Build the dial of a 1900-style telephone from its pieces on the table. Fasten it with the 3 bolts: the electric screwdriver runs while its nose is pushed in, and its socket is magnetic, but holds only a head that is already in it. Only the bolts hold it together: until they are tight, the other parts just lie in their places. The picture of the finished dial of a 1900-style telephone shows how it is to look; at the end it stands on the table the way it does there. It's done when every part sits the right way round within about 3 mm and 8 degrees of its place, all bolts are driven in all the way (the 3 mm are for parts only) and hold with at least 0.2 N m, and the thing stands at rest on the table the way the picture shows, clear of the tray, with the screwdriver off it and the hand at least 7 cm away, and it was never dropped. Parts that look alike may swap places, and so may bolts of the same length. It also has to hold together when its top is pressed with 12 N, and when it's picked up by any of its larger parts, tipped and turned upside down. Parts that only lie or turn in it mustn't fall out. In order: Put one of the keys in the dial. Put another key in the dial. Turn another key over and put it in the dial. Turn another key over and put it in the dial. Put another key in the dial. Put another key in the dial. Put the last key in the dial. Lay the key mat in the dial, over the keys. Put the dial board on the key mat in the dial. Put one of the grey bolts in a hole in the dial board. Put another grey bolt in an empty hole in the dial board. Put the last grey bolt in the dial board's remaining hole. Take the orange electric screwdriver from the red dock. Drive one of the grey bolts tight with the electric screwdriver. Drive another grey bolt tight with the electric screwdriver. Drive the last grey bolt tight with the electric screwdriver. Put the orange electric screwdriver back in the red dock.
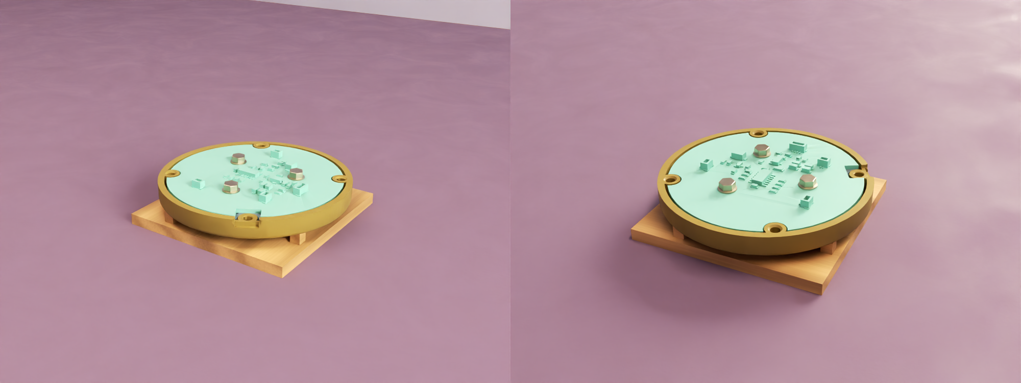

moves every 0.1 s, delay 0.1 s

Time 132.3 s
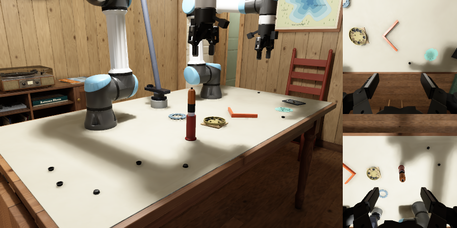C517 R529519496500600500428500430085 L612530578500600500571500570085

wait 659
L500500501
R496502498 L502502505
R490505495500499501481 L504504512500500500478
R481510490500498501500 L506508522501501501500
R473514486501497501470 L509510531502502501463
R465517483501496502500 L512514539502502501500
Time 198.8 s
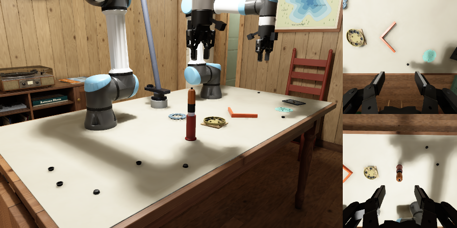C517 R523522493499600500430499429058 L614532585499600501572500569055

R460518482500496503492 L514518544502501501494
R459519481500496502500 L514519546502502501500
R458519480501496502500 L515519547503502501500
R457519480501496503500 L515518548503502501500
R458517481500496503500 L514516547503502501500
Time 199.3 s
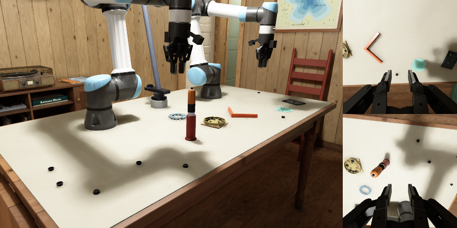C517 R498534481495600503437499423036 L623543612496600504575500566036

R458519480500496503500 L514515546503502501500
R457522479500496503500 L515516546503502501500
R457523479501496503500 L515517547503502501500
R457522479501495503500 L515516549503502501500
R458520479500495503500 L514516548503502501500
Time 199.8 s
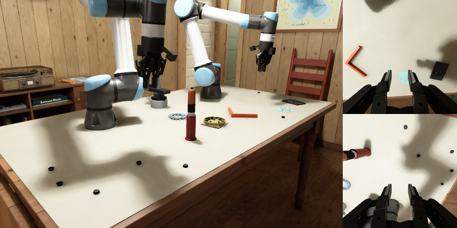C517 R477545471491600505442499418036 L631551636494600508577500564036

R458520479500496504500 L514516547503502501500
R459520478500496504500 L515517547503502501500
R459520479500496503500 L515516546503502500500
R458520479501496503500 L515516547504502501500
R457520478501496503500 L516516548
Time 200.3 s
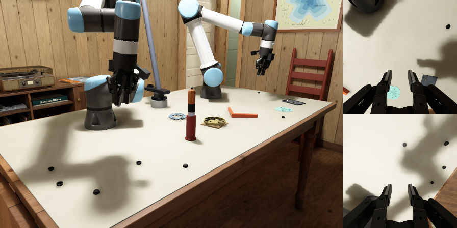C517 R454556460487599505449498414036 L639560661492599511580500561036

R457520479501496503500 L516517548503502501500
R457520480500496503500 L514518548503502501500
R456522480501495503500 L514517548503502501500
R457521480501495503500 L515516547504502501500
R459523480501496503500 L515518546504502501500
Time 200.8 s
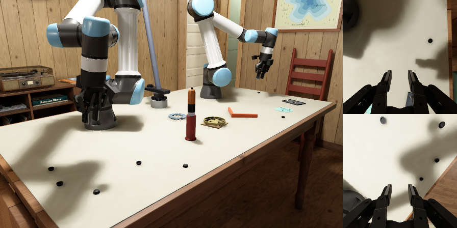C517 R428569448482598508457499410036 L648571690489598516582500558036

R462525480500496504500 L514521545503502501500
R466528481500496503500 L513524543503502501500
R467532482501496503500 L512528542503502501500
R471532485501496503500 L511528537503502500500
R475529488500496503500 L510527531503502500500
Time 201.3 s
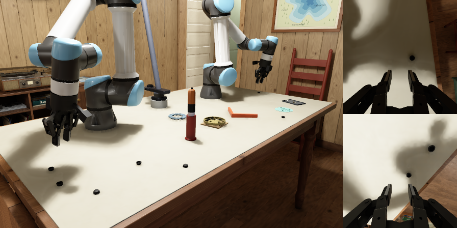C517 R409585439478597509464501407036 L655585713486597520584501555036

R482522491500497502500 L508521522
R489513494 L505514514502501500500
R495506497 L503507507
hold
hold
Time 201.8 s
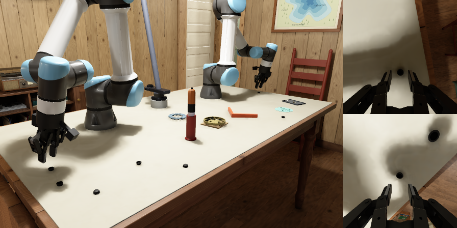C517 R403591436476597509466501406036 L657591720486597522584500554036

hold
hold
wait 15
R500501500
R500504500
R500507500500500500489
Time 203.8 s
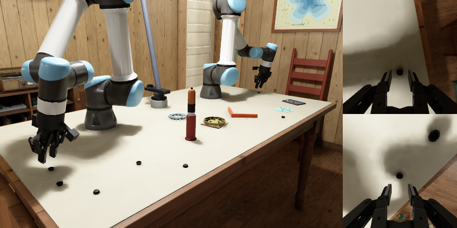C517 R403592436476597509466500406036 L657591720486597522584500554036

R500511500
R500513500
R500513501
R500509501
R500506500
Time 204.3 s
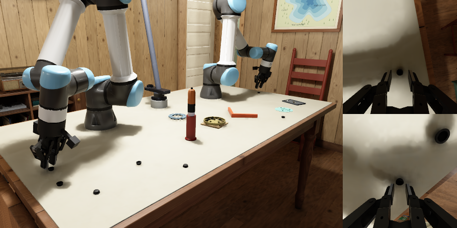C517 R403598437476597509466500406025 L657591720486597522584500554036

R500503500
hold
hold
R500500500500500500491
hold
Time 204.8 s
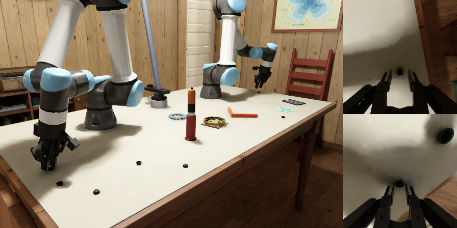C517 R403599437476597509466500406018 L657591720486597522584500554036

hold
R500500500500500500497
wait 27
R500499500
R500496500
R501492502500499500500
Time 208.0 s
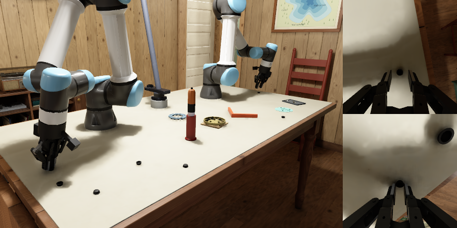C517 R403598437476597509466500406017 L657591720486597522584500554036

R505488505500498500500
R512485509500497500500
R520484516500494499500
R528485523501491498500
R533489527501490498500
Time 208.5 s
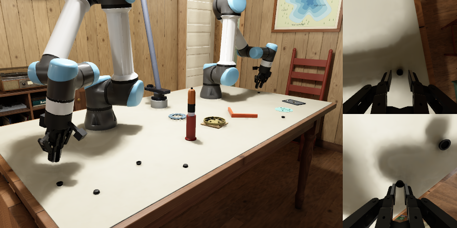C517 R410591442476597507474500404017 L657591720486597522584500554036

R537492528500489498500
R539497529500488498500
R540499530501488498500
R540500532501488498500
R539501532501488498500
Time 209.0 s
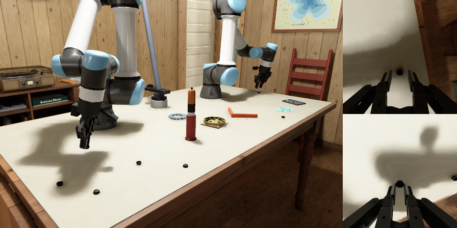C517 R433588460478598501498501400017 L657591720486597522584500554036

R540501532501488498500
R540500532500488498500
R541500532500488498500
R540500532501488498500
R539501531501489499500
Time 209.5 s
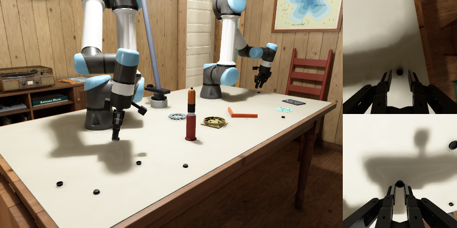C517 R453588476480598497519501402017 L657591720486597522584500554036

R541501531500488499500
R542501531500488498500
R542500531501488498500
R541498531501488499500
R541498531500488499500
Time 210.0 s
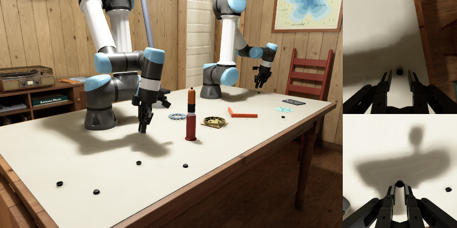C517 R476588493482598492541500409017 L657591720486597522584500554036

R541499532500488498500
R541500533500488498500
R541501531500488499500
R541502531500488500500
R541501532500488499500
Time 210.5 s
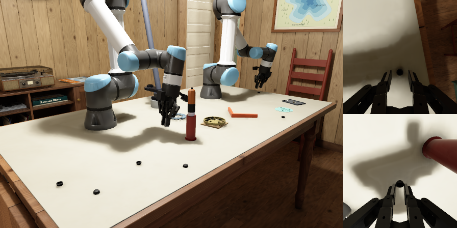C517 R501588512484598486563499422017 L657591720486597522584500554036

R540499532500488499500
R540498531500488500500
R541499532500488500500
R540500533500488500500
R541500533500488500500
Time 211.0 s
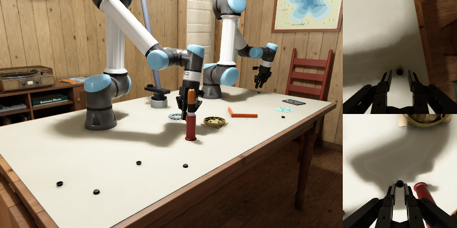C517 R520588528487597482577499437017 L657591720486597522584500554036

R542501532500488500500
R541502532500488500500
R540502531500488500500
R538503529499489500500
R536505527499490501500
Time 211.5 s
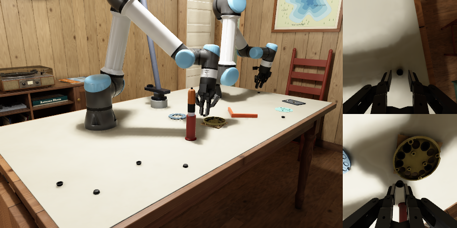C517 R544588547490597477590499457017 L657591720486597522584500554036

R530505522500491501500
R521503515500494500500
R512502508500497499500
hold
R501501500
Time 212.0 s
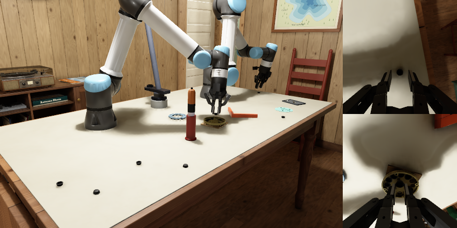C517 R554590554491596475594500466017 L657591720486597522584500554036

hold
hold
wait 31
R500501500
R501503500498501501500
R501507499497503501500
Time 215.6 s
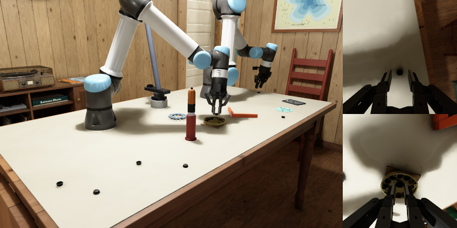C517 R554590554491596475594500466017 L657591720486597522584500554036

R500510499497504501500
R500511499497503501500
R500508499
R500504500
R500502501
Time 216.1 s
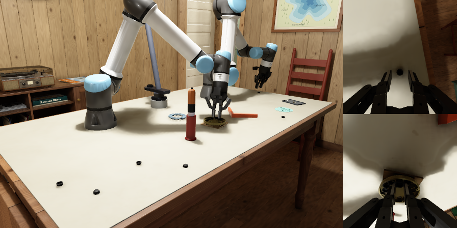C517 R554595554488595471592500462017 L657591720486597522584500554036

R499502501
hold
R500501501
hold
hold
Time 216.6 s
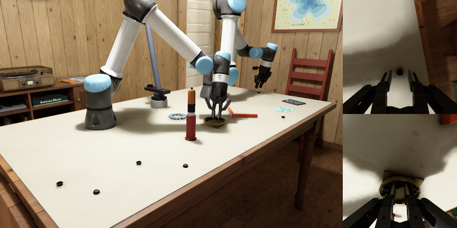C517 R554595554488595471592500462017 L657591720486597522584500554036

hold
R500500500500501500500
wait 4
R500500500500500500505
hold
hold
hold
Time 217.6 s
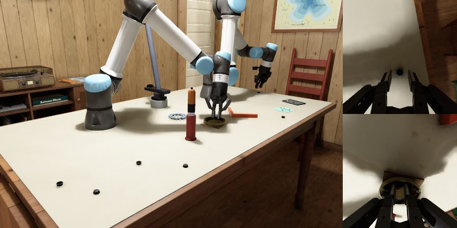C517 R554595554488595471592500461017 L657591720486597522584500554036

hold
hold
hold
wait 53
L500502500
L500505500500500500489
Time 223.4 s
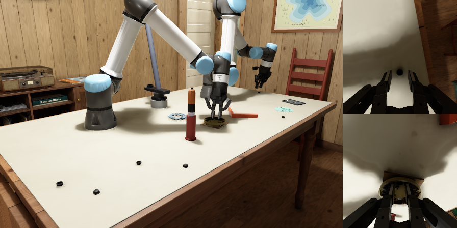C517 R554595554488595471592500461023 L657591720486597522584500554036

L500508500
L500511500
L500512500
L500512500
L500509500
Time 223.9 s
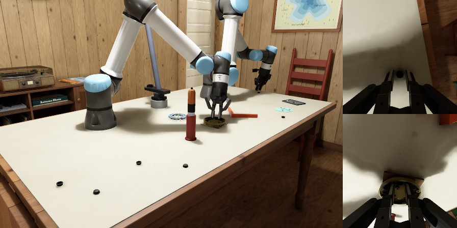C517 R554595554488595471592500461023 L657597720486597522584500554025

L499505500
L499502500
hold
hold
L501500500500500500491
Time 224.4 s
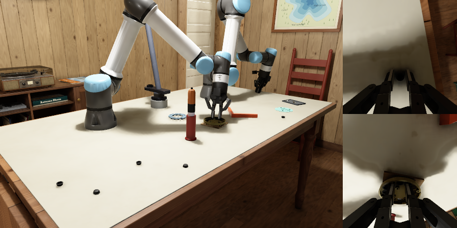C517 R554595554488595471592500461023 L657599720486597522584500554025

hold
L500500500
L499500500500500500497
hold
hold
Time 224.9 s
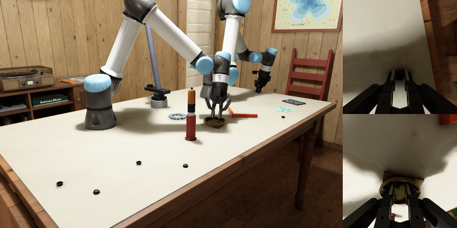C517 R554595554488595471592500461023 L657599720486597522584500554017

L501500500500500500508
hold
hold
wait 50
R500499500 L500498500
R500496500 L500496500
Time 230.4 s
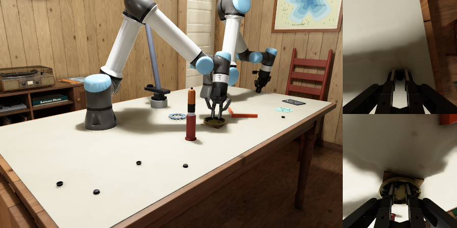C517 R554595554488595471592500461023 L657599720486597522584500554018

R498493498 L498492497500501500500
R494490495500502499500 L495488493499502500500
R486489490500505498505 L492485486499505500500
R476490485500508497500 L487483477498508500500
R468492480500512497500 L481484469497511501500
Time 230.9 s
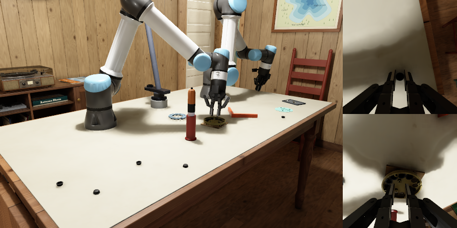C517 R548590550489595472589497455028 L653592714488597522588500547018

R462495475501514496500 L474488462497513501500
R459498472501515495508 L471492458497514501500
R458499472500515495500 L472495456497515500500
R458499472500516496500 L474498456496515501500
R458498472500516496500 L473500456496514501500
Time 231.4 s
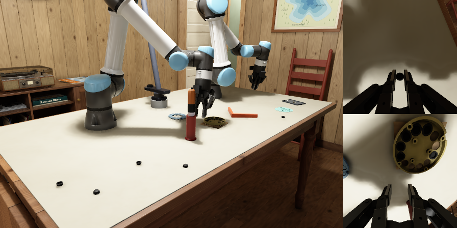C517 R525589536491597477572490432036 L638588691493598519598503521018

R458498472500515496500 L472501457497514500500
R458498471500515497500 L472501457497515500500
R459499469501516497500 L472500456497515500500
R462499466501516497500 L472500455497515500500
R467499463500516497500 L472500455497515500500
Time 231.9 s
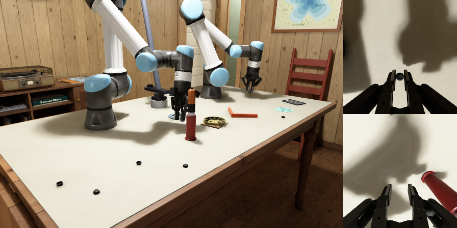C517 R505588521492598481551487415036 L624588670498599517600502496018

R469499460500516497500 L472499454498515500500
R472499459500516497500 L472500456498515500500
R472500457500516497500 L472500457498515500500
R472501456501516498500 L472499456498515500500
R473500458501515498500 L474500455498515500500
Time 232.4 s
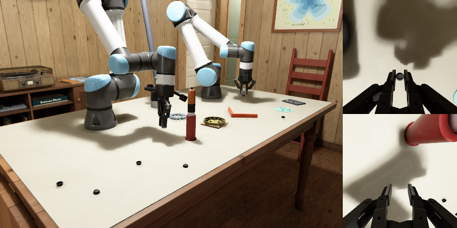C517 R486588497494599486519487403036 L607588643505599514594501465018

R472499458500516498500 L473501454498515500500
R470499458500516498500 L472501454498515500500
R470499458500516498500 L471501454498515500500
R471499458500516498500 L471501455498515499500
R472499456501515498500 L470501456499515499500
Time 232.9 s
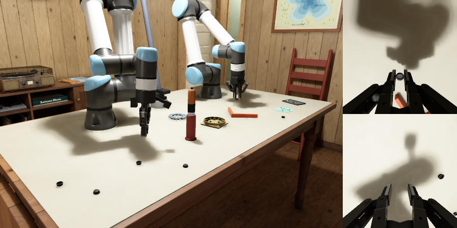C517 R472588477495599489491489401036 L592588621509599511581499442018

R475500453501516498500 L470502454499515500500
R480502453501516498500 L472502455499515500500
R484503452501516499500 L474501457499515499500
R486503451501516499500 L474500456499515499500
R488503450501516498500 L474500454500515499500
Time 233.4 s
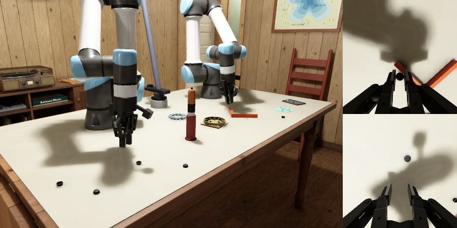C517 R460589451497600493461493408036 L576588597515599508561497421018

R489502449501516498500 L473500454500515499500
R490502450501515499500 L473500454500515499500
R490502450501516499500 L473500454500515499500
R490502450501516498500 L473501455501515498500
R490501453501515498500 L473501456501515498500
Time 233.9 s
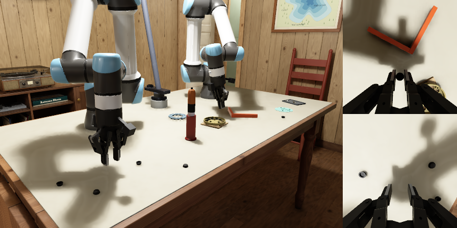C517 R453590423498600498435497424036 L561588572520598505536498407018

R491502459501513499500 L472502455501515498500
R493503467501510499500 L472503456501514498500
R495502478501507499500 L474504461501513499500
R497500487500504500500 L479504468500511499500
R498500495 L487503478500507499500
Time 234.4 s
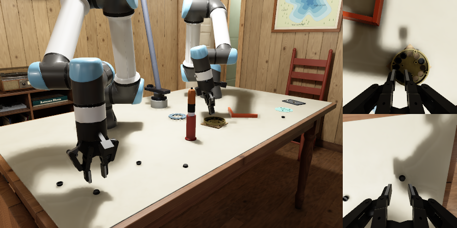C517 R449591405500600501421500439036 L545589550525597503510500401018

L493501488500504500500
L498501495
hold
hold
hold
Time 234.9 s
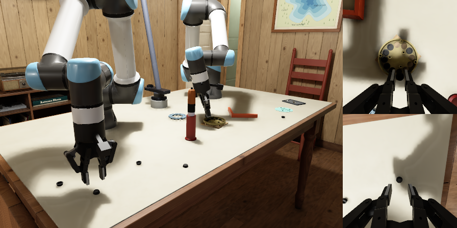C517 R449591405500600500421500439036 L543590546525597501505500400018

hold
R500500500500501500500
hold
R500500500500500500500
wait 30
L500503500
L501507501
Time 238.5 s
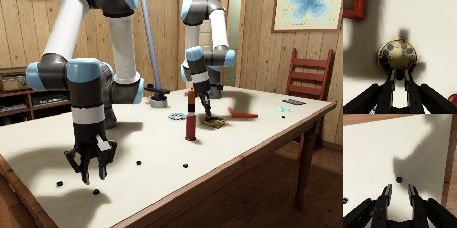C517 R449591405500600500420500439036 L543590546525597501505500400018

L501511501
L501511500
L501508500
L500505500
hold
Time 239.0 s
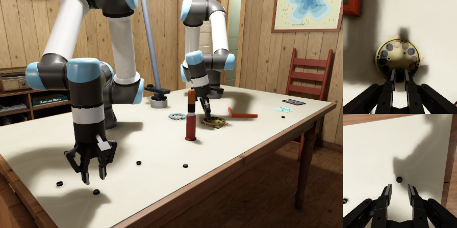C517 R449591405500600500420500439036 L543594546525597502505500400018

L500502501
hold
hold
hold
L500501500
hold
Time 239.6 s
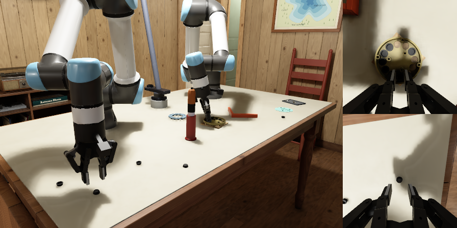C517 R449591405500600500420500439036 L543595546525597501505500400018

hold
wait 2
L500500500500499499514
L500500500500499499504
L500500500500500500500
hold
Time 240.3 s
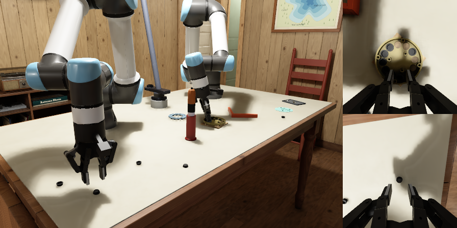C517 R449591405500600500420500439036 L543595546526597502506500400022

hold
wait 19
L500497500
L500494500500500500490
L500491500
L500489500
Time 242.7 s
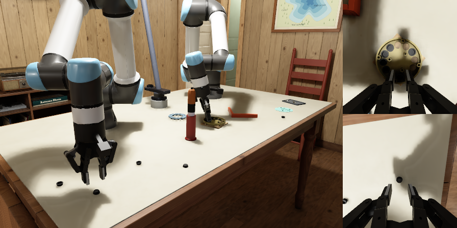C517 R449591405500600500420500439036 L543593546526597501506500400012

L499489500
L499492500
L500496500
hold
L500500500
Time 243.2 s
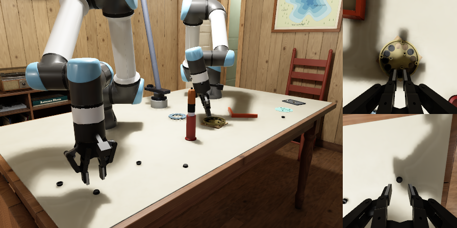C517 R449591405500600500420500439036 L543590546526597501506500400012

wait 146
L500501500
L500502500
L500504500
L500506500
L500507499
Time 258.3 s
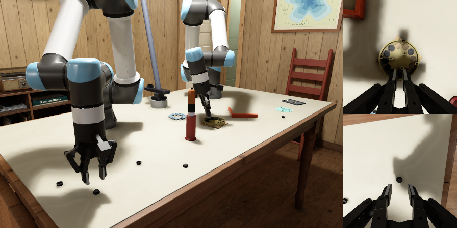C517 R449591405500600500420500439036 L543591546526597502506500400012

L499507499
L499506500
hold
L500501500
hold
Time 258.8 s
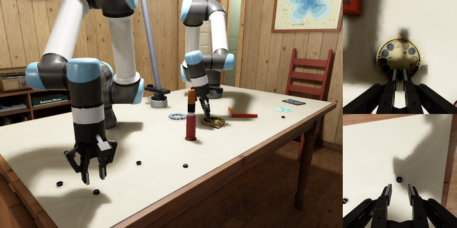C517 R449591405500600500420500439036 L543594546526597502506500400012

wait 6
L500501500500499500500
hold
L500500500
hold
L500500500
L500501500
hold
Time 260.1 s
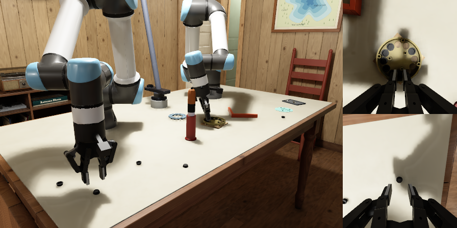C517 R449591405500600500420500439036 L543594546526597502507500400012

hold
hold
hold
L499501500
hold
L499500500
hold
hold
L499501500
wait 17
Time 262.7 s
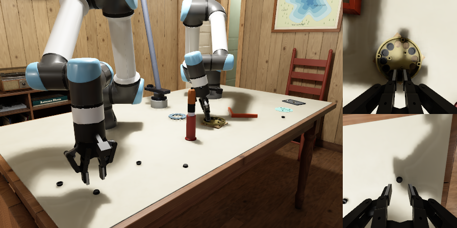C517 R449591405500600500420500439036 L543594546526597502507500400012

hold
hold
hold
hold
hold
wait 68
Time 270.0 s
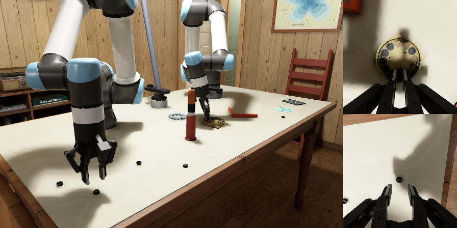C517 R449591405500600500420500439036 L542594546526597502507500400012

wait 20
L500499500
L500498500
L501498500500500498500
L502498500500500496500
L502498500500500494500
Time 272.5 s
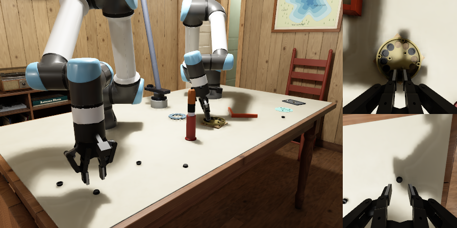C517 R449591405500600500420500439036 L543594546530595502507500400012

L502498500500500492497
L502500500501500493500
L501501500501500495500
L500502500500500497500
L500502500
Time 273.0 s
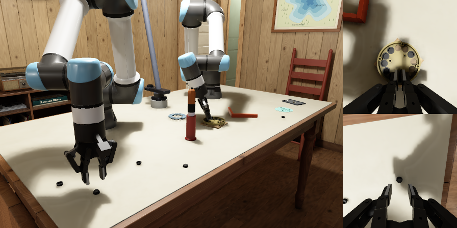C517 R449591405500600500420500439036 L544594546539592502507499400008

hold
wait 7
L500501500
hold
hold
L500501500
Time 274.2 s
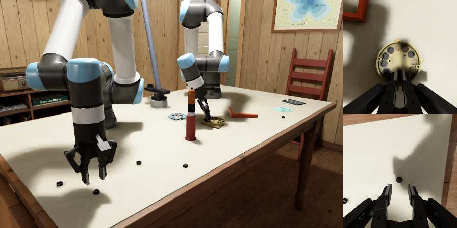C517 R449591405500600500420500439036 L544594546539592502507499400008

hold
hold
L500501500
hold
hold
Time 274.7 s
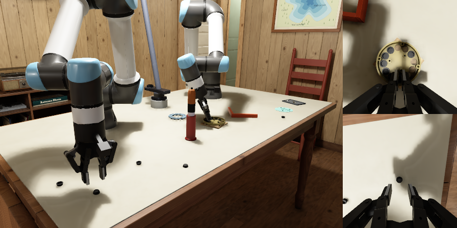C517 R449591405500600500420500439036 L544595546539592502507499400008

L499501500
hold
hold
L499501500
hold
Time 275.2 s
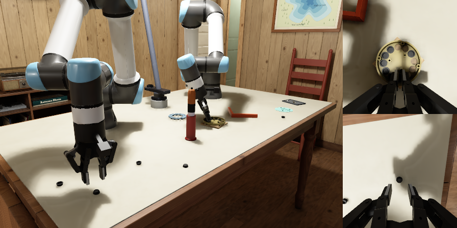C517 R449591405500600500420500439036 L543595546539592502507499400008

hold
hold
L500501500
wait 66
R500502500
R501505501500500500491
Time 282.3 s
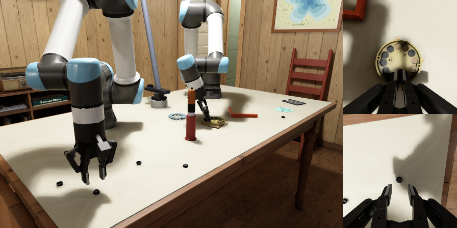C517 R449591405500600500420500439036 L543595546539592502507499400008

R501510501
R501513501500500500495
R500514501
R500512500
R500509499
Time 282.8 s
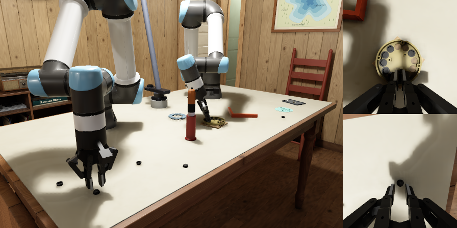C517 R449598405500600500420500439023 L543595546539592502507499400008

R500506499
R500503500
hold
hold
R500500500500500500489
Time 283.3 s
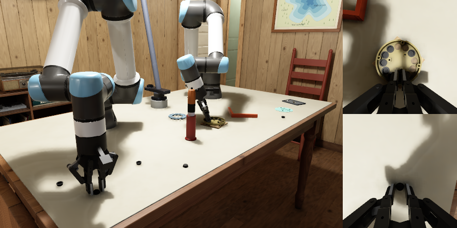C517 R449599405500600500420500439023 L543595546539592502507499400008

hold
hold
hold
hold
R500500500500500500497
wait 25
R500497500 L500498500
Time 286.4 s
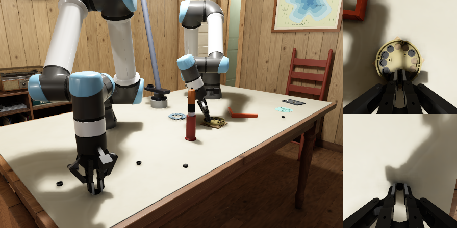C517 R449599405500600500420500439015 L543595546539592502507499400008

R500493500 L501496500
R503487503502499500500 L501490498497498500500
R506483507504497500500 L501483495493494501518
R513478514509494500500 L500476489486490503500
R519476521514491500500 L500472485481486505521
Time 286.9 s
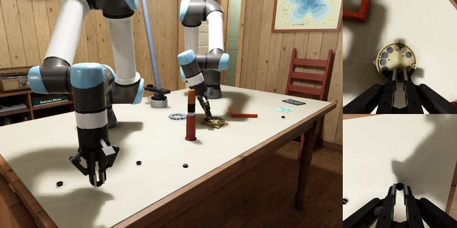C517 R454590410500600510425506434015 L543587543536593492519484403033

R526475528518489499500 L501467482477482507500
R530477533521487498500 L501466482475481509500
R534480535523486497500 L500466482474480511500
R537482536524486496500 L500464481473480513500
R536485537524487495500 L500464481475481514500
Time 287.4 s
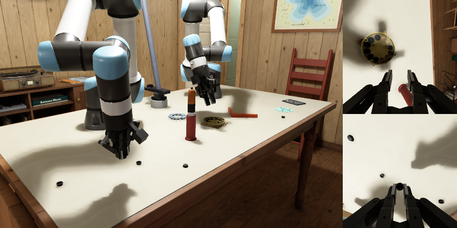C517 R469580426497591542442533426015 L543569533527589463554454430034

R535486537524488494500 L500463482476482516500
R535486538525489492500 L500461481475482517500
R535486538525490491500 L499463481476483518500
R537485539525490490500 L499465480478485519500
R537483539525491490500 L500470480481488518500
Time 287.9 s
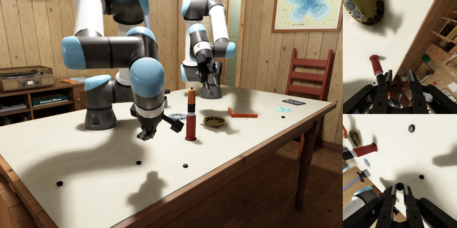C517 R489571447496565576465570438015 L543548523517573433587457475034

R536483539525492489500 L501481481486492514500
R536483539525493488500 L501490482490495509500
R535485538525495488500 L500498486495498504500
R537486539525496488500 L500502490
R537486539525497487500 L500503495
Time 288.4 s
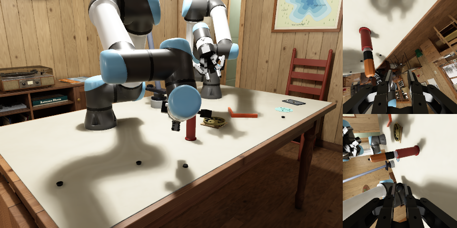C517 R509562468495529596490595471015 L543543515513564424594468489034

R538485539525498486500 L500501498499500500500
R537484537524499487500
R536484538525500487500
R535485537525502487500
R535487536524503487500
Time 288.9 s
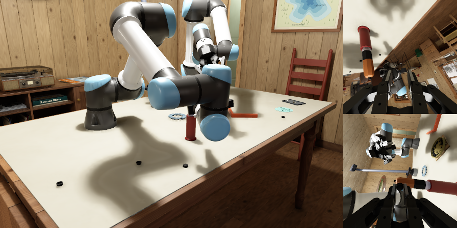C517 R529553489494486599516598515015 L543543514513564424594468489034

R533489532522504488500
R530491528520505490500
R522493520515504493500
R513495513510503496500
R507498506506502498500
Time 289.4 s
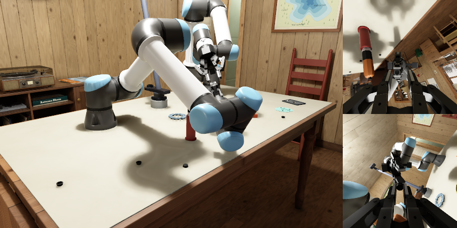C517 R542548502495458591533585541015 L543543514513564424594468489034

hold
R500500500
L500500500
hold
hold
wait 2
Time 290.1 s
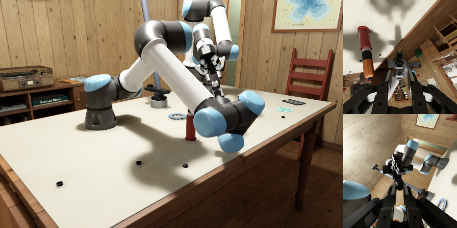C517 R543548502496456590534584543015 L543543514513563424594468489034

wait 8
L500501499
L500502497501500500493
L500503494
L500505493
L500506492
L500504492
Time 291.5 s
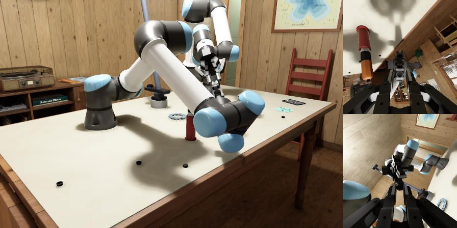C517 R543548502496456590534584543015 L543545511513564424594468489027

L501503493
L501503495
L500502497
hold
hold
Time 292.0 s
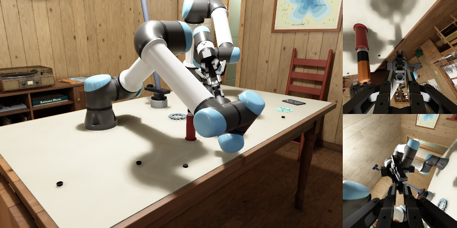C517 R543548502496456590534584543015 L543546509513564424594468489027

L500500500500500500495
hold
hold
hold
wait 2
L500499500500500500495
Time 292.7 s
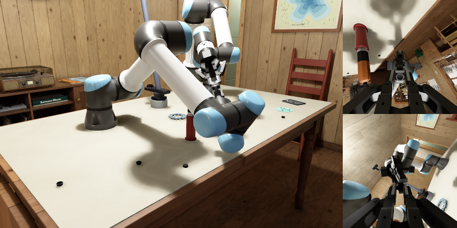C517 R543548502496456590534584543015 L543546509513564424594468489022

hold
L500500500500500500497
hold
hold
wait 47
R500500500500500500512
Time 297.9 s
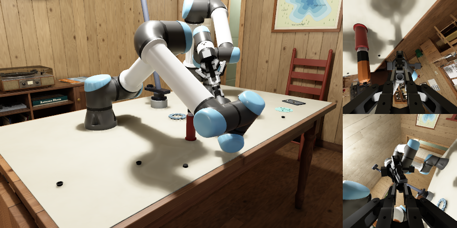C517 R543548502496456590534584543015 L543546509513564424594468489017

hold
hold
hold
hold
R500500499
R500501497
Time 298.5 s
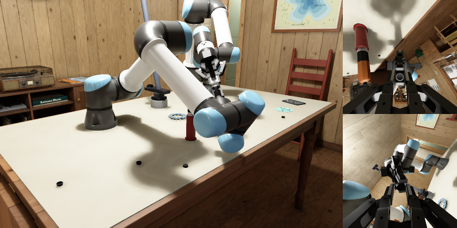C517 R543548502496456590534584543027 L543546509513564424594468489017

R500503492
R500506487499500501500 L500500501
R499511481495499502500 L500500505501500500500
R496514477490498504505 L501502508503500500500
R491516475482497508500 L501509513509500500500
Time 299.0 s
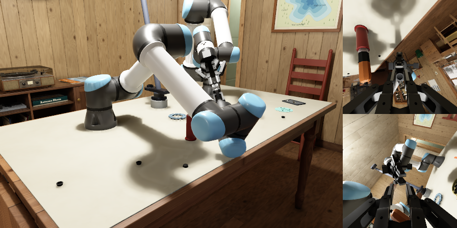C517 R542554492495466594529590534032 L543547511513567427594468488017

R487519474475497511500 L501519518515500500500
R485521474470498513500 L502530522522499501500
R484523474467499514504 L505540525528499502500
R483522473466501514500 L505544527532500502500
R483522473466503514500 L504544527533500502500
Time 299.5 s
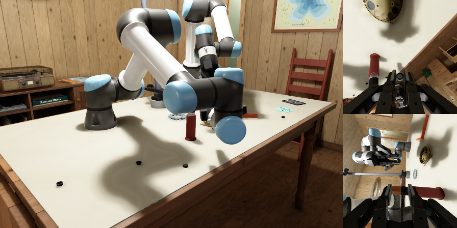C517 R534565479496515599505599485036 L545565523512591461595478477017

R483522473465505514500 L503543528532500502500
R483522472464506513500 L503543529532500502500
R483523472465508512500 L503538527529500502500
R483522472465510511500 L503531523525500502500
R482521471464512510500 L502522516518500502500
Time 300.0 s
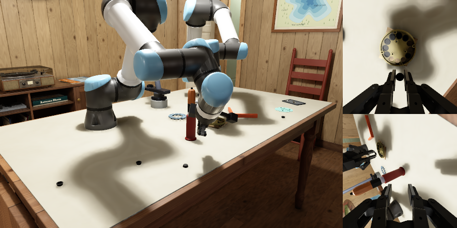C517 R523579462497573568473565429036 L547588538509598517595497469017

R482520471465513509500 L502513509511500501500
R482519471466514507500 L501506504506500500500
R483517471466514504500
R484515473468514503500
R486513478473512502500
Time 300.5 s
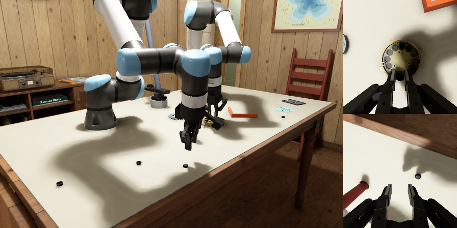C517 R515587447499598521448518416036 L548590540508597525595500469017

R490511485480508501500
R493507491487505500500
R497504496493502500500
R499502500
hold
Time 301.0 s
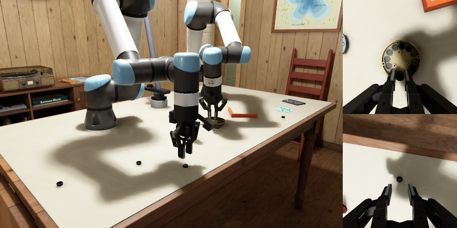C517 R511591442500600500441500419036 L548590540508597525595500469017

hold
hold
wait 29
L500500500499500500500
L499503500497501501500
L499506501496502502500
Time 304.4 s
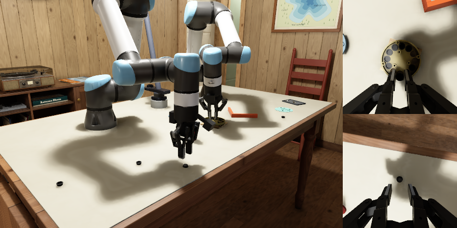C517 R511591442500600500441500419036 L548590540508597523595499469017

L500510501494502502500
L501511500493502502500
L501509500
L500505500
L500503500499500500500
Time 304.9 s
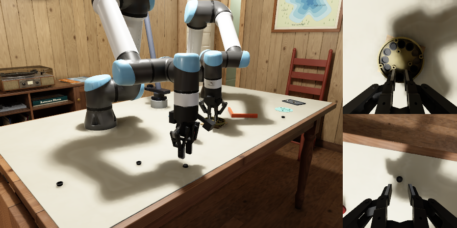C517 R511591442500600500441500419036 L548595540506599515594500466017

L500502499
hold
hold
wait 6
L500500499500500500505
hold
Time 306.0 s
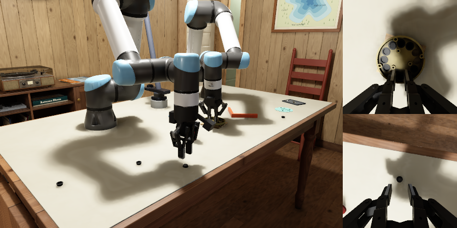C517 R511591442500600500441500419036 L548596540506599515594499466017

hold
hold
L500501500
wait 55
R500502500
R500505500500500500491
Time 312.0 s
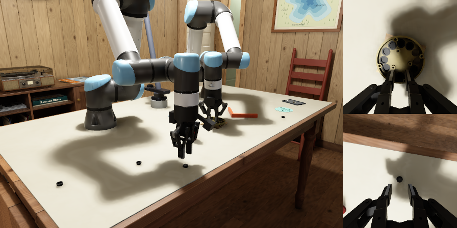C517 R511591442500600500441500419036 L548596540506599515594499466023

R500510501
R500514501
R501515500500500500497
R501512499
R500509500
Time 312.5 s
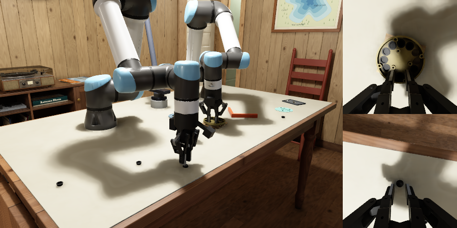C517 R511598442500600500441500419024 L548596540506599515594499466023

R500506500
R500503500
hold
hold
R500500500500500500489
hold
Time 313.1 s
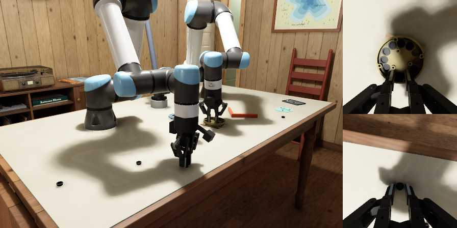C517 R511599442500600500441500419018 L548596540506599515594499466023

hold
hold
hold
R500500500500500500497
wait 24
R500498500 L500498500
R500495500 L500496500
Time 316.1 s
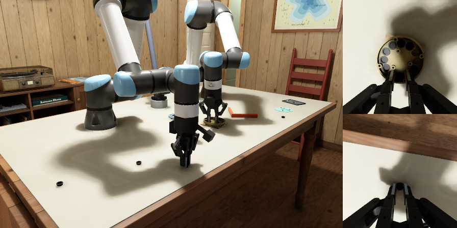C517 R511599442500600500441500419015 L548595540506599515594499466023

R502488504503501500500 L500491499498498500500
R505483509506502501500 L501486498496496500505
R511479516513503502500 L502481496491491501500
R517478526521504504500 L502480494487486501500
R522477533528506506500 L502478492482481502500
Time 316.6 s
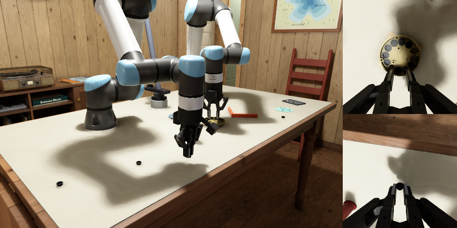C517 R517588451496597523436516424015 L548586538504600499598496482028

R525478537532507507500 L502479490479477504506
R528477541534507508500 L503478490478476506500
R529476542535507509500 L502478490478476508500
R528476541535506510500 L502479490478477510500
R528476541536506511500 L503479490477477512500
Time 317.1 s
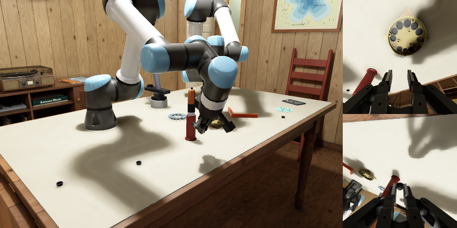C517 R532575473489565575423543452015 L550574532498591460596513526034

R529475541537505512500 L502478490478478514500
R531475542537504512500 L502477490478479516500
R530475541536503513500 L502478491478481518500
R529475540535502513500 L503478491479482519500
R528478537534501512500 L503478490479483521500
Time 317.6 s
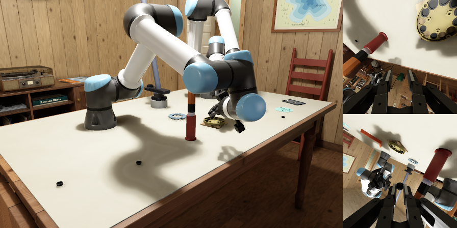C517 R549561496485506599411544485015 L551561527494567426569557545034

R526481533531501511500 L503479490478485523500
R519487523523501509500 L502482489481488521500
R512491515516500506500 L502485487483491519500
R506495507509500503500 L502490486487494515500
L502496486491496510500
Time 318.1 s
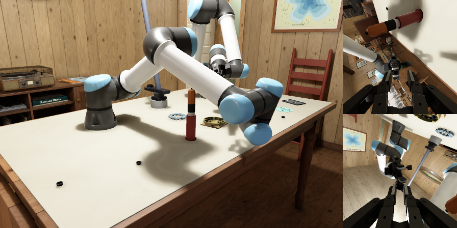C517 R556555505486475596407536496015 L552553522491541409538586535034

L502499487495498505500
R500501500 L502502490
R500500500501501500500 L502502495
hold
R500500500
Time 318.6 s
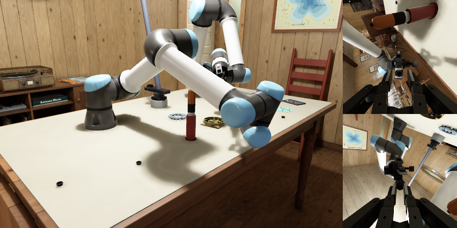C517 R556555505487474596407536498014 L553553518491537407533589532034

L500500499
hold
hold
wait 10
L500500499500501500500
L501501497500502501493
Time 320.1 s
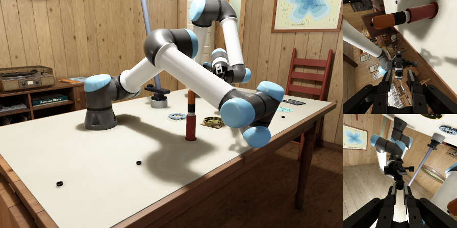C517 R556555505487474596407536498014 L553553517490537408533589532033

L503502494500503501500
L504503492500504501500
L503503491499505501500
L502502491499504501500
L502502493500502501500
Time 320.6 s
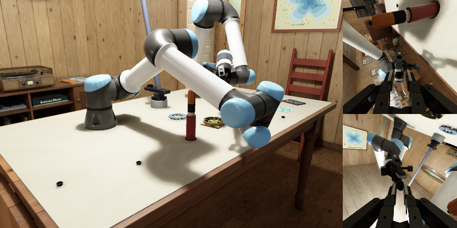C517 R556555505487474596407536498014 L554554513483536408534590529027

L501502495
hold
hold
L500500500500500500495
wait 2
L500500500500500500505
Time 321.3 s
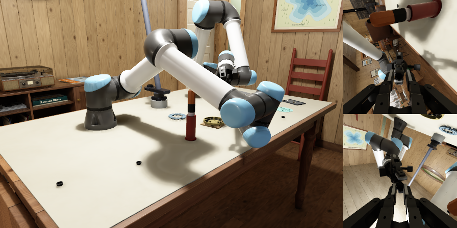C517 R556555505487474596407536498014 L554554512483536408534590529027

hold
hold
hold
hold
L500500500500500500495
hold
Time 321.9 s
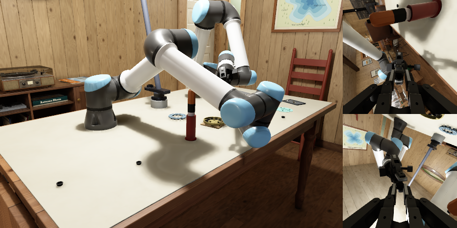C517 R556555505487474596407536498014 L554555512483536408534590529021

L500500500500500500497
hold
hold
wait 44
R500500500500499500513
hold
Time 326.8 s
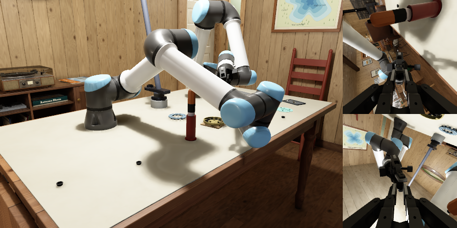C517 R556555505487474596407536497024 L555554512483536408534590529018

R500500501500500500500
L500500500
R500500500
R500500499
R500501496
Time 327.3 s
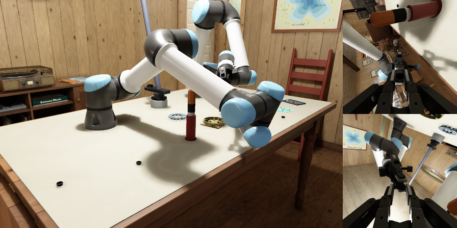C517 R556555505487474596407536497027 L554554512483536408534590529018

R501502491
R500504486499500500500 L500500503501500500500
R495506481498500499500 L500501507502500500500
R487508477495500498500 L500505512506501500500
R477509475492500496500 L500513516514501501500
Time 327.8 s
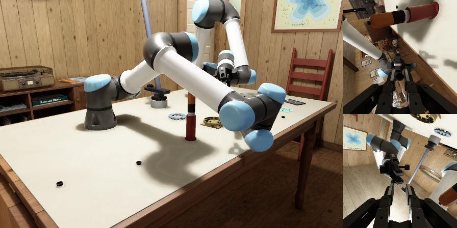C517 R553558496486478597407537496027 L554555515482540410534588532018

R469508476489500495500 L501521519522501502500
R461509475486499494500 L502528522530501502500
R457509475484498493510 L502533525535501503500
R456508474484498493500 L503536527537501502500
R457508474484498494500 L503536527537501502500
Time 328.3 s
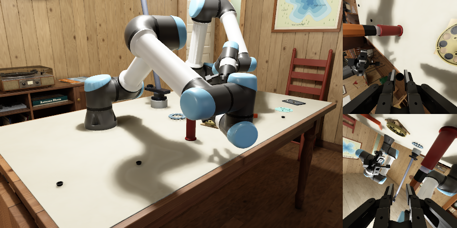C517 R532563482485503599412545485036 L556572527478580444532560573018

R458509474484497494500 L502533528536501502500
R457509474484496493500 L502530528535501501500
R456510473484496493500 L502527527533500500500
R456509473484496494500 L502521522527500500500
R455508473484496494500 L502515516518500500500
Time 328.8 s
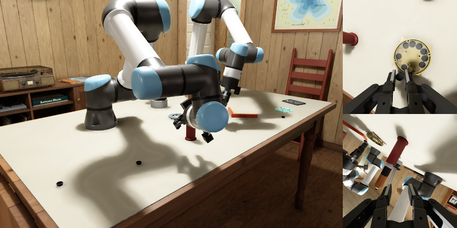C517 R508569468482532593419548468037 L557588541476597499531509595018

R454508473484495494500 L502509509510500500500
R453509471483494494500 L501504503505500500500
R455509471484494495500
R453509472484494495500
R454510474484494495500
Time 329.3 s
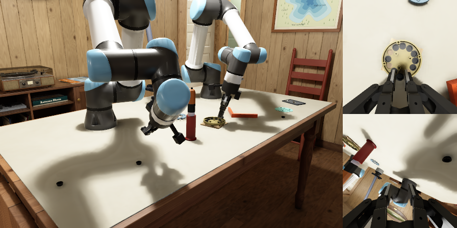C517 R482574453480558579427545448037 L558590543476597508531500595018

R455510473484494495500
R456509472484494496500
R456508472484493496500
R455507472484492497500
R455508474484493497500
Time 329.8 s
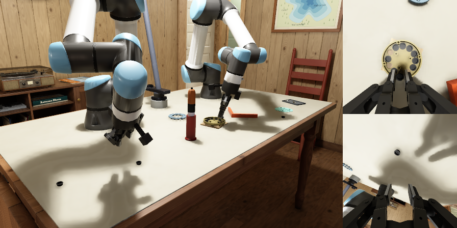C517 R458579438478579557437533430037 L558590543476597508531500595018

R454508473484493497500
R457509474485492498500
R459510474485492498500
R459512474484493498500
R460513475485493499500
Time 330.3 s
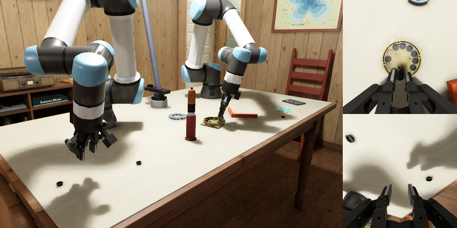C517 R431585423478593528449513415037 L558590543476597508531500595018

R464514478487493499500
R471512481489494499500
R482509487492496500500
R489506493495498501500
R495503497
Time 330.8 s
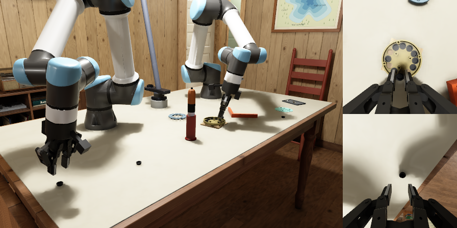C517 R420590416477596513455501411037 L558590543476597508531500595018

R500501499499499500500
hold
hold
hold
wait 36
L500503500
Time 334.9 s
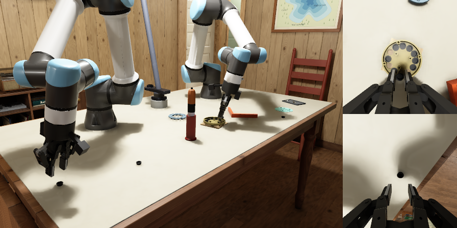C517 R420591415477597512456500410037 L558590543476597508531500595018

L500507501
L500510500
L500511499
L500509500
L500505501
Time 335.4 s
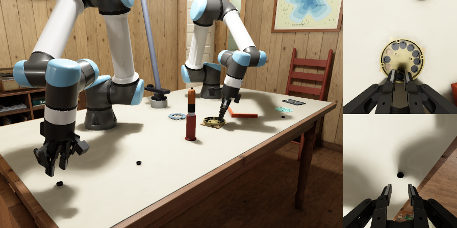C517 R420591415477597512456500410037 L558595543476597508531500595018

L501502500
L501501500
L501501501
L501501501
hold
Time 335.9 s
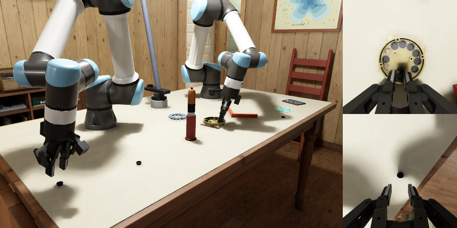C517 R420591415477597512455500410037 L558595543476597508531500595018

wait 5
L500500500500500500514
L500500500500500500504
hold
hold
hold
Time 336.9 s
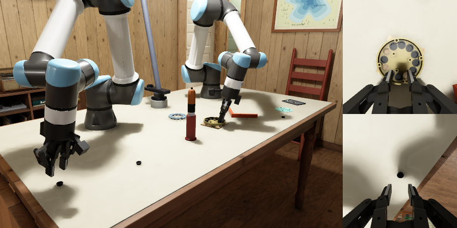C517 R420591415477597512455500410037 L558596544476597508531500595032

hold
hold
hold
hold
hold
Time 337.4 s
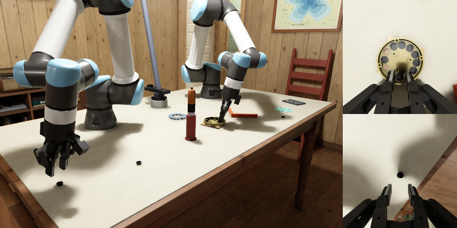C517 R420591415477597512455500410037 L558595544476597508531500595022

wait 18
L500498500
L500495500500500500490
L500491501
L500489501
L500489501
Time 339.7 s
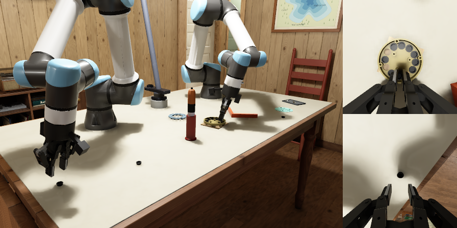C517 R420591415477597512455500410037 L558593544476597508531500595012

L500492500
hold
L500499500
hold
hold
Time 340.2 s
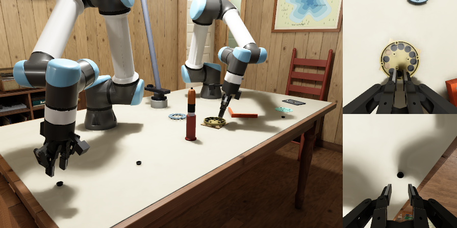C517 R420591415477597512456500410037 L558590544476597508531500595012

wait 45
L501502499
L501504499
L501505499500501500500
L501505498
L501506498500501500500
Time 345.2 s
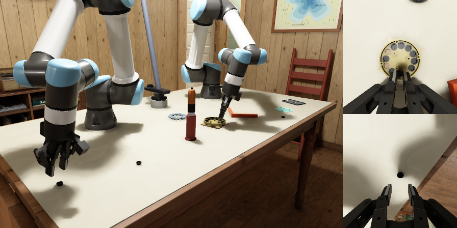C517 R420591415477597512456500410037 L558592543476597508532500595012

L501506498
L500505499
hold
L500501500
hold
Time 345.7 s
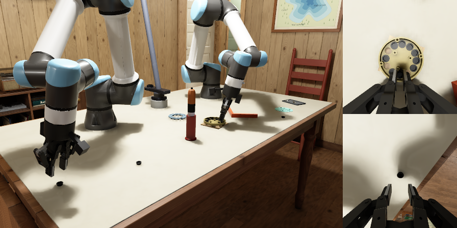C517 R420591415477597512455500410037 L559594543476597508533500595012

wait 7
L499501500
hold
L500501500
hold
L500501500
L500501500
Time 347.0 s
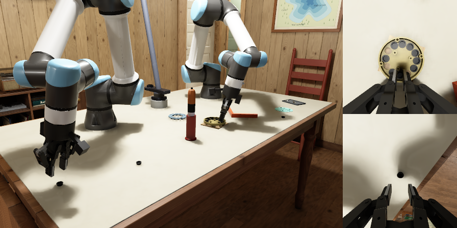C517 R420591415477597512455500410037 L558594543476597508533500595012

L500501500
L500501501
L500501501
hold
L500501501
hold
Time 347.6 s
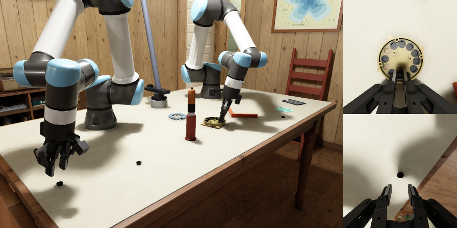C517 R420591415477597512455500410037 L558595543476597508533500595012

L501501501
L501501500
L500501500
hold
hold
L500501500
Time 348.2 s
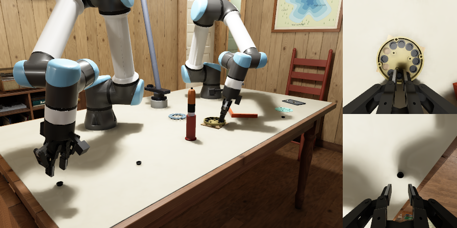C517 R420591415477597512455500410037 L559596543476597508533500595012

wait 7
L500499500
L500495499
L500490499
L500488499
L500489499
L500492499
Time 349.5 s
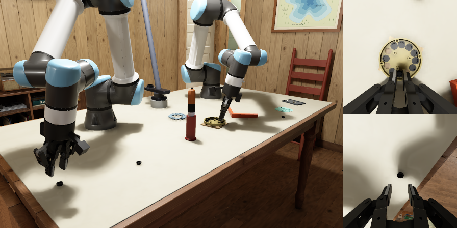C517 R420591415477597512455500410037 L559591543476597508533500595012

hold
hold
hold
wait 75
R500502500
R500505500500500500489
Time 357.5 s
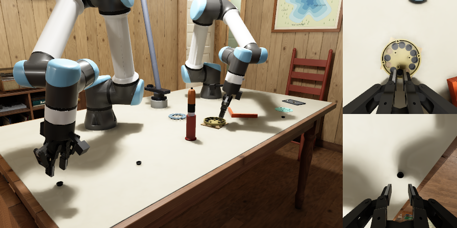C517 R420591415477597512455500410037 L559590543476597508533500595012

R500510500
R500513500
R500513500
R500512500
R500509500
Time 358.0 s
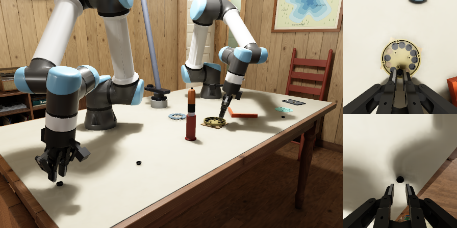C517 R420597415477597512455500410026 L559590543476597508533500595012

R500505500
hold
hold
R500500499500500500491
hold
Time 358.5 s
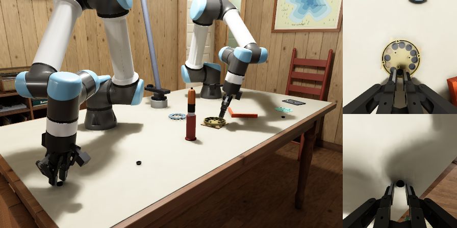C517 R420598415477597512455500410025 L559590543476597508533500595012

R500500500
R500500501500500500497
hold
hold
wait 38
R500499500 L502499501
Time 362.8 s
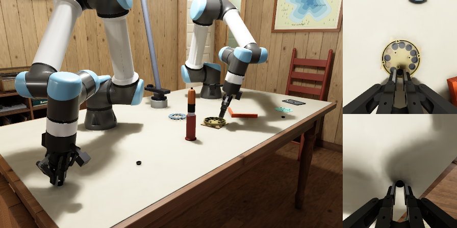C517 R420599415477597512455500410018 L559590543476597508533500595012

R500496499 L507499503
R501493501 L515499505500498500516
R503490508500499500500 L525498508500497500500
R506488517 L536496512500495500524
R512488527499498500500 L542496515500494500500
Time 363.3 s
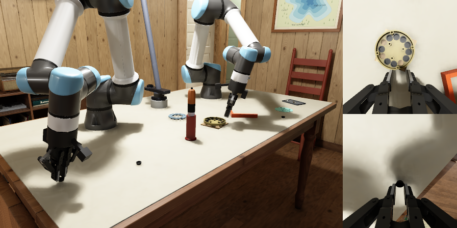C517 R421594419477597512456500410018 L570589546475597507528500596035

R518490536500497500500 L545497516500494500500
R521492543500496500500 L546499517500494500500
R522495547500496500500 L547501518501494499500
R522496548501497500500 L548501517501494499500
R522496547501497500500 L547501517500494500500
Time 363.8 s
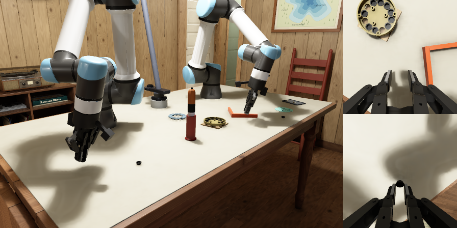C517 R433590445476597509463499407018 L598588557474597504516500599036

R522496548501496500500 L547499518500494500500
R523496549501496499500 L547498518501494499500
R524495549501496499500 L547499517501494499500
R526496546501497500500 L546501516500494500500
R530497543501497500500 L546504516500494500500
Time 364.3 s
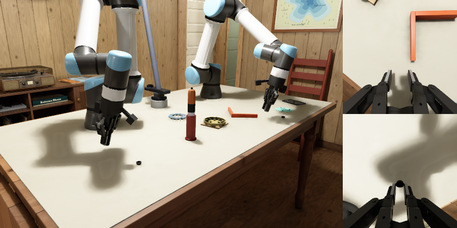C517 R447588471475597507470499405018 L624588566474597500504501600036

R532498540501496500500 L544505515501494499500
R534499538501496499500 L538505513501495499500
R537500537501497499500 L532504511500496500500
R538500535501497499500 L520504508500497500500
R538500536501496499500 L512502504
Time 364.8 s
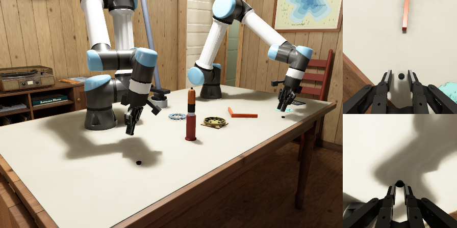C517 R465588489475597505476499403018 L640591572473596499496500600036

R539501537501496499500 L505500501
R539501537501497499500
R539501537501497499500
R540500536501496499500
R541501537501496499500 L500500500
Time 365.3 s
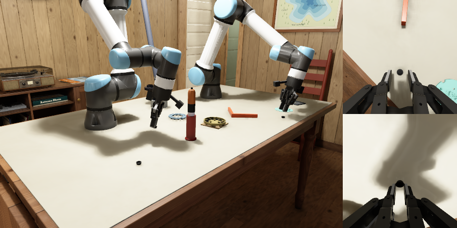C517 R486588510474597503484499401018 L642591572474597499496500600036

R539501535501497499500
R541500533501497499500
R544500531501496499500
R546500526501496499500
R547500522502497499500
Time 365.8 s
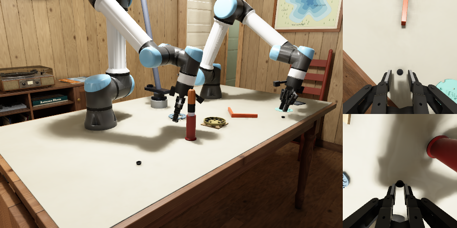C517 R511588528474597501492499400018 L642591572474597499496500600036

R550501521502497499500
R552501521501496499500
R551502520500496500500
R551502519500497500500
R550502518501497499500
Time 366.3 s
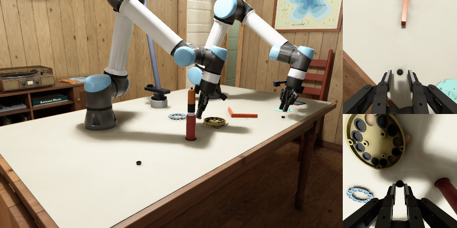C517 R539589539473596499499499400018 L642591572474597499496500600036

R548502517501496499500
R544502516501496499500
R537502514
R525502510500499499500
R514501506500499500500
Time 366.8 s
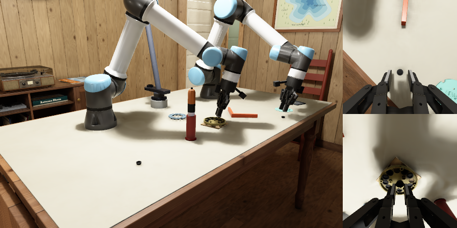C517 R558589547474596499504500400018 L642591572474597499496500600036

R506501502
R502500501
hold
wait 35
R500501500500499499500
R499504500500499497500
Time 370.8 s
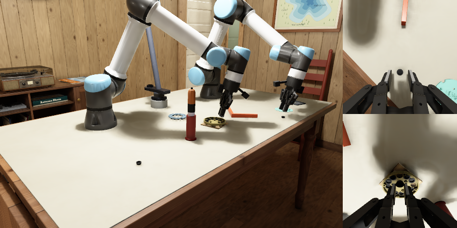C517 R559589547474597499504500400018 L642591572474597499496500600036

R498507500500498494500
R498511501501498493500
R498512501501498493500
R499509501
R500504500
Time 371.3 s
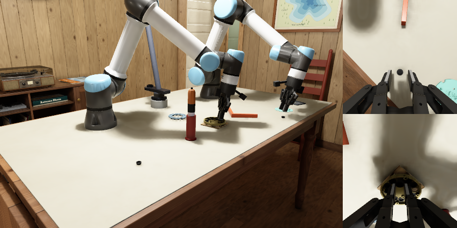C517 R558594547484599499508500400018 L642591572474597499496500600036

R501503500500500499500
R501502499
R501502499
hold
hold
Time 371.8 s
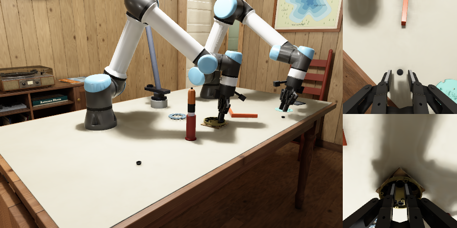C517 R558595547485599499508500400018 L642591572474597499496500600036

hold
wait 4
R499501500500500501515
R499501500500500501504
hold
hold
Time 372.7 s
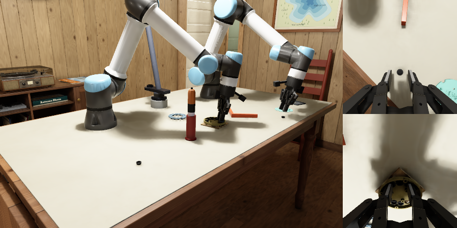C517 R558596547484599499508500400022 L642591572474597499496500600036

hold
hold
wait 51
L500501500
L500503500
L500507500500500500490
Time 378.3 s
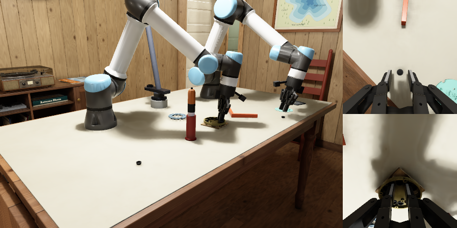C517 R558596547484599499508500400022 L642592572474597499496500600036

L500511500
L500514500
L500514500
L499512500
L500508500
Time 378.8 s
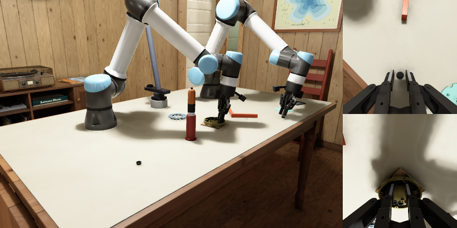C517 R558596547484599499508500400022 L642598572474597499496500600026

L500504500
hold
L500500500
L500500500500500500490
hold
hold
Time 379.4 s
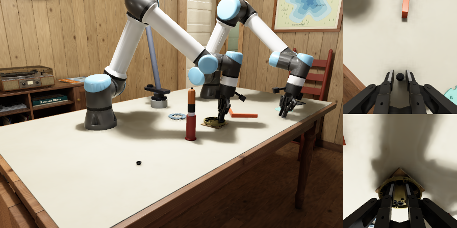C517 R558596547484599499508500400022 L642599572474597499496500600017

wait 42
R500499500 L500499500
R500496500 L500496500
R498493499500501499500 L499492499
R494490498500503499500 L495488498500503499500
R486489495500506499505 L487485496499507499500
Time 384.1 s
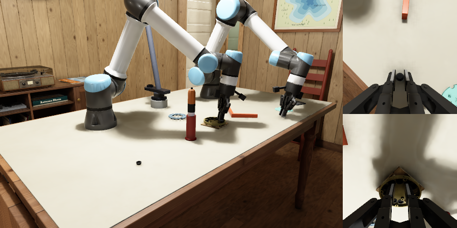C517 R557594547485599499507500400022 L641597572474597499496500600018

R476489491500511499500 L478483492499512498500
R466493488500516498500 L469485488499516498500
R459495485499519498500 L461488485499519497500
R455496483500520498509 L456492484499522497500
R454497482500521498500 L454494482500523498500
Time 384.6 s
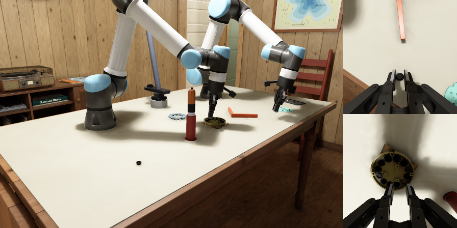C517 R540589541489599502480500402034 L625589566479598504525502597018

R455498482500522499500 L454497482500523498500
R455498481500522499500 L454499482500523498500
R457499478501521499500 L455501483500523499500
R460500473501521500500 L454501483500523500500
R464500468501521500500 L456501484501522500500
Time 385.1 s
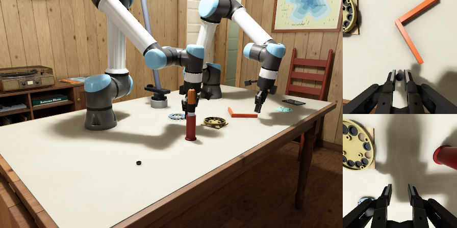C517 R516588530495600507442503419036 L600588556486598512564500576018

R466500464501521500500 L456500482501522500500
R467500461501521501500 L454500482501523500500
R468500459501522501500 L453500483502523501500
R469500460502521501500 L454500483502523501500
R469499460502521501500 L455501482502522501500
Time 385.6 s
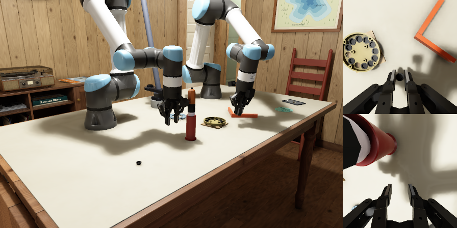C517 R495589508500599513412506452036 L572588546494598520593498538018

R469499459502522501500 L456501482502521502500
R473500460502521501500 L462502485503519502500
R477501458502521502500 L470503489502515502500
R482503455503521502500 L480503493501510501500
R487504453503520502500 L489501496501505501500
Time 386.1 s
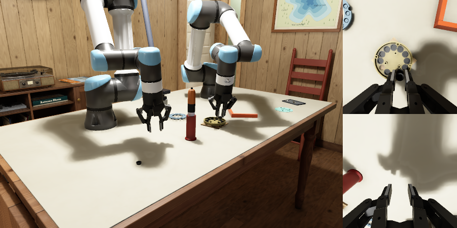C517 R482589488505599517401507488036 L554589539499597525600499508018

R489504450503521502500 L495500498500502501500
R490502449503521502500
R491501449504521502500 L500500500500500500500
R491501452504520502500
R493502458503517502500
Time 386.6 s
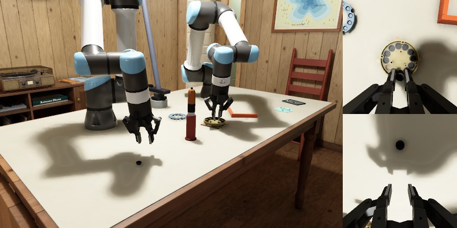C517 R476590460509597522404503528036 L552589539499597526600500504018

R495502468502513501500
R496502478501509501500
R498501488501505501500
R500500496500502500500
hold
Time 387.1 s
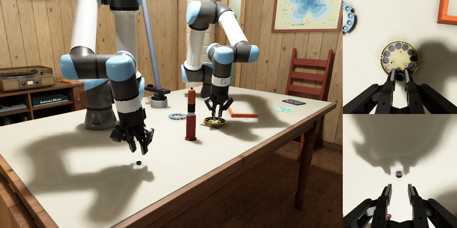C517 R473591447511596524411499546036 L552589539499597526600500504018

R500500500
R500500500500500500500
hold
R500500500
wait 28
L501502500
L501505500498500500500
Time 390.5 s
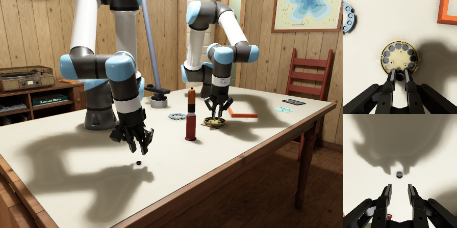C517 R473591447512597523411500546036 L552590539499597526600500504018

L501509501497500500500
L500511501497500500500
L500511500497500500500
L500508500
L500504500
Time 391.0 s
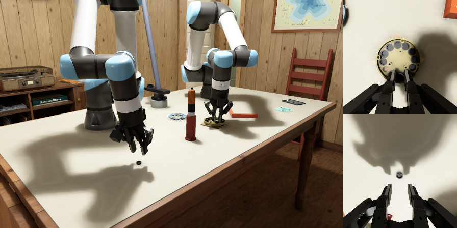C517 R473591447512597523411500546036 L552595539499598521600500504018

L500502499
L500502499
L500502500
hold
hold
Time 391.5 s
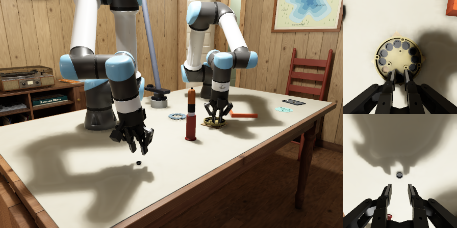C517 R473591447512597523411500546036 L552596539499598521600500504018

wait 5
L500500500500500500504
hold
hold
hold
hold
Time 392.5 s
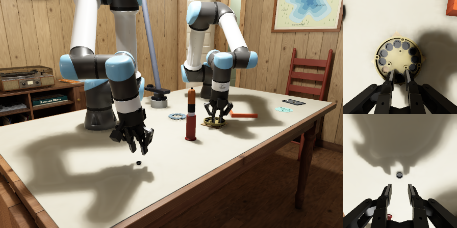C517 R473591447512597523411500546036 L552596539499598521600500504022

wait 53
R500502500
R500505499500500500490
R501509499
R501512500
R500513501
R500512500
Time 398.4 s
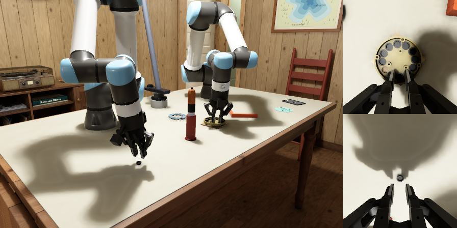C517 R474595447512597523411500546026 L552596539499598521600500504022

R500510501
R500507501
hold
hold
R500500500500500500490
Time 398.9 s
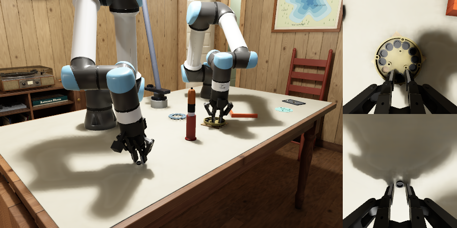C517 R474599447512597523411500546026 L552596539499598521600500504022

hold
hold
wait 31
R500499500 L500499500
R500497500 L500497500
R500493502 L502493501500499499500
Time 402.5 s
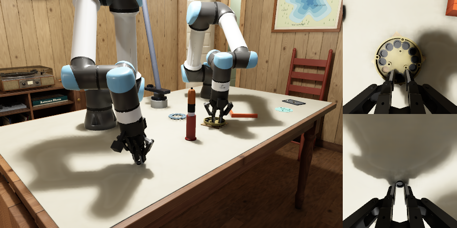C517 R474598447512597523411500546018 L552595539499598521600500504022

R501489507500501500500 L505490504500497499500
R502487516 L512488508499493499535
R502488527500502500500 L521488515499489498500
R502490536500504500500 L529489520498485497540
R503493543500505501500 L536493524498481496521
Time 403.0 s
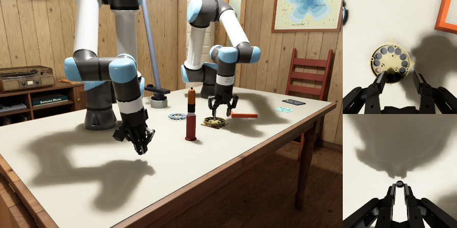C517 R475592461513597522414500550018 L563589546499598518597497525080

R504494547500505501500 L541497526499479496500
R504494550500504500500 L543499528499479496500
R506494549500504500500 L542500527498479496500
R510495549500505500500 L543500528498479496500
R514496545501505500500 L542500528498479496500
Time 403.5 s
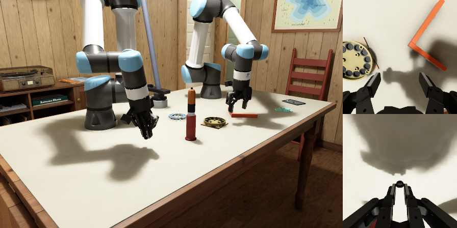C517 R478589486514597520418500557018 L585589560499599514581493558080

R519498541501504500500 L541499527498479496500
R524499541501504500500 L542499528498479497500
R526499539501505500500 L540499527499479497500
R528499539500505500500 L539500527499479497500
R530499540500505499500 L540499528498479497500
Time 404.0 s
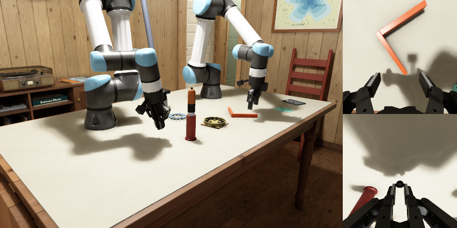C517 R491589508515597519423499564018 L607588575499599510550492586080

R531500540501505499500 L541499529498479497500
R532500538501504499500 L541500529498478497500
R535500534500504499500 L541501530499478498500
R539501528500505499500 L541500528499479498500
R542502523501505499500 L541500527498479498500
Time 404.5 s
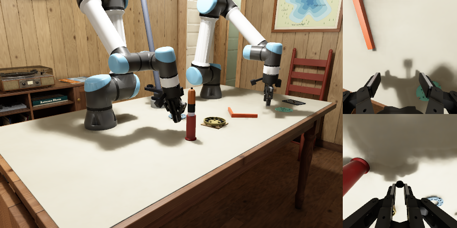C517 R510589527516597517429500571018 L630588591499600506511494599080

R545502520501505498500 L542501527498479498500
R545501518501505498500 L542502527498479499500
R546501517501505498500 L541505527499479499500
R544500515501504498500 L537506524499480499500
R540501514501504499500 L534506521499482499500
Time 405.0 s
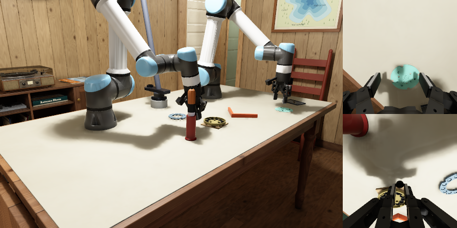C517 R534589537519597516436499577018 L653590605499600502471498596080

R532501512500503499500 L527505516499487499500
R523501508500502499500 L518504511499491499500
R514501503 L510502506499495499500
L504501503
R502500500
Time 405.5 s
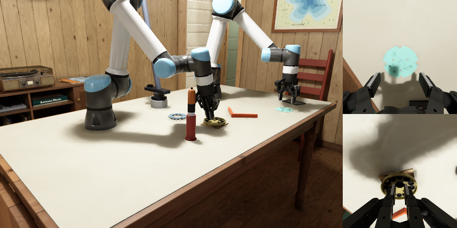C517 R544590541520597516439500579018 L662592611500600499457500590080

hold
R500500500500501499500
R500500499
hold
hold
hold
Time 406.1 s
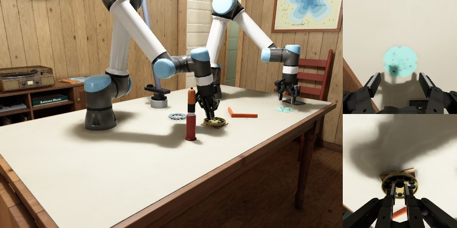C517 R544590541521597516439500580018 L661592610500600500457500590080

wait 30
R500502500
R500505501501499498500
R500509501502499497500
R500511501503500497500
R500509500
R500505500
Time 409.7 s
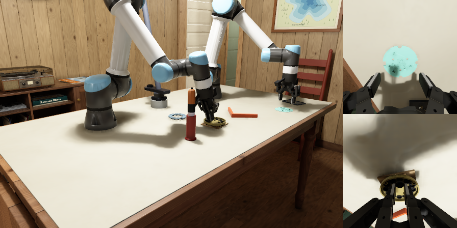C517 R544594541524595519439500579018 L661592611500600500457500590080

R500503500
R500502500
R500502500
R500502500
hold
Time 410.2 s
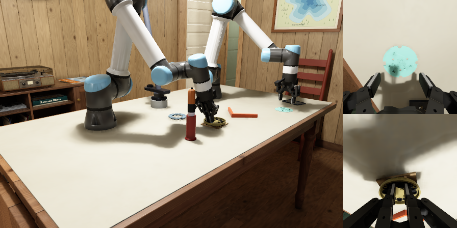C517 R545595541524595519439500579018 L661592611500600500457500590080

hold
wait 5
R500500500500500500504
hold
hold
hold
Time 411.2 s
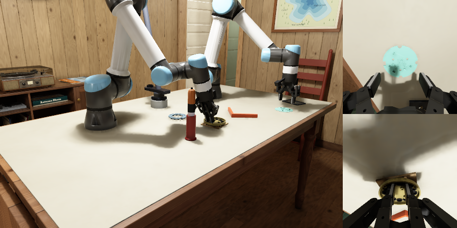C517 R545596541524595519439500579022 L661592611500600500457500590080

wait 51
R500499500
R500497500
R499494501
R496490504499498500500
R491488509497495501500
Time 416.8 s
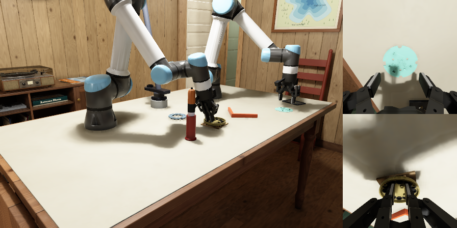C517 R544593542524595519438500578022 L661592611500600500457500590080

R484488515495492503500
R476489522493490505518
R470493529492487506500
R467497533492484506500
R464501534492483507500
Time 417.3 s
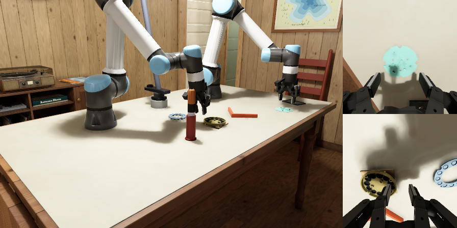C517 R530588555513599510422504563040 L661592611500600500457500590080

R466502531492484507500
R471502528493486507500
R478501522495489506500
R486500515497492505500
R492500509499495503500
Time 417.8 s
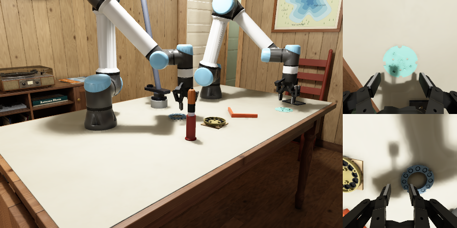C517 R516589569501600500409501542040 L661592611500600500457500590080

hold
R499500501500500501500
R500500500
hold
hold
hold
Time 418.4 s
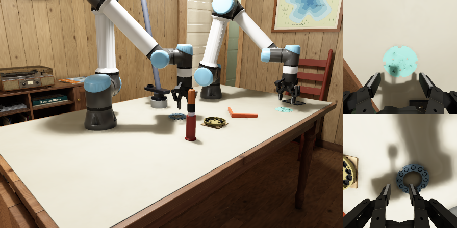C517 R516589570500600500409500541040 L661592611500600500457500590080

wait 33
R500501500
R500504500
R500507501500499500492
R500511501
R500514501500499500500
R501515501
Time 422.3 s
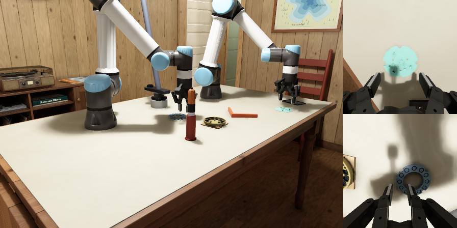C517 R516593570499600500408500540032 L661592611500600500457500590080

R501513501500499499495
R500510500
R499506500500500500500
R500503500
R500501500
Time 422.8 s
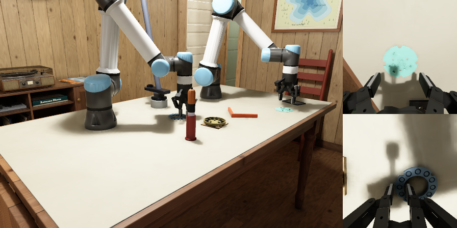C517 R516599570500600500408500539027 L661592611500600500457500590080

hold
hold
R500500500500500500492
hold
R500500500500500500497
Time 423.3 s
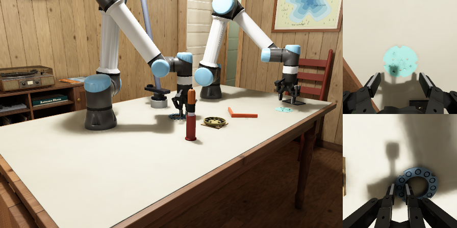C517 R516599570500600500408500539020 L661592611500600500457500590080

hold
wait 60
R500498500
R500495500
R502491500
R504486498500498500500
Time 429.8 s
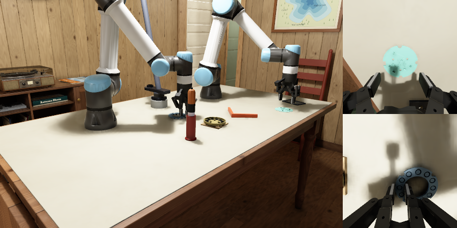C517 R516596570500600500408500539020 L661592611500600500457500590080

R510482495500493500500
R519480491500488500500
R528484485500482501500
R537487480500476500500
R541492478500473500500
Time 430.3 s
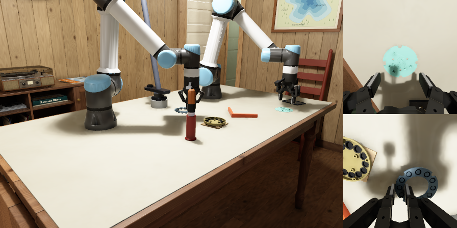C517 R530587562500600500400500507020 L661592610500600500457500590080

R545495476500471500500
R545498476500470500500
R545501477500470500500
R542503479500473500500
R538505480500476499500
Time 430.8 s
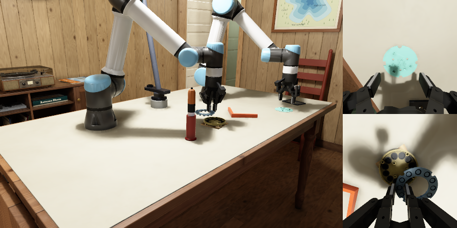C517 R555587550499600500411499454020 L661592610500600500457500590080

R530505484499481499500
R519504491499488499500
R510502496500493499500
R504500499
R501500500
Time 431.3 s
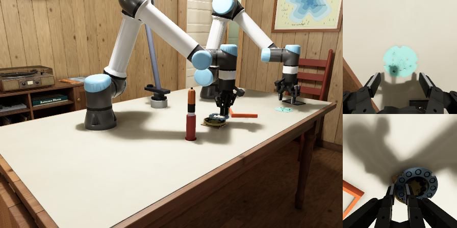C517 R562588546499600500421499439020 L661592611500600500457500590080

hold
hold
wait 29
R499501501
R497502504500500499500
R496503507501500498500
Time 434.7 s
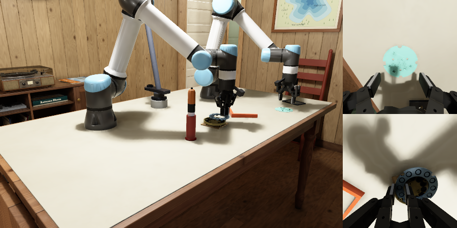C517 R562589546500600500420500439020 L661592611500600500457500590080

R494505509502500497500
R494506510502500497500
R494506510502500498500
R495506507502500498500
R497505504
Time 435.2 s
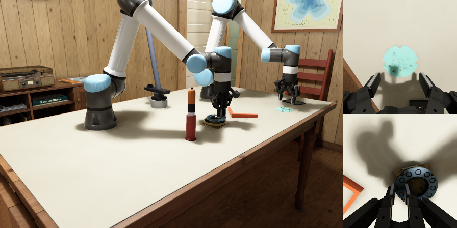C517 R559592551504600503421505440020 L661592611500600500457500590080

R498504502
R499503501
hold
hold
R500500500
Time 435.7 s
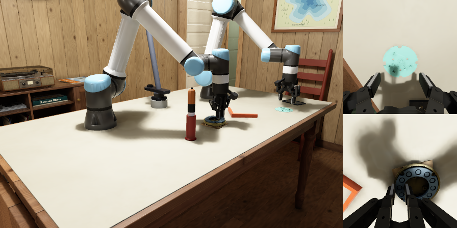C517 R558594552505600504421506440020 L661592611500600500457500590080

R500501500
hold
R499501501
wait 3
R500501499
hold
R501501499
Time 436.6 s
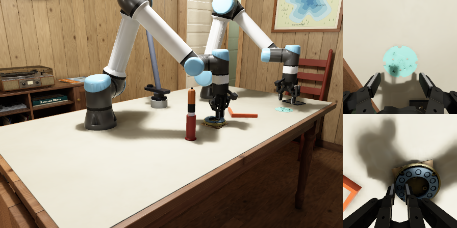C517 R558594552505600504421506440020 L661592611500600500457500590080

R501501500
R501501501
hold
R499501501
hold
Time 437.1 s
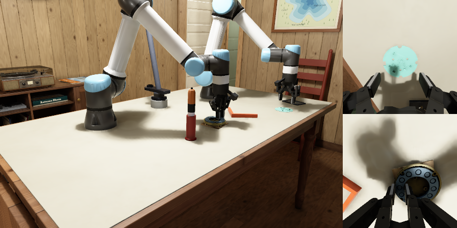C517 R558594552505600504421506439020 L661592611500600500457500590080

R499501500
hold
R500500499
hold
R501500500
hold
R500501500
hold
R500501500500500500507
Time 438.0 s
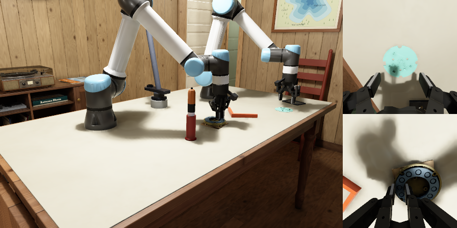C517 R558594552505600504421506440020 L661592611500600500457500590080

hold
hold
hold
hold
hold
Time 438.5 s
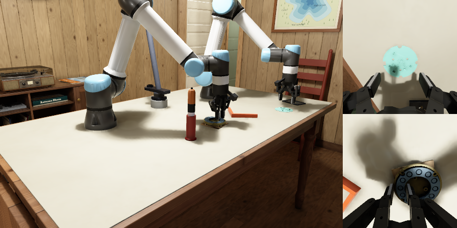C517 R558595552505600504421506440027 L661592611500600500457500590080

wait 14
R499499500
R499497500500500500506
R498496499
R496495497499500501517
R492496494
R489498492499500502500
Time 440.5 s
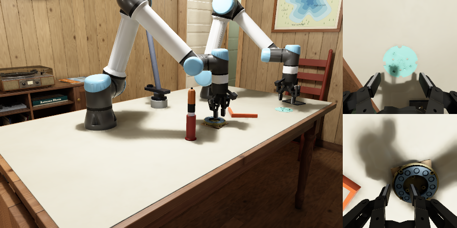C517 R557593551504600503421505439045 L661592611500600500457500590080

R488500491498501503500
R489501491498501503515
R492503493
R495505495499500501500
R497505497499500501500
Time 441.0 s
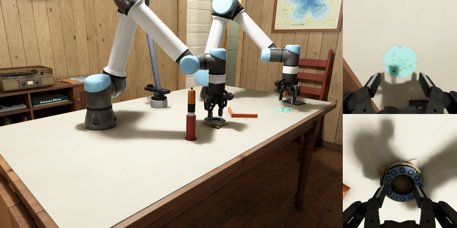C517 R551593547501600501420501440060 L661592611500600500457500590080

R498504499
R499502500
R500501500
hold
hold
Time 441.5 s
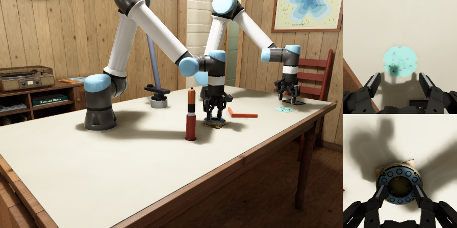C517 R551595546500600500420500440061 L661592611500600500457500590080

hold
hold
hold
hold
R500501500
hold
R500501500
R500501500
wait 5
R500501499
hold
hold
R501501500
R500501501
hold
hold
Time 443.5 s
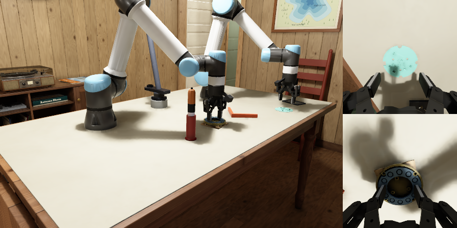C517 R551595546500600500420500440061 L661592611500600500457500590080

R499501500
hold
hold
R500501499
hold
hold
R500501500
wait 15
R500500500
R500499500
R500497501
R500496501
R501498500
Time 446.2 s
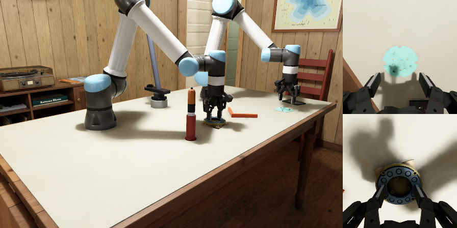C517 R550594546500600500420500440060 L661592611500600500457500590080

hold
R500501500
R500502500
R500502500
R500502500
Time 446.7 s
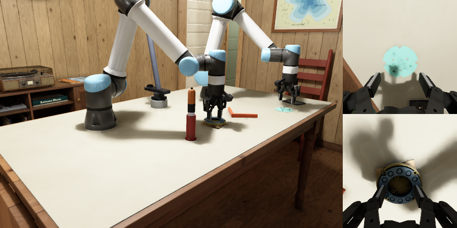C517 R551595546500600500420500440061 L661592611500600500457500590080

hold
hold
hold
hold
hold
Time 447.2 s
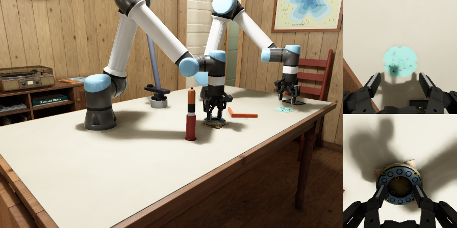C517 R551595546500600500420500440060 L661592611500600500457500590080

hold
hold
hold
hold
R500501500
R500502500
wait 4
R499501500
R499501499
R500501499
R501501499
hold
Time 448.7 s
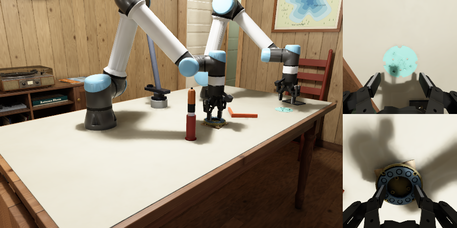C517 R551595546500600500420500440061 L661592611500600500457500590080

R501501501
hold
R500501501
R499501501
R498501500
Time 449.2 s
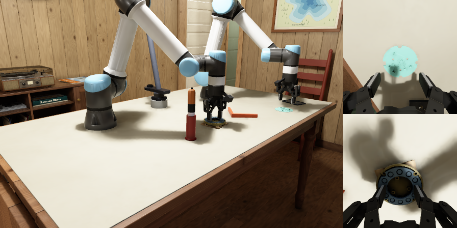C517 R551595546500600500420500440061 L661592611500600500457500590080

hold
R500502499
R501501499
hold
R501501500
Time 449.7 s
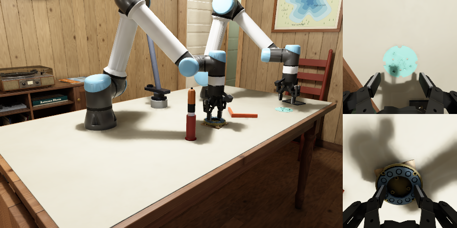C517 R551595546500600500420500440061 L661592611500600500457500590080

hold
hold
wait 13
R500500500
R500498500
R500497500
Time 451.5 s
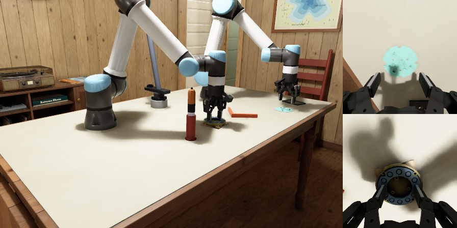C517 R551595546500600500420500440061 L661592611500600500457500590080

R500497501
hold
R501500500
R501501500
hold
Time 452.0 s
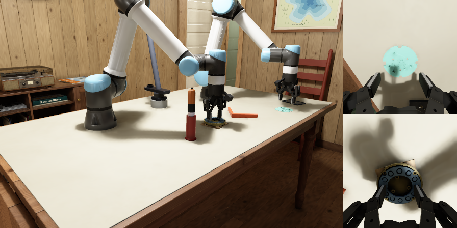C517 R551594546500600500420500440060 L661592611500600500457500590080

R500501500
R500502500
hold
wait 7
R500501500
hold
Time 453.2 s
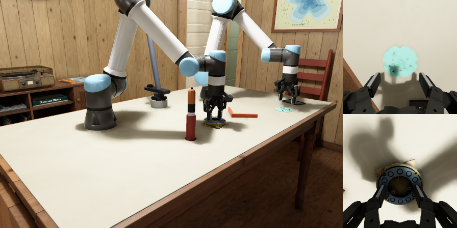C517 R551595546500600500420500440060 L661592611500600500457500590080

R501502500
hold
R500501501
R499501501
R499501500
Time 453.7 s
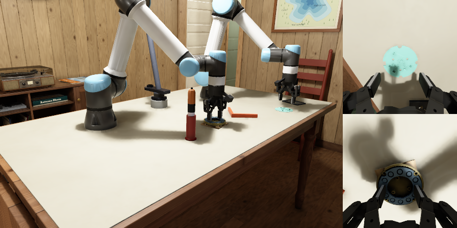C517 R551595547500600500420500440060 L661592611500600500457500590080

R499501499
hold
R500502499
R501501499
R502501499
R502501501
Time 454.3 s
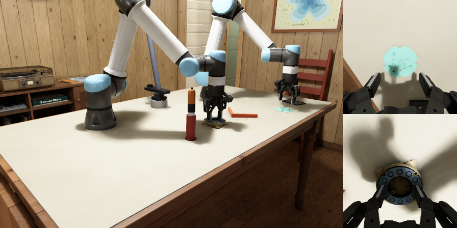C517 R551595546500600500420500440061 L661592611500600500457500590080

R500501502
hold
R498501501
R498501500
R498501499
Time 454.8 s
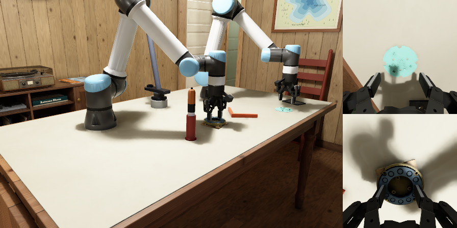C517 R551595547500600500420500440061 L661592611500600500457500590080

R499501498
R501501498
hold
hold
R500501500
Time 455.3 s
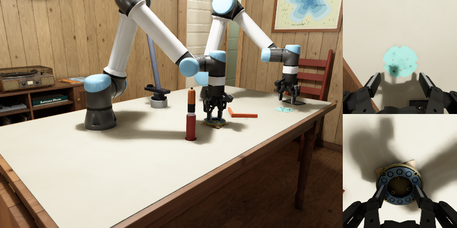C517 R551595546500600500420500440061 L661592611500600500457500590080

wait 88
R500501501500501500500
hold
R500501500500502500500
hold
R500500500500502500500
R500501500500502500500
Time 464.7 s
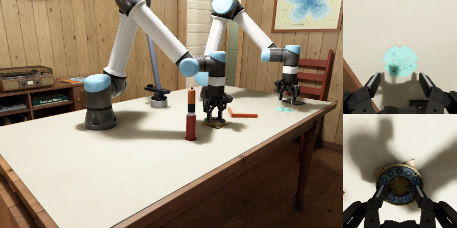C517 R551596546500600500418500442061 L661592611500600500457500590080

R500501500500502500500
R500501500
R500501500500502500500
R500502500
hold
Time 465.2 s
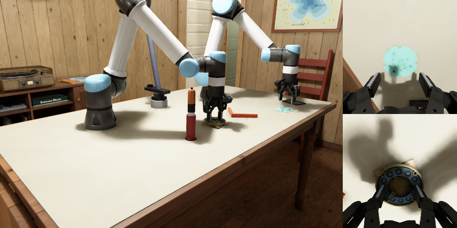C517 R551596546500600500416500446060 L661592611500600500457500590080

R500501500
R500501500
R500502500
hold
hold
R500502500500499500500
hold
R500501500
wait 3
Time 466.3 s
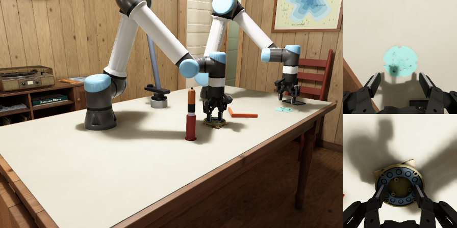C517 R551597546500600500417500445061 L661592611500600500457500590080

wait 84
L500501500
L500503500
L499506500500499500496
L499510500
L499514500500499500500
L499515500
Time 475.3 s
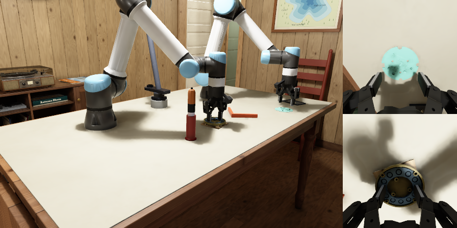C517 R551597546500600500417500445061 L661596610500600500456500590076

L499514500500499500495
L499510500
L500506500
L500504500
L500502500
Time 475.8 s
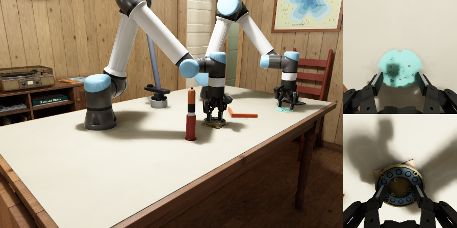C517 R551597546500600500417500445061 L661601610500600500455500589071

hold
hold
L500500500500500500493
hold
hold
hold
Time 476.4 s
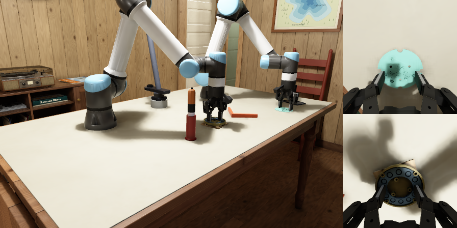C517 R551597546500600500417500445061 L661601610500600500455500589064

hold
hold
L500500500500500500494
hold
hold
hold
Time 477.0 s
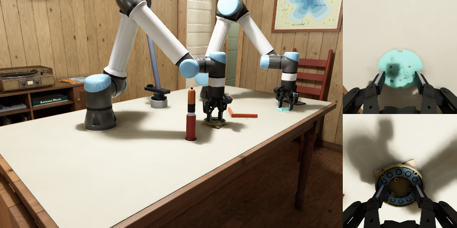C517 R551597546500600500417500445061 L661601610500600500455500589063

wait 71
L500499500
R500498500 L500497500
R498493500 L500492500
R494488499 L498486499
R488484495 L493482497500498500500
R478483490 L484480492501496500500
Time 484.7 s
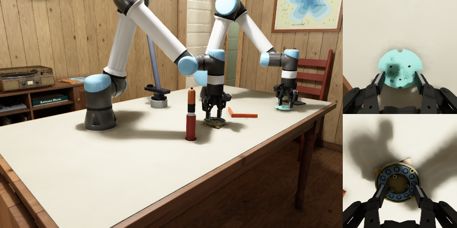C517 R548592545500600500417500445060 L659595610500600499454501589063

R468483486 L476481487501493501500
R460485483 L468483483500491500500
R456486481 L461486480500490500500
R455485480 L457490476500489500500
R456485480 L456495475500488501500
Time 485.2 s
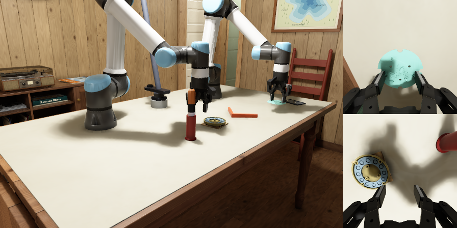C517 R527584536501600500417501445061 L641587600501600500439500579063

R455485480 L452498474499488501500
R454485480 L451499474499489501500
R454484479 L452498474500488500500
R456485480 L455499475500488500500
R456485481 L455499475499489501500
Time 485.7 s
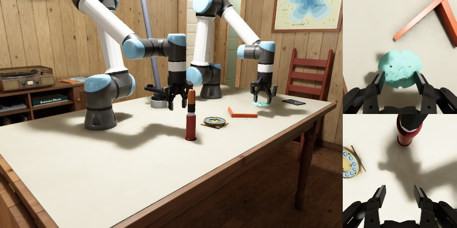C517 R502575526501600500417501445061 L615586586501600501423500563063

R458486482 L455500475499489501500
R461486483 L454501476499488501500
R468488485 L454502476499488500500
R478492489 L454500475499489500500
R488496493 L455500476500489501500
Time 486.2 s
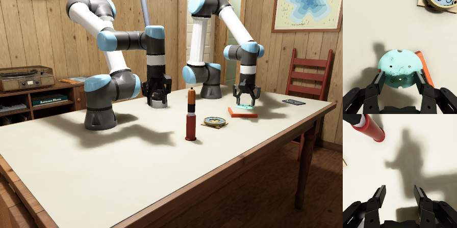C517 R482569517501600500417501445060 L587586572501600500410501543063

R495498497 L455500477500489501500
L453501477499488501500
R500500499 L454502477499488501500
R500500499 L457504478499490501500
L460505480499491500500
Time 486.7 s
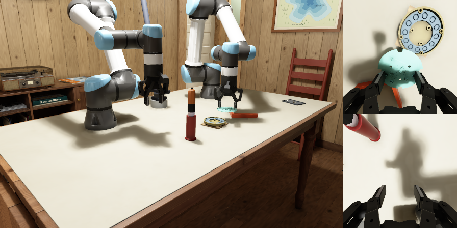C517 R482569517500600500417500445061 L564587561500600500403500524063

L467506483499492500500
L478504488499494501500
L487502493500497501500
L495501497500499501500
hold
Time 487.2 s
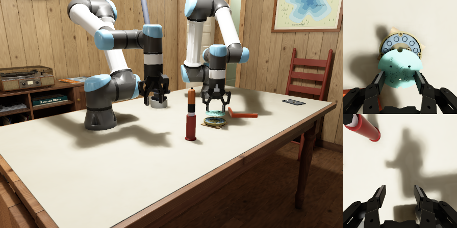C517 R482569517500600500417500445060 L553589555500600500401500515063

hold
hold
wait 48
L499501498
L499503494
L498506490
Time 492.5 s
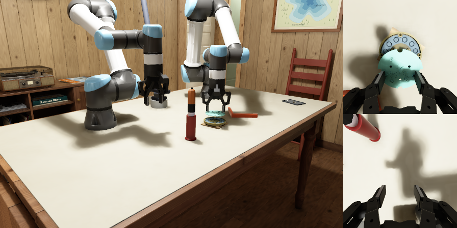C517 R482569517500600500417500445060 L553590554500600500401500515063

L498508488
L499509489
L500508490
L499507493
L499506497
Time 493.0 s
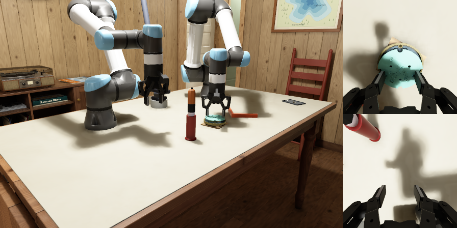C517 R482569517500600500417500445060 L552594549500600500401500515063

hold
L500501500
hold
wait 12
L500501500
L500501500500500499500
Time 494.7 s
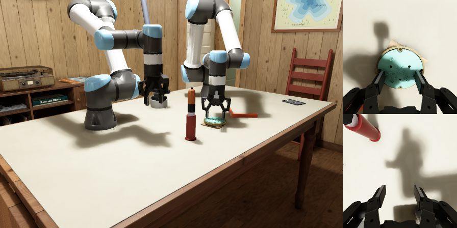C517 R482569517500600500417500445060 L552595548500600500401500515063

hold
L500500499
L500501499
L500501500
hold
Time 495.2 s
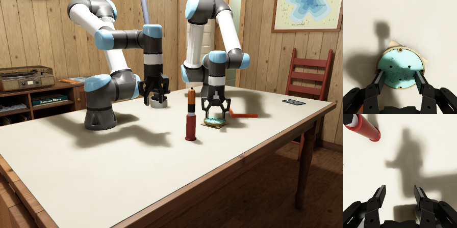C517 R482569517500600500417500445060 L552596548501600500401501515063

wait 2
L499501500
hold
L500501500
hold
L501501500
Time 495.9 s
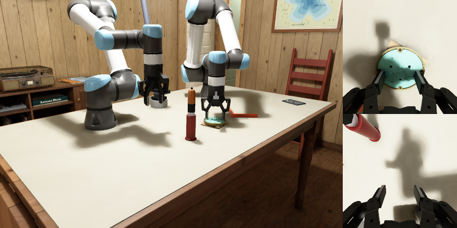C517 R482569517500600500417500445060 L552596548501600500401501515063

hold
hold
L500501500500500500500
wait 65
L500501500500500500514
L500501500500500500509
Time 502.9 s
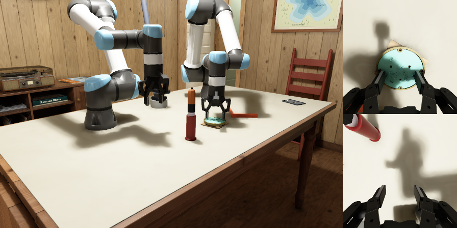C517 R482569517500600500417500445060 L552596548500600500401500515078

hold
hold
L500499500
L500497500
L501494501
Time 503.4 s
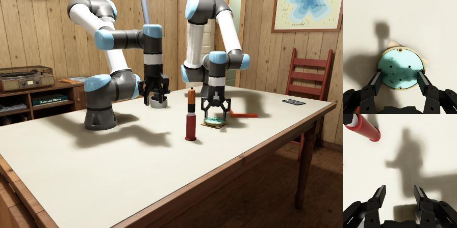C517 R482569517500600500417500445060 L552595548500600500401500515072

L503490502
L508486507500498500472
L515486514500495500500
L524488521500493500460
L532492527500491500468
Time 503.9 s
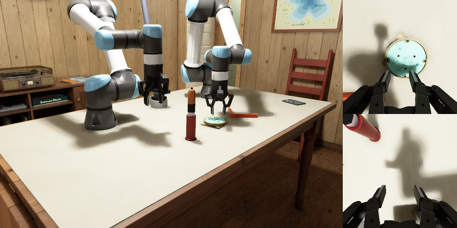C517 R482569517500600500417500445060 L560589556500600499400500507024

L538496531501489500500
L540499532501489500500
L541500534501489500500
L541501535501489500500
L541501534501489499500
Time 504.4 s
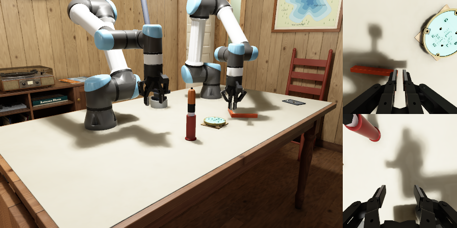C517 R482569517500600500417500445060 L581588572499600499401499488012

L541501533501489499500
L541501533501489499500
L539501533501489499500
L539501534501488499500
L538500533500489500500
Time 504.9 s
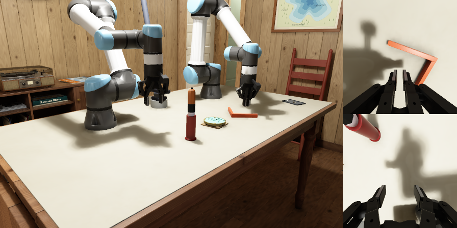C517 R482569517500600500417500445060 L603589590500600500406500467012

L539500533500489500500
L539500533501489499500
L540500534501489499500
L541499533501489499500
L542499534501488499500
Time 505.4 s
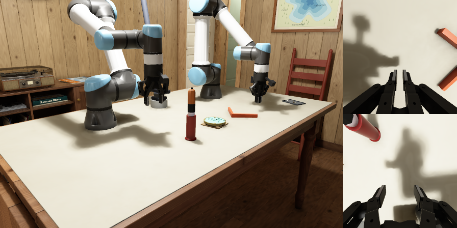C517 R482569517500600500417500445060 L627589611500600499416499446012

L541499534501488500500
L541499535501489500500
L541500535501489499500
L539501533501489499500
L540502533501489499500
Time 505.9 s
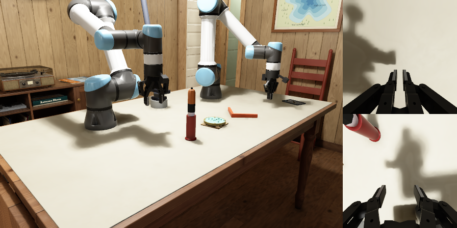C517 R482569517500600500417500445060 L649589629500600499430499429012

L541502534501489499500
L541502534501489500500
L541502533501489500500
L540504532501489499500
L538505530500489499500
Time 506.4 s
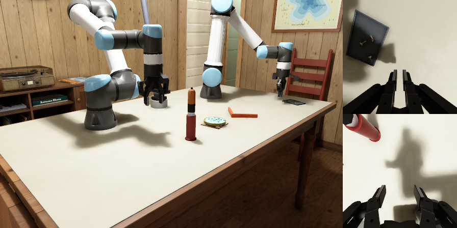C517 R482569517500600500417500445060 L669590646500600500445500417012

L533505526500491499500
L526505520501493499500
L517504514501495500500
L509502507
L504500503500499499500
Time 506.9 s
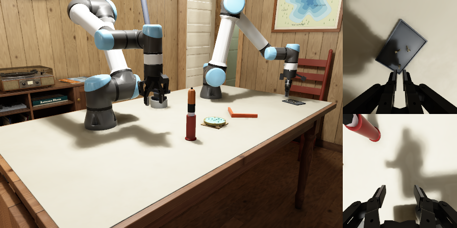C517 R482569517500600500417500445060 L681592656499600500455500411012

hold
hold
hold
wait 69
L501501499
L502502498
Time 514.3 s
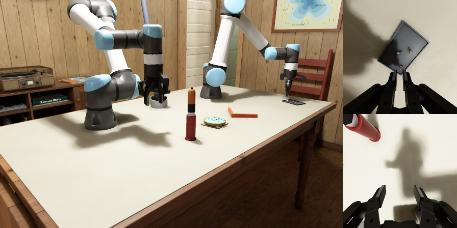C517 R482569517500600500417500445060 L682592655500600500455500411012

L503505497500501500500
L505508496500502500500
L505510496500502500500
L505510496500502500500
L504509497
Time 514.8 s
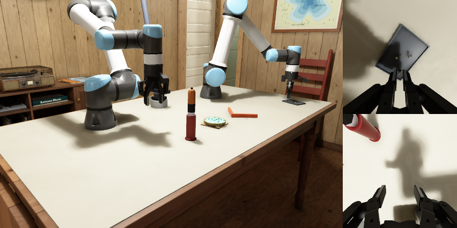C517 R482569517500600500417500445060 L684596653500600500452500412012

L502507499
L500505500
L500503500
hold
hold
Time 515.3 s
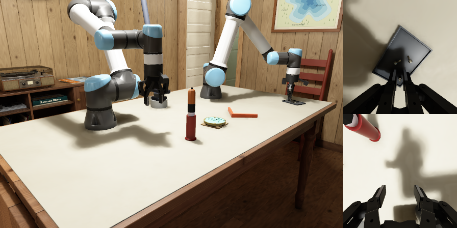C517 R482569517500600500417500445060 L685599653500600500452500412012

L500500500500500500495
hold
hold
L500500500500500500497
hold
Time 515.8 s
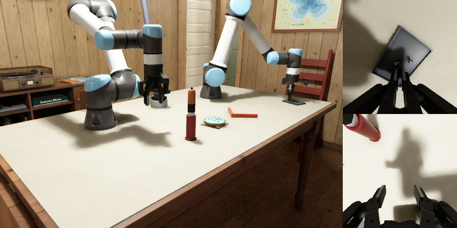C517 R482569517500600500417500445060 L685599653500600500452500412007

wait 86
L500499500
L499496499
L497491497500502501500
L494485494501505501500
L487482488503511503500
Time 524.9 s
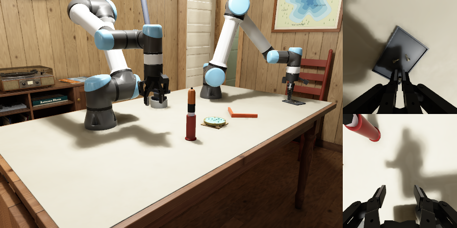C517 R482569517500600500417500445060 L683595652499600500449500414007

L480481481505518505500
L474482475506524507500
L469487471506527509500
L466491467506529510500
L465493464506531512500
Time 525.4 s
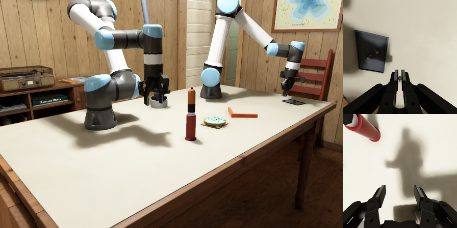C517 R482569517500600500417500445060 L668587638489598514416499445007

L464496463505531513500
L463499464504530514500
L463501465503529516500
L462502465502529517500
L462501465501529518500
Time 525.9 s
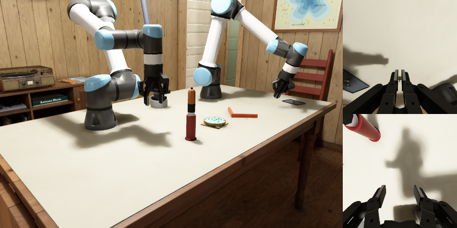C517 R482569517500600500417500445060 L647586618477592531403476498007

L462499464500528519500
L462499463500527520500
L463500464499526521500
L463501465498526522500
L462500464498526523500
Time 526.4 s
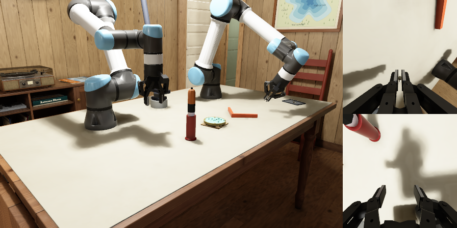C517 R482569517500600500417500445060 L624585597465580548435442548007

L463500465497523524500
L462501464497522525500
L462501464496522525500
L462500463495522526500
L463499462495520527500
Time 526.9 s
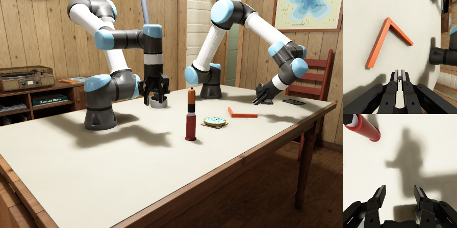C517 R482569517500600500417500445060 L603585577455565561492429570007

L464500462495519528500
L465501463494517529500
L463502464493516530500
L463501465493515529500
L462501464493514530500
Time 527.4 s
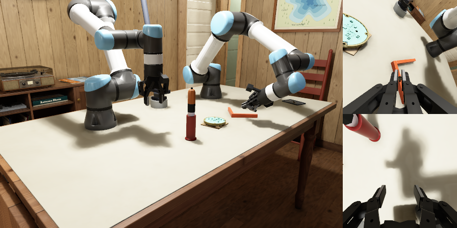C517 R482569517500600500417500445060 L585585560448549570545446571007

L463502464493513531500
L465503464493512531500
L467505467493509529500
L469506472494507526500
L477505480495505520500
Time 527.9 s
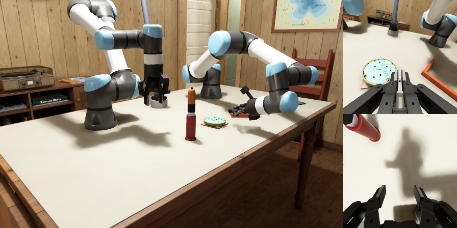C517 R482569517500600500417500445060 L565586541443529577579492561007

L485503486497503514500
L493502492499501508500
hold
L500501499
hold
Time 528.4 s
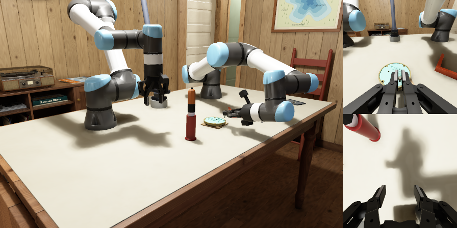C517 R482569517500600500417500445060 L562586538442525578580501560007

hold
hold
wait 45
L499500502
L497501504
L494502507
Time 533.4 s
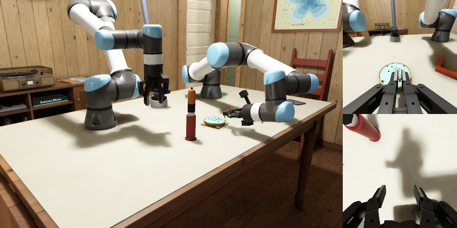C517 R482569517500600500417500445060 L562587538442524577580501560007

L491503512
L488504516500500499500
L486505518501500499500
L486505517
L488505513
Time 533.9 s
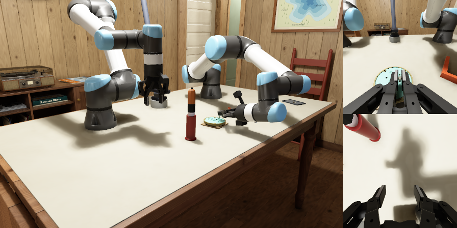C517 R482569517500600500417500445060 L556589547442523578580500560007

L491504509
L495503506
L498502503
hold
hold
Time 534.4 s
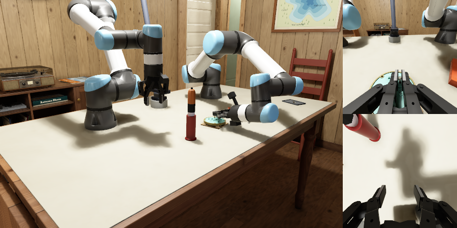C517 R482569517500600500417500445060 L553591550442524578580500560007

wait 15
L500501500
L501501500
L501502499
hold
L500502500
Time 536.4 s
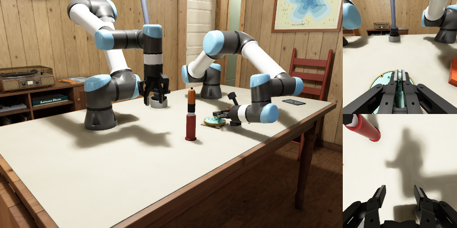C517 R482569517500600500417500445060 L553592550442524578580500560007

L500502501
L499503501
L499503500
L500503500
hold
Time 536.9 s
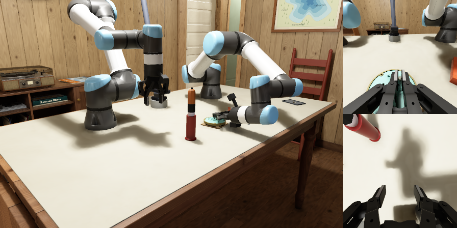C517 R482569517500600500417500445060 L553593550442524578580500560007

L500501500
L500501501
L500501500
L500501499
hold
L501501500
L500501501
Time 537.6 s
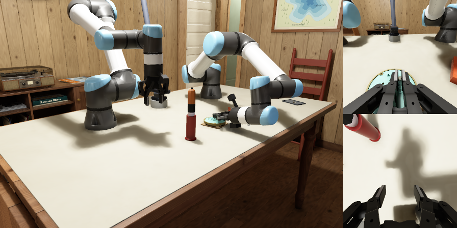C517 R482569517500600500417500445060 L553593550442523578580500560006

L499501501
L499501500
L500501499
L501501500
L500501501
hold
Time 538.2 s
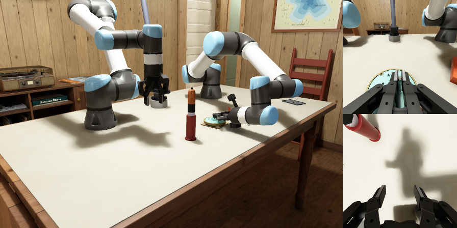C517 R482569517500600500417500445060 L553593550442524578580500560006

L499501500
L500501500
L501501500
L500501501
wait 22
L500501500
L500501500500500500503
hold
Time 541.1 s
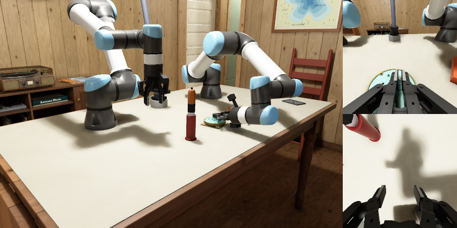C517 R482569517500600500417500445060 L553593550442524578580500560009

L500500500
L500498500
hold
L500499499
L500499499500500500504
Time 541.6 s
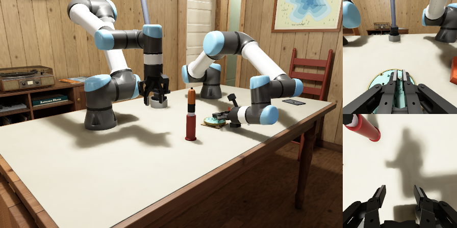C517 R482569517500600500417500445060 L553593550442524578580500560009

L500497500
L500496500
L502497497
L504498494
L506498492
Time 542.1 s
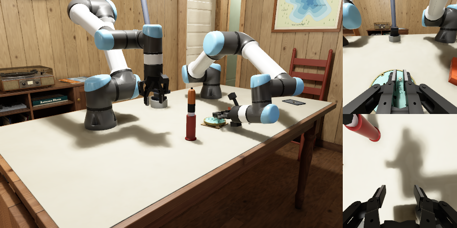C517 R482569517500600500417500445060 L554591548442524578580500560013

L508498490
L506500492
hold
L500500500
hold
hold
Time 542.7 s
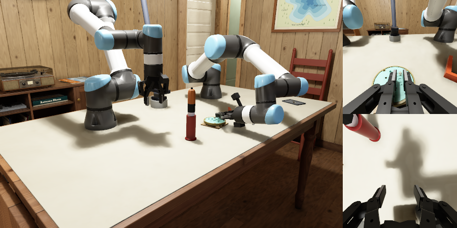C517 R482569517500600500417500445060 L556591546442524578580500560013

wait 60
L502497498
L504494495
L511492497498500499500
L518492502496501499500
L527491510494501499500
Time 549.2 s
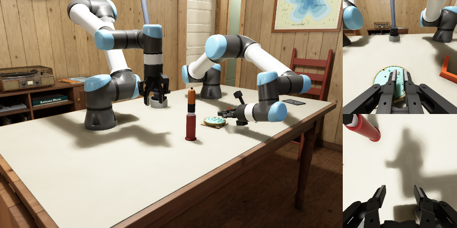C517 R482569517500600500417500445060 L561588545442527577580501560013

L533493520491501499500
L537496527489502498500
L539499531487503497500
L538501532487503496500
L539500532487503496500
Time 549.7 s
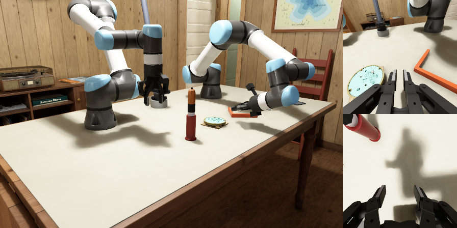C517 R482569517500600500417500445061 L581586559446543572582511556013

L538500532487503497500
L539500533487504496500
L538500533487504496500
L538500533487504496500
L539500534488505496500
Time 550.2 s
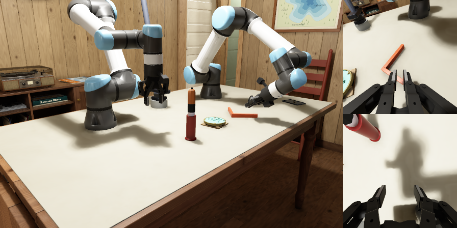C517 R482569517500600500417500445060 L604587579453564561586519547013

L539501533488505495500
L539501532488505495500
L538500532488505496500
L538500532488505495500
L539501532488506495500
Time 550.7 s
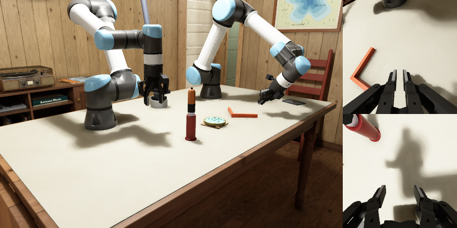C517 R482569517500600500417500445061 L626587597463579548591522534013

L538501532489506495500
L539502533489506495500
L539501533489506494500
L539501534489506494500
L540501534489506494500
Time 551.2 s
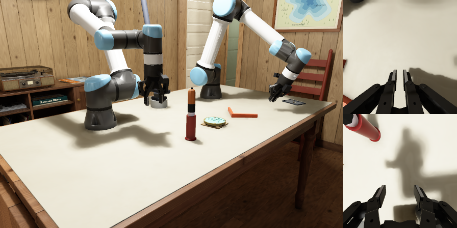C517 R482569517500600500417500445060 L648588616474591533596520520013

L539502532490506494500
L539501531490506494500
L541500531490506494500
L540501530490506494500
L540502532490506493500
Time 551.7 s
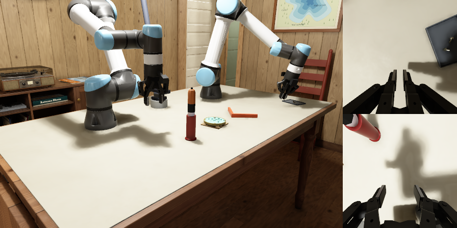C517 R482569517500600500417500445061 L668589632485597519599514507013

L538502531491506493500
L539504532491506493500
L535505528492506494500
L531505524493505494500
L522503517495503495500
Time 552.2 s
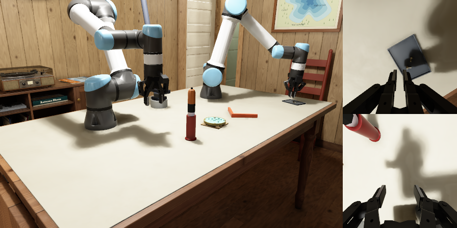C517 R482569517500600500417500445061 L688591648498600503600502495013

L515503512496502497500
L508501506
hold
L500500500500500499500
hold
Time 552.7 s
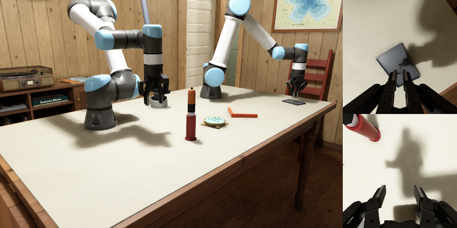C517 R482569517500600500417500445060 L691592651500600500600500493013

hold
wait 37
L500502502
L500504504500501500500
L500507505
L500510507500501500500
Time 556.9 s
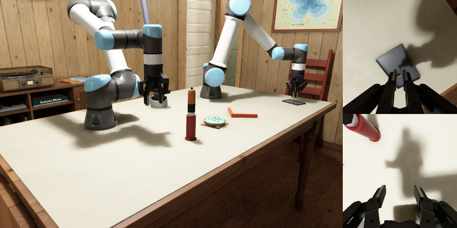C517 R482569517500600500417500445060 L691593652500600500600500492013

L500511507
L501510506
L501508504
L500506501
L500504500
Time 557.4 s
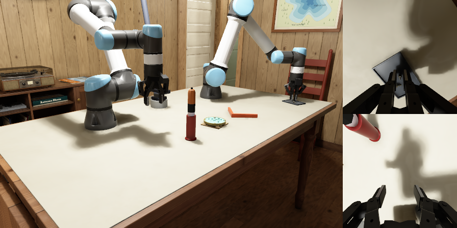C517 R482569517500600500417500445061 L691598655500600500600500492013

L500503500
hold
hold
L500499500500500500496
hold
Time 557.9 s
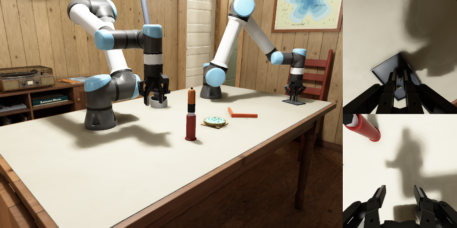C517 R482569517500600500417500445060 L691599655500600500600500492013

L500500500
hold
hold
hold
L500500500500500500503
L500500500500500500503
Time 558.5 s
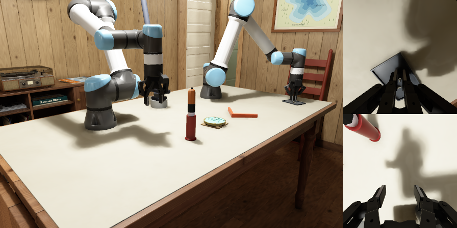C517 R482569517500600500417500445060 L691599655500600500600500492010

L500500500500500500497
hold
hold
hold
L500500500500500500497
L500500500500500500506
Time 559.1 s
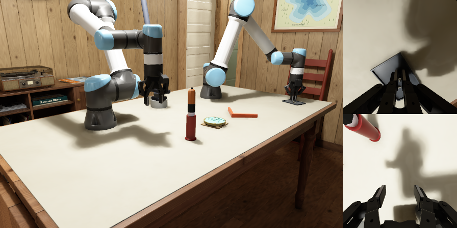C517 R482569517500600500417500445060 L691599655500600500600500492007

hold
hold
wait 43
L500499500
L500497500
L500493499
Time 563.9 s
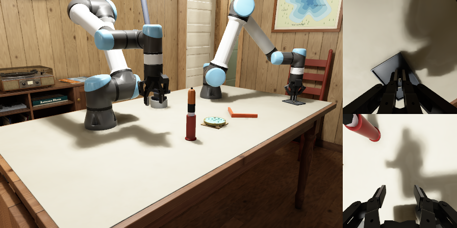C517 R482569517500600500417500445060 L691598655500600500600500492007

L496488496500499501500
L491484491501497503500
L483480484503495506500
L475481477504493508500
L470483471505491509500
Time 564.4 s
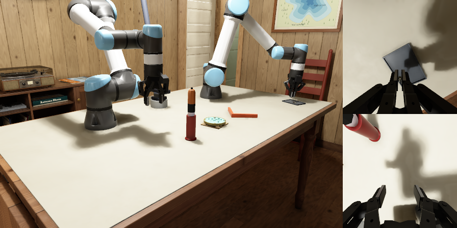C517 R482569517500600500417500445061 L682589646491600504600509501007

L466487468505490510500
L463492466506490510500
L459497464506489511500
L459500463507489511500
L460500463507489510500
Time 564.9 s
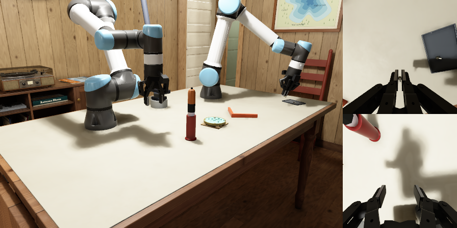C517 R482569517500600500417500445060 L661586627472595513594524523007

L460500463507490510500
L460500464507490510500
L460500465508490510500
L460501464509489510500
L459502463509490510500
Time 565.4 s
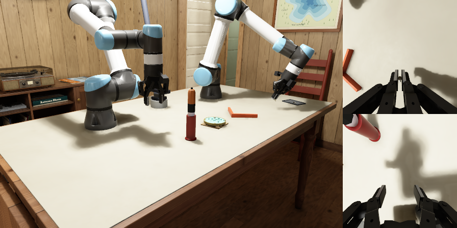C517 R482569517500600500417500445060 L639586608454586521583533545007

L458502462509490510500
L459500463510490509500
L460500463510491509500
L460500462511491509500
L460500463511491509500
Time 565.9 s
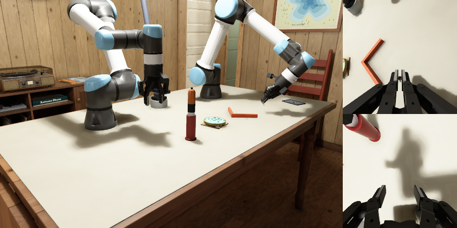C517 R482569517500600500417500445060 L619586590440575527570534563007

L460500464511491509500
L460500464511492509500
L460500462512492508500
L461499462512492508500
L460498463512493508500
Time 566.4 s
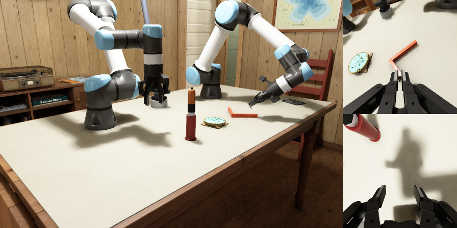C517 R482569517500600500417500445060 L597585570426559533556526579007

L460498464513493508500
L460500463513494508500
L462501462513494508500
L462502462513494508500
L463503463513495508500
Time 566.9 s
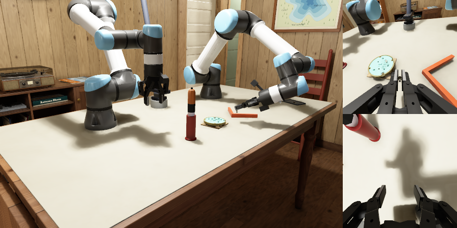C517 R482569517500600500417500445060 L573585548415538537544510589007

L467504468512496507500
L471505473510496506500
L479505480508497505500
L488504488505498503500
hold
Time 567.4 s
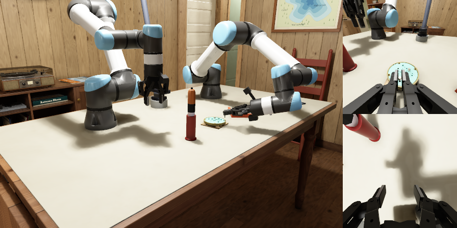C517 R482569517500600500417500445060 L562586537412526539540499592007

L498501499
hold
L500500500
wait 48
L499500500
L496500502
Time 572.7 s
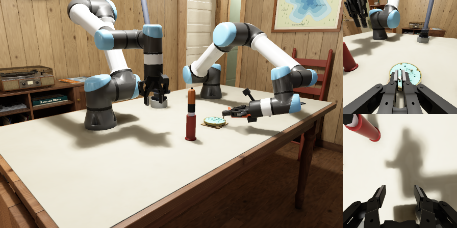C517 R482569517500600500417500445060 L561586537411526538539499592007

L492502504
L487504506499500501500
L483505508
L481506509
L481506509
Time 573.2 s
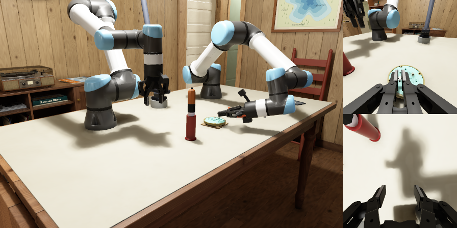C517 R482569517500600500417500445061 L555588540411525538539501592007

L484506507
L488505506
L492504504
L495502502
L498501500
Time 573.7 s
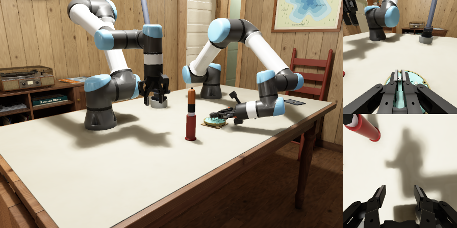C517 R482569517500600500417500445060 L547591544411525538539501592007

hold
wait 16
L501501500
hold
L501501500
L500501500
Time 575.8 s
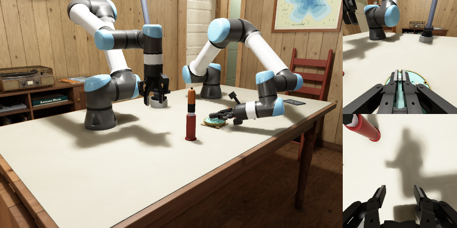C517 R482569517500600500417500445060 L548592544411525538539501592007

L500502500
L500503500
hold
L500502501
L500502501
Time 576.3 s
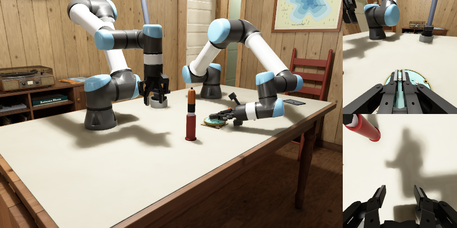C517 R482569517500600500417500445060 L548593544411525538539501592007

L500502501
L500502501
hold
L499502500
L499501499
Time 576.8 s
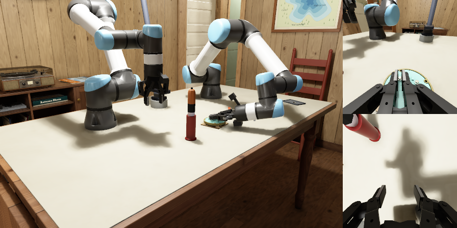C517 R482569517500600500417500445061 L548593544411525538539501592007

L500501500
L500501501
L499501501
L499501500
L500501499
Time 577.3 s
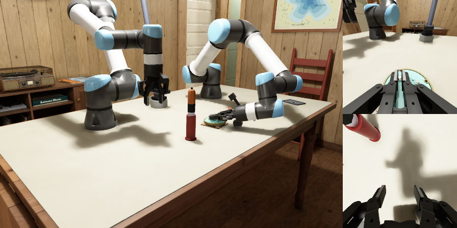C517 R482569517500600500417500445060 L547593544411525538539501592007

hold
L500501500499500500500
hold
L499501500
hold
L501502500
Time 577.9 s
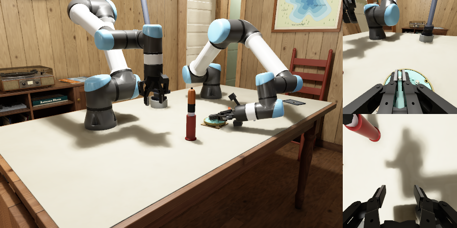C517 R482569517500600500417500445060 L547593544411525538539501592007

hold
L500501501
L499501501
L500501500
hold
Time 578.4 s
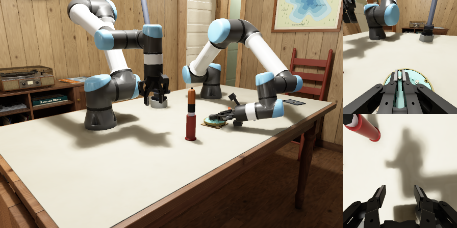C517 R482569517500600500417500445060 L548593544411525538539501592007

hold
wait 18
L500501500500500500515
L500500500500500500503
hold
L500499500
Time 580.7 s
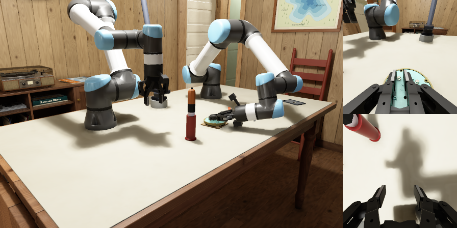C517 R482569517500600500417500445060 L548593544411525538539502592010

L500499500
L500498500
L500498500500500500503
L501498500
L501497500
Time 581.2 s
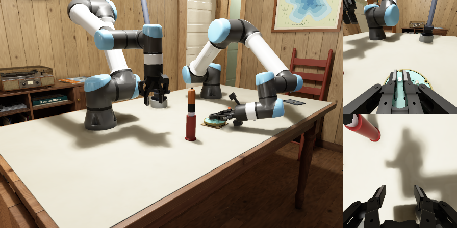C517 R482569517500600500417500445060 L548592544411525538539501592013

L503497499
L506497497
L509498496
L512499495
L509500496
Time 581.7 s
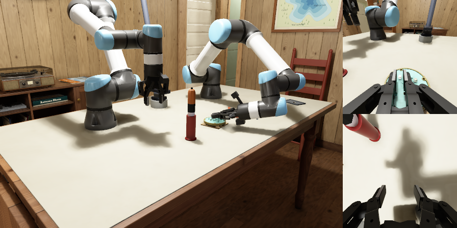C517 R482569517500600500417500445060 L551591542411525538539501592013

hold
L500500500
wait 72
R500499500 L501499500
R502495499 L505496499
R505489499500499500500 L511493499500500499500
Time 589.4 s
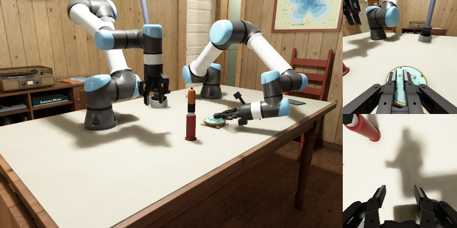C517 R482568517500600500417500445061 L553590541411525538539501592013

R508480498500498500500 L518491502500500497500
R511472496500497500500 L525490508500500495500
R514464495500496500500 L532493517499500493500
R517461494500496500510 L535498525498499491500
R520463493500496500500 L538501528498499489500
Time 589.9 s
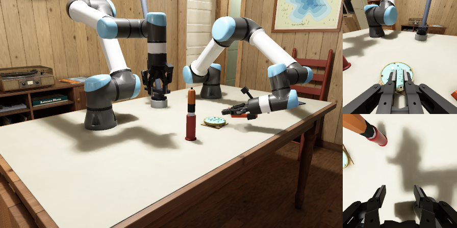C517 R488554515500600499420500441060 L566587546413533537539499592013

R524467491501496501500 L540502530498499488500
R527478489501496501500 L539501530498499488500
R532487487500496500500 L539500531498499488500
R538494485500495500500 L541500532498499487500
R540498484500496500500 L541501533498499487500
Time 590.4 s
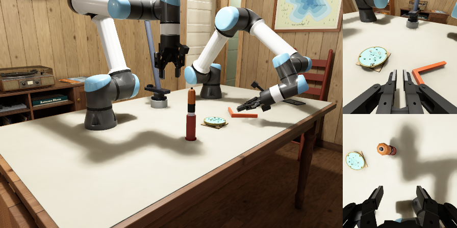C517 R505540508499600500425499434070 L590587565422554532534494594013

R537500486500497499500 L541500532498499487500
R530501489500497499500 L541500532498499488500
R521501492 L541500532498499488500
R513501495500499499500 L540501532498499488500
L540501533498499487500
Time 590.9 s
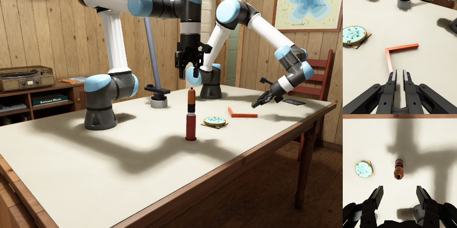C517 R519540502499600500428499431071 L611588581433569527530492595013

L540501533498498487500
R500500500500500500500 L541501532498498488500
L542500532498499488500
L542500532498499488500
L542500532497498488500
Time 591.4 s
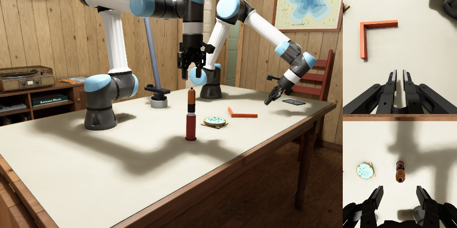C517 R520540502500600500428500430071 L636588600450584520523490597013

L540501531497498488500
L540499531497498488500
L540498532497498488500
L540498531498497488500
L541499531497497488500
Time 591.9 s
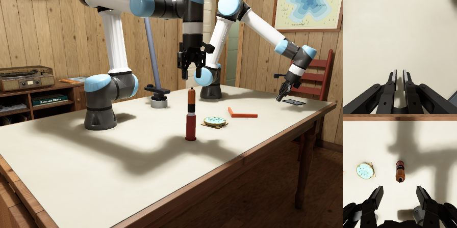C517 R520540502500600500428500430071 L655588616466593514517492598013

L543500531497498488500
L541501531497498489500
L540502530497497489500
L539504529496497489500
L538505528496498489500
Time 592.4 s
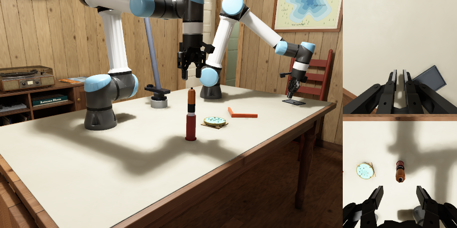C517 R520540502500600500428500430071 L678588633485599506510496599013

L533506525497498490500
L528506521498498492500
L519505515498499494500
L510503508499499496500
L505502504
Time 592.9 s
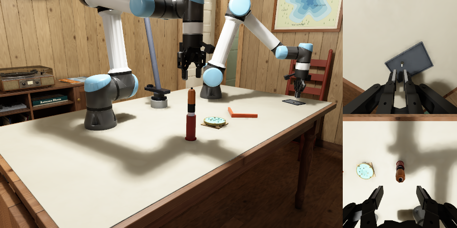C517 R520540502500600500428500430071 L693591644499600500506500600013

L502501501500500499500
hold
hold
hold
hold
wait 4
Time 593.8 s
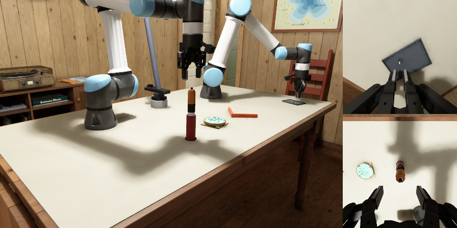C517 R520540502500600500428500430071 L694591645500600500506500600013

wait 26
L499501500
L496504500
L493508500500500500504
L491512500
L490514500
L493512500500500500497
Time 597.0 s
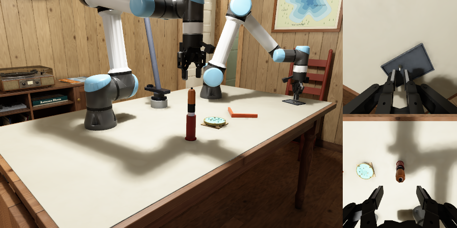C517 R520540502500600500428500430071 L689597645500600500506500600016

L497509501
L499505501
L500502500
hold
L500501500500500500495
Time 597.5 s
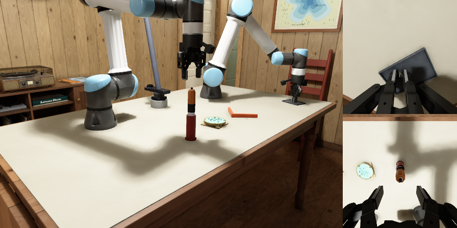C517 R520540502500600500428500430071 L689599645500600500506500600014

hold
L500500500500500500497
hold
hold
L503500502
L505500503
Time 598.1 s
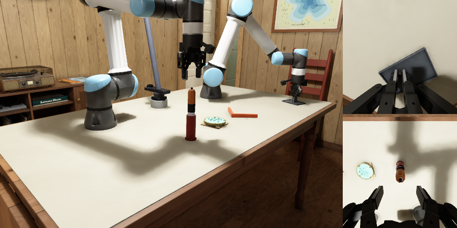C517 R520540502500600500428500430071 L690599645500600500506500600008

L506500503
L505500503500500500505
hold
hold
hold
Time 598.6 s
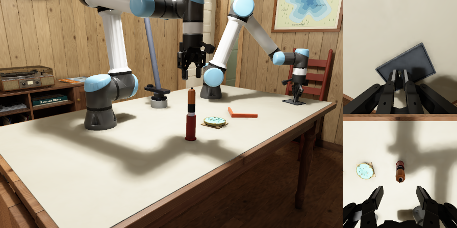C517 R520540502500600500428500430071 L691599646500600500506500600013

hold
L500498500
L501496500
L501492500
L500489500
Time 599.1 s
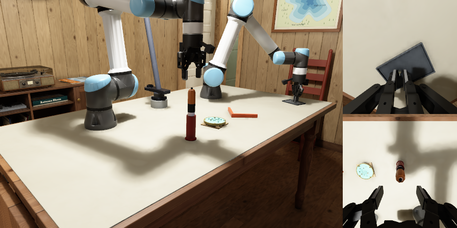C517 R520540502500600500428500430071 L692597646500600500506500600013

L500489500
L501493500
L501497500
hold
hold
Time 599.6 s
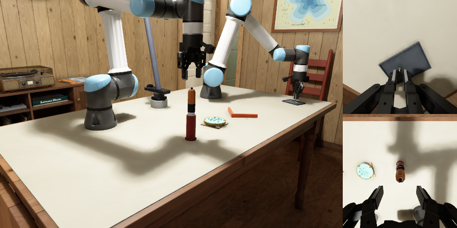C517 R520540502500600500428500430071 L692594646500600500506500600013

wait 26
L498501500
L495503500
L494506500
L493509501500499500500
L494509501
L496508500
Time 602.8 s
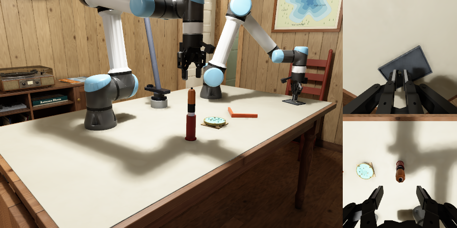C517 R520540502500600500428500430071 L689597646500600500505500600013

L498506500
L499505500
hold
L500501500
L500500500500500500496
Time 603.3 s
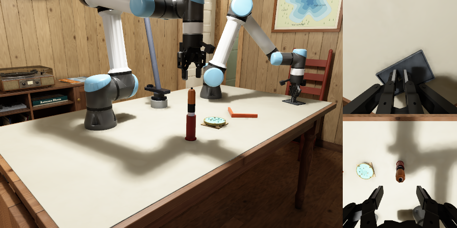C517 R520540502500600500428500430071 L688599646500600500505500600013

hold
hold
hold
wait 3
L500500500500500500503
L500500500500500500503
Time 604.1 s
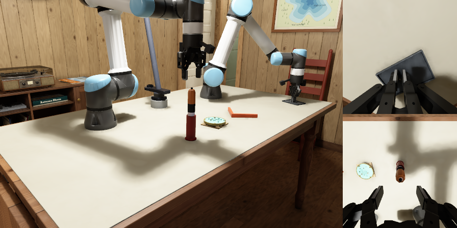C517 R520540502500600500428500430071 L688599646500600500505500600009

L500500500500500500496
hold
hold
L500500500500500500497
hold
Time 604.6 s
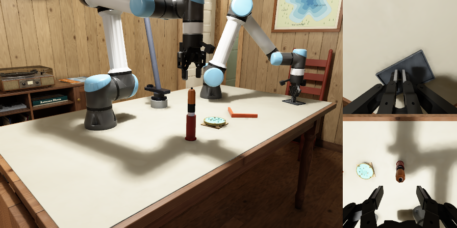C517 R520540502500600500428500430071 L688599646500600500505500600007

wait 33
L500499500
L500497500
L499493499
L496487496499500502500
L491483492499499504500
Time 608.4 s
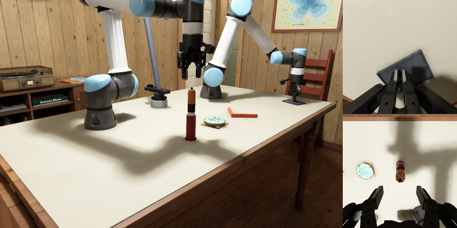C517 R520540502500600500428500430071 L688597646500600500505500600006

L483481485498498506500
L475482478497497509500
L468484472496496511500
L462488469495496512500
L460493468495496513500
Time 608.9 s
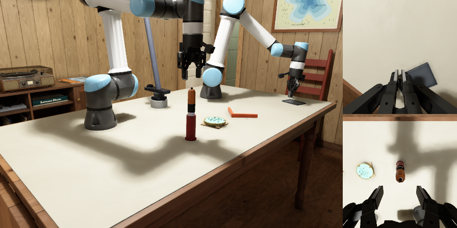C517 R520540502500600500428500430071 L675588635485599494499506600006

L459496466496495514500
L457498464496495514500
L457499463496496514500
L458499463496496515500
L460500464496496515500
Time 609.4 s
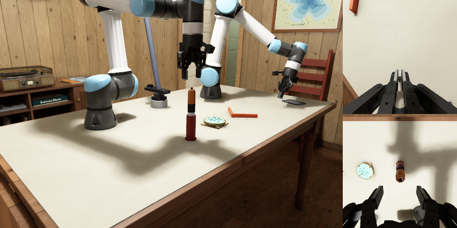C517 R520540502500600500428500430070 L652586616463592486489511599006

L460500464496496514500
L460500465496496514500
L460499465496496514500
L459499466496496514500
L458499466497496514500
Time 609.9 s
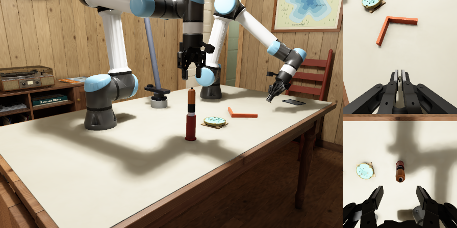C517 R520540502500600500428500430071 L627585595440577477478512597006

L458499466497496515500
L460499466497497515500
L461500465497497514500
L460500464497497514500
L457500464497497515500
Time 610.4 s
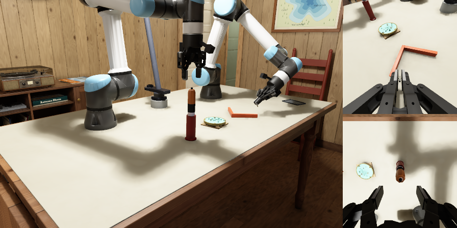C517 R520540502500600500428500430071 L606585578425560471471509595006

L458500464498497515500
L460501464498497515500
L461502465498497515500
L463503468498497514500
L465503471498498513500
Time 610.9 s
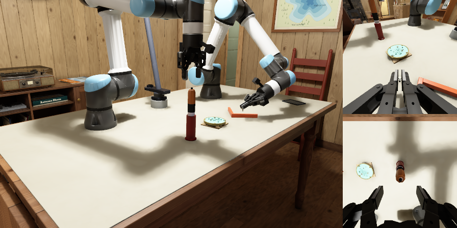C517 R520540502500600500428500430071 L584585559413538467465502594006

L470503475498498511500
L479503482499498507500
L488502490499499505500
L494500495
hold
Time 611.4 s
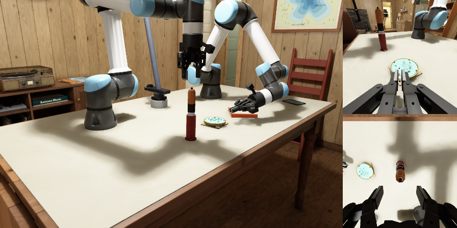C517 R520540502500600500428500430070 L571586549409524465464499593006

hold
hold
L500501500
hold
hold
hold
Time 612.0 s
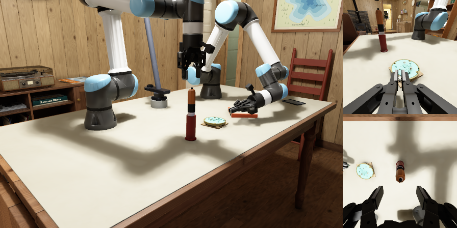C517 R520540502500600500428500430071 L571586549410524464463499593006

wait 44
L497501498
L493502497
L488503495
L483503494
L480504494
L480505493
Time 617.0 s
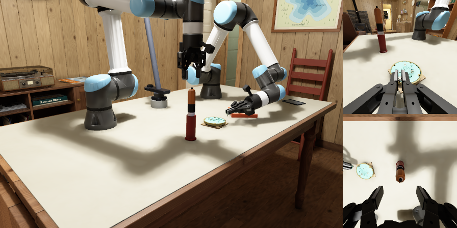C517 R520540502500600500428500430071 L565588547409524465464499593006

L482505493
L486505495
L491504497499499500500
L495503498
L498503499
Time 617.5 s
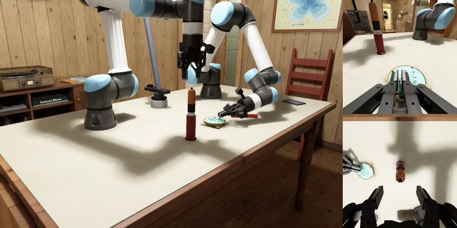C517 R520540502500600500428500430071 L557590544410523464463500593006

hold
hold
hold
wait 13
L499500499
L499501499
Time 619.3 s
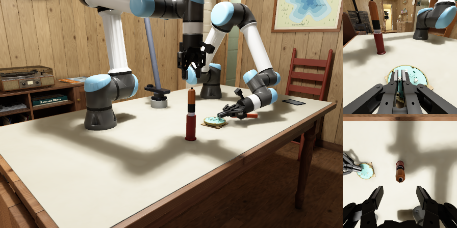C517 R520540502500600500428500430071 L557591543410523464463500593006

L499501499
L499501499
L500501500
L501502500
L501503500
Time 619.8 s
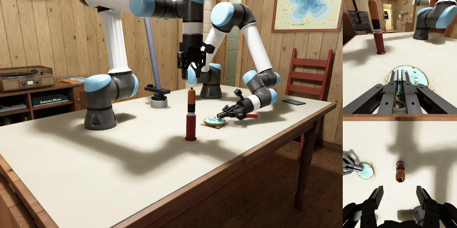C517 R520540502500600500428500430071 L557592543410523464463500593006

L500503500
L500503501
L500503501
L500502500
L499501500
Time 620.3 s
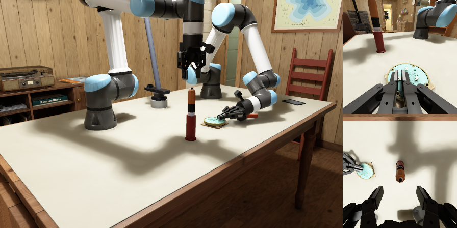C517 R520540502500600500428500430071 L557593543410523464463500593006

hold
L499500499
L500501499
L501501499
L501500500
L499501500
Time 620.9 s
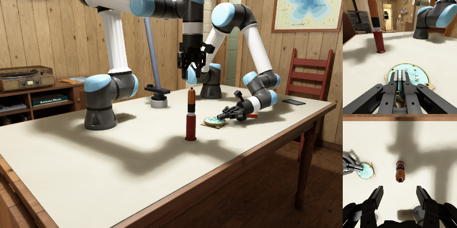C517 R520540502500600500428500430071 L557593543410523464463500593006

hold
L500501499
hold
L500501500
L499501500
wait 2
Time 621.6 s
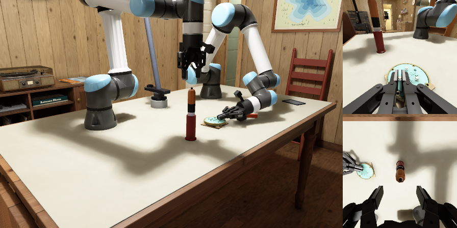C517 R520540502500600500428500430071 L557593543410523464463500593006

hold
L500501500
L499501500
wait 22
L500501500
hold
L500500500500500500503
hold
L500499500
hold
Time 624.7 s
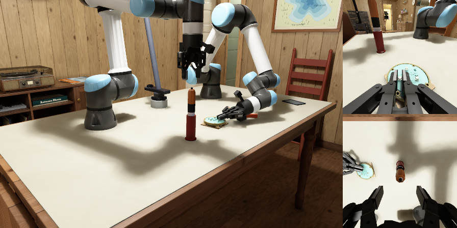C517 R520540502500600500428500430071 L557593543410523464463500593009

L500498500
L500498500
L501497500500500500504
L501497500
L502497501
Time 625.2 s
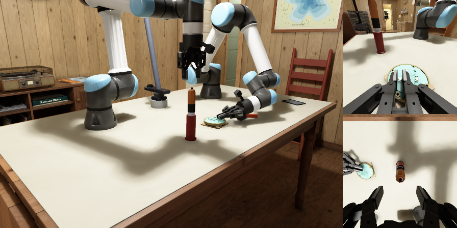C517 R520540502500600500428500430071 L557592543410523464463500593013

L505497502
L508497503
L510498505
L510499505
hold
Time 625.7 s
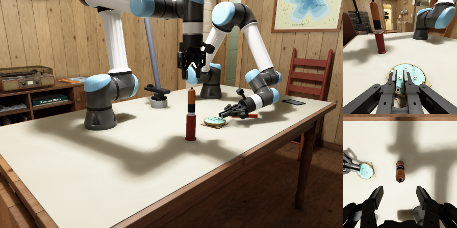C517 R520540502500600500428500430071 L561591545410523464463500593013

L502500500
L500500500
hold
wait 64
L501499500
L504497502
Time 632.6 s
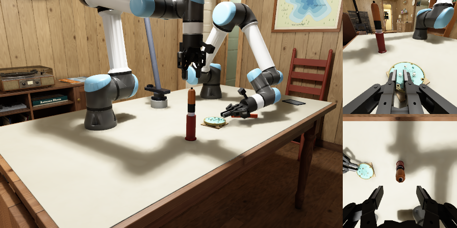C517 R520540502500600500428500430071 L562591545410523464463500593013

L508494503500502498500
L511492504501506495500
L512493505501511492500
L510496504501519488500
L508500502502524486496
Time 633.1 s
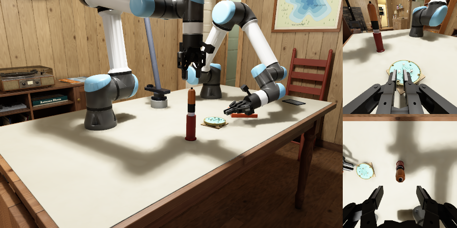C517 R519540502500600500428500430071 L567587548408534479479502598013

L506502501502526488500
R500500500 L503503502502524492500
L501503501502518496500
L501502500501511498500
L500501500501506499500
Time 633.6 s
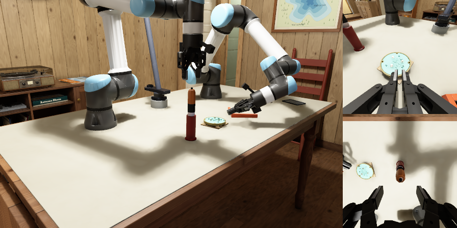C517 R520540502500600500428500430070 L569588548412547513515501599008

hold
hold
hold
hold
R500500500
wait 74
L498501500
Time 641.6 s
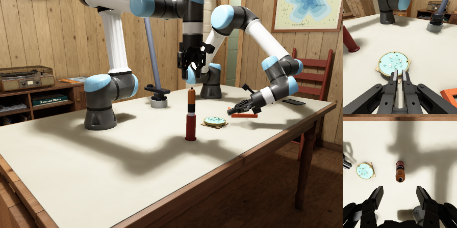C517 R520540502500600500428500430071 L569589548413547515516500599008

L496503500
L493506501
L491508502
L491509502
L493509501
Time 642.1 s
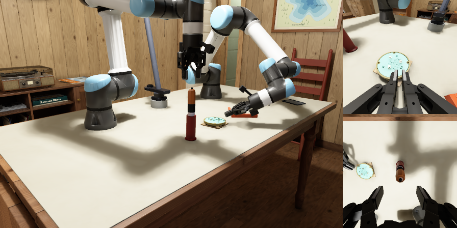C517 R519540502500600500428500430071 L565592549413547515517500599008

L496508501
L498506501
L499503501
L499503501
hold
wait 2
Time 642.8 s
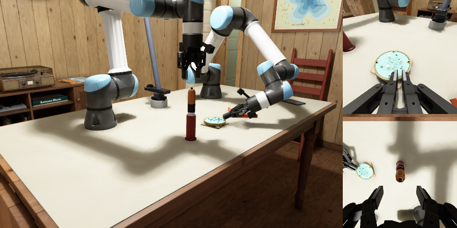C517 R519540502500600500428500430071 L564594549413547514516500599008

hold
hold
hold
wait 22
R500504500500499500500
R501509500500497500484
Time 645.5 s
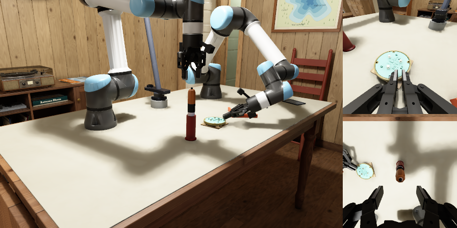C517 R519541502500600500429500430070 L564594549413547514516500599008

R501518499500496500500
R500525499500496500479
R500530499500496500500
R501532499500497500496
R500529499
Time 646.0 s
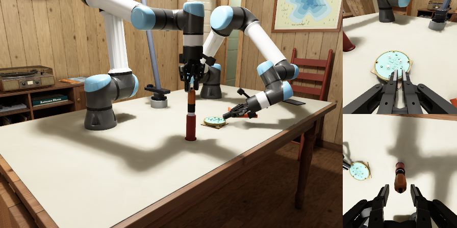C517 R520556502499600501434500425043 L564594549413547514516500599008

R499522500
R500513500499500499500
R500509500
hold
hold
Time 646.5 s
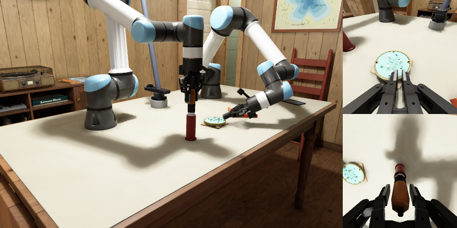C517 R520562502500600500434500425043 L564594549413547514516500599008

hold
R500500500500500500489
hold
R500501500
hold
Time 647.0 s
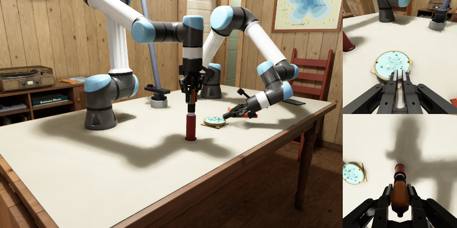C517 R520562502500600500434500425032 L564594549413547514516500599008

R500500500500500500495
hold
hold
hold
R500500500500500500490
R500500500500500500490
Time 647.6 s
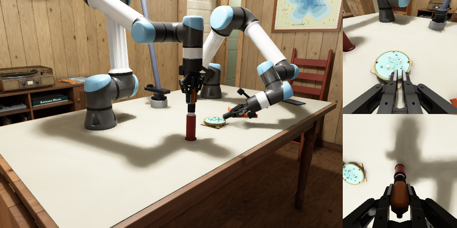C517 R520562502500600500434500425029 L564594549413547514516500599008

R500500500500500500490
hold
hold
hold
hold
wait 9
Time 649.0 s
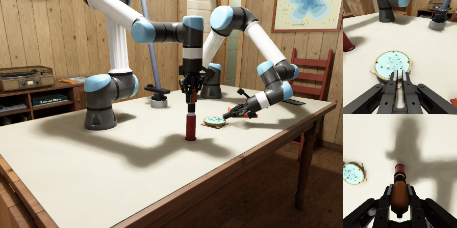C517 R520562502500600500434500425029 L564594549413547514516500599008

hold
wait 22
R500499500
R500497500
R500491500
R500483500
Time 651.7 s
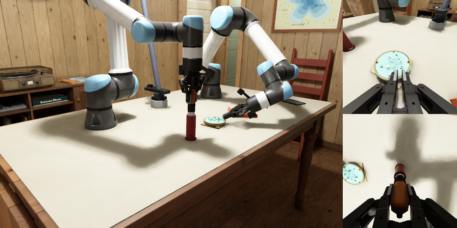C517 R520560502500600500434500425029 L564594549413547514516500599008

R500472499
R500460498
R500454499
R502452501501501500500
R506461508501506500500
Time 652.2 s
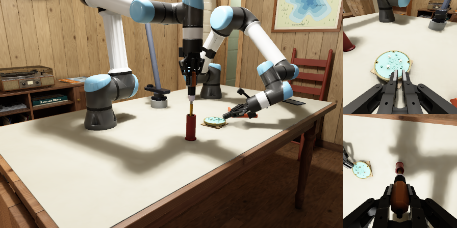C517 R520540501500600500434500425029 L564594549413547514516500599008

R511473516500512501500
R516489526500519501500
R522503535500526500500
R525511540500529499500
R525515542501531499500
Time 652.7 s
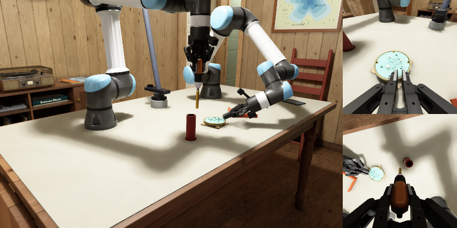C517 R531536519499600499407499462029 L564594549413547515516500599008

R525518541501532499500
R524521539501531499500
R522523536500529499500
R520524532500527499500
R516522525501522499500
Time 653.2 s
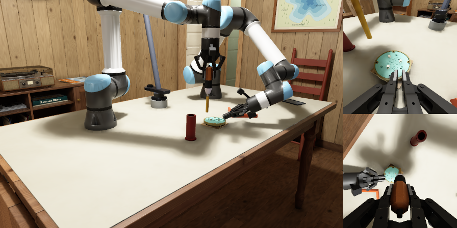C517 R543548539499600499401499517029 L564594549413547515516500599008

R510515516501514499500
R505508508501508499500
hold
R501500500500501500500
R500499500
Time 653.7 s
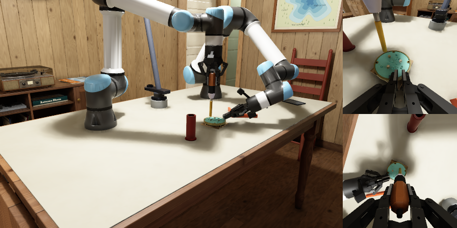C517 R545552542500600500404500527029 L564594549413547514516500599008

hold
R500499500
hold
hold
hold
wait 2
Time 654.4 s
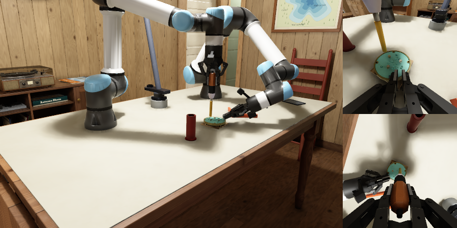C517 R545552542500600500404500527029 L564594549413547514516500599008

hold
hold
hold
hold
hold
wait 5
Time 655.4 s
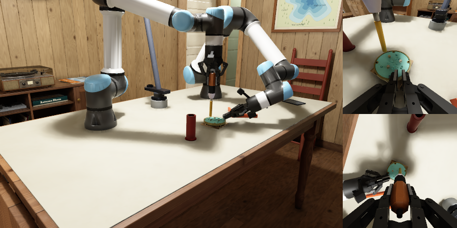C517 R545552542500600500404500527029 L564594549413547514516500599008

hold
hold
hold
hold
hold
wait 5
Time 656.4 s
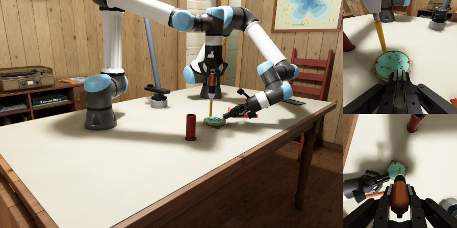C517 R545552542500600500404500527029 L564594549413547514516500599008

hold
hold
hold
hold
hold
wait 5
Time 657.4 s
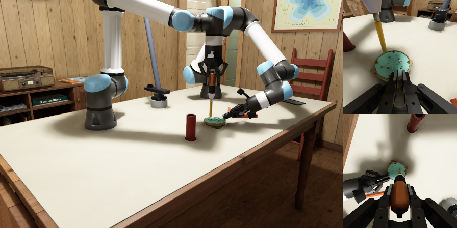C517 R545552542500600500404500527029 L564594549413547514516500599008

hold
hold
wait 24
R501500502
R501501503
R502504505
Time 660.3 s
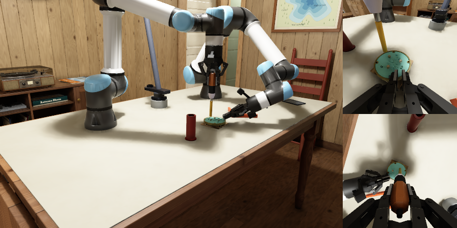C517 R546552542500600500404500527029 L564594549413547514516500599008

R502506506
R501506505499500500500
R501505503
R500504501
hold
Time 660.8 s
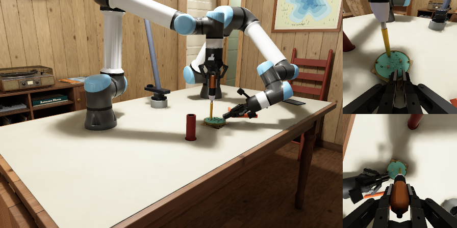C517 R546555545500600499404500527029 L564594549413547514516500599008

R500500500
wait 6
R500500500
R500501500
R500502500
hold
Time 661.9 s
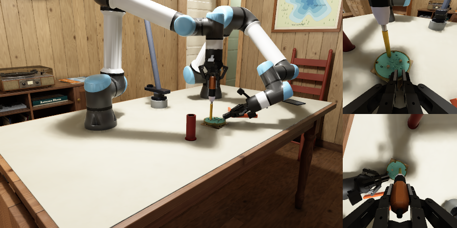C517 R546556544500600499404500527029 L564594549413547514516500599008

R500502501
hold
hold
R499501500
hold
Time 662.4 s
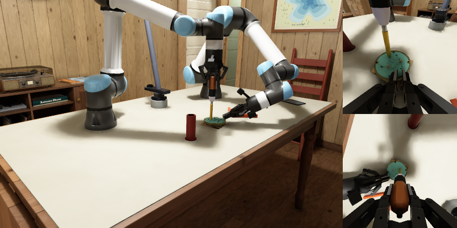C517 R546556545500600498404500527029 L564594549413547514516500599008

hold
hold
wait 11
R499502500
R499503500
R500504501500500500500
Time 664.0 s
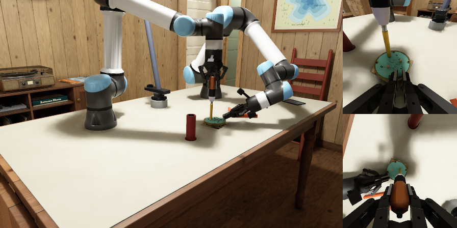C517 R546556545501600499404501527029 L564594549413547514516500599008

hold
hold
R499503500
hold
R499503500
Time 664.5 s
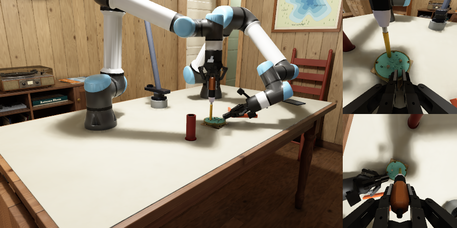C517 R546557545500600498404501527029 L564594549413547514516500599008

hold
R500503500
R501503500
hold
R500503500
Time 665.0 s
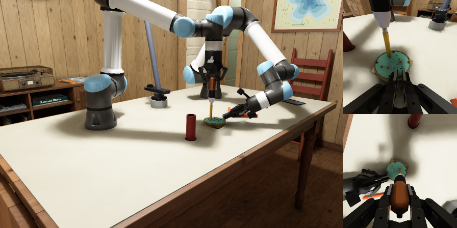C517 R546557545500600498404501527029 L564594549413547514516500599008

hold
R500503500
R500504500
hold
hold
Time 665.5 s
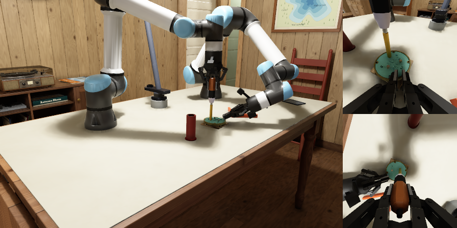C517 R546558545500600498404501527029 L564594549413547514516500599008

hold
hold
hold
R500503500
R500504500
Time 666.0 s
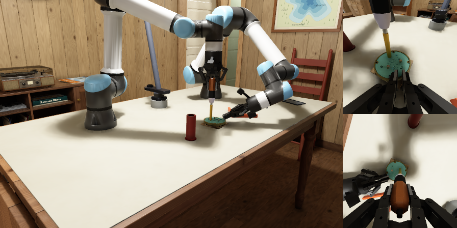C517 R546558545500600498404501527029 L564594549413547514516500599008

hold
hold
hold
hold
hold
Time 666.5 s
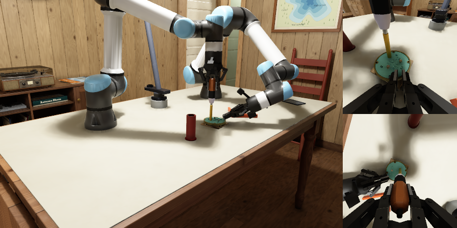C517 R546558545500600498404501527029 L564594549413547514516500599008

hold
R500504500
hold
R500503500
hold
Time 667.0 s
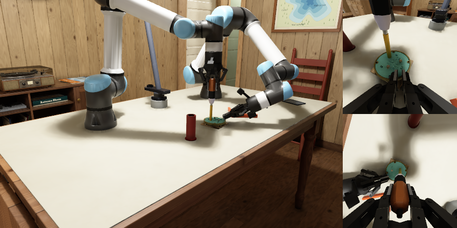C517 R546558545500600498404501527029 L564594549413547514516500599008

hold
R500504500
hold
R500503500
hold
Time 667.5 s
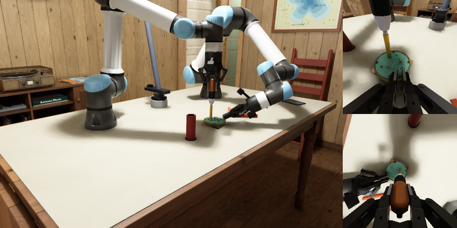C517 R546559545500600499404501527029 L564594549413547514516500599008

hold
R500504500
hold
hold
hold
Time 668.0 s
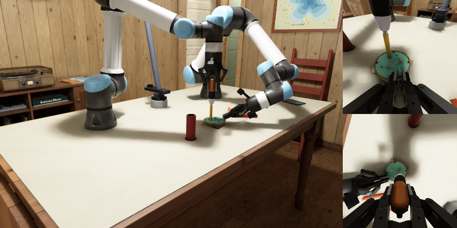C517 R546559545500600499404500527029 L564594549413547514516500599008

hold
hold
hold
hold
hold
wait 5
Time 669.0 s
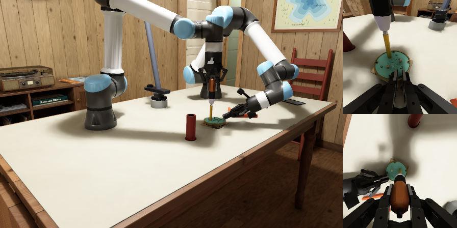C517 R546559545500600499404500527029 L564594549413547514516500599008

hold
hold
hold
hold
hold
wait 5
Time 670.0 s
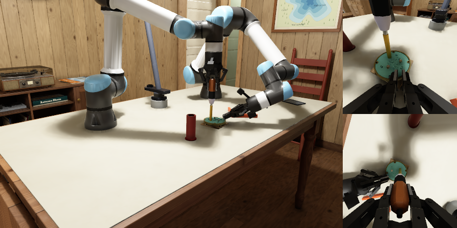C517 R546559545500600499404500527029 L564594549413547514516500599008

hold
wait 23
R500502500
R500501500
R499498500
R500496500
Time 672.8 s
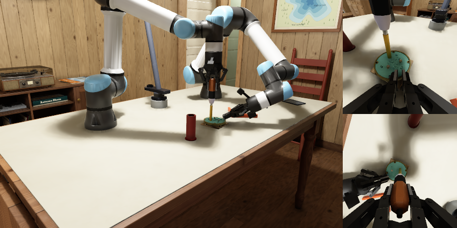C517 R546558545500600499404501527029 L564594549413547514516500599008

R503493499
R508488498
R514486495
R517489493
R516493493
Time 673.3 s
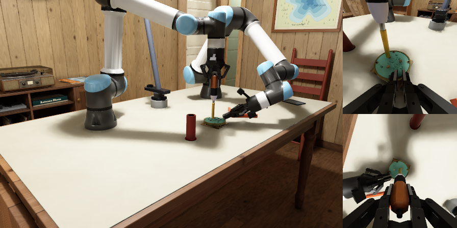C517 R550553543500600498404501527029 L564594549413547515516500599008

R514496494
R508498496
hold
hold
hold
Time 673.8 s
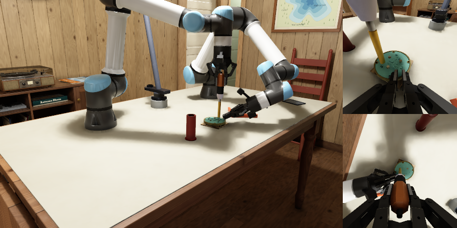C517 R555552541500600499404501527029 L564594549413547514516500599008

hold
hold
hold
hold
hold
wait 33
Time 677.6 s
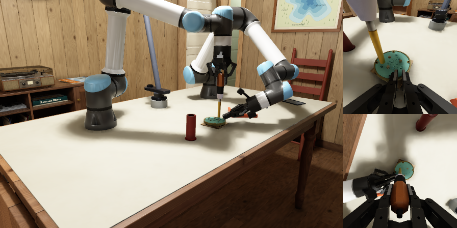C517 R555552541500600499404501527029 L564594549413547514516500599008

hold
hold
hold
hold
hold
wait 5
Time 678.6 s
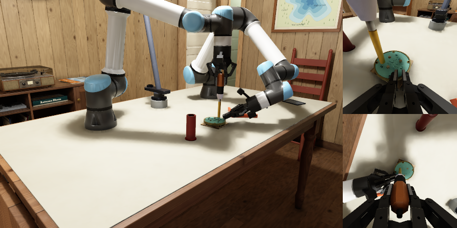C517 R555552541500600499404501527029 L564594549413546514516500599008

hold
hold
hold
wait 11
R501499501
R501500502
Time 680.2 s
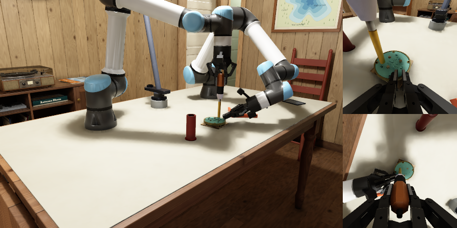C517 R555552541500600499404501527029 L564594549413546514516500599008

R501502503
R502504504
R502505505
R501505504
R501504503
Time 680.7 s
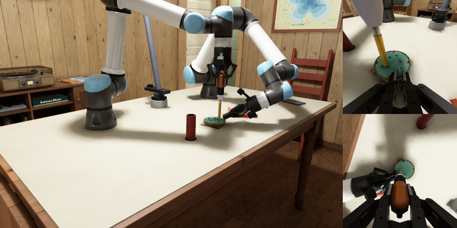C517 R556555543500600498404501527029 L564594549413547515516500599008

R500503502
hold
hold
hold
hold
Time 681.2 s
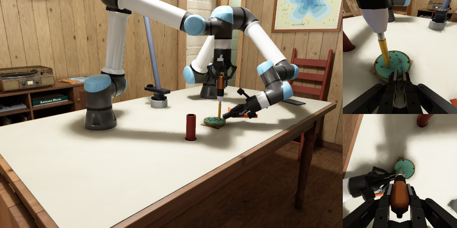C517 R556555544500600499404501527029 L564594549413547514516500599008

hold
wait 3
R500500500
R500501499
R500502499
hold
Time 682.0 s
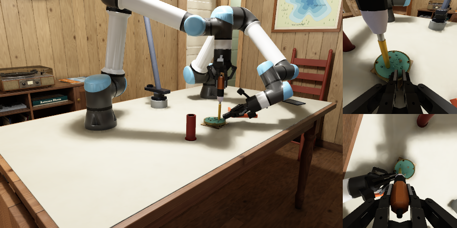C517 R556556543500600499404501527029 L564594549413547514516500599008

R500501501
R500502500
hold
hold
hold
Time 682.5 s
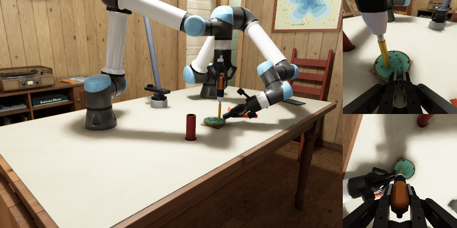C517 R556556543500600499404501527029 L564594549413547514516500599008

R500501500
R499501500
hold
hold
hold
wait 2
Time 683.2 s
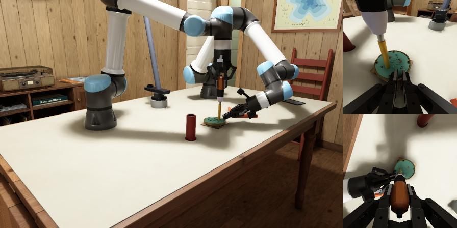C517 R556556543501600499404501527029 L564594549413547514516500599008

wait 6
R500503500
hold
R500503500
R500503500
R500504500
hold
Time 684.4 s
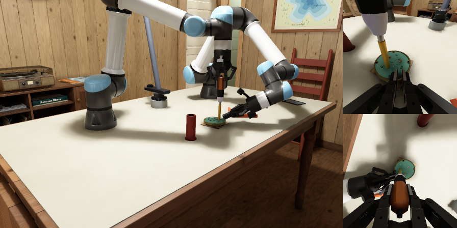C517 R556557543500600499404501527029 L564594549413547514516500599008

R499503500
R499502500
R500503499
hold
R501503500
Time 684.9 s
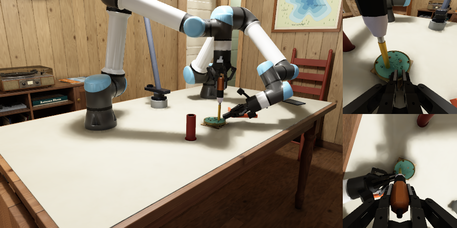C517 R556557543500600499404500527029 L564594549413547514516500599008

hold
R500503500
R500503500
R500504500
hold
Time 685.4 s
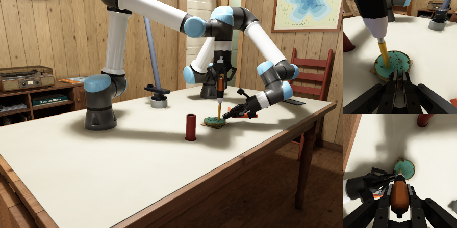C517 R556557543500600499404500527029 L564594549413547514516500599008

hold
hold
hold
hold
R500503500
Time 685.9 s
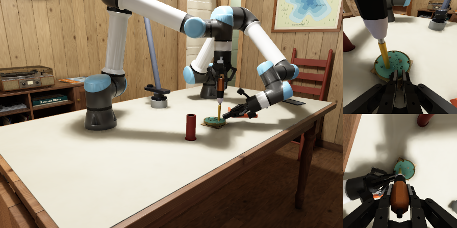C517 R556558543500600499404500527029 L564594549413547514516500599008

hold
R500504500
hold
hold
hold
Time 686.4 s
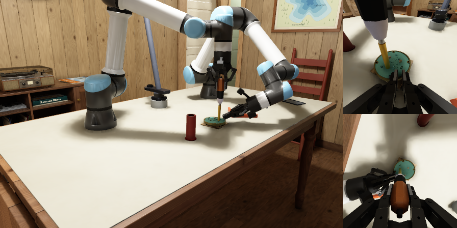C517 R556558543500600499404500527029 L564594549413547514516500599008

hold
hold
R500503500
R500504500
hold
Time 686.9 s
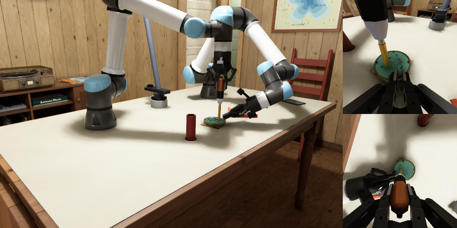C517 R556558543500600499404500527029 L564594549413547514516500599008

hold
hold
hold
hold
R500503500
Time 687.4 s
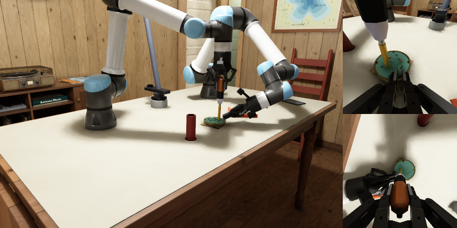C517 R556558543500600499404500527029 L564594549413547514516500599008

hold
R500504500
hold
R500503500
hold
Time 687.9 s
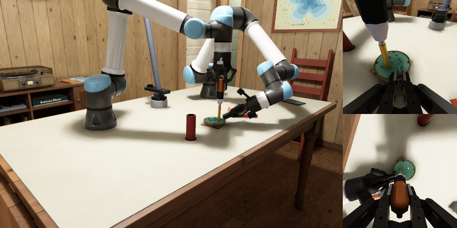C517 R556559543500600499403500526029 L564594549413547515516500599008

hold
hold
hold
hold
hold
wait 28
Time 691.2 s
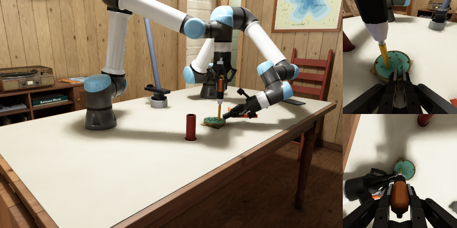C517 R556559543500600499404500527029 L564594549413547514516500599008

hold
hold
hold
hold
hold
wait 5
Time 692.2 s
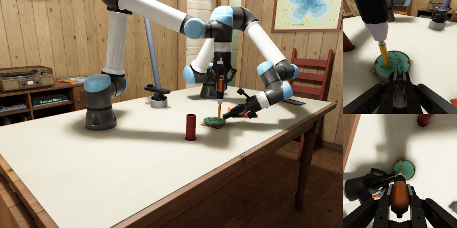C517 R556559543500600499404500527029 L564594549413547515516500599008

hold
hold
hold
R500502500
R500499500
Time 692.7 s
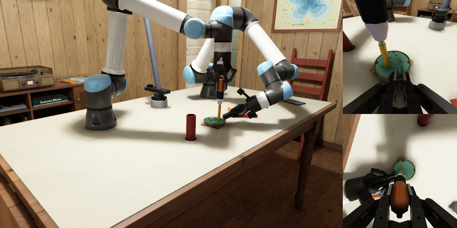C517 R556558543500600499404500527029 L564594549413547515516500599008

R500496501
R499493502
R497489505
R495487509
R493488512
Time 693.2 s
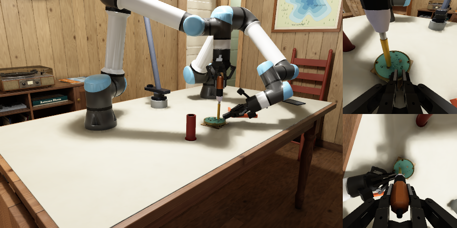C517 R554554546501600498404501527029 L564594549413546515516500599008

R492491512
R493495511
R496498506
R499498502
hold
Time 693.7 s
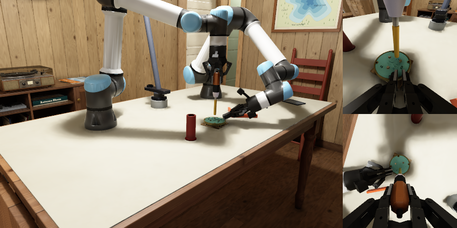C517 R551552550500600499404501527029 L564594549413546515516500599008

hold
hold
hold
hold
hold
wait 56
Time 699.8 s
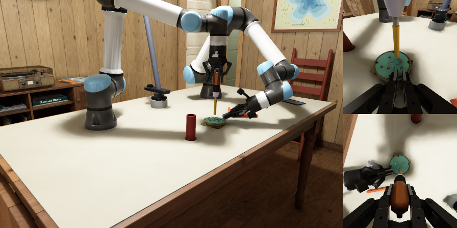C517 R551552550500600499404501527029 L564594549413547515516500599008

hold
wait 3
R500500501
R500502502
R501504504
R501505505
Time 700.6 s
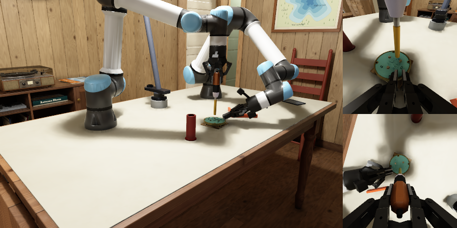C517 R552553551500600499404501527029 L564594549413546515516500599008

R501505504
R501505503
R501504502
R500502501
hold
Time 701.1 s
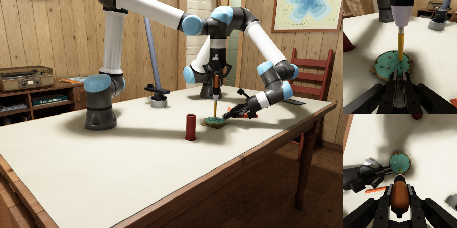C517 R552556552500600499404501527029 L564594549413546515516500599008

hold
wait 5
R500500500
R500502500
R500504500
R500505500
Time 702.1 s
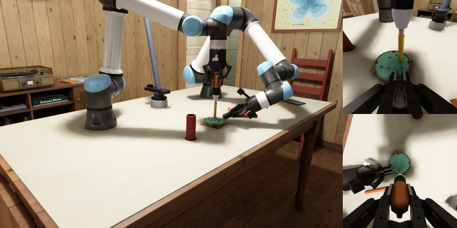C517 R552556552500600498404501527029 L564594549413547515516500599008

R500505500
hold
hold
R499503500
R499504500
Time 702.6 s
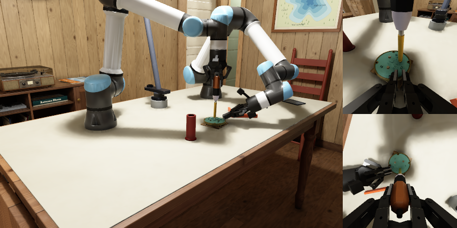C517 R552557552500600498404501527029 L564594549413547515516500599008

hold
R500503500
hold
R501504500
hold
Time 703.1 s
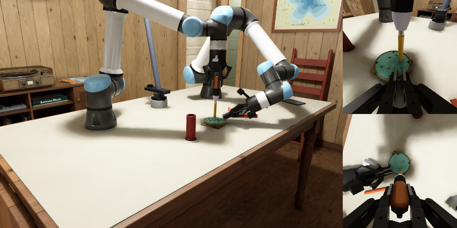C517 R552557552500600499404500527029 L564594549413547515516500599008

R500504501
R499503501
hold
hold
R500504500
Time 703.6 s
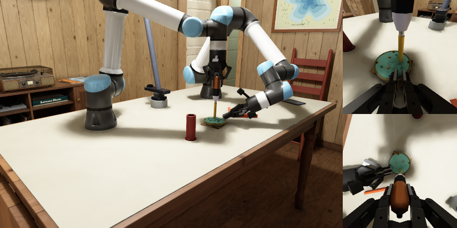C517 R552557552500600498404501527029 L564594549413547515516500599008

hold
hold
R500503500
hold
hold
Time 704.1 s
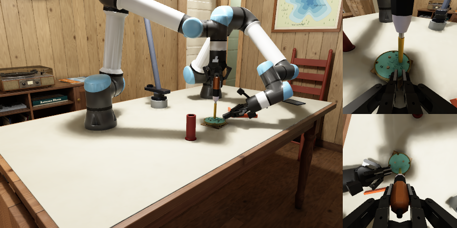C517 R552558552500600498404500527029 L564594549413547515516500599008

hold
R500503500
hold
R500503500
hold
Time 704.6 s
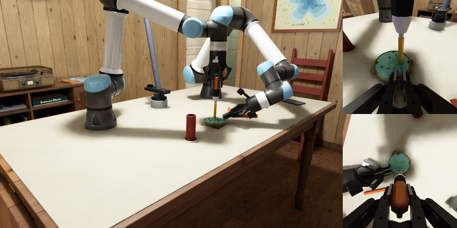C517 R552558552500600498404500527029 L564594549413547515516500599008

R500504500
hold
hold
hold
hold
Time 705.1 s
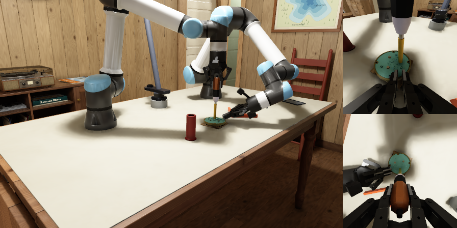C517 R552558552500600498404500527029 L564594549413547515516500599008

hold
R499503500
hold
R500503500
R500504500
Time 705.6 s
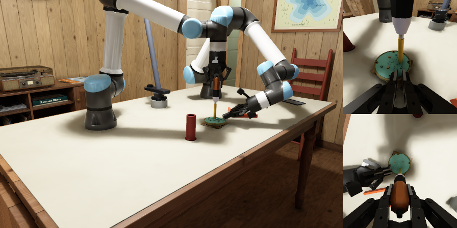C517 R552558552500600499404501527029 L564594549413547515516500599008

hold
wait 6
R500504500
hold
hold
hold
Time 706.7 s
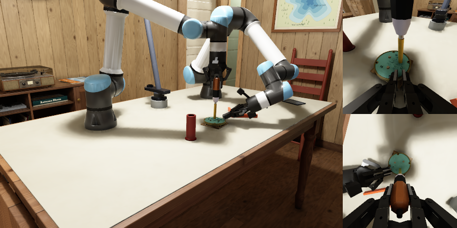C517 R552559552500600499404500527029 L564594549413547515516500599008

hold
hold
hold
hold
hold
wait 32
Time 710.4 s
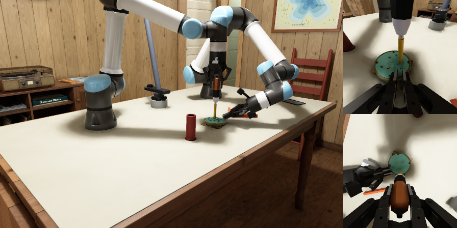C517 R552559552500600499404500527029 L564594549413547515516500599008

R500502500
R500501500
R499499500
R499496500
R499492499
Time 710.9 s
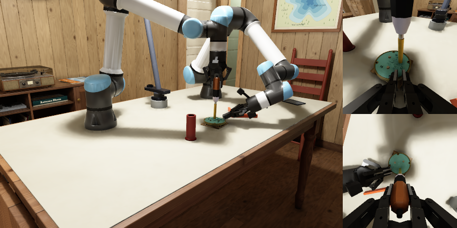C517 R552558552500600499404501527029 L564594549413547515516500599008

R498484497
R494476491
R491472486
R488467480
R486464475
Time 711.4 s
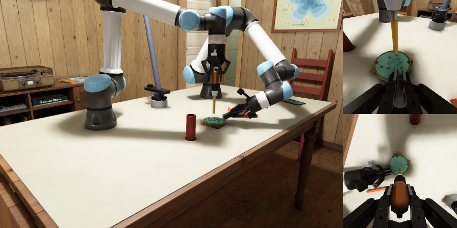C517 R549547547501600499404501527029 L564594549413546515516500599008

R484466472
R482469468
R480477465
R478485461
R475492457
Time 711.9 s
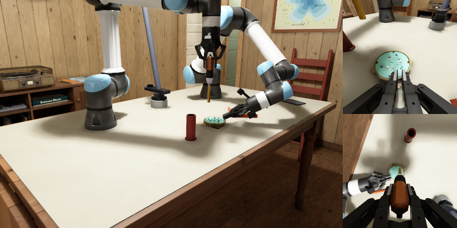C517 R539532530501600499404501527029 L564594549413546514516500599008

R474496457
R475498458
R475499458
R477498462
R480497468
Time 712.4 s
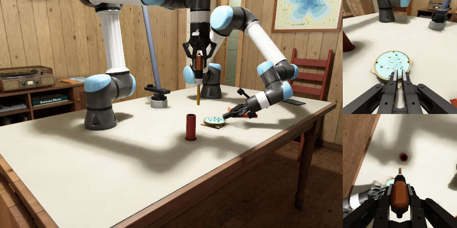C517 R525530508501600499404501527029 L564594549413546514516500599008

R486497479
R491498487
R496498494
R499499498
hold
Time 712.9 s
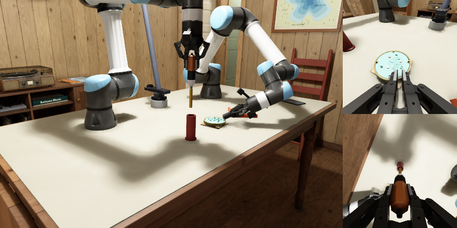C517 R519529499500600499404501527029 L564594549413546514516500599008

hold
hold
hold
hold
hold
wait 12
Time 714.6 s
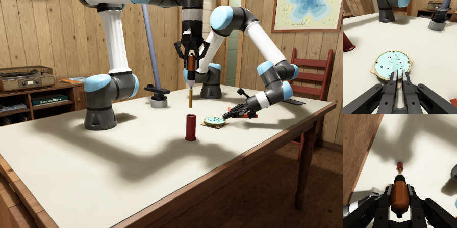C517 R519529499500600499404501527029 L564594549413546515516500599008

hold
hold
hold
hold
hold
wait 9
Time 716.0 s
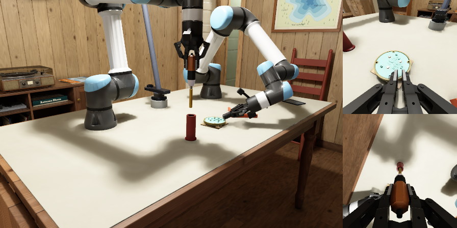C517 R519529499500600499404501527029 L564594549413546515516500599008

hold
hold
hold
hold
hold
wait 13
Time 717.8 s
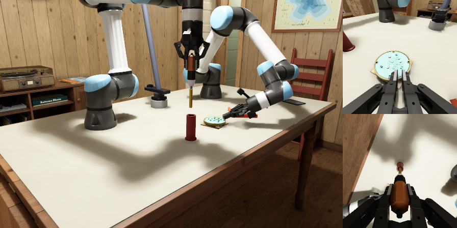C517 R519529499500600499404501527029 L564594549413546515516500599008

hold
hold
hold
hold
hold
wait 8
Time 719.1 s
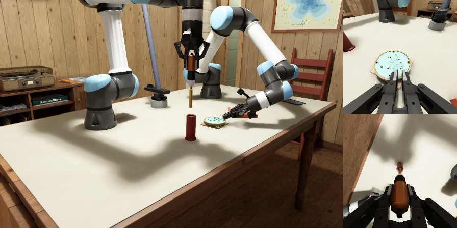C517 R519529499500600499404501527029 L564594549413546515516500599008

hold
hold
hold
hold
hold
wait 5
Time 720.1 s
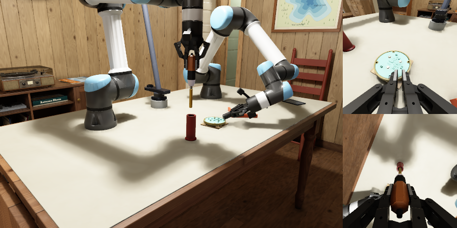C517 R519529499500600499404501527029 L564594549413546515516500599008

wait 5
R500500501
R501502503
R501508504
R501515505
R501523505
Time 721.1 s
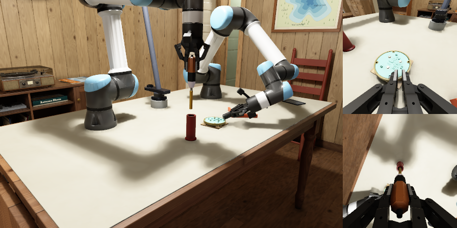C517 R519533501500600499404500527029 L564594549413546515516500599008

R502529504
R501534502
R500535502
R500535502
R501531501
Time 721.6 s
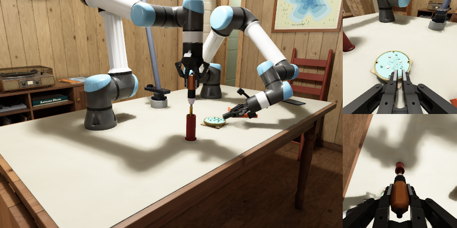C517 R520553502500600499404500527029 L564594549413546515516500599008

R501525500
R500518499
R500511499
R500507500
R500505500
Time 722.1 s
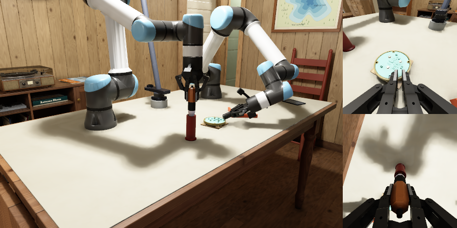C517 R520561502500600498404501527029 L564594549413546515516500599008

R500503500
R500502500
hold
hold
R501500501
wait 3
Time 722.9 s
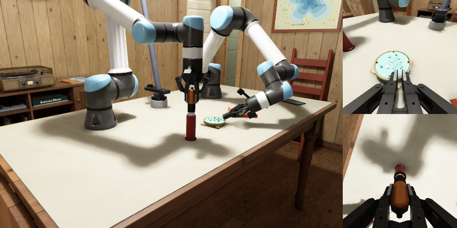C517 R520562502500600498404500527029 L564594549413546515516500599008

hold
hold
hold
hold
hold
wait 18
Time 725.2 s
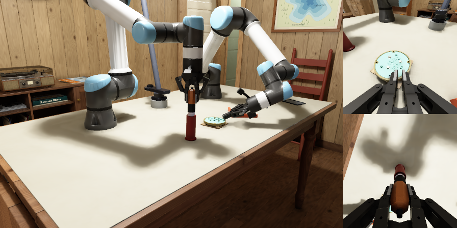C517 R520562502500600498404500527029 L564594549413546515516500599008

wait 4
L500501500
R501501501501500499527 L502498500
L506492500
R500500501 L512484498500500499504
R500498500 L517478497
R500493500 L520473496500500500525
R500485501 L522470495
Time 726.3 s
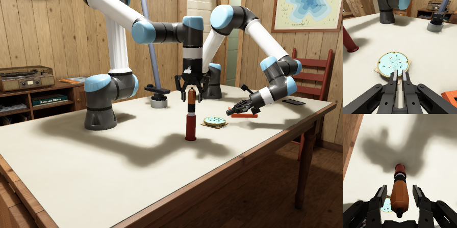C517 R520562502500600499404501527056 L570586548413548514516500599008

R500475501500500500509 L523469495500500501540
R500467501 L520472497500500501516
R500463500500500500510 L516477499
R500467499 L510484499
R500474499 L505491499
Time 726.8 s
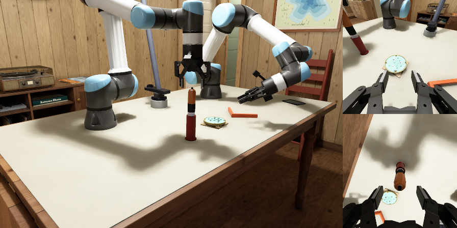C517 R520546502501600498404501527070 L581571547413547514516500599051

R500482499
R500490499 L500500500
hold
hold
hold
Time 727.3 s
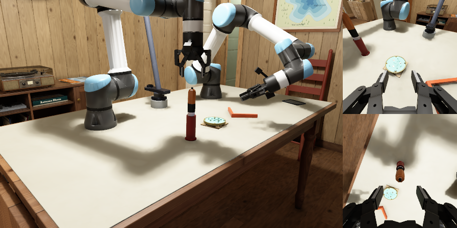C517 R520539502501600499404501527070 L582570546413547514516500599051

hold
hold
hold
hold
hold
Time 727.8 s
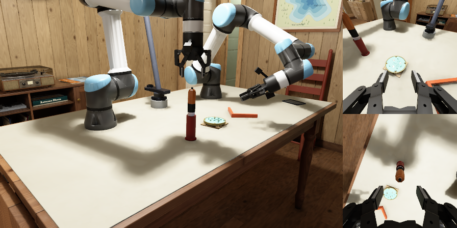C517 R520539502501600499404501527070 L582570546413547514516500599051

hold
hold
hold
hold
hold
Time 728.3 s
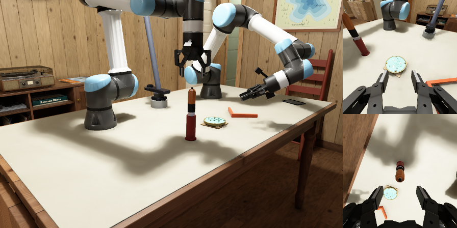C517 R520539502501600499404501527070 L582570546413547514516500599051

done
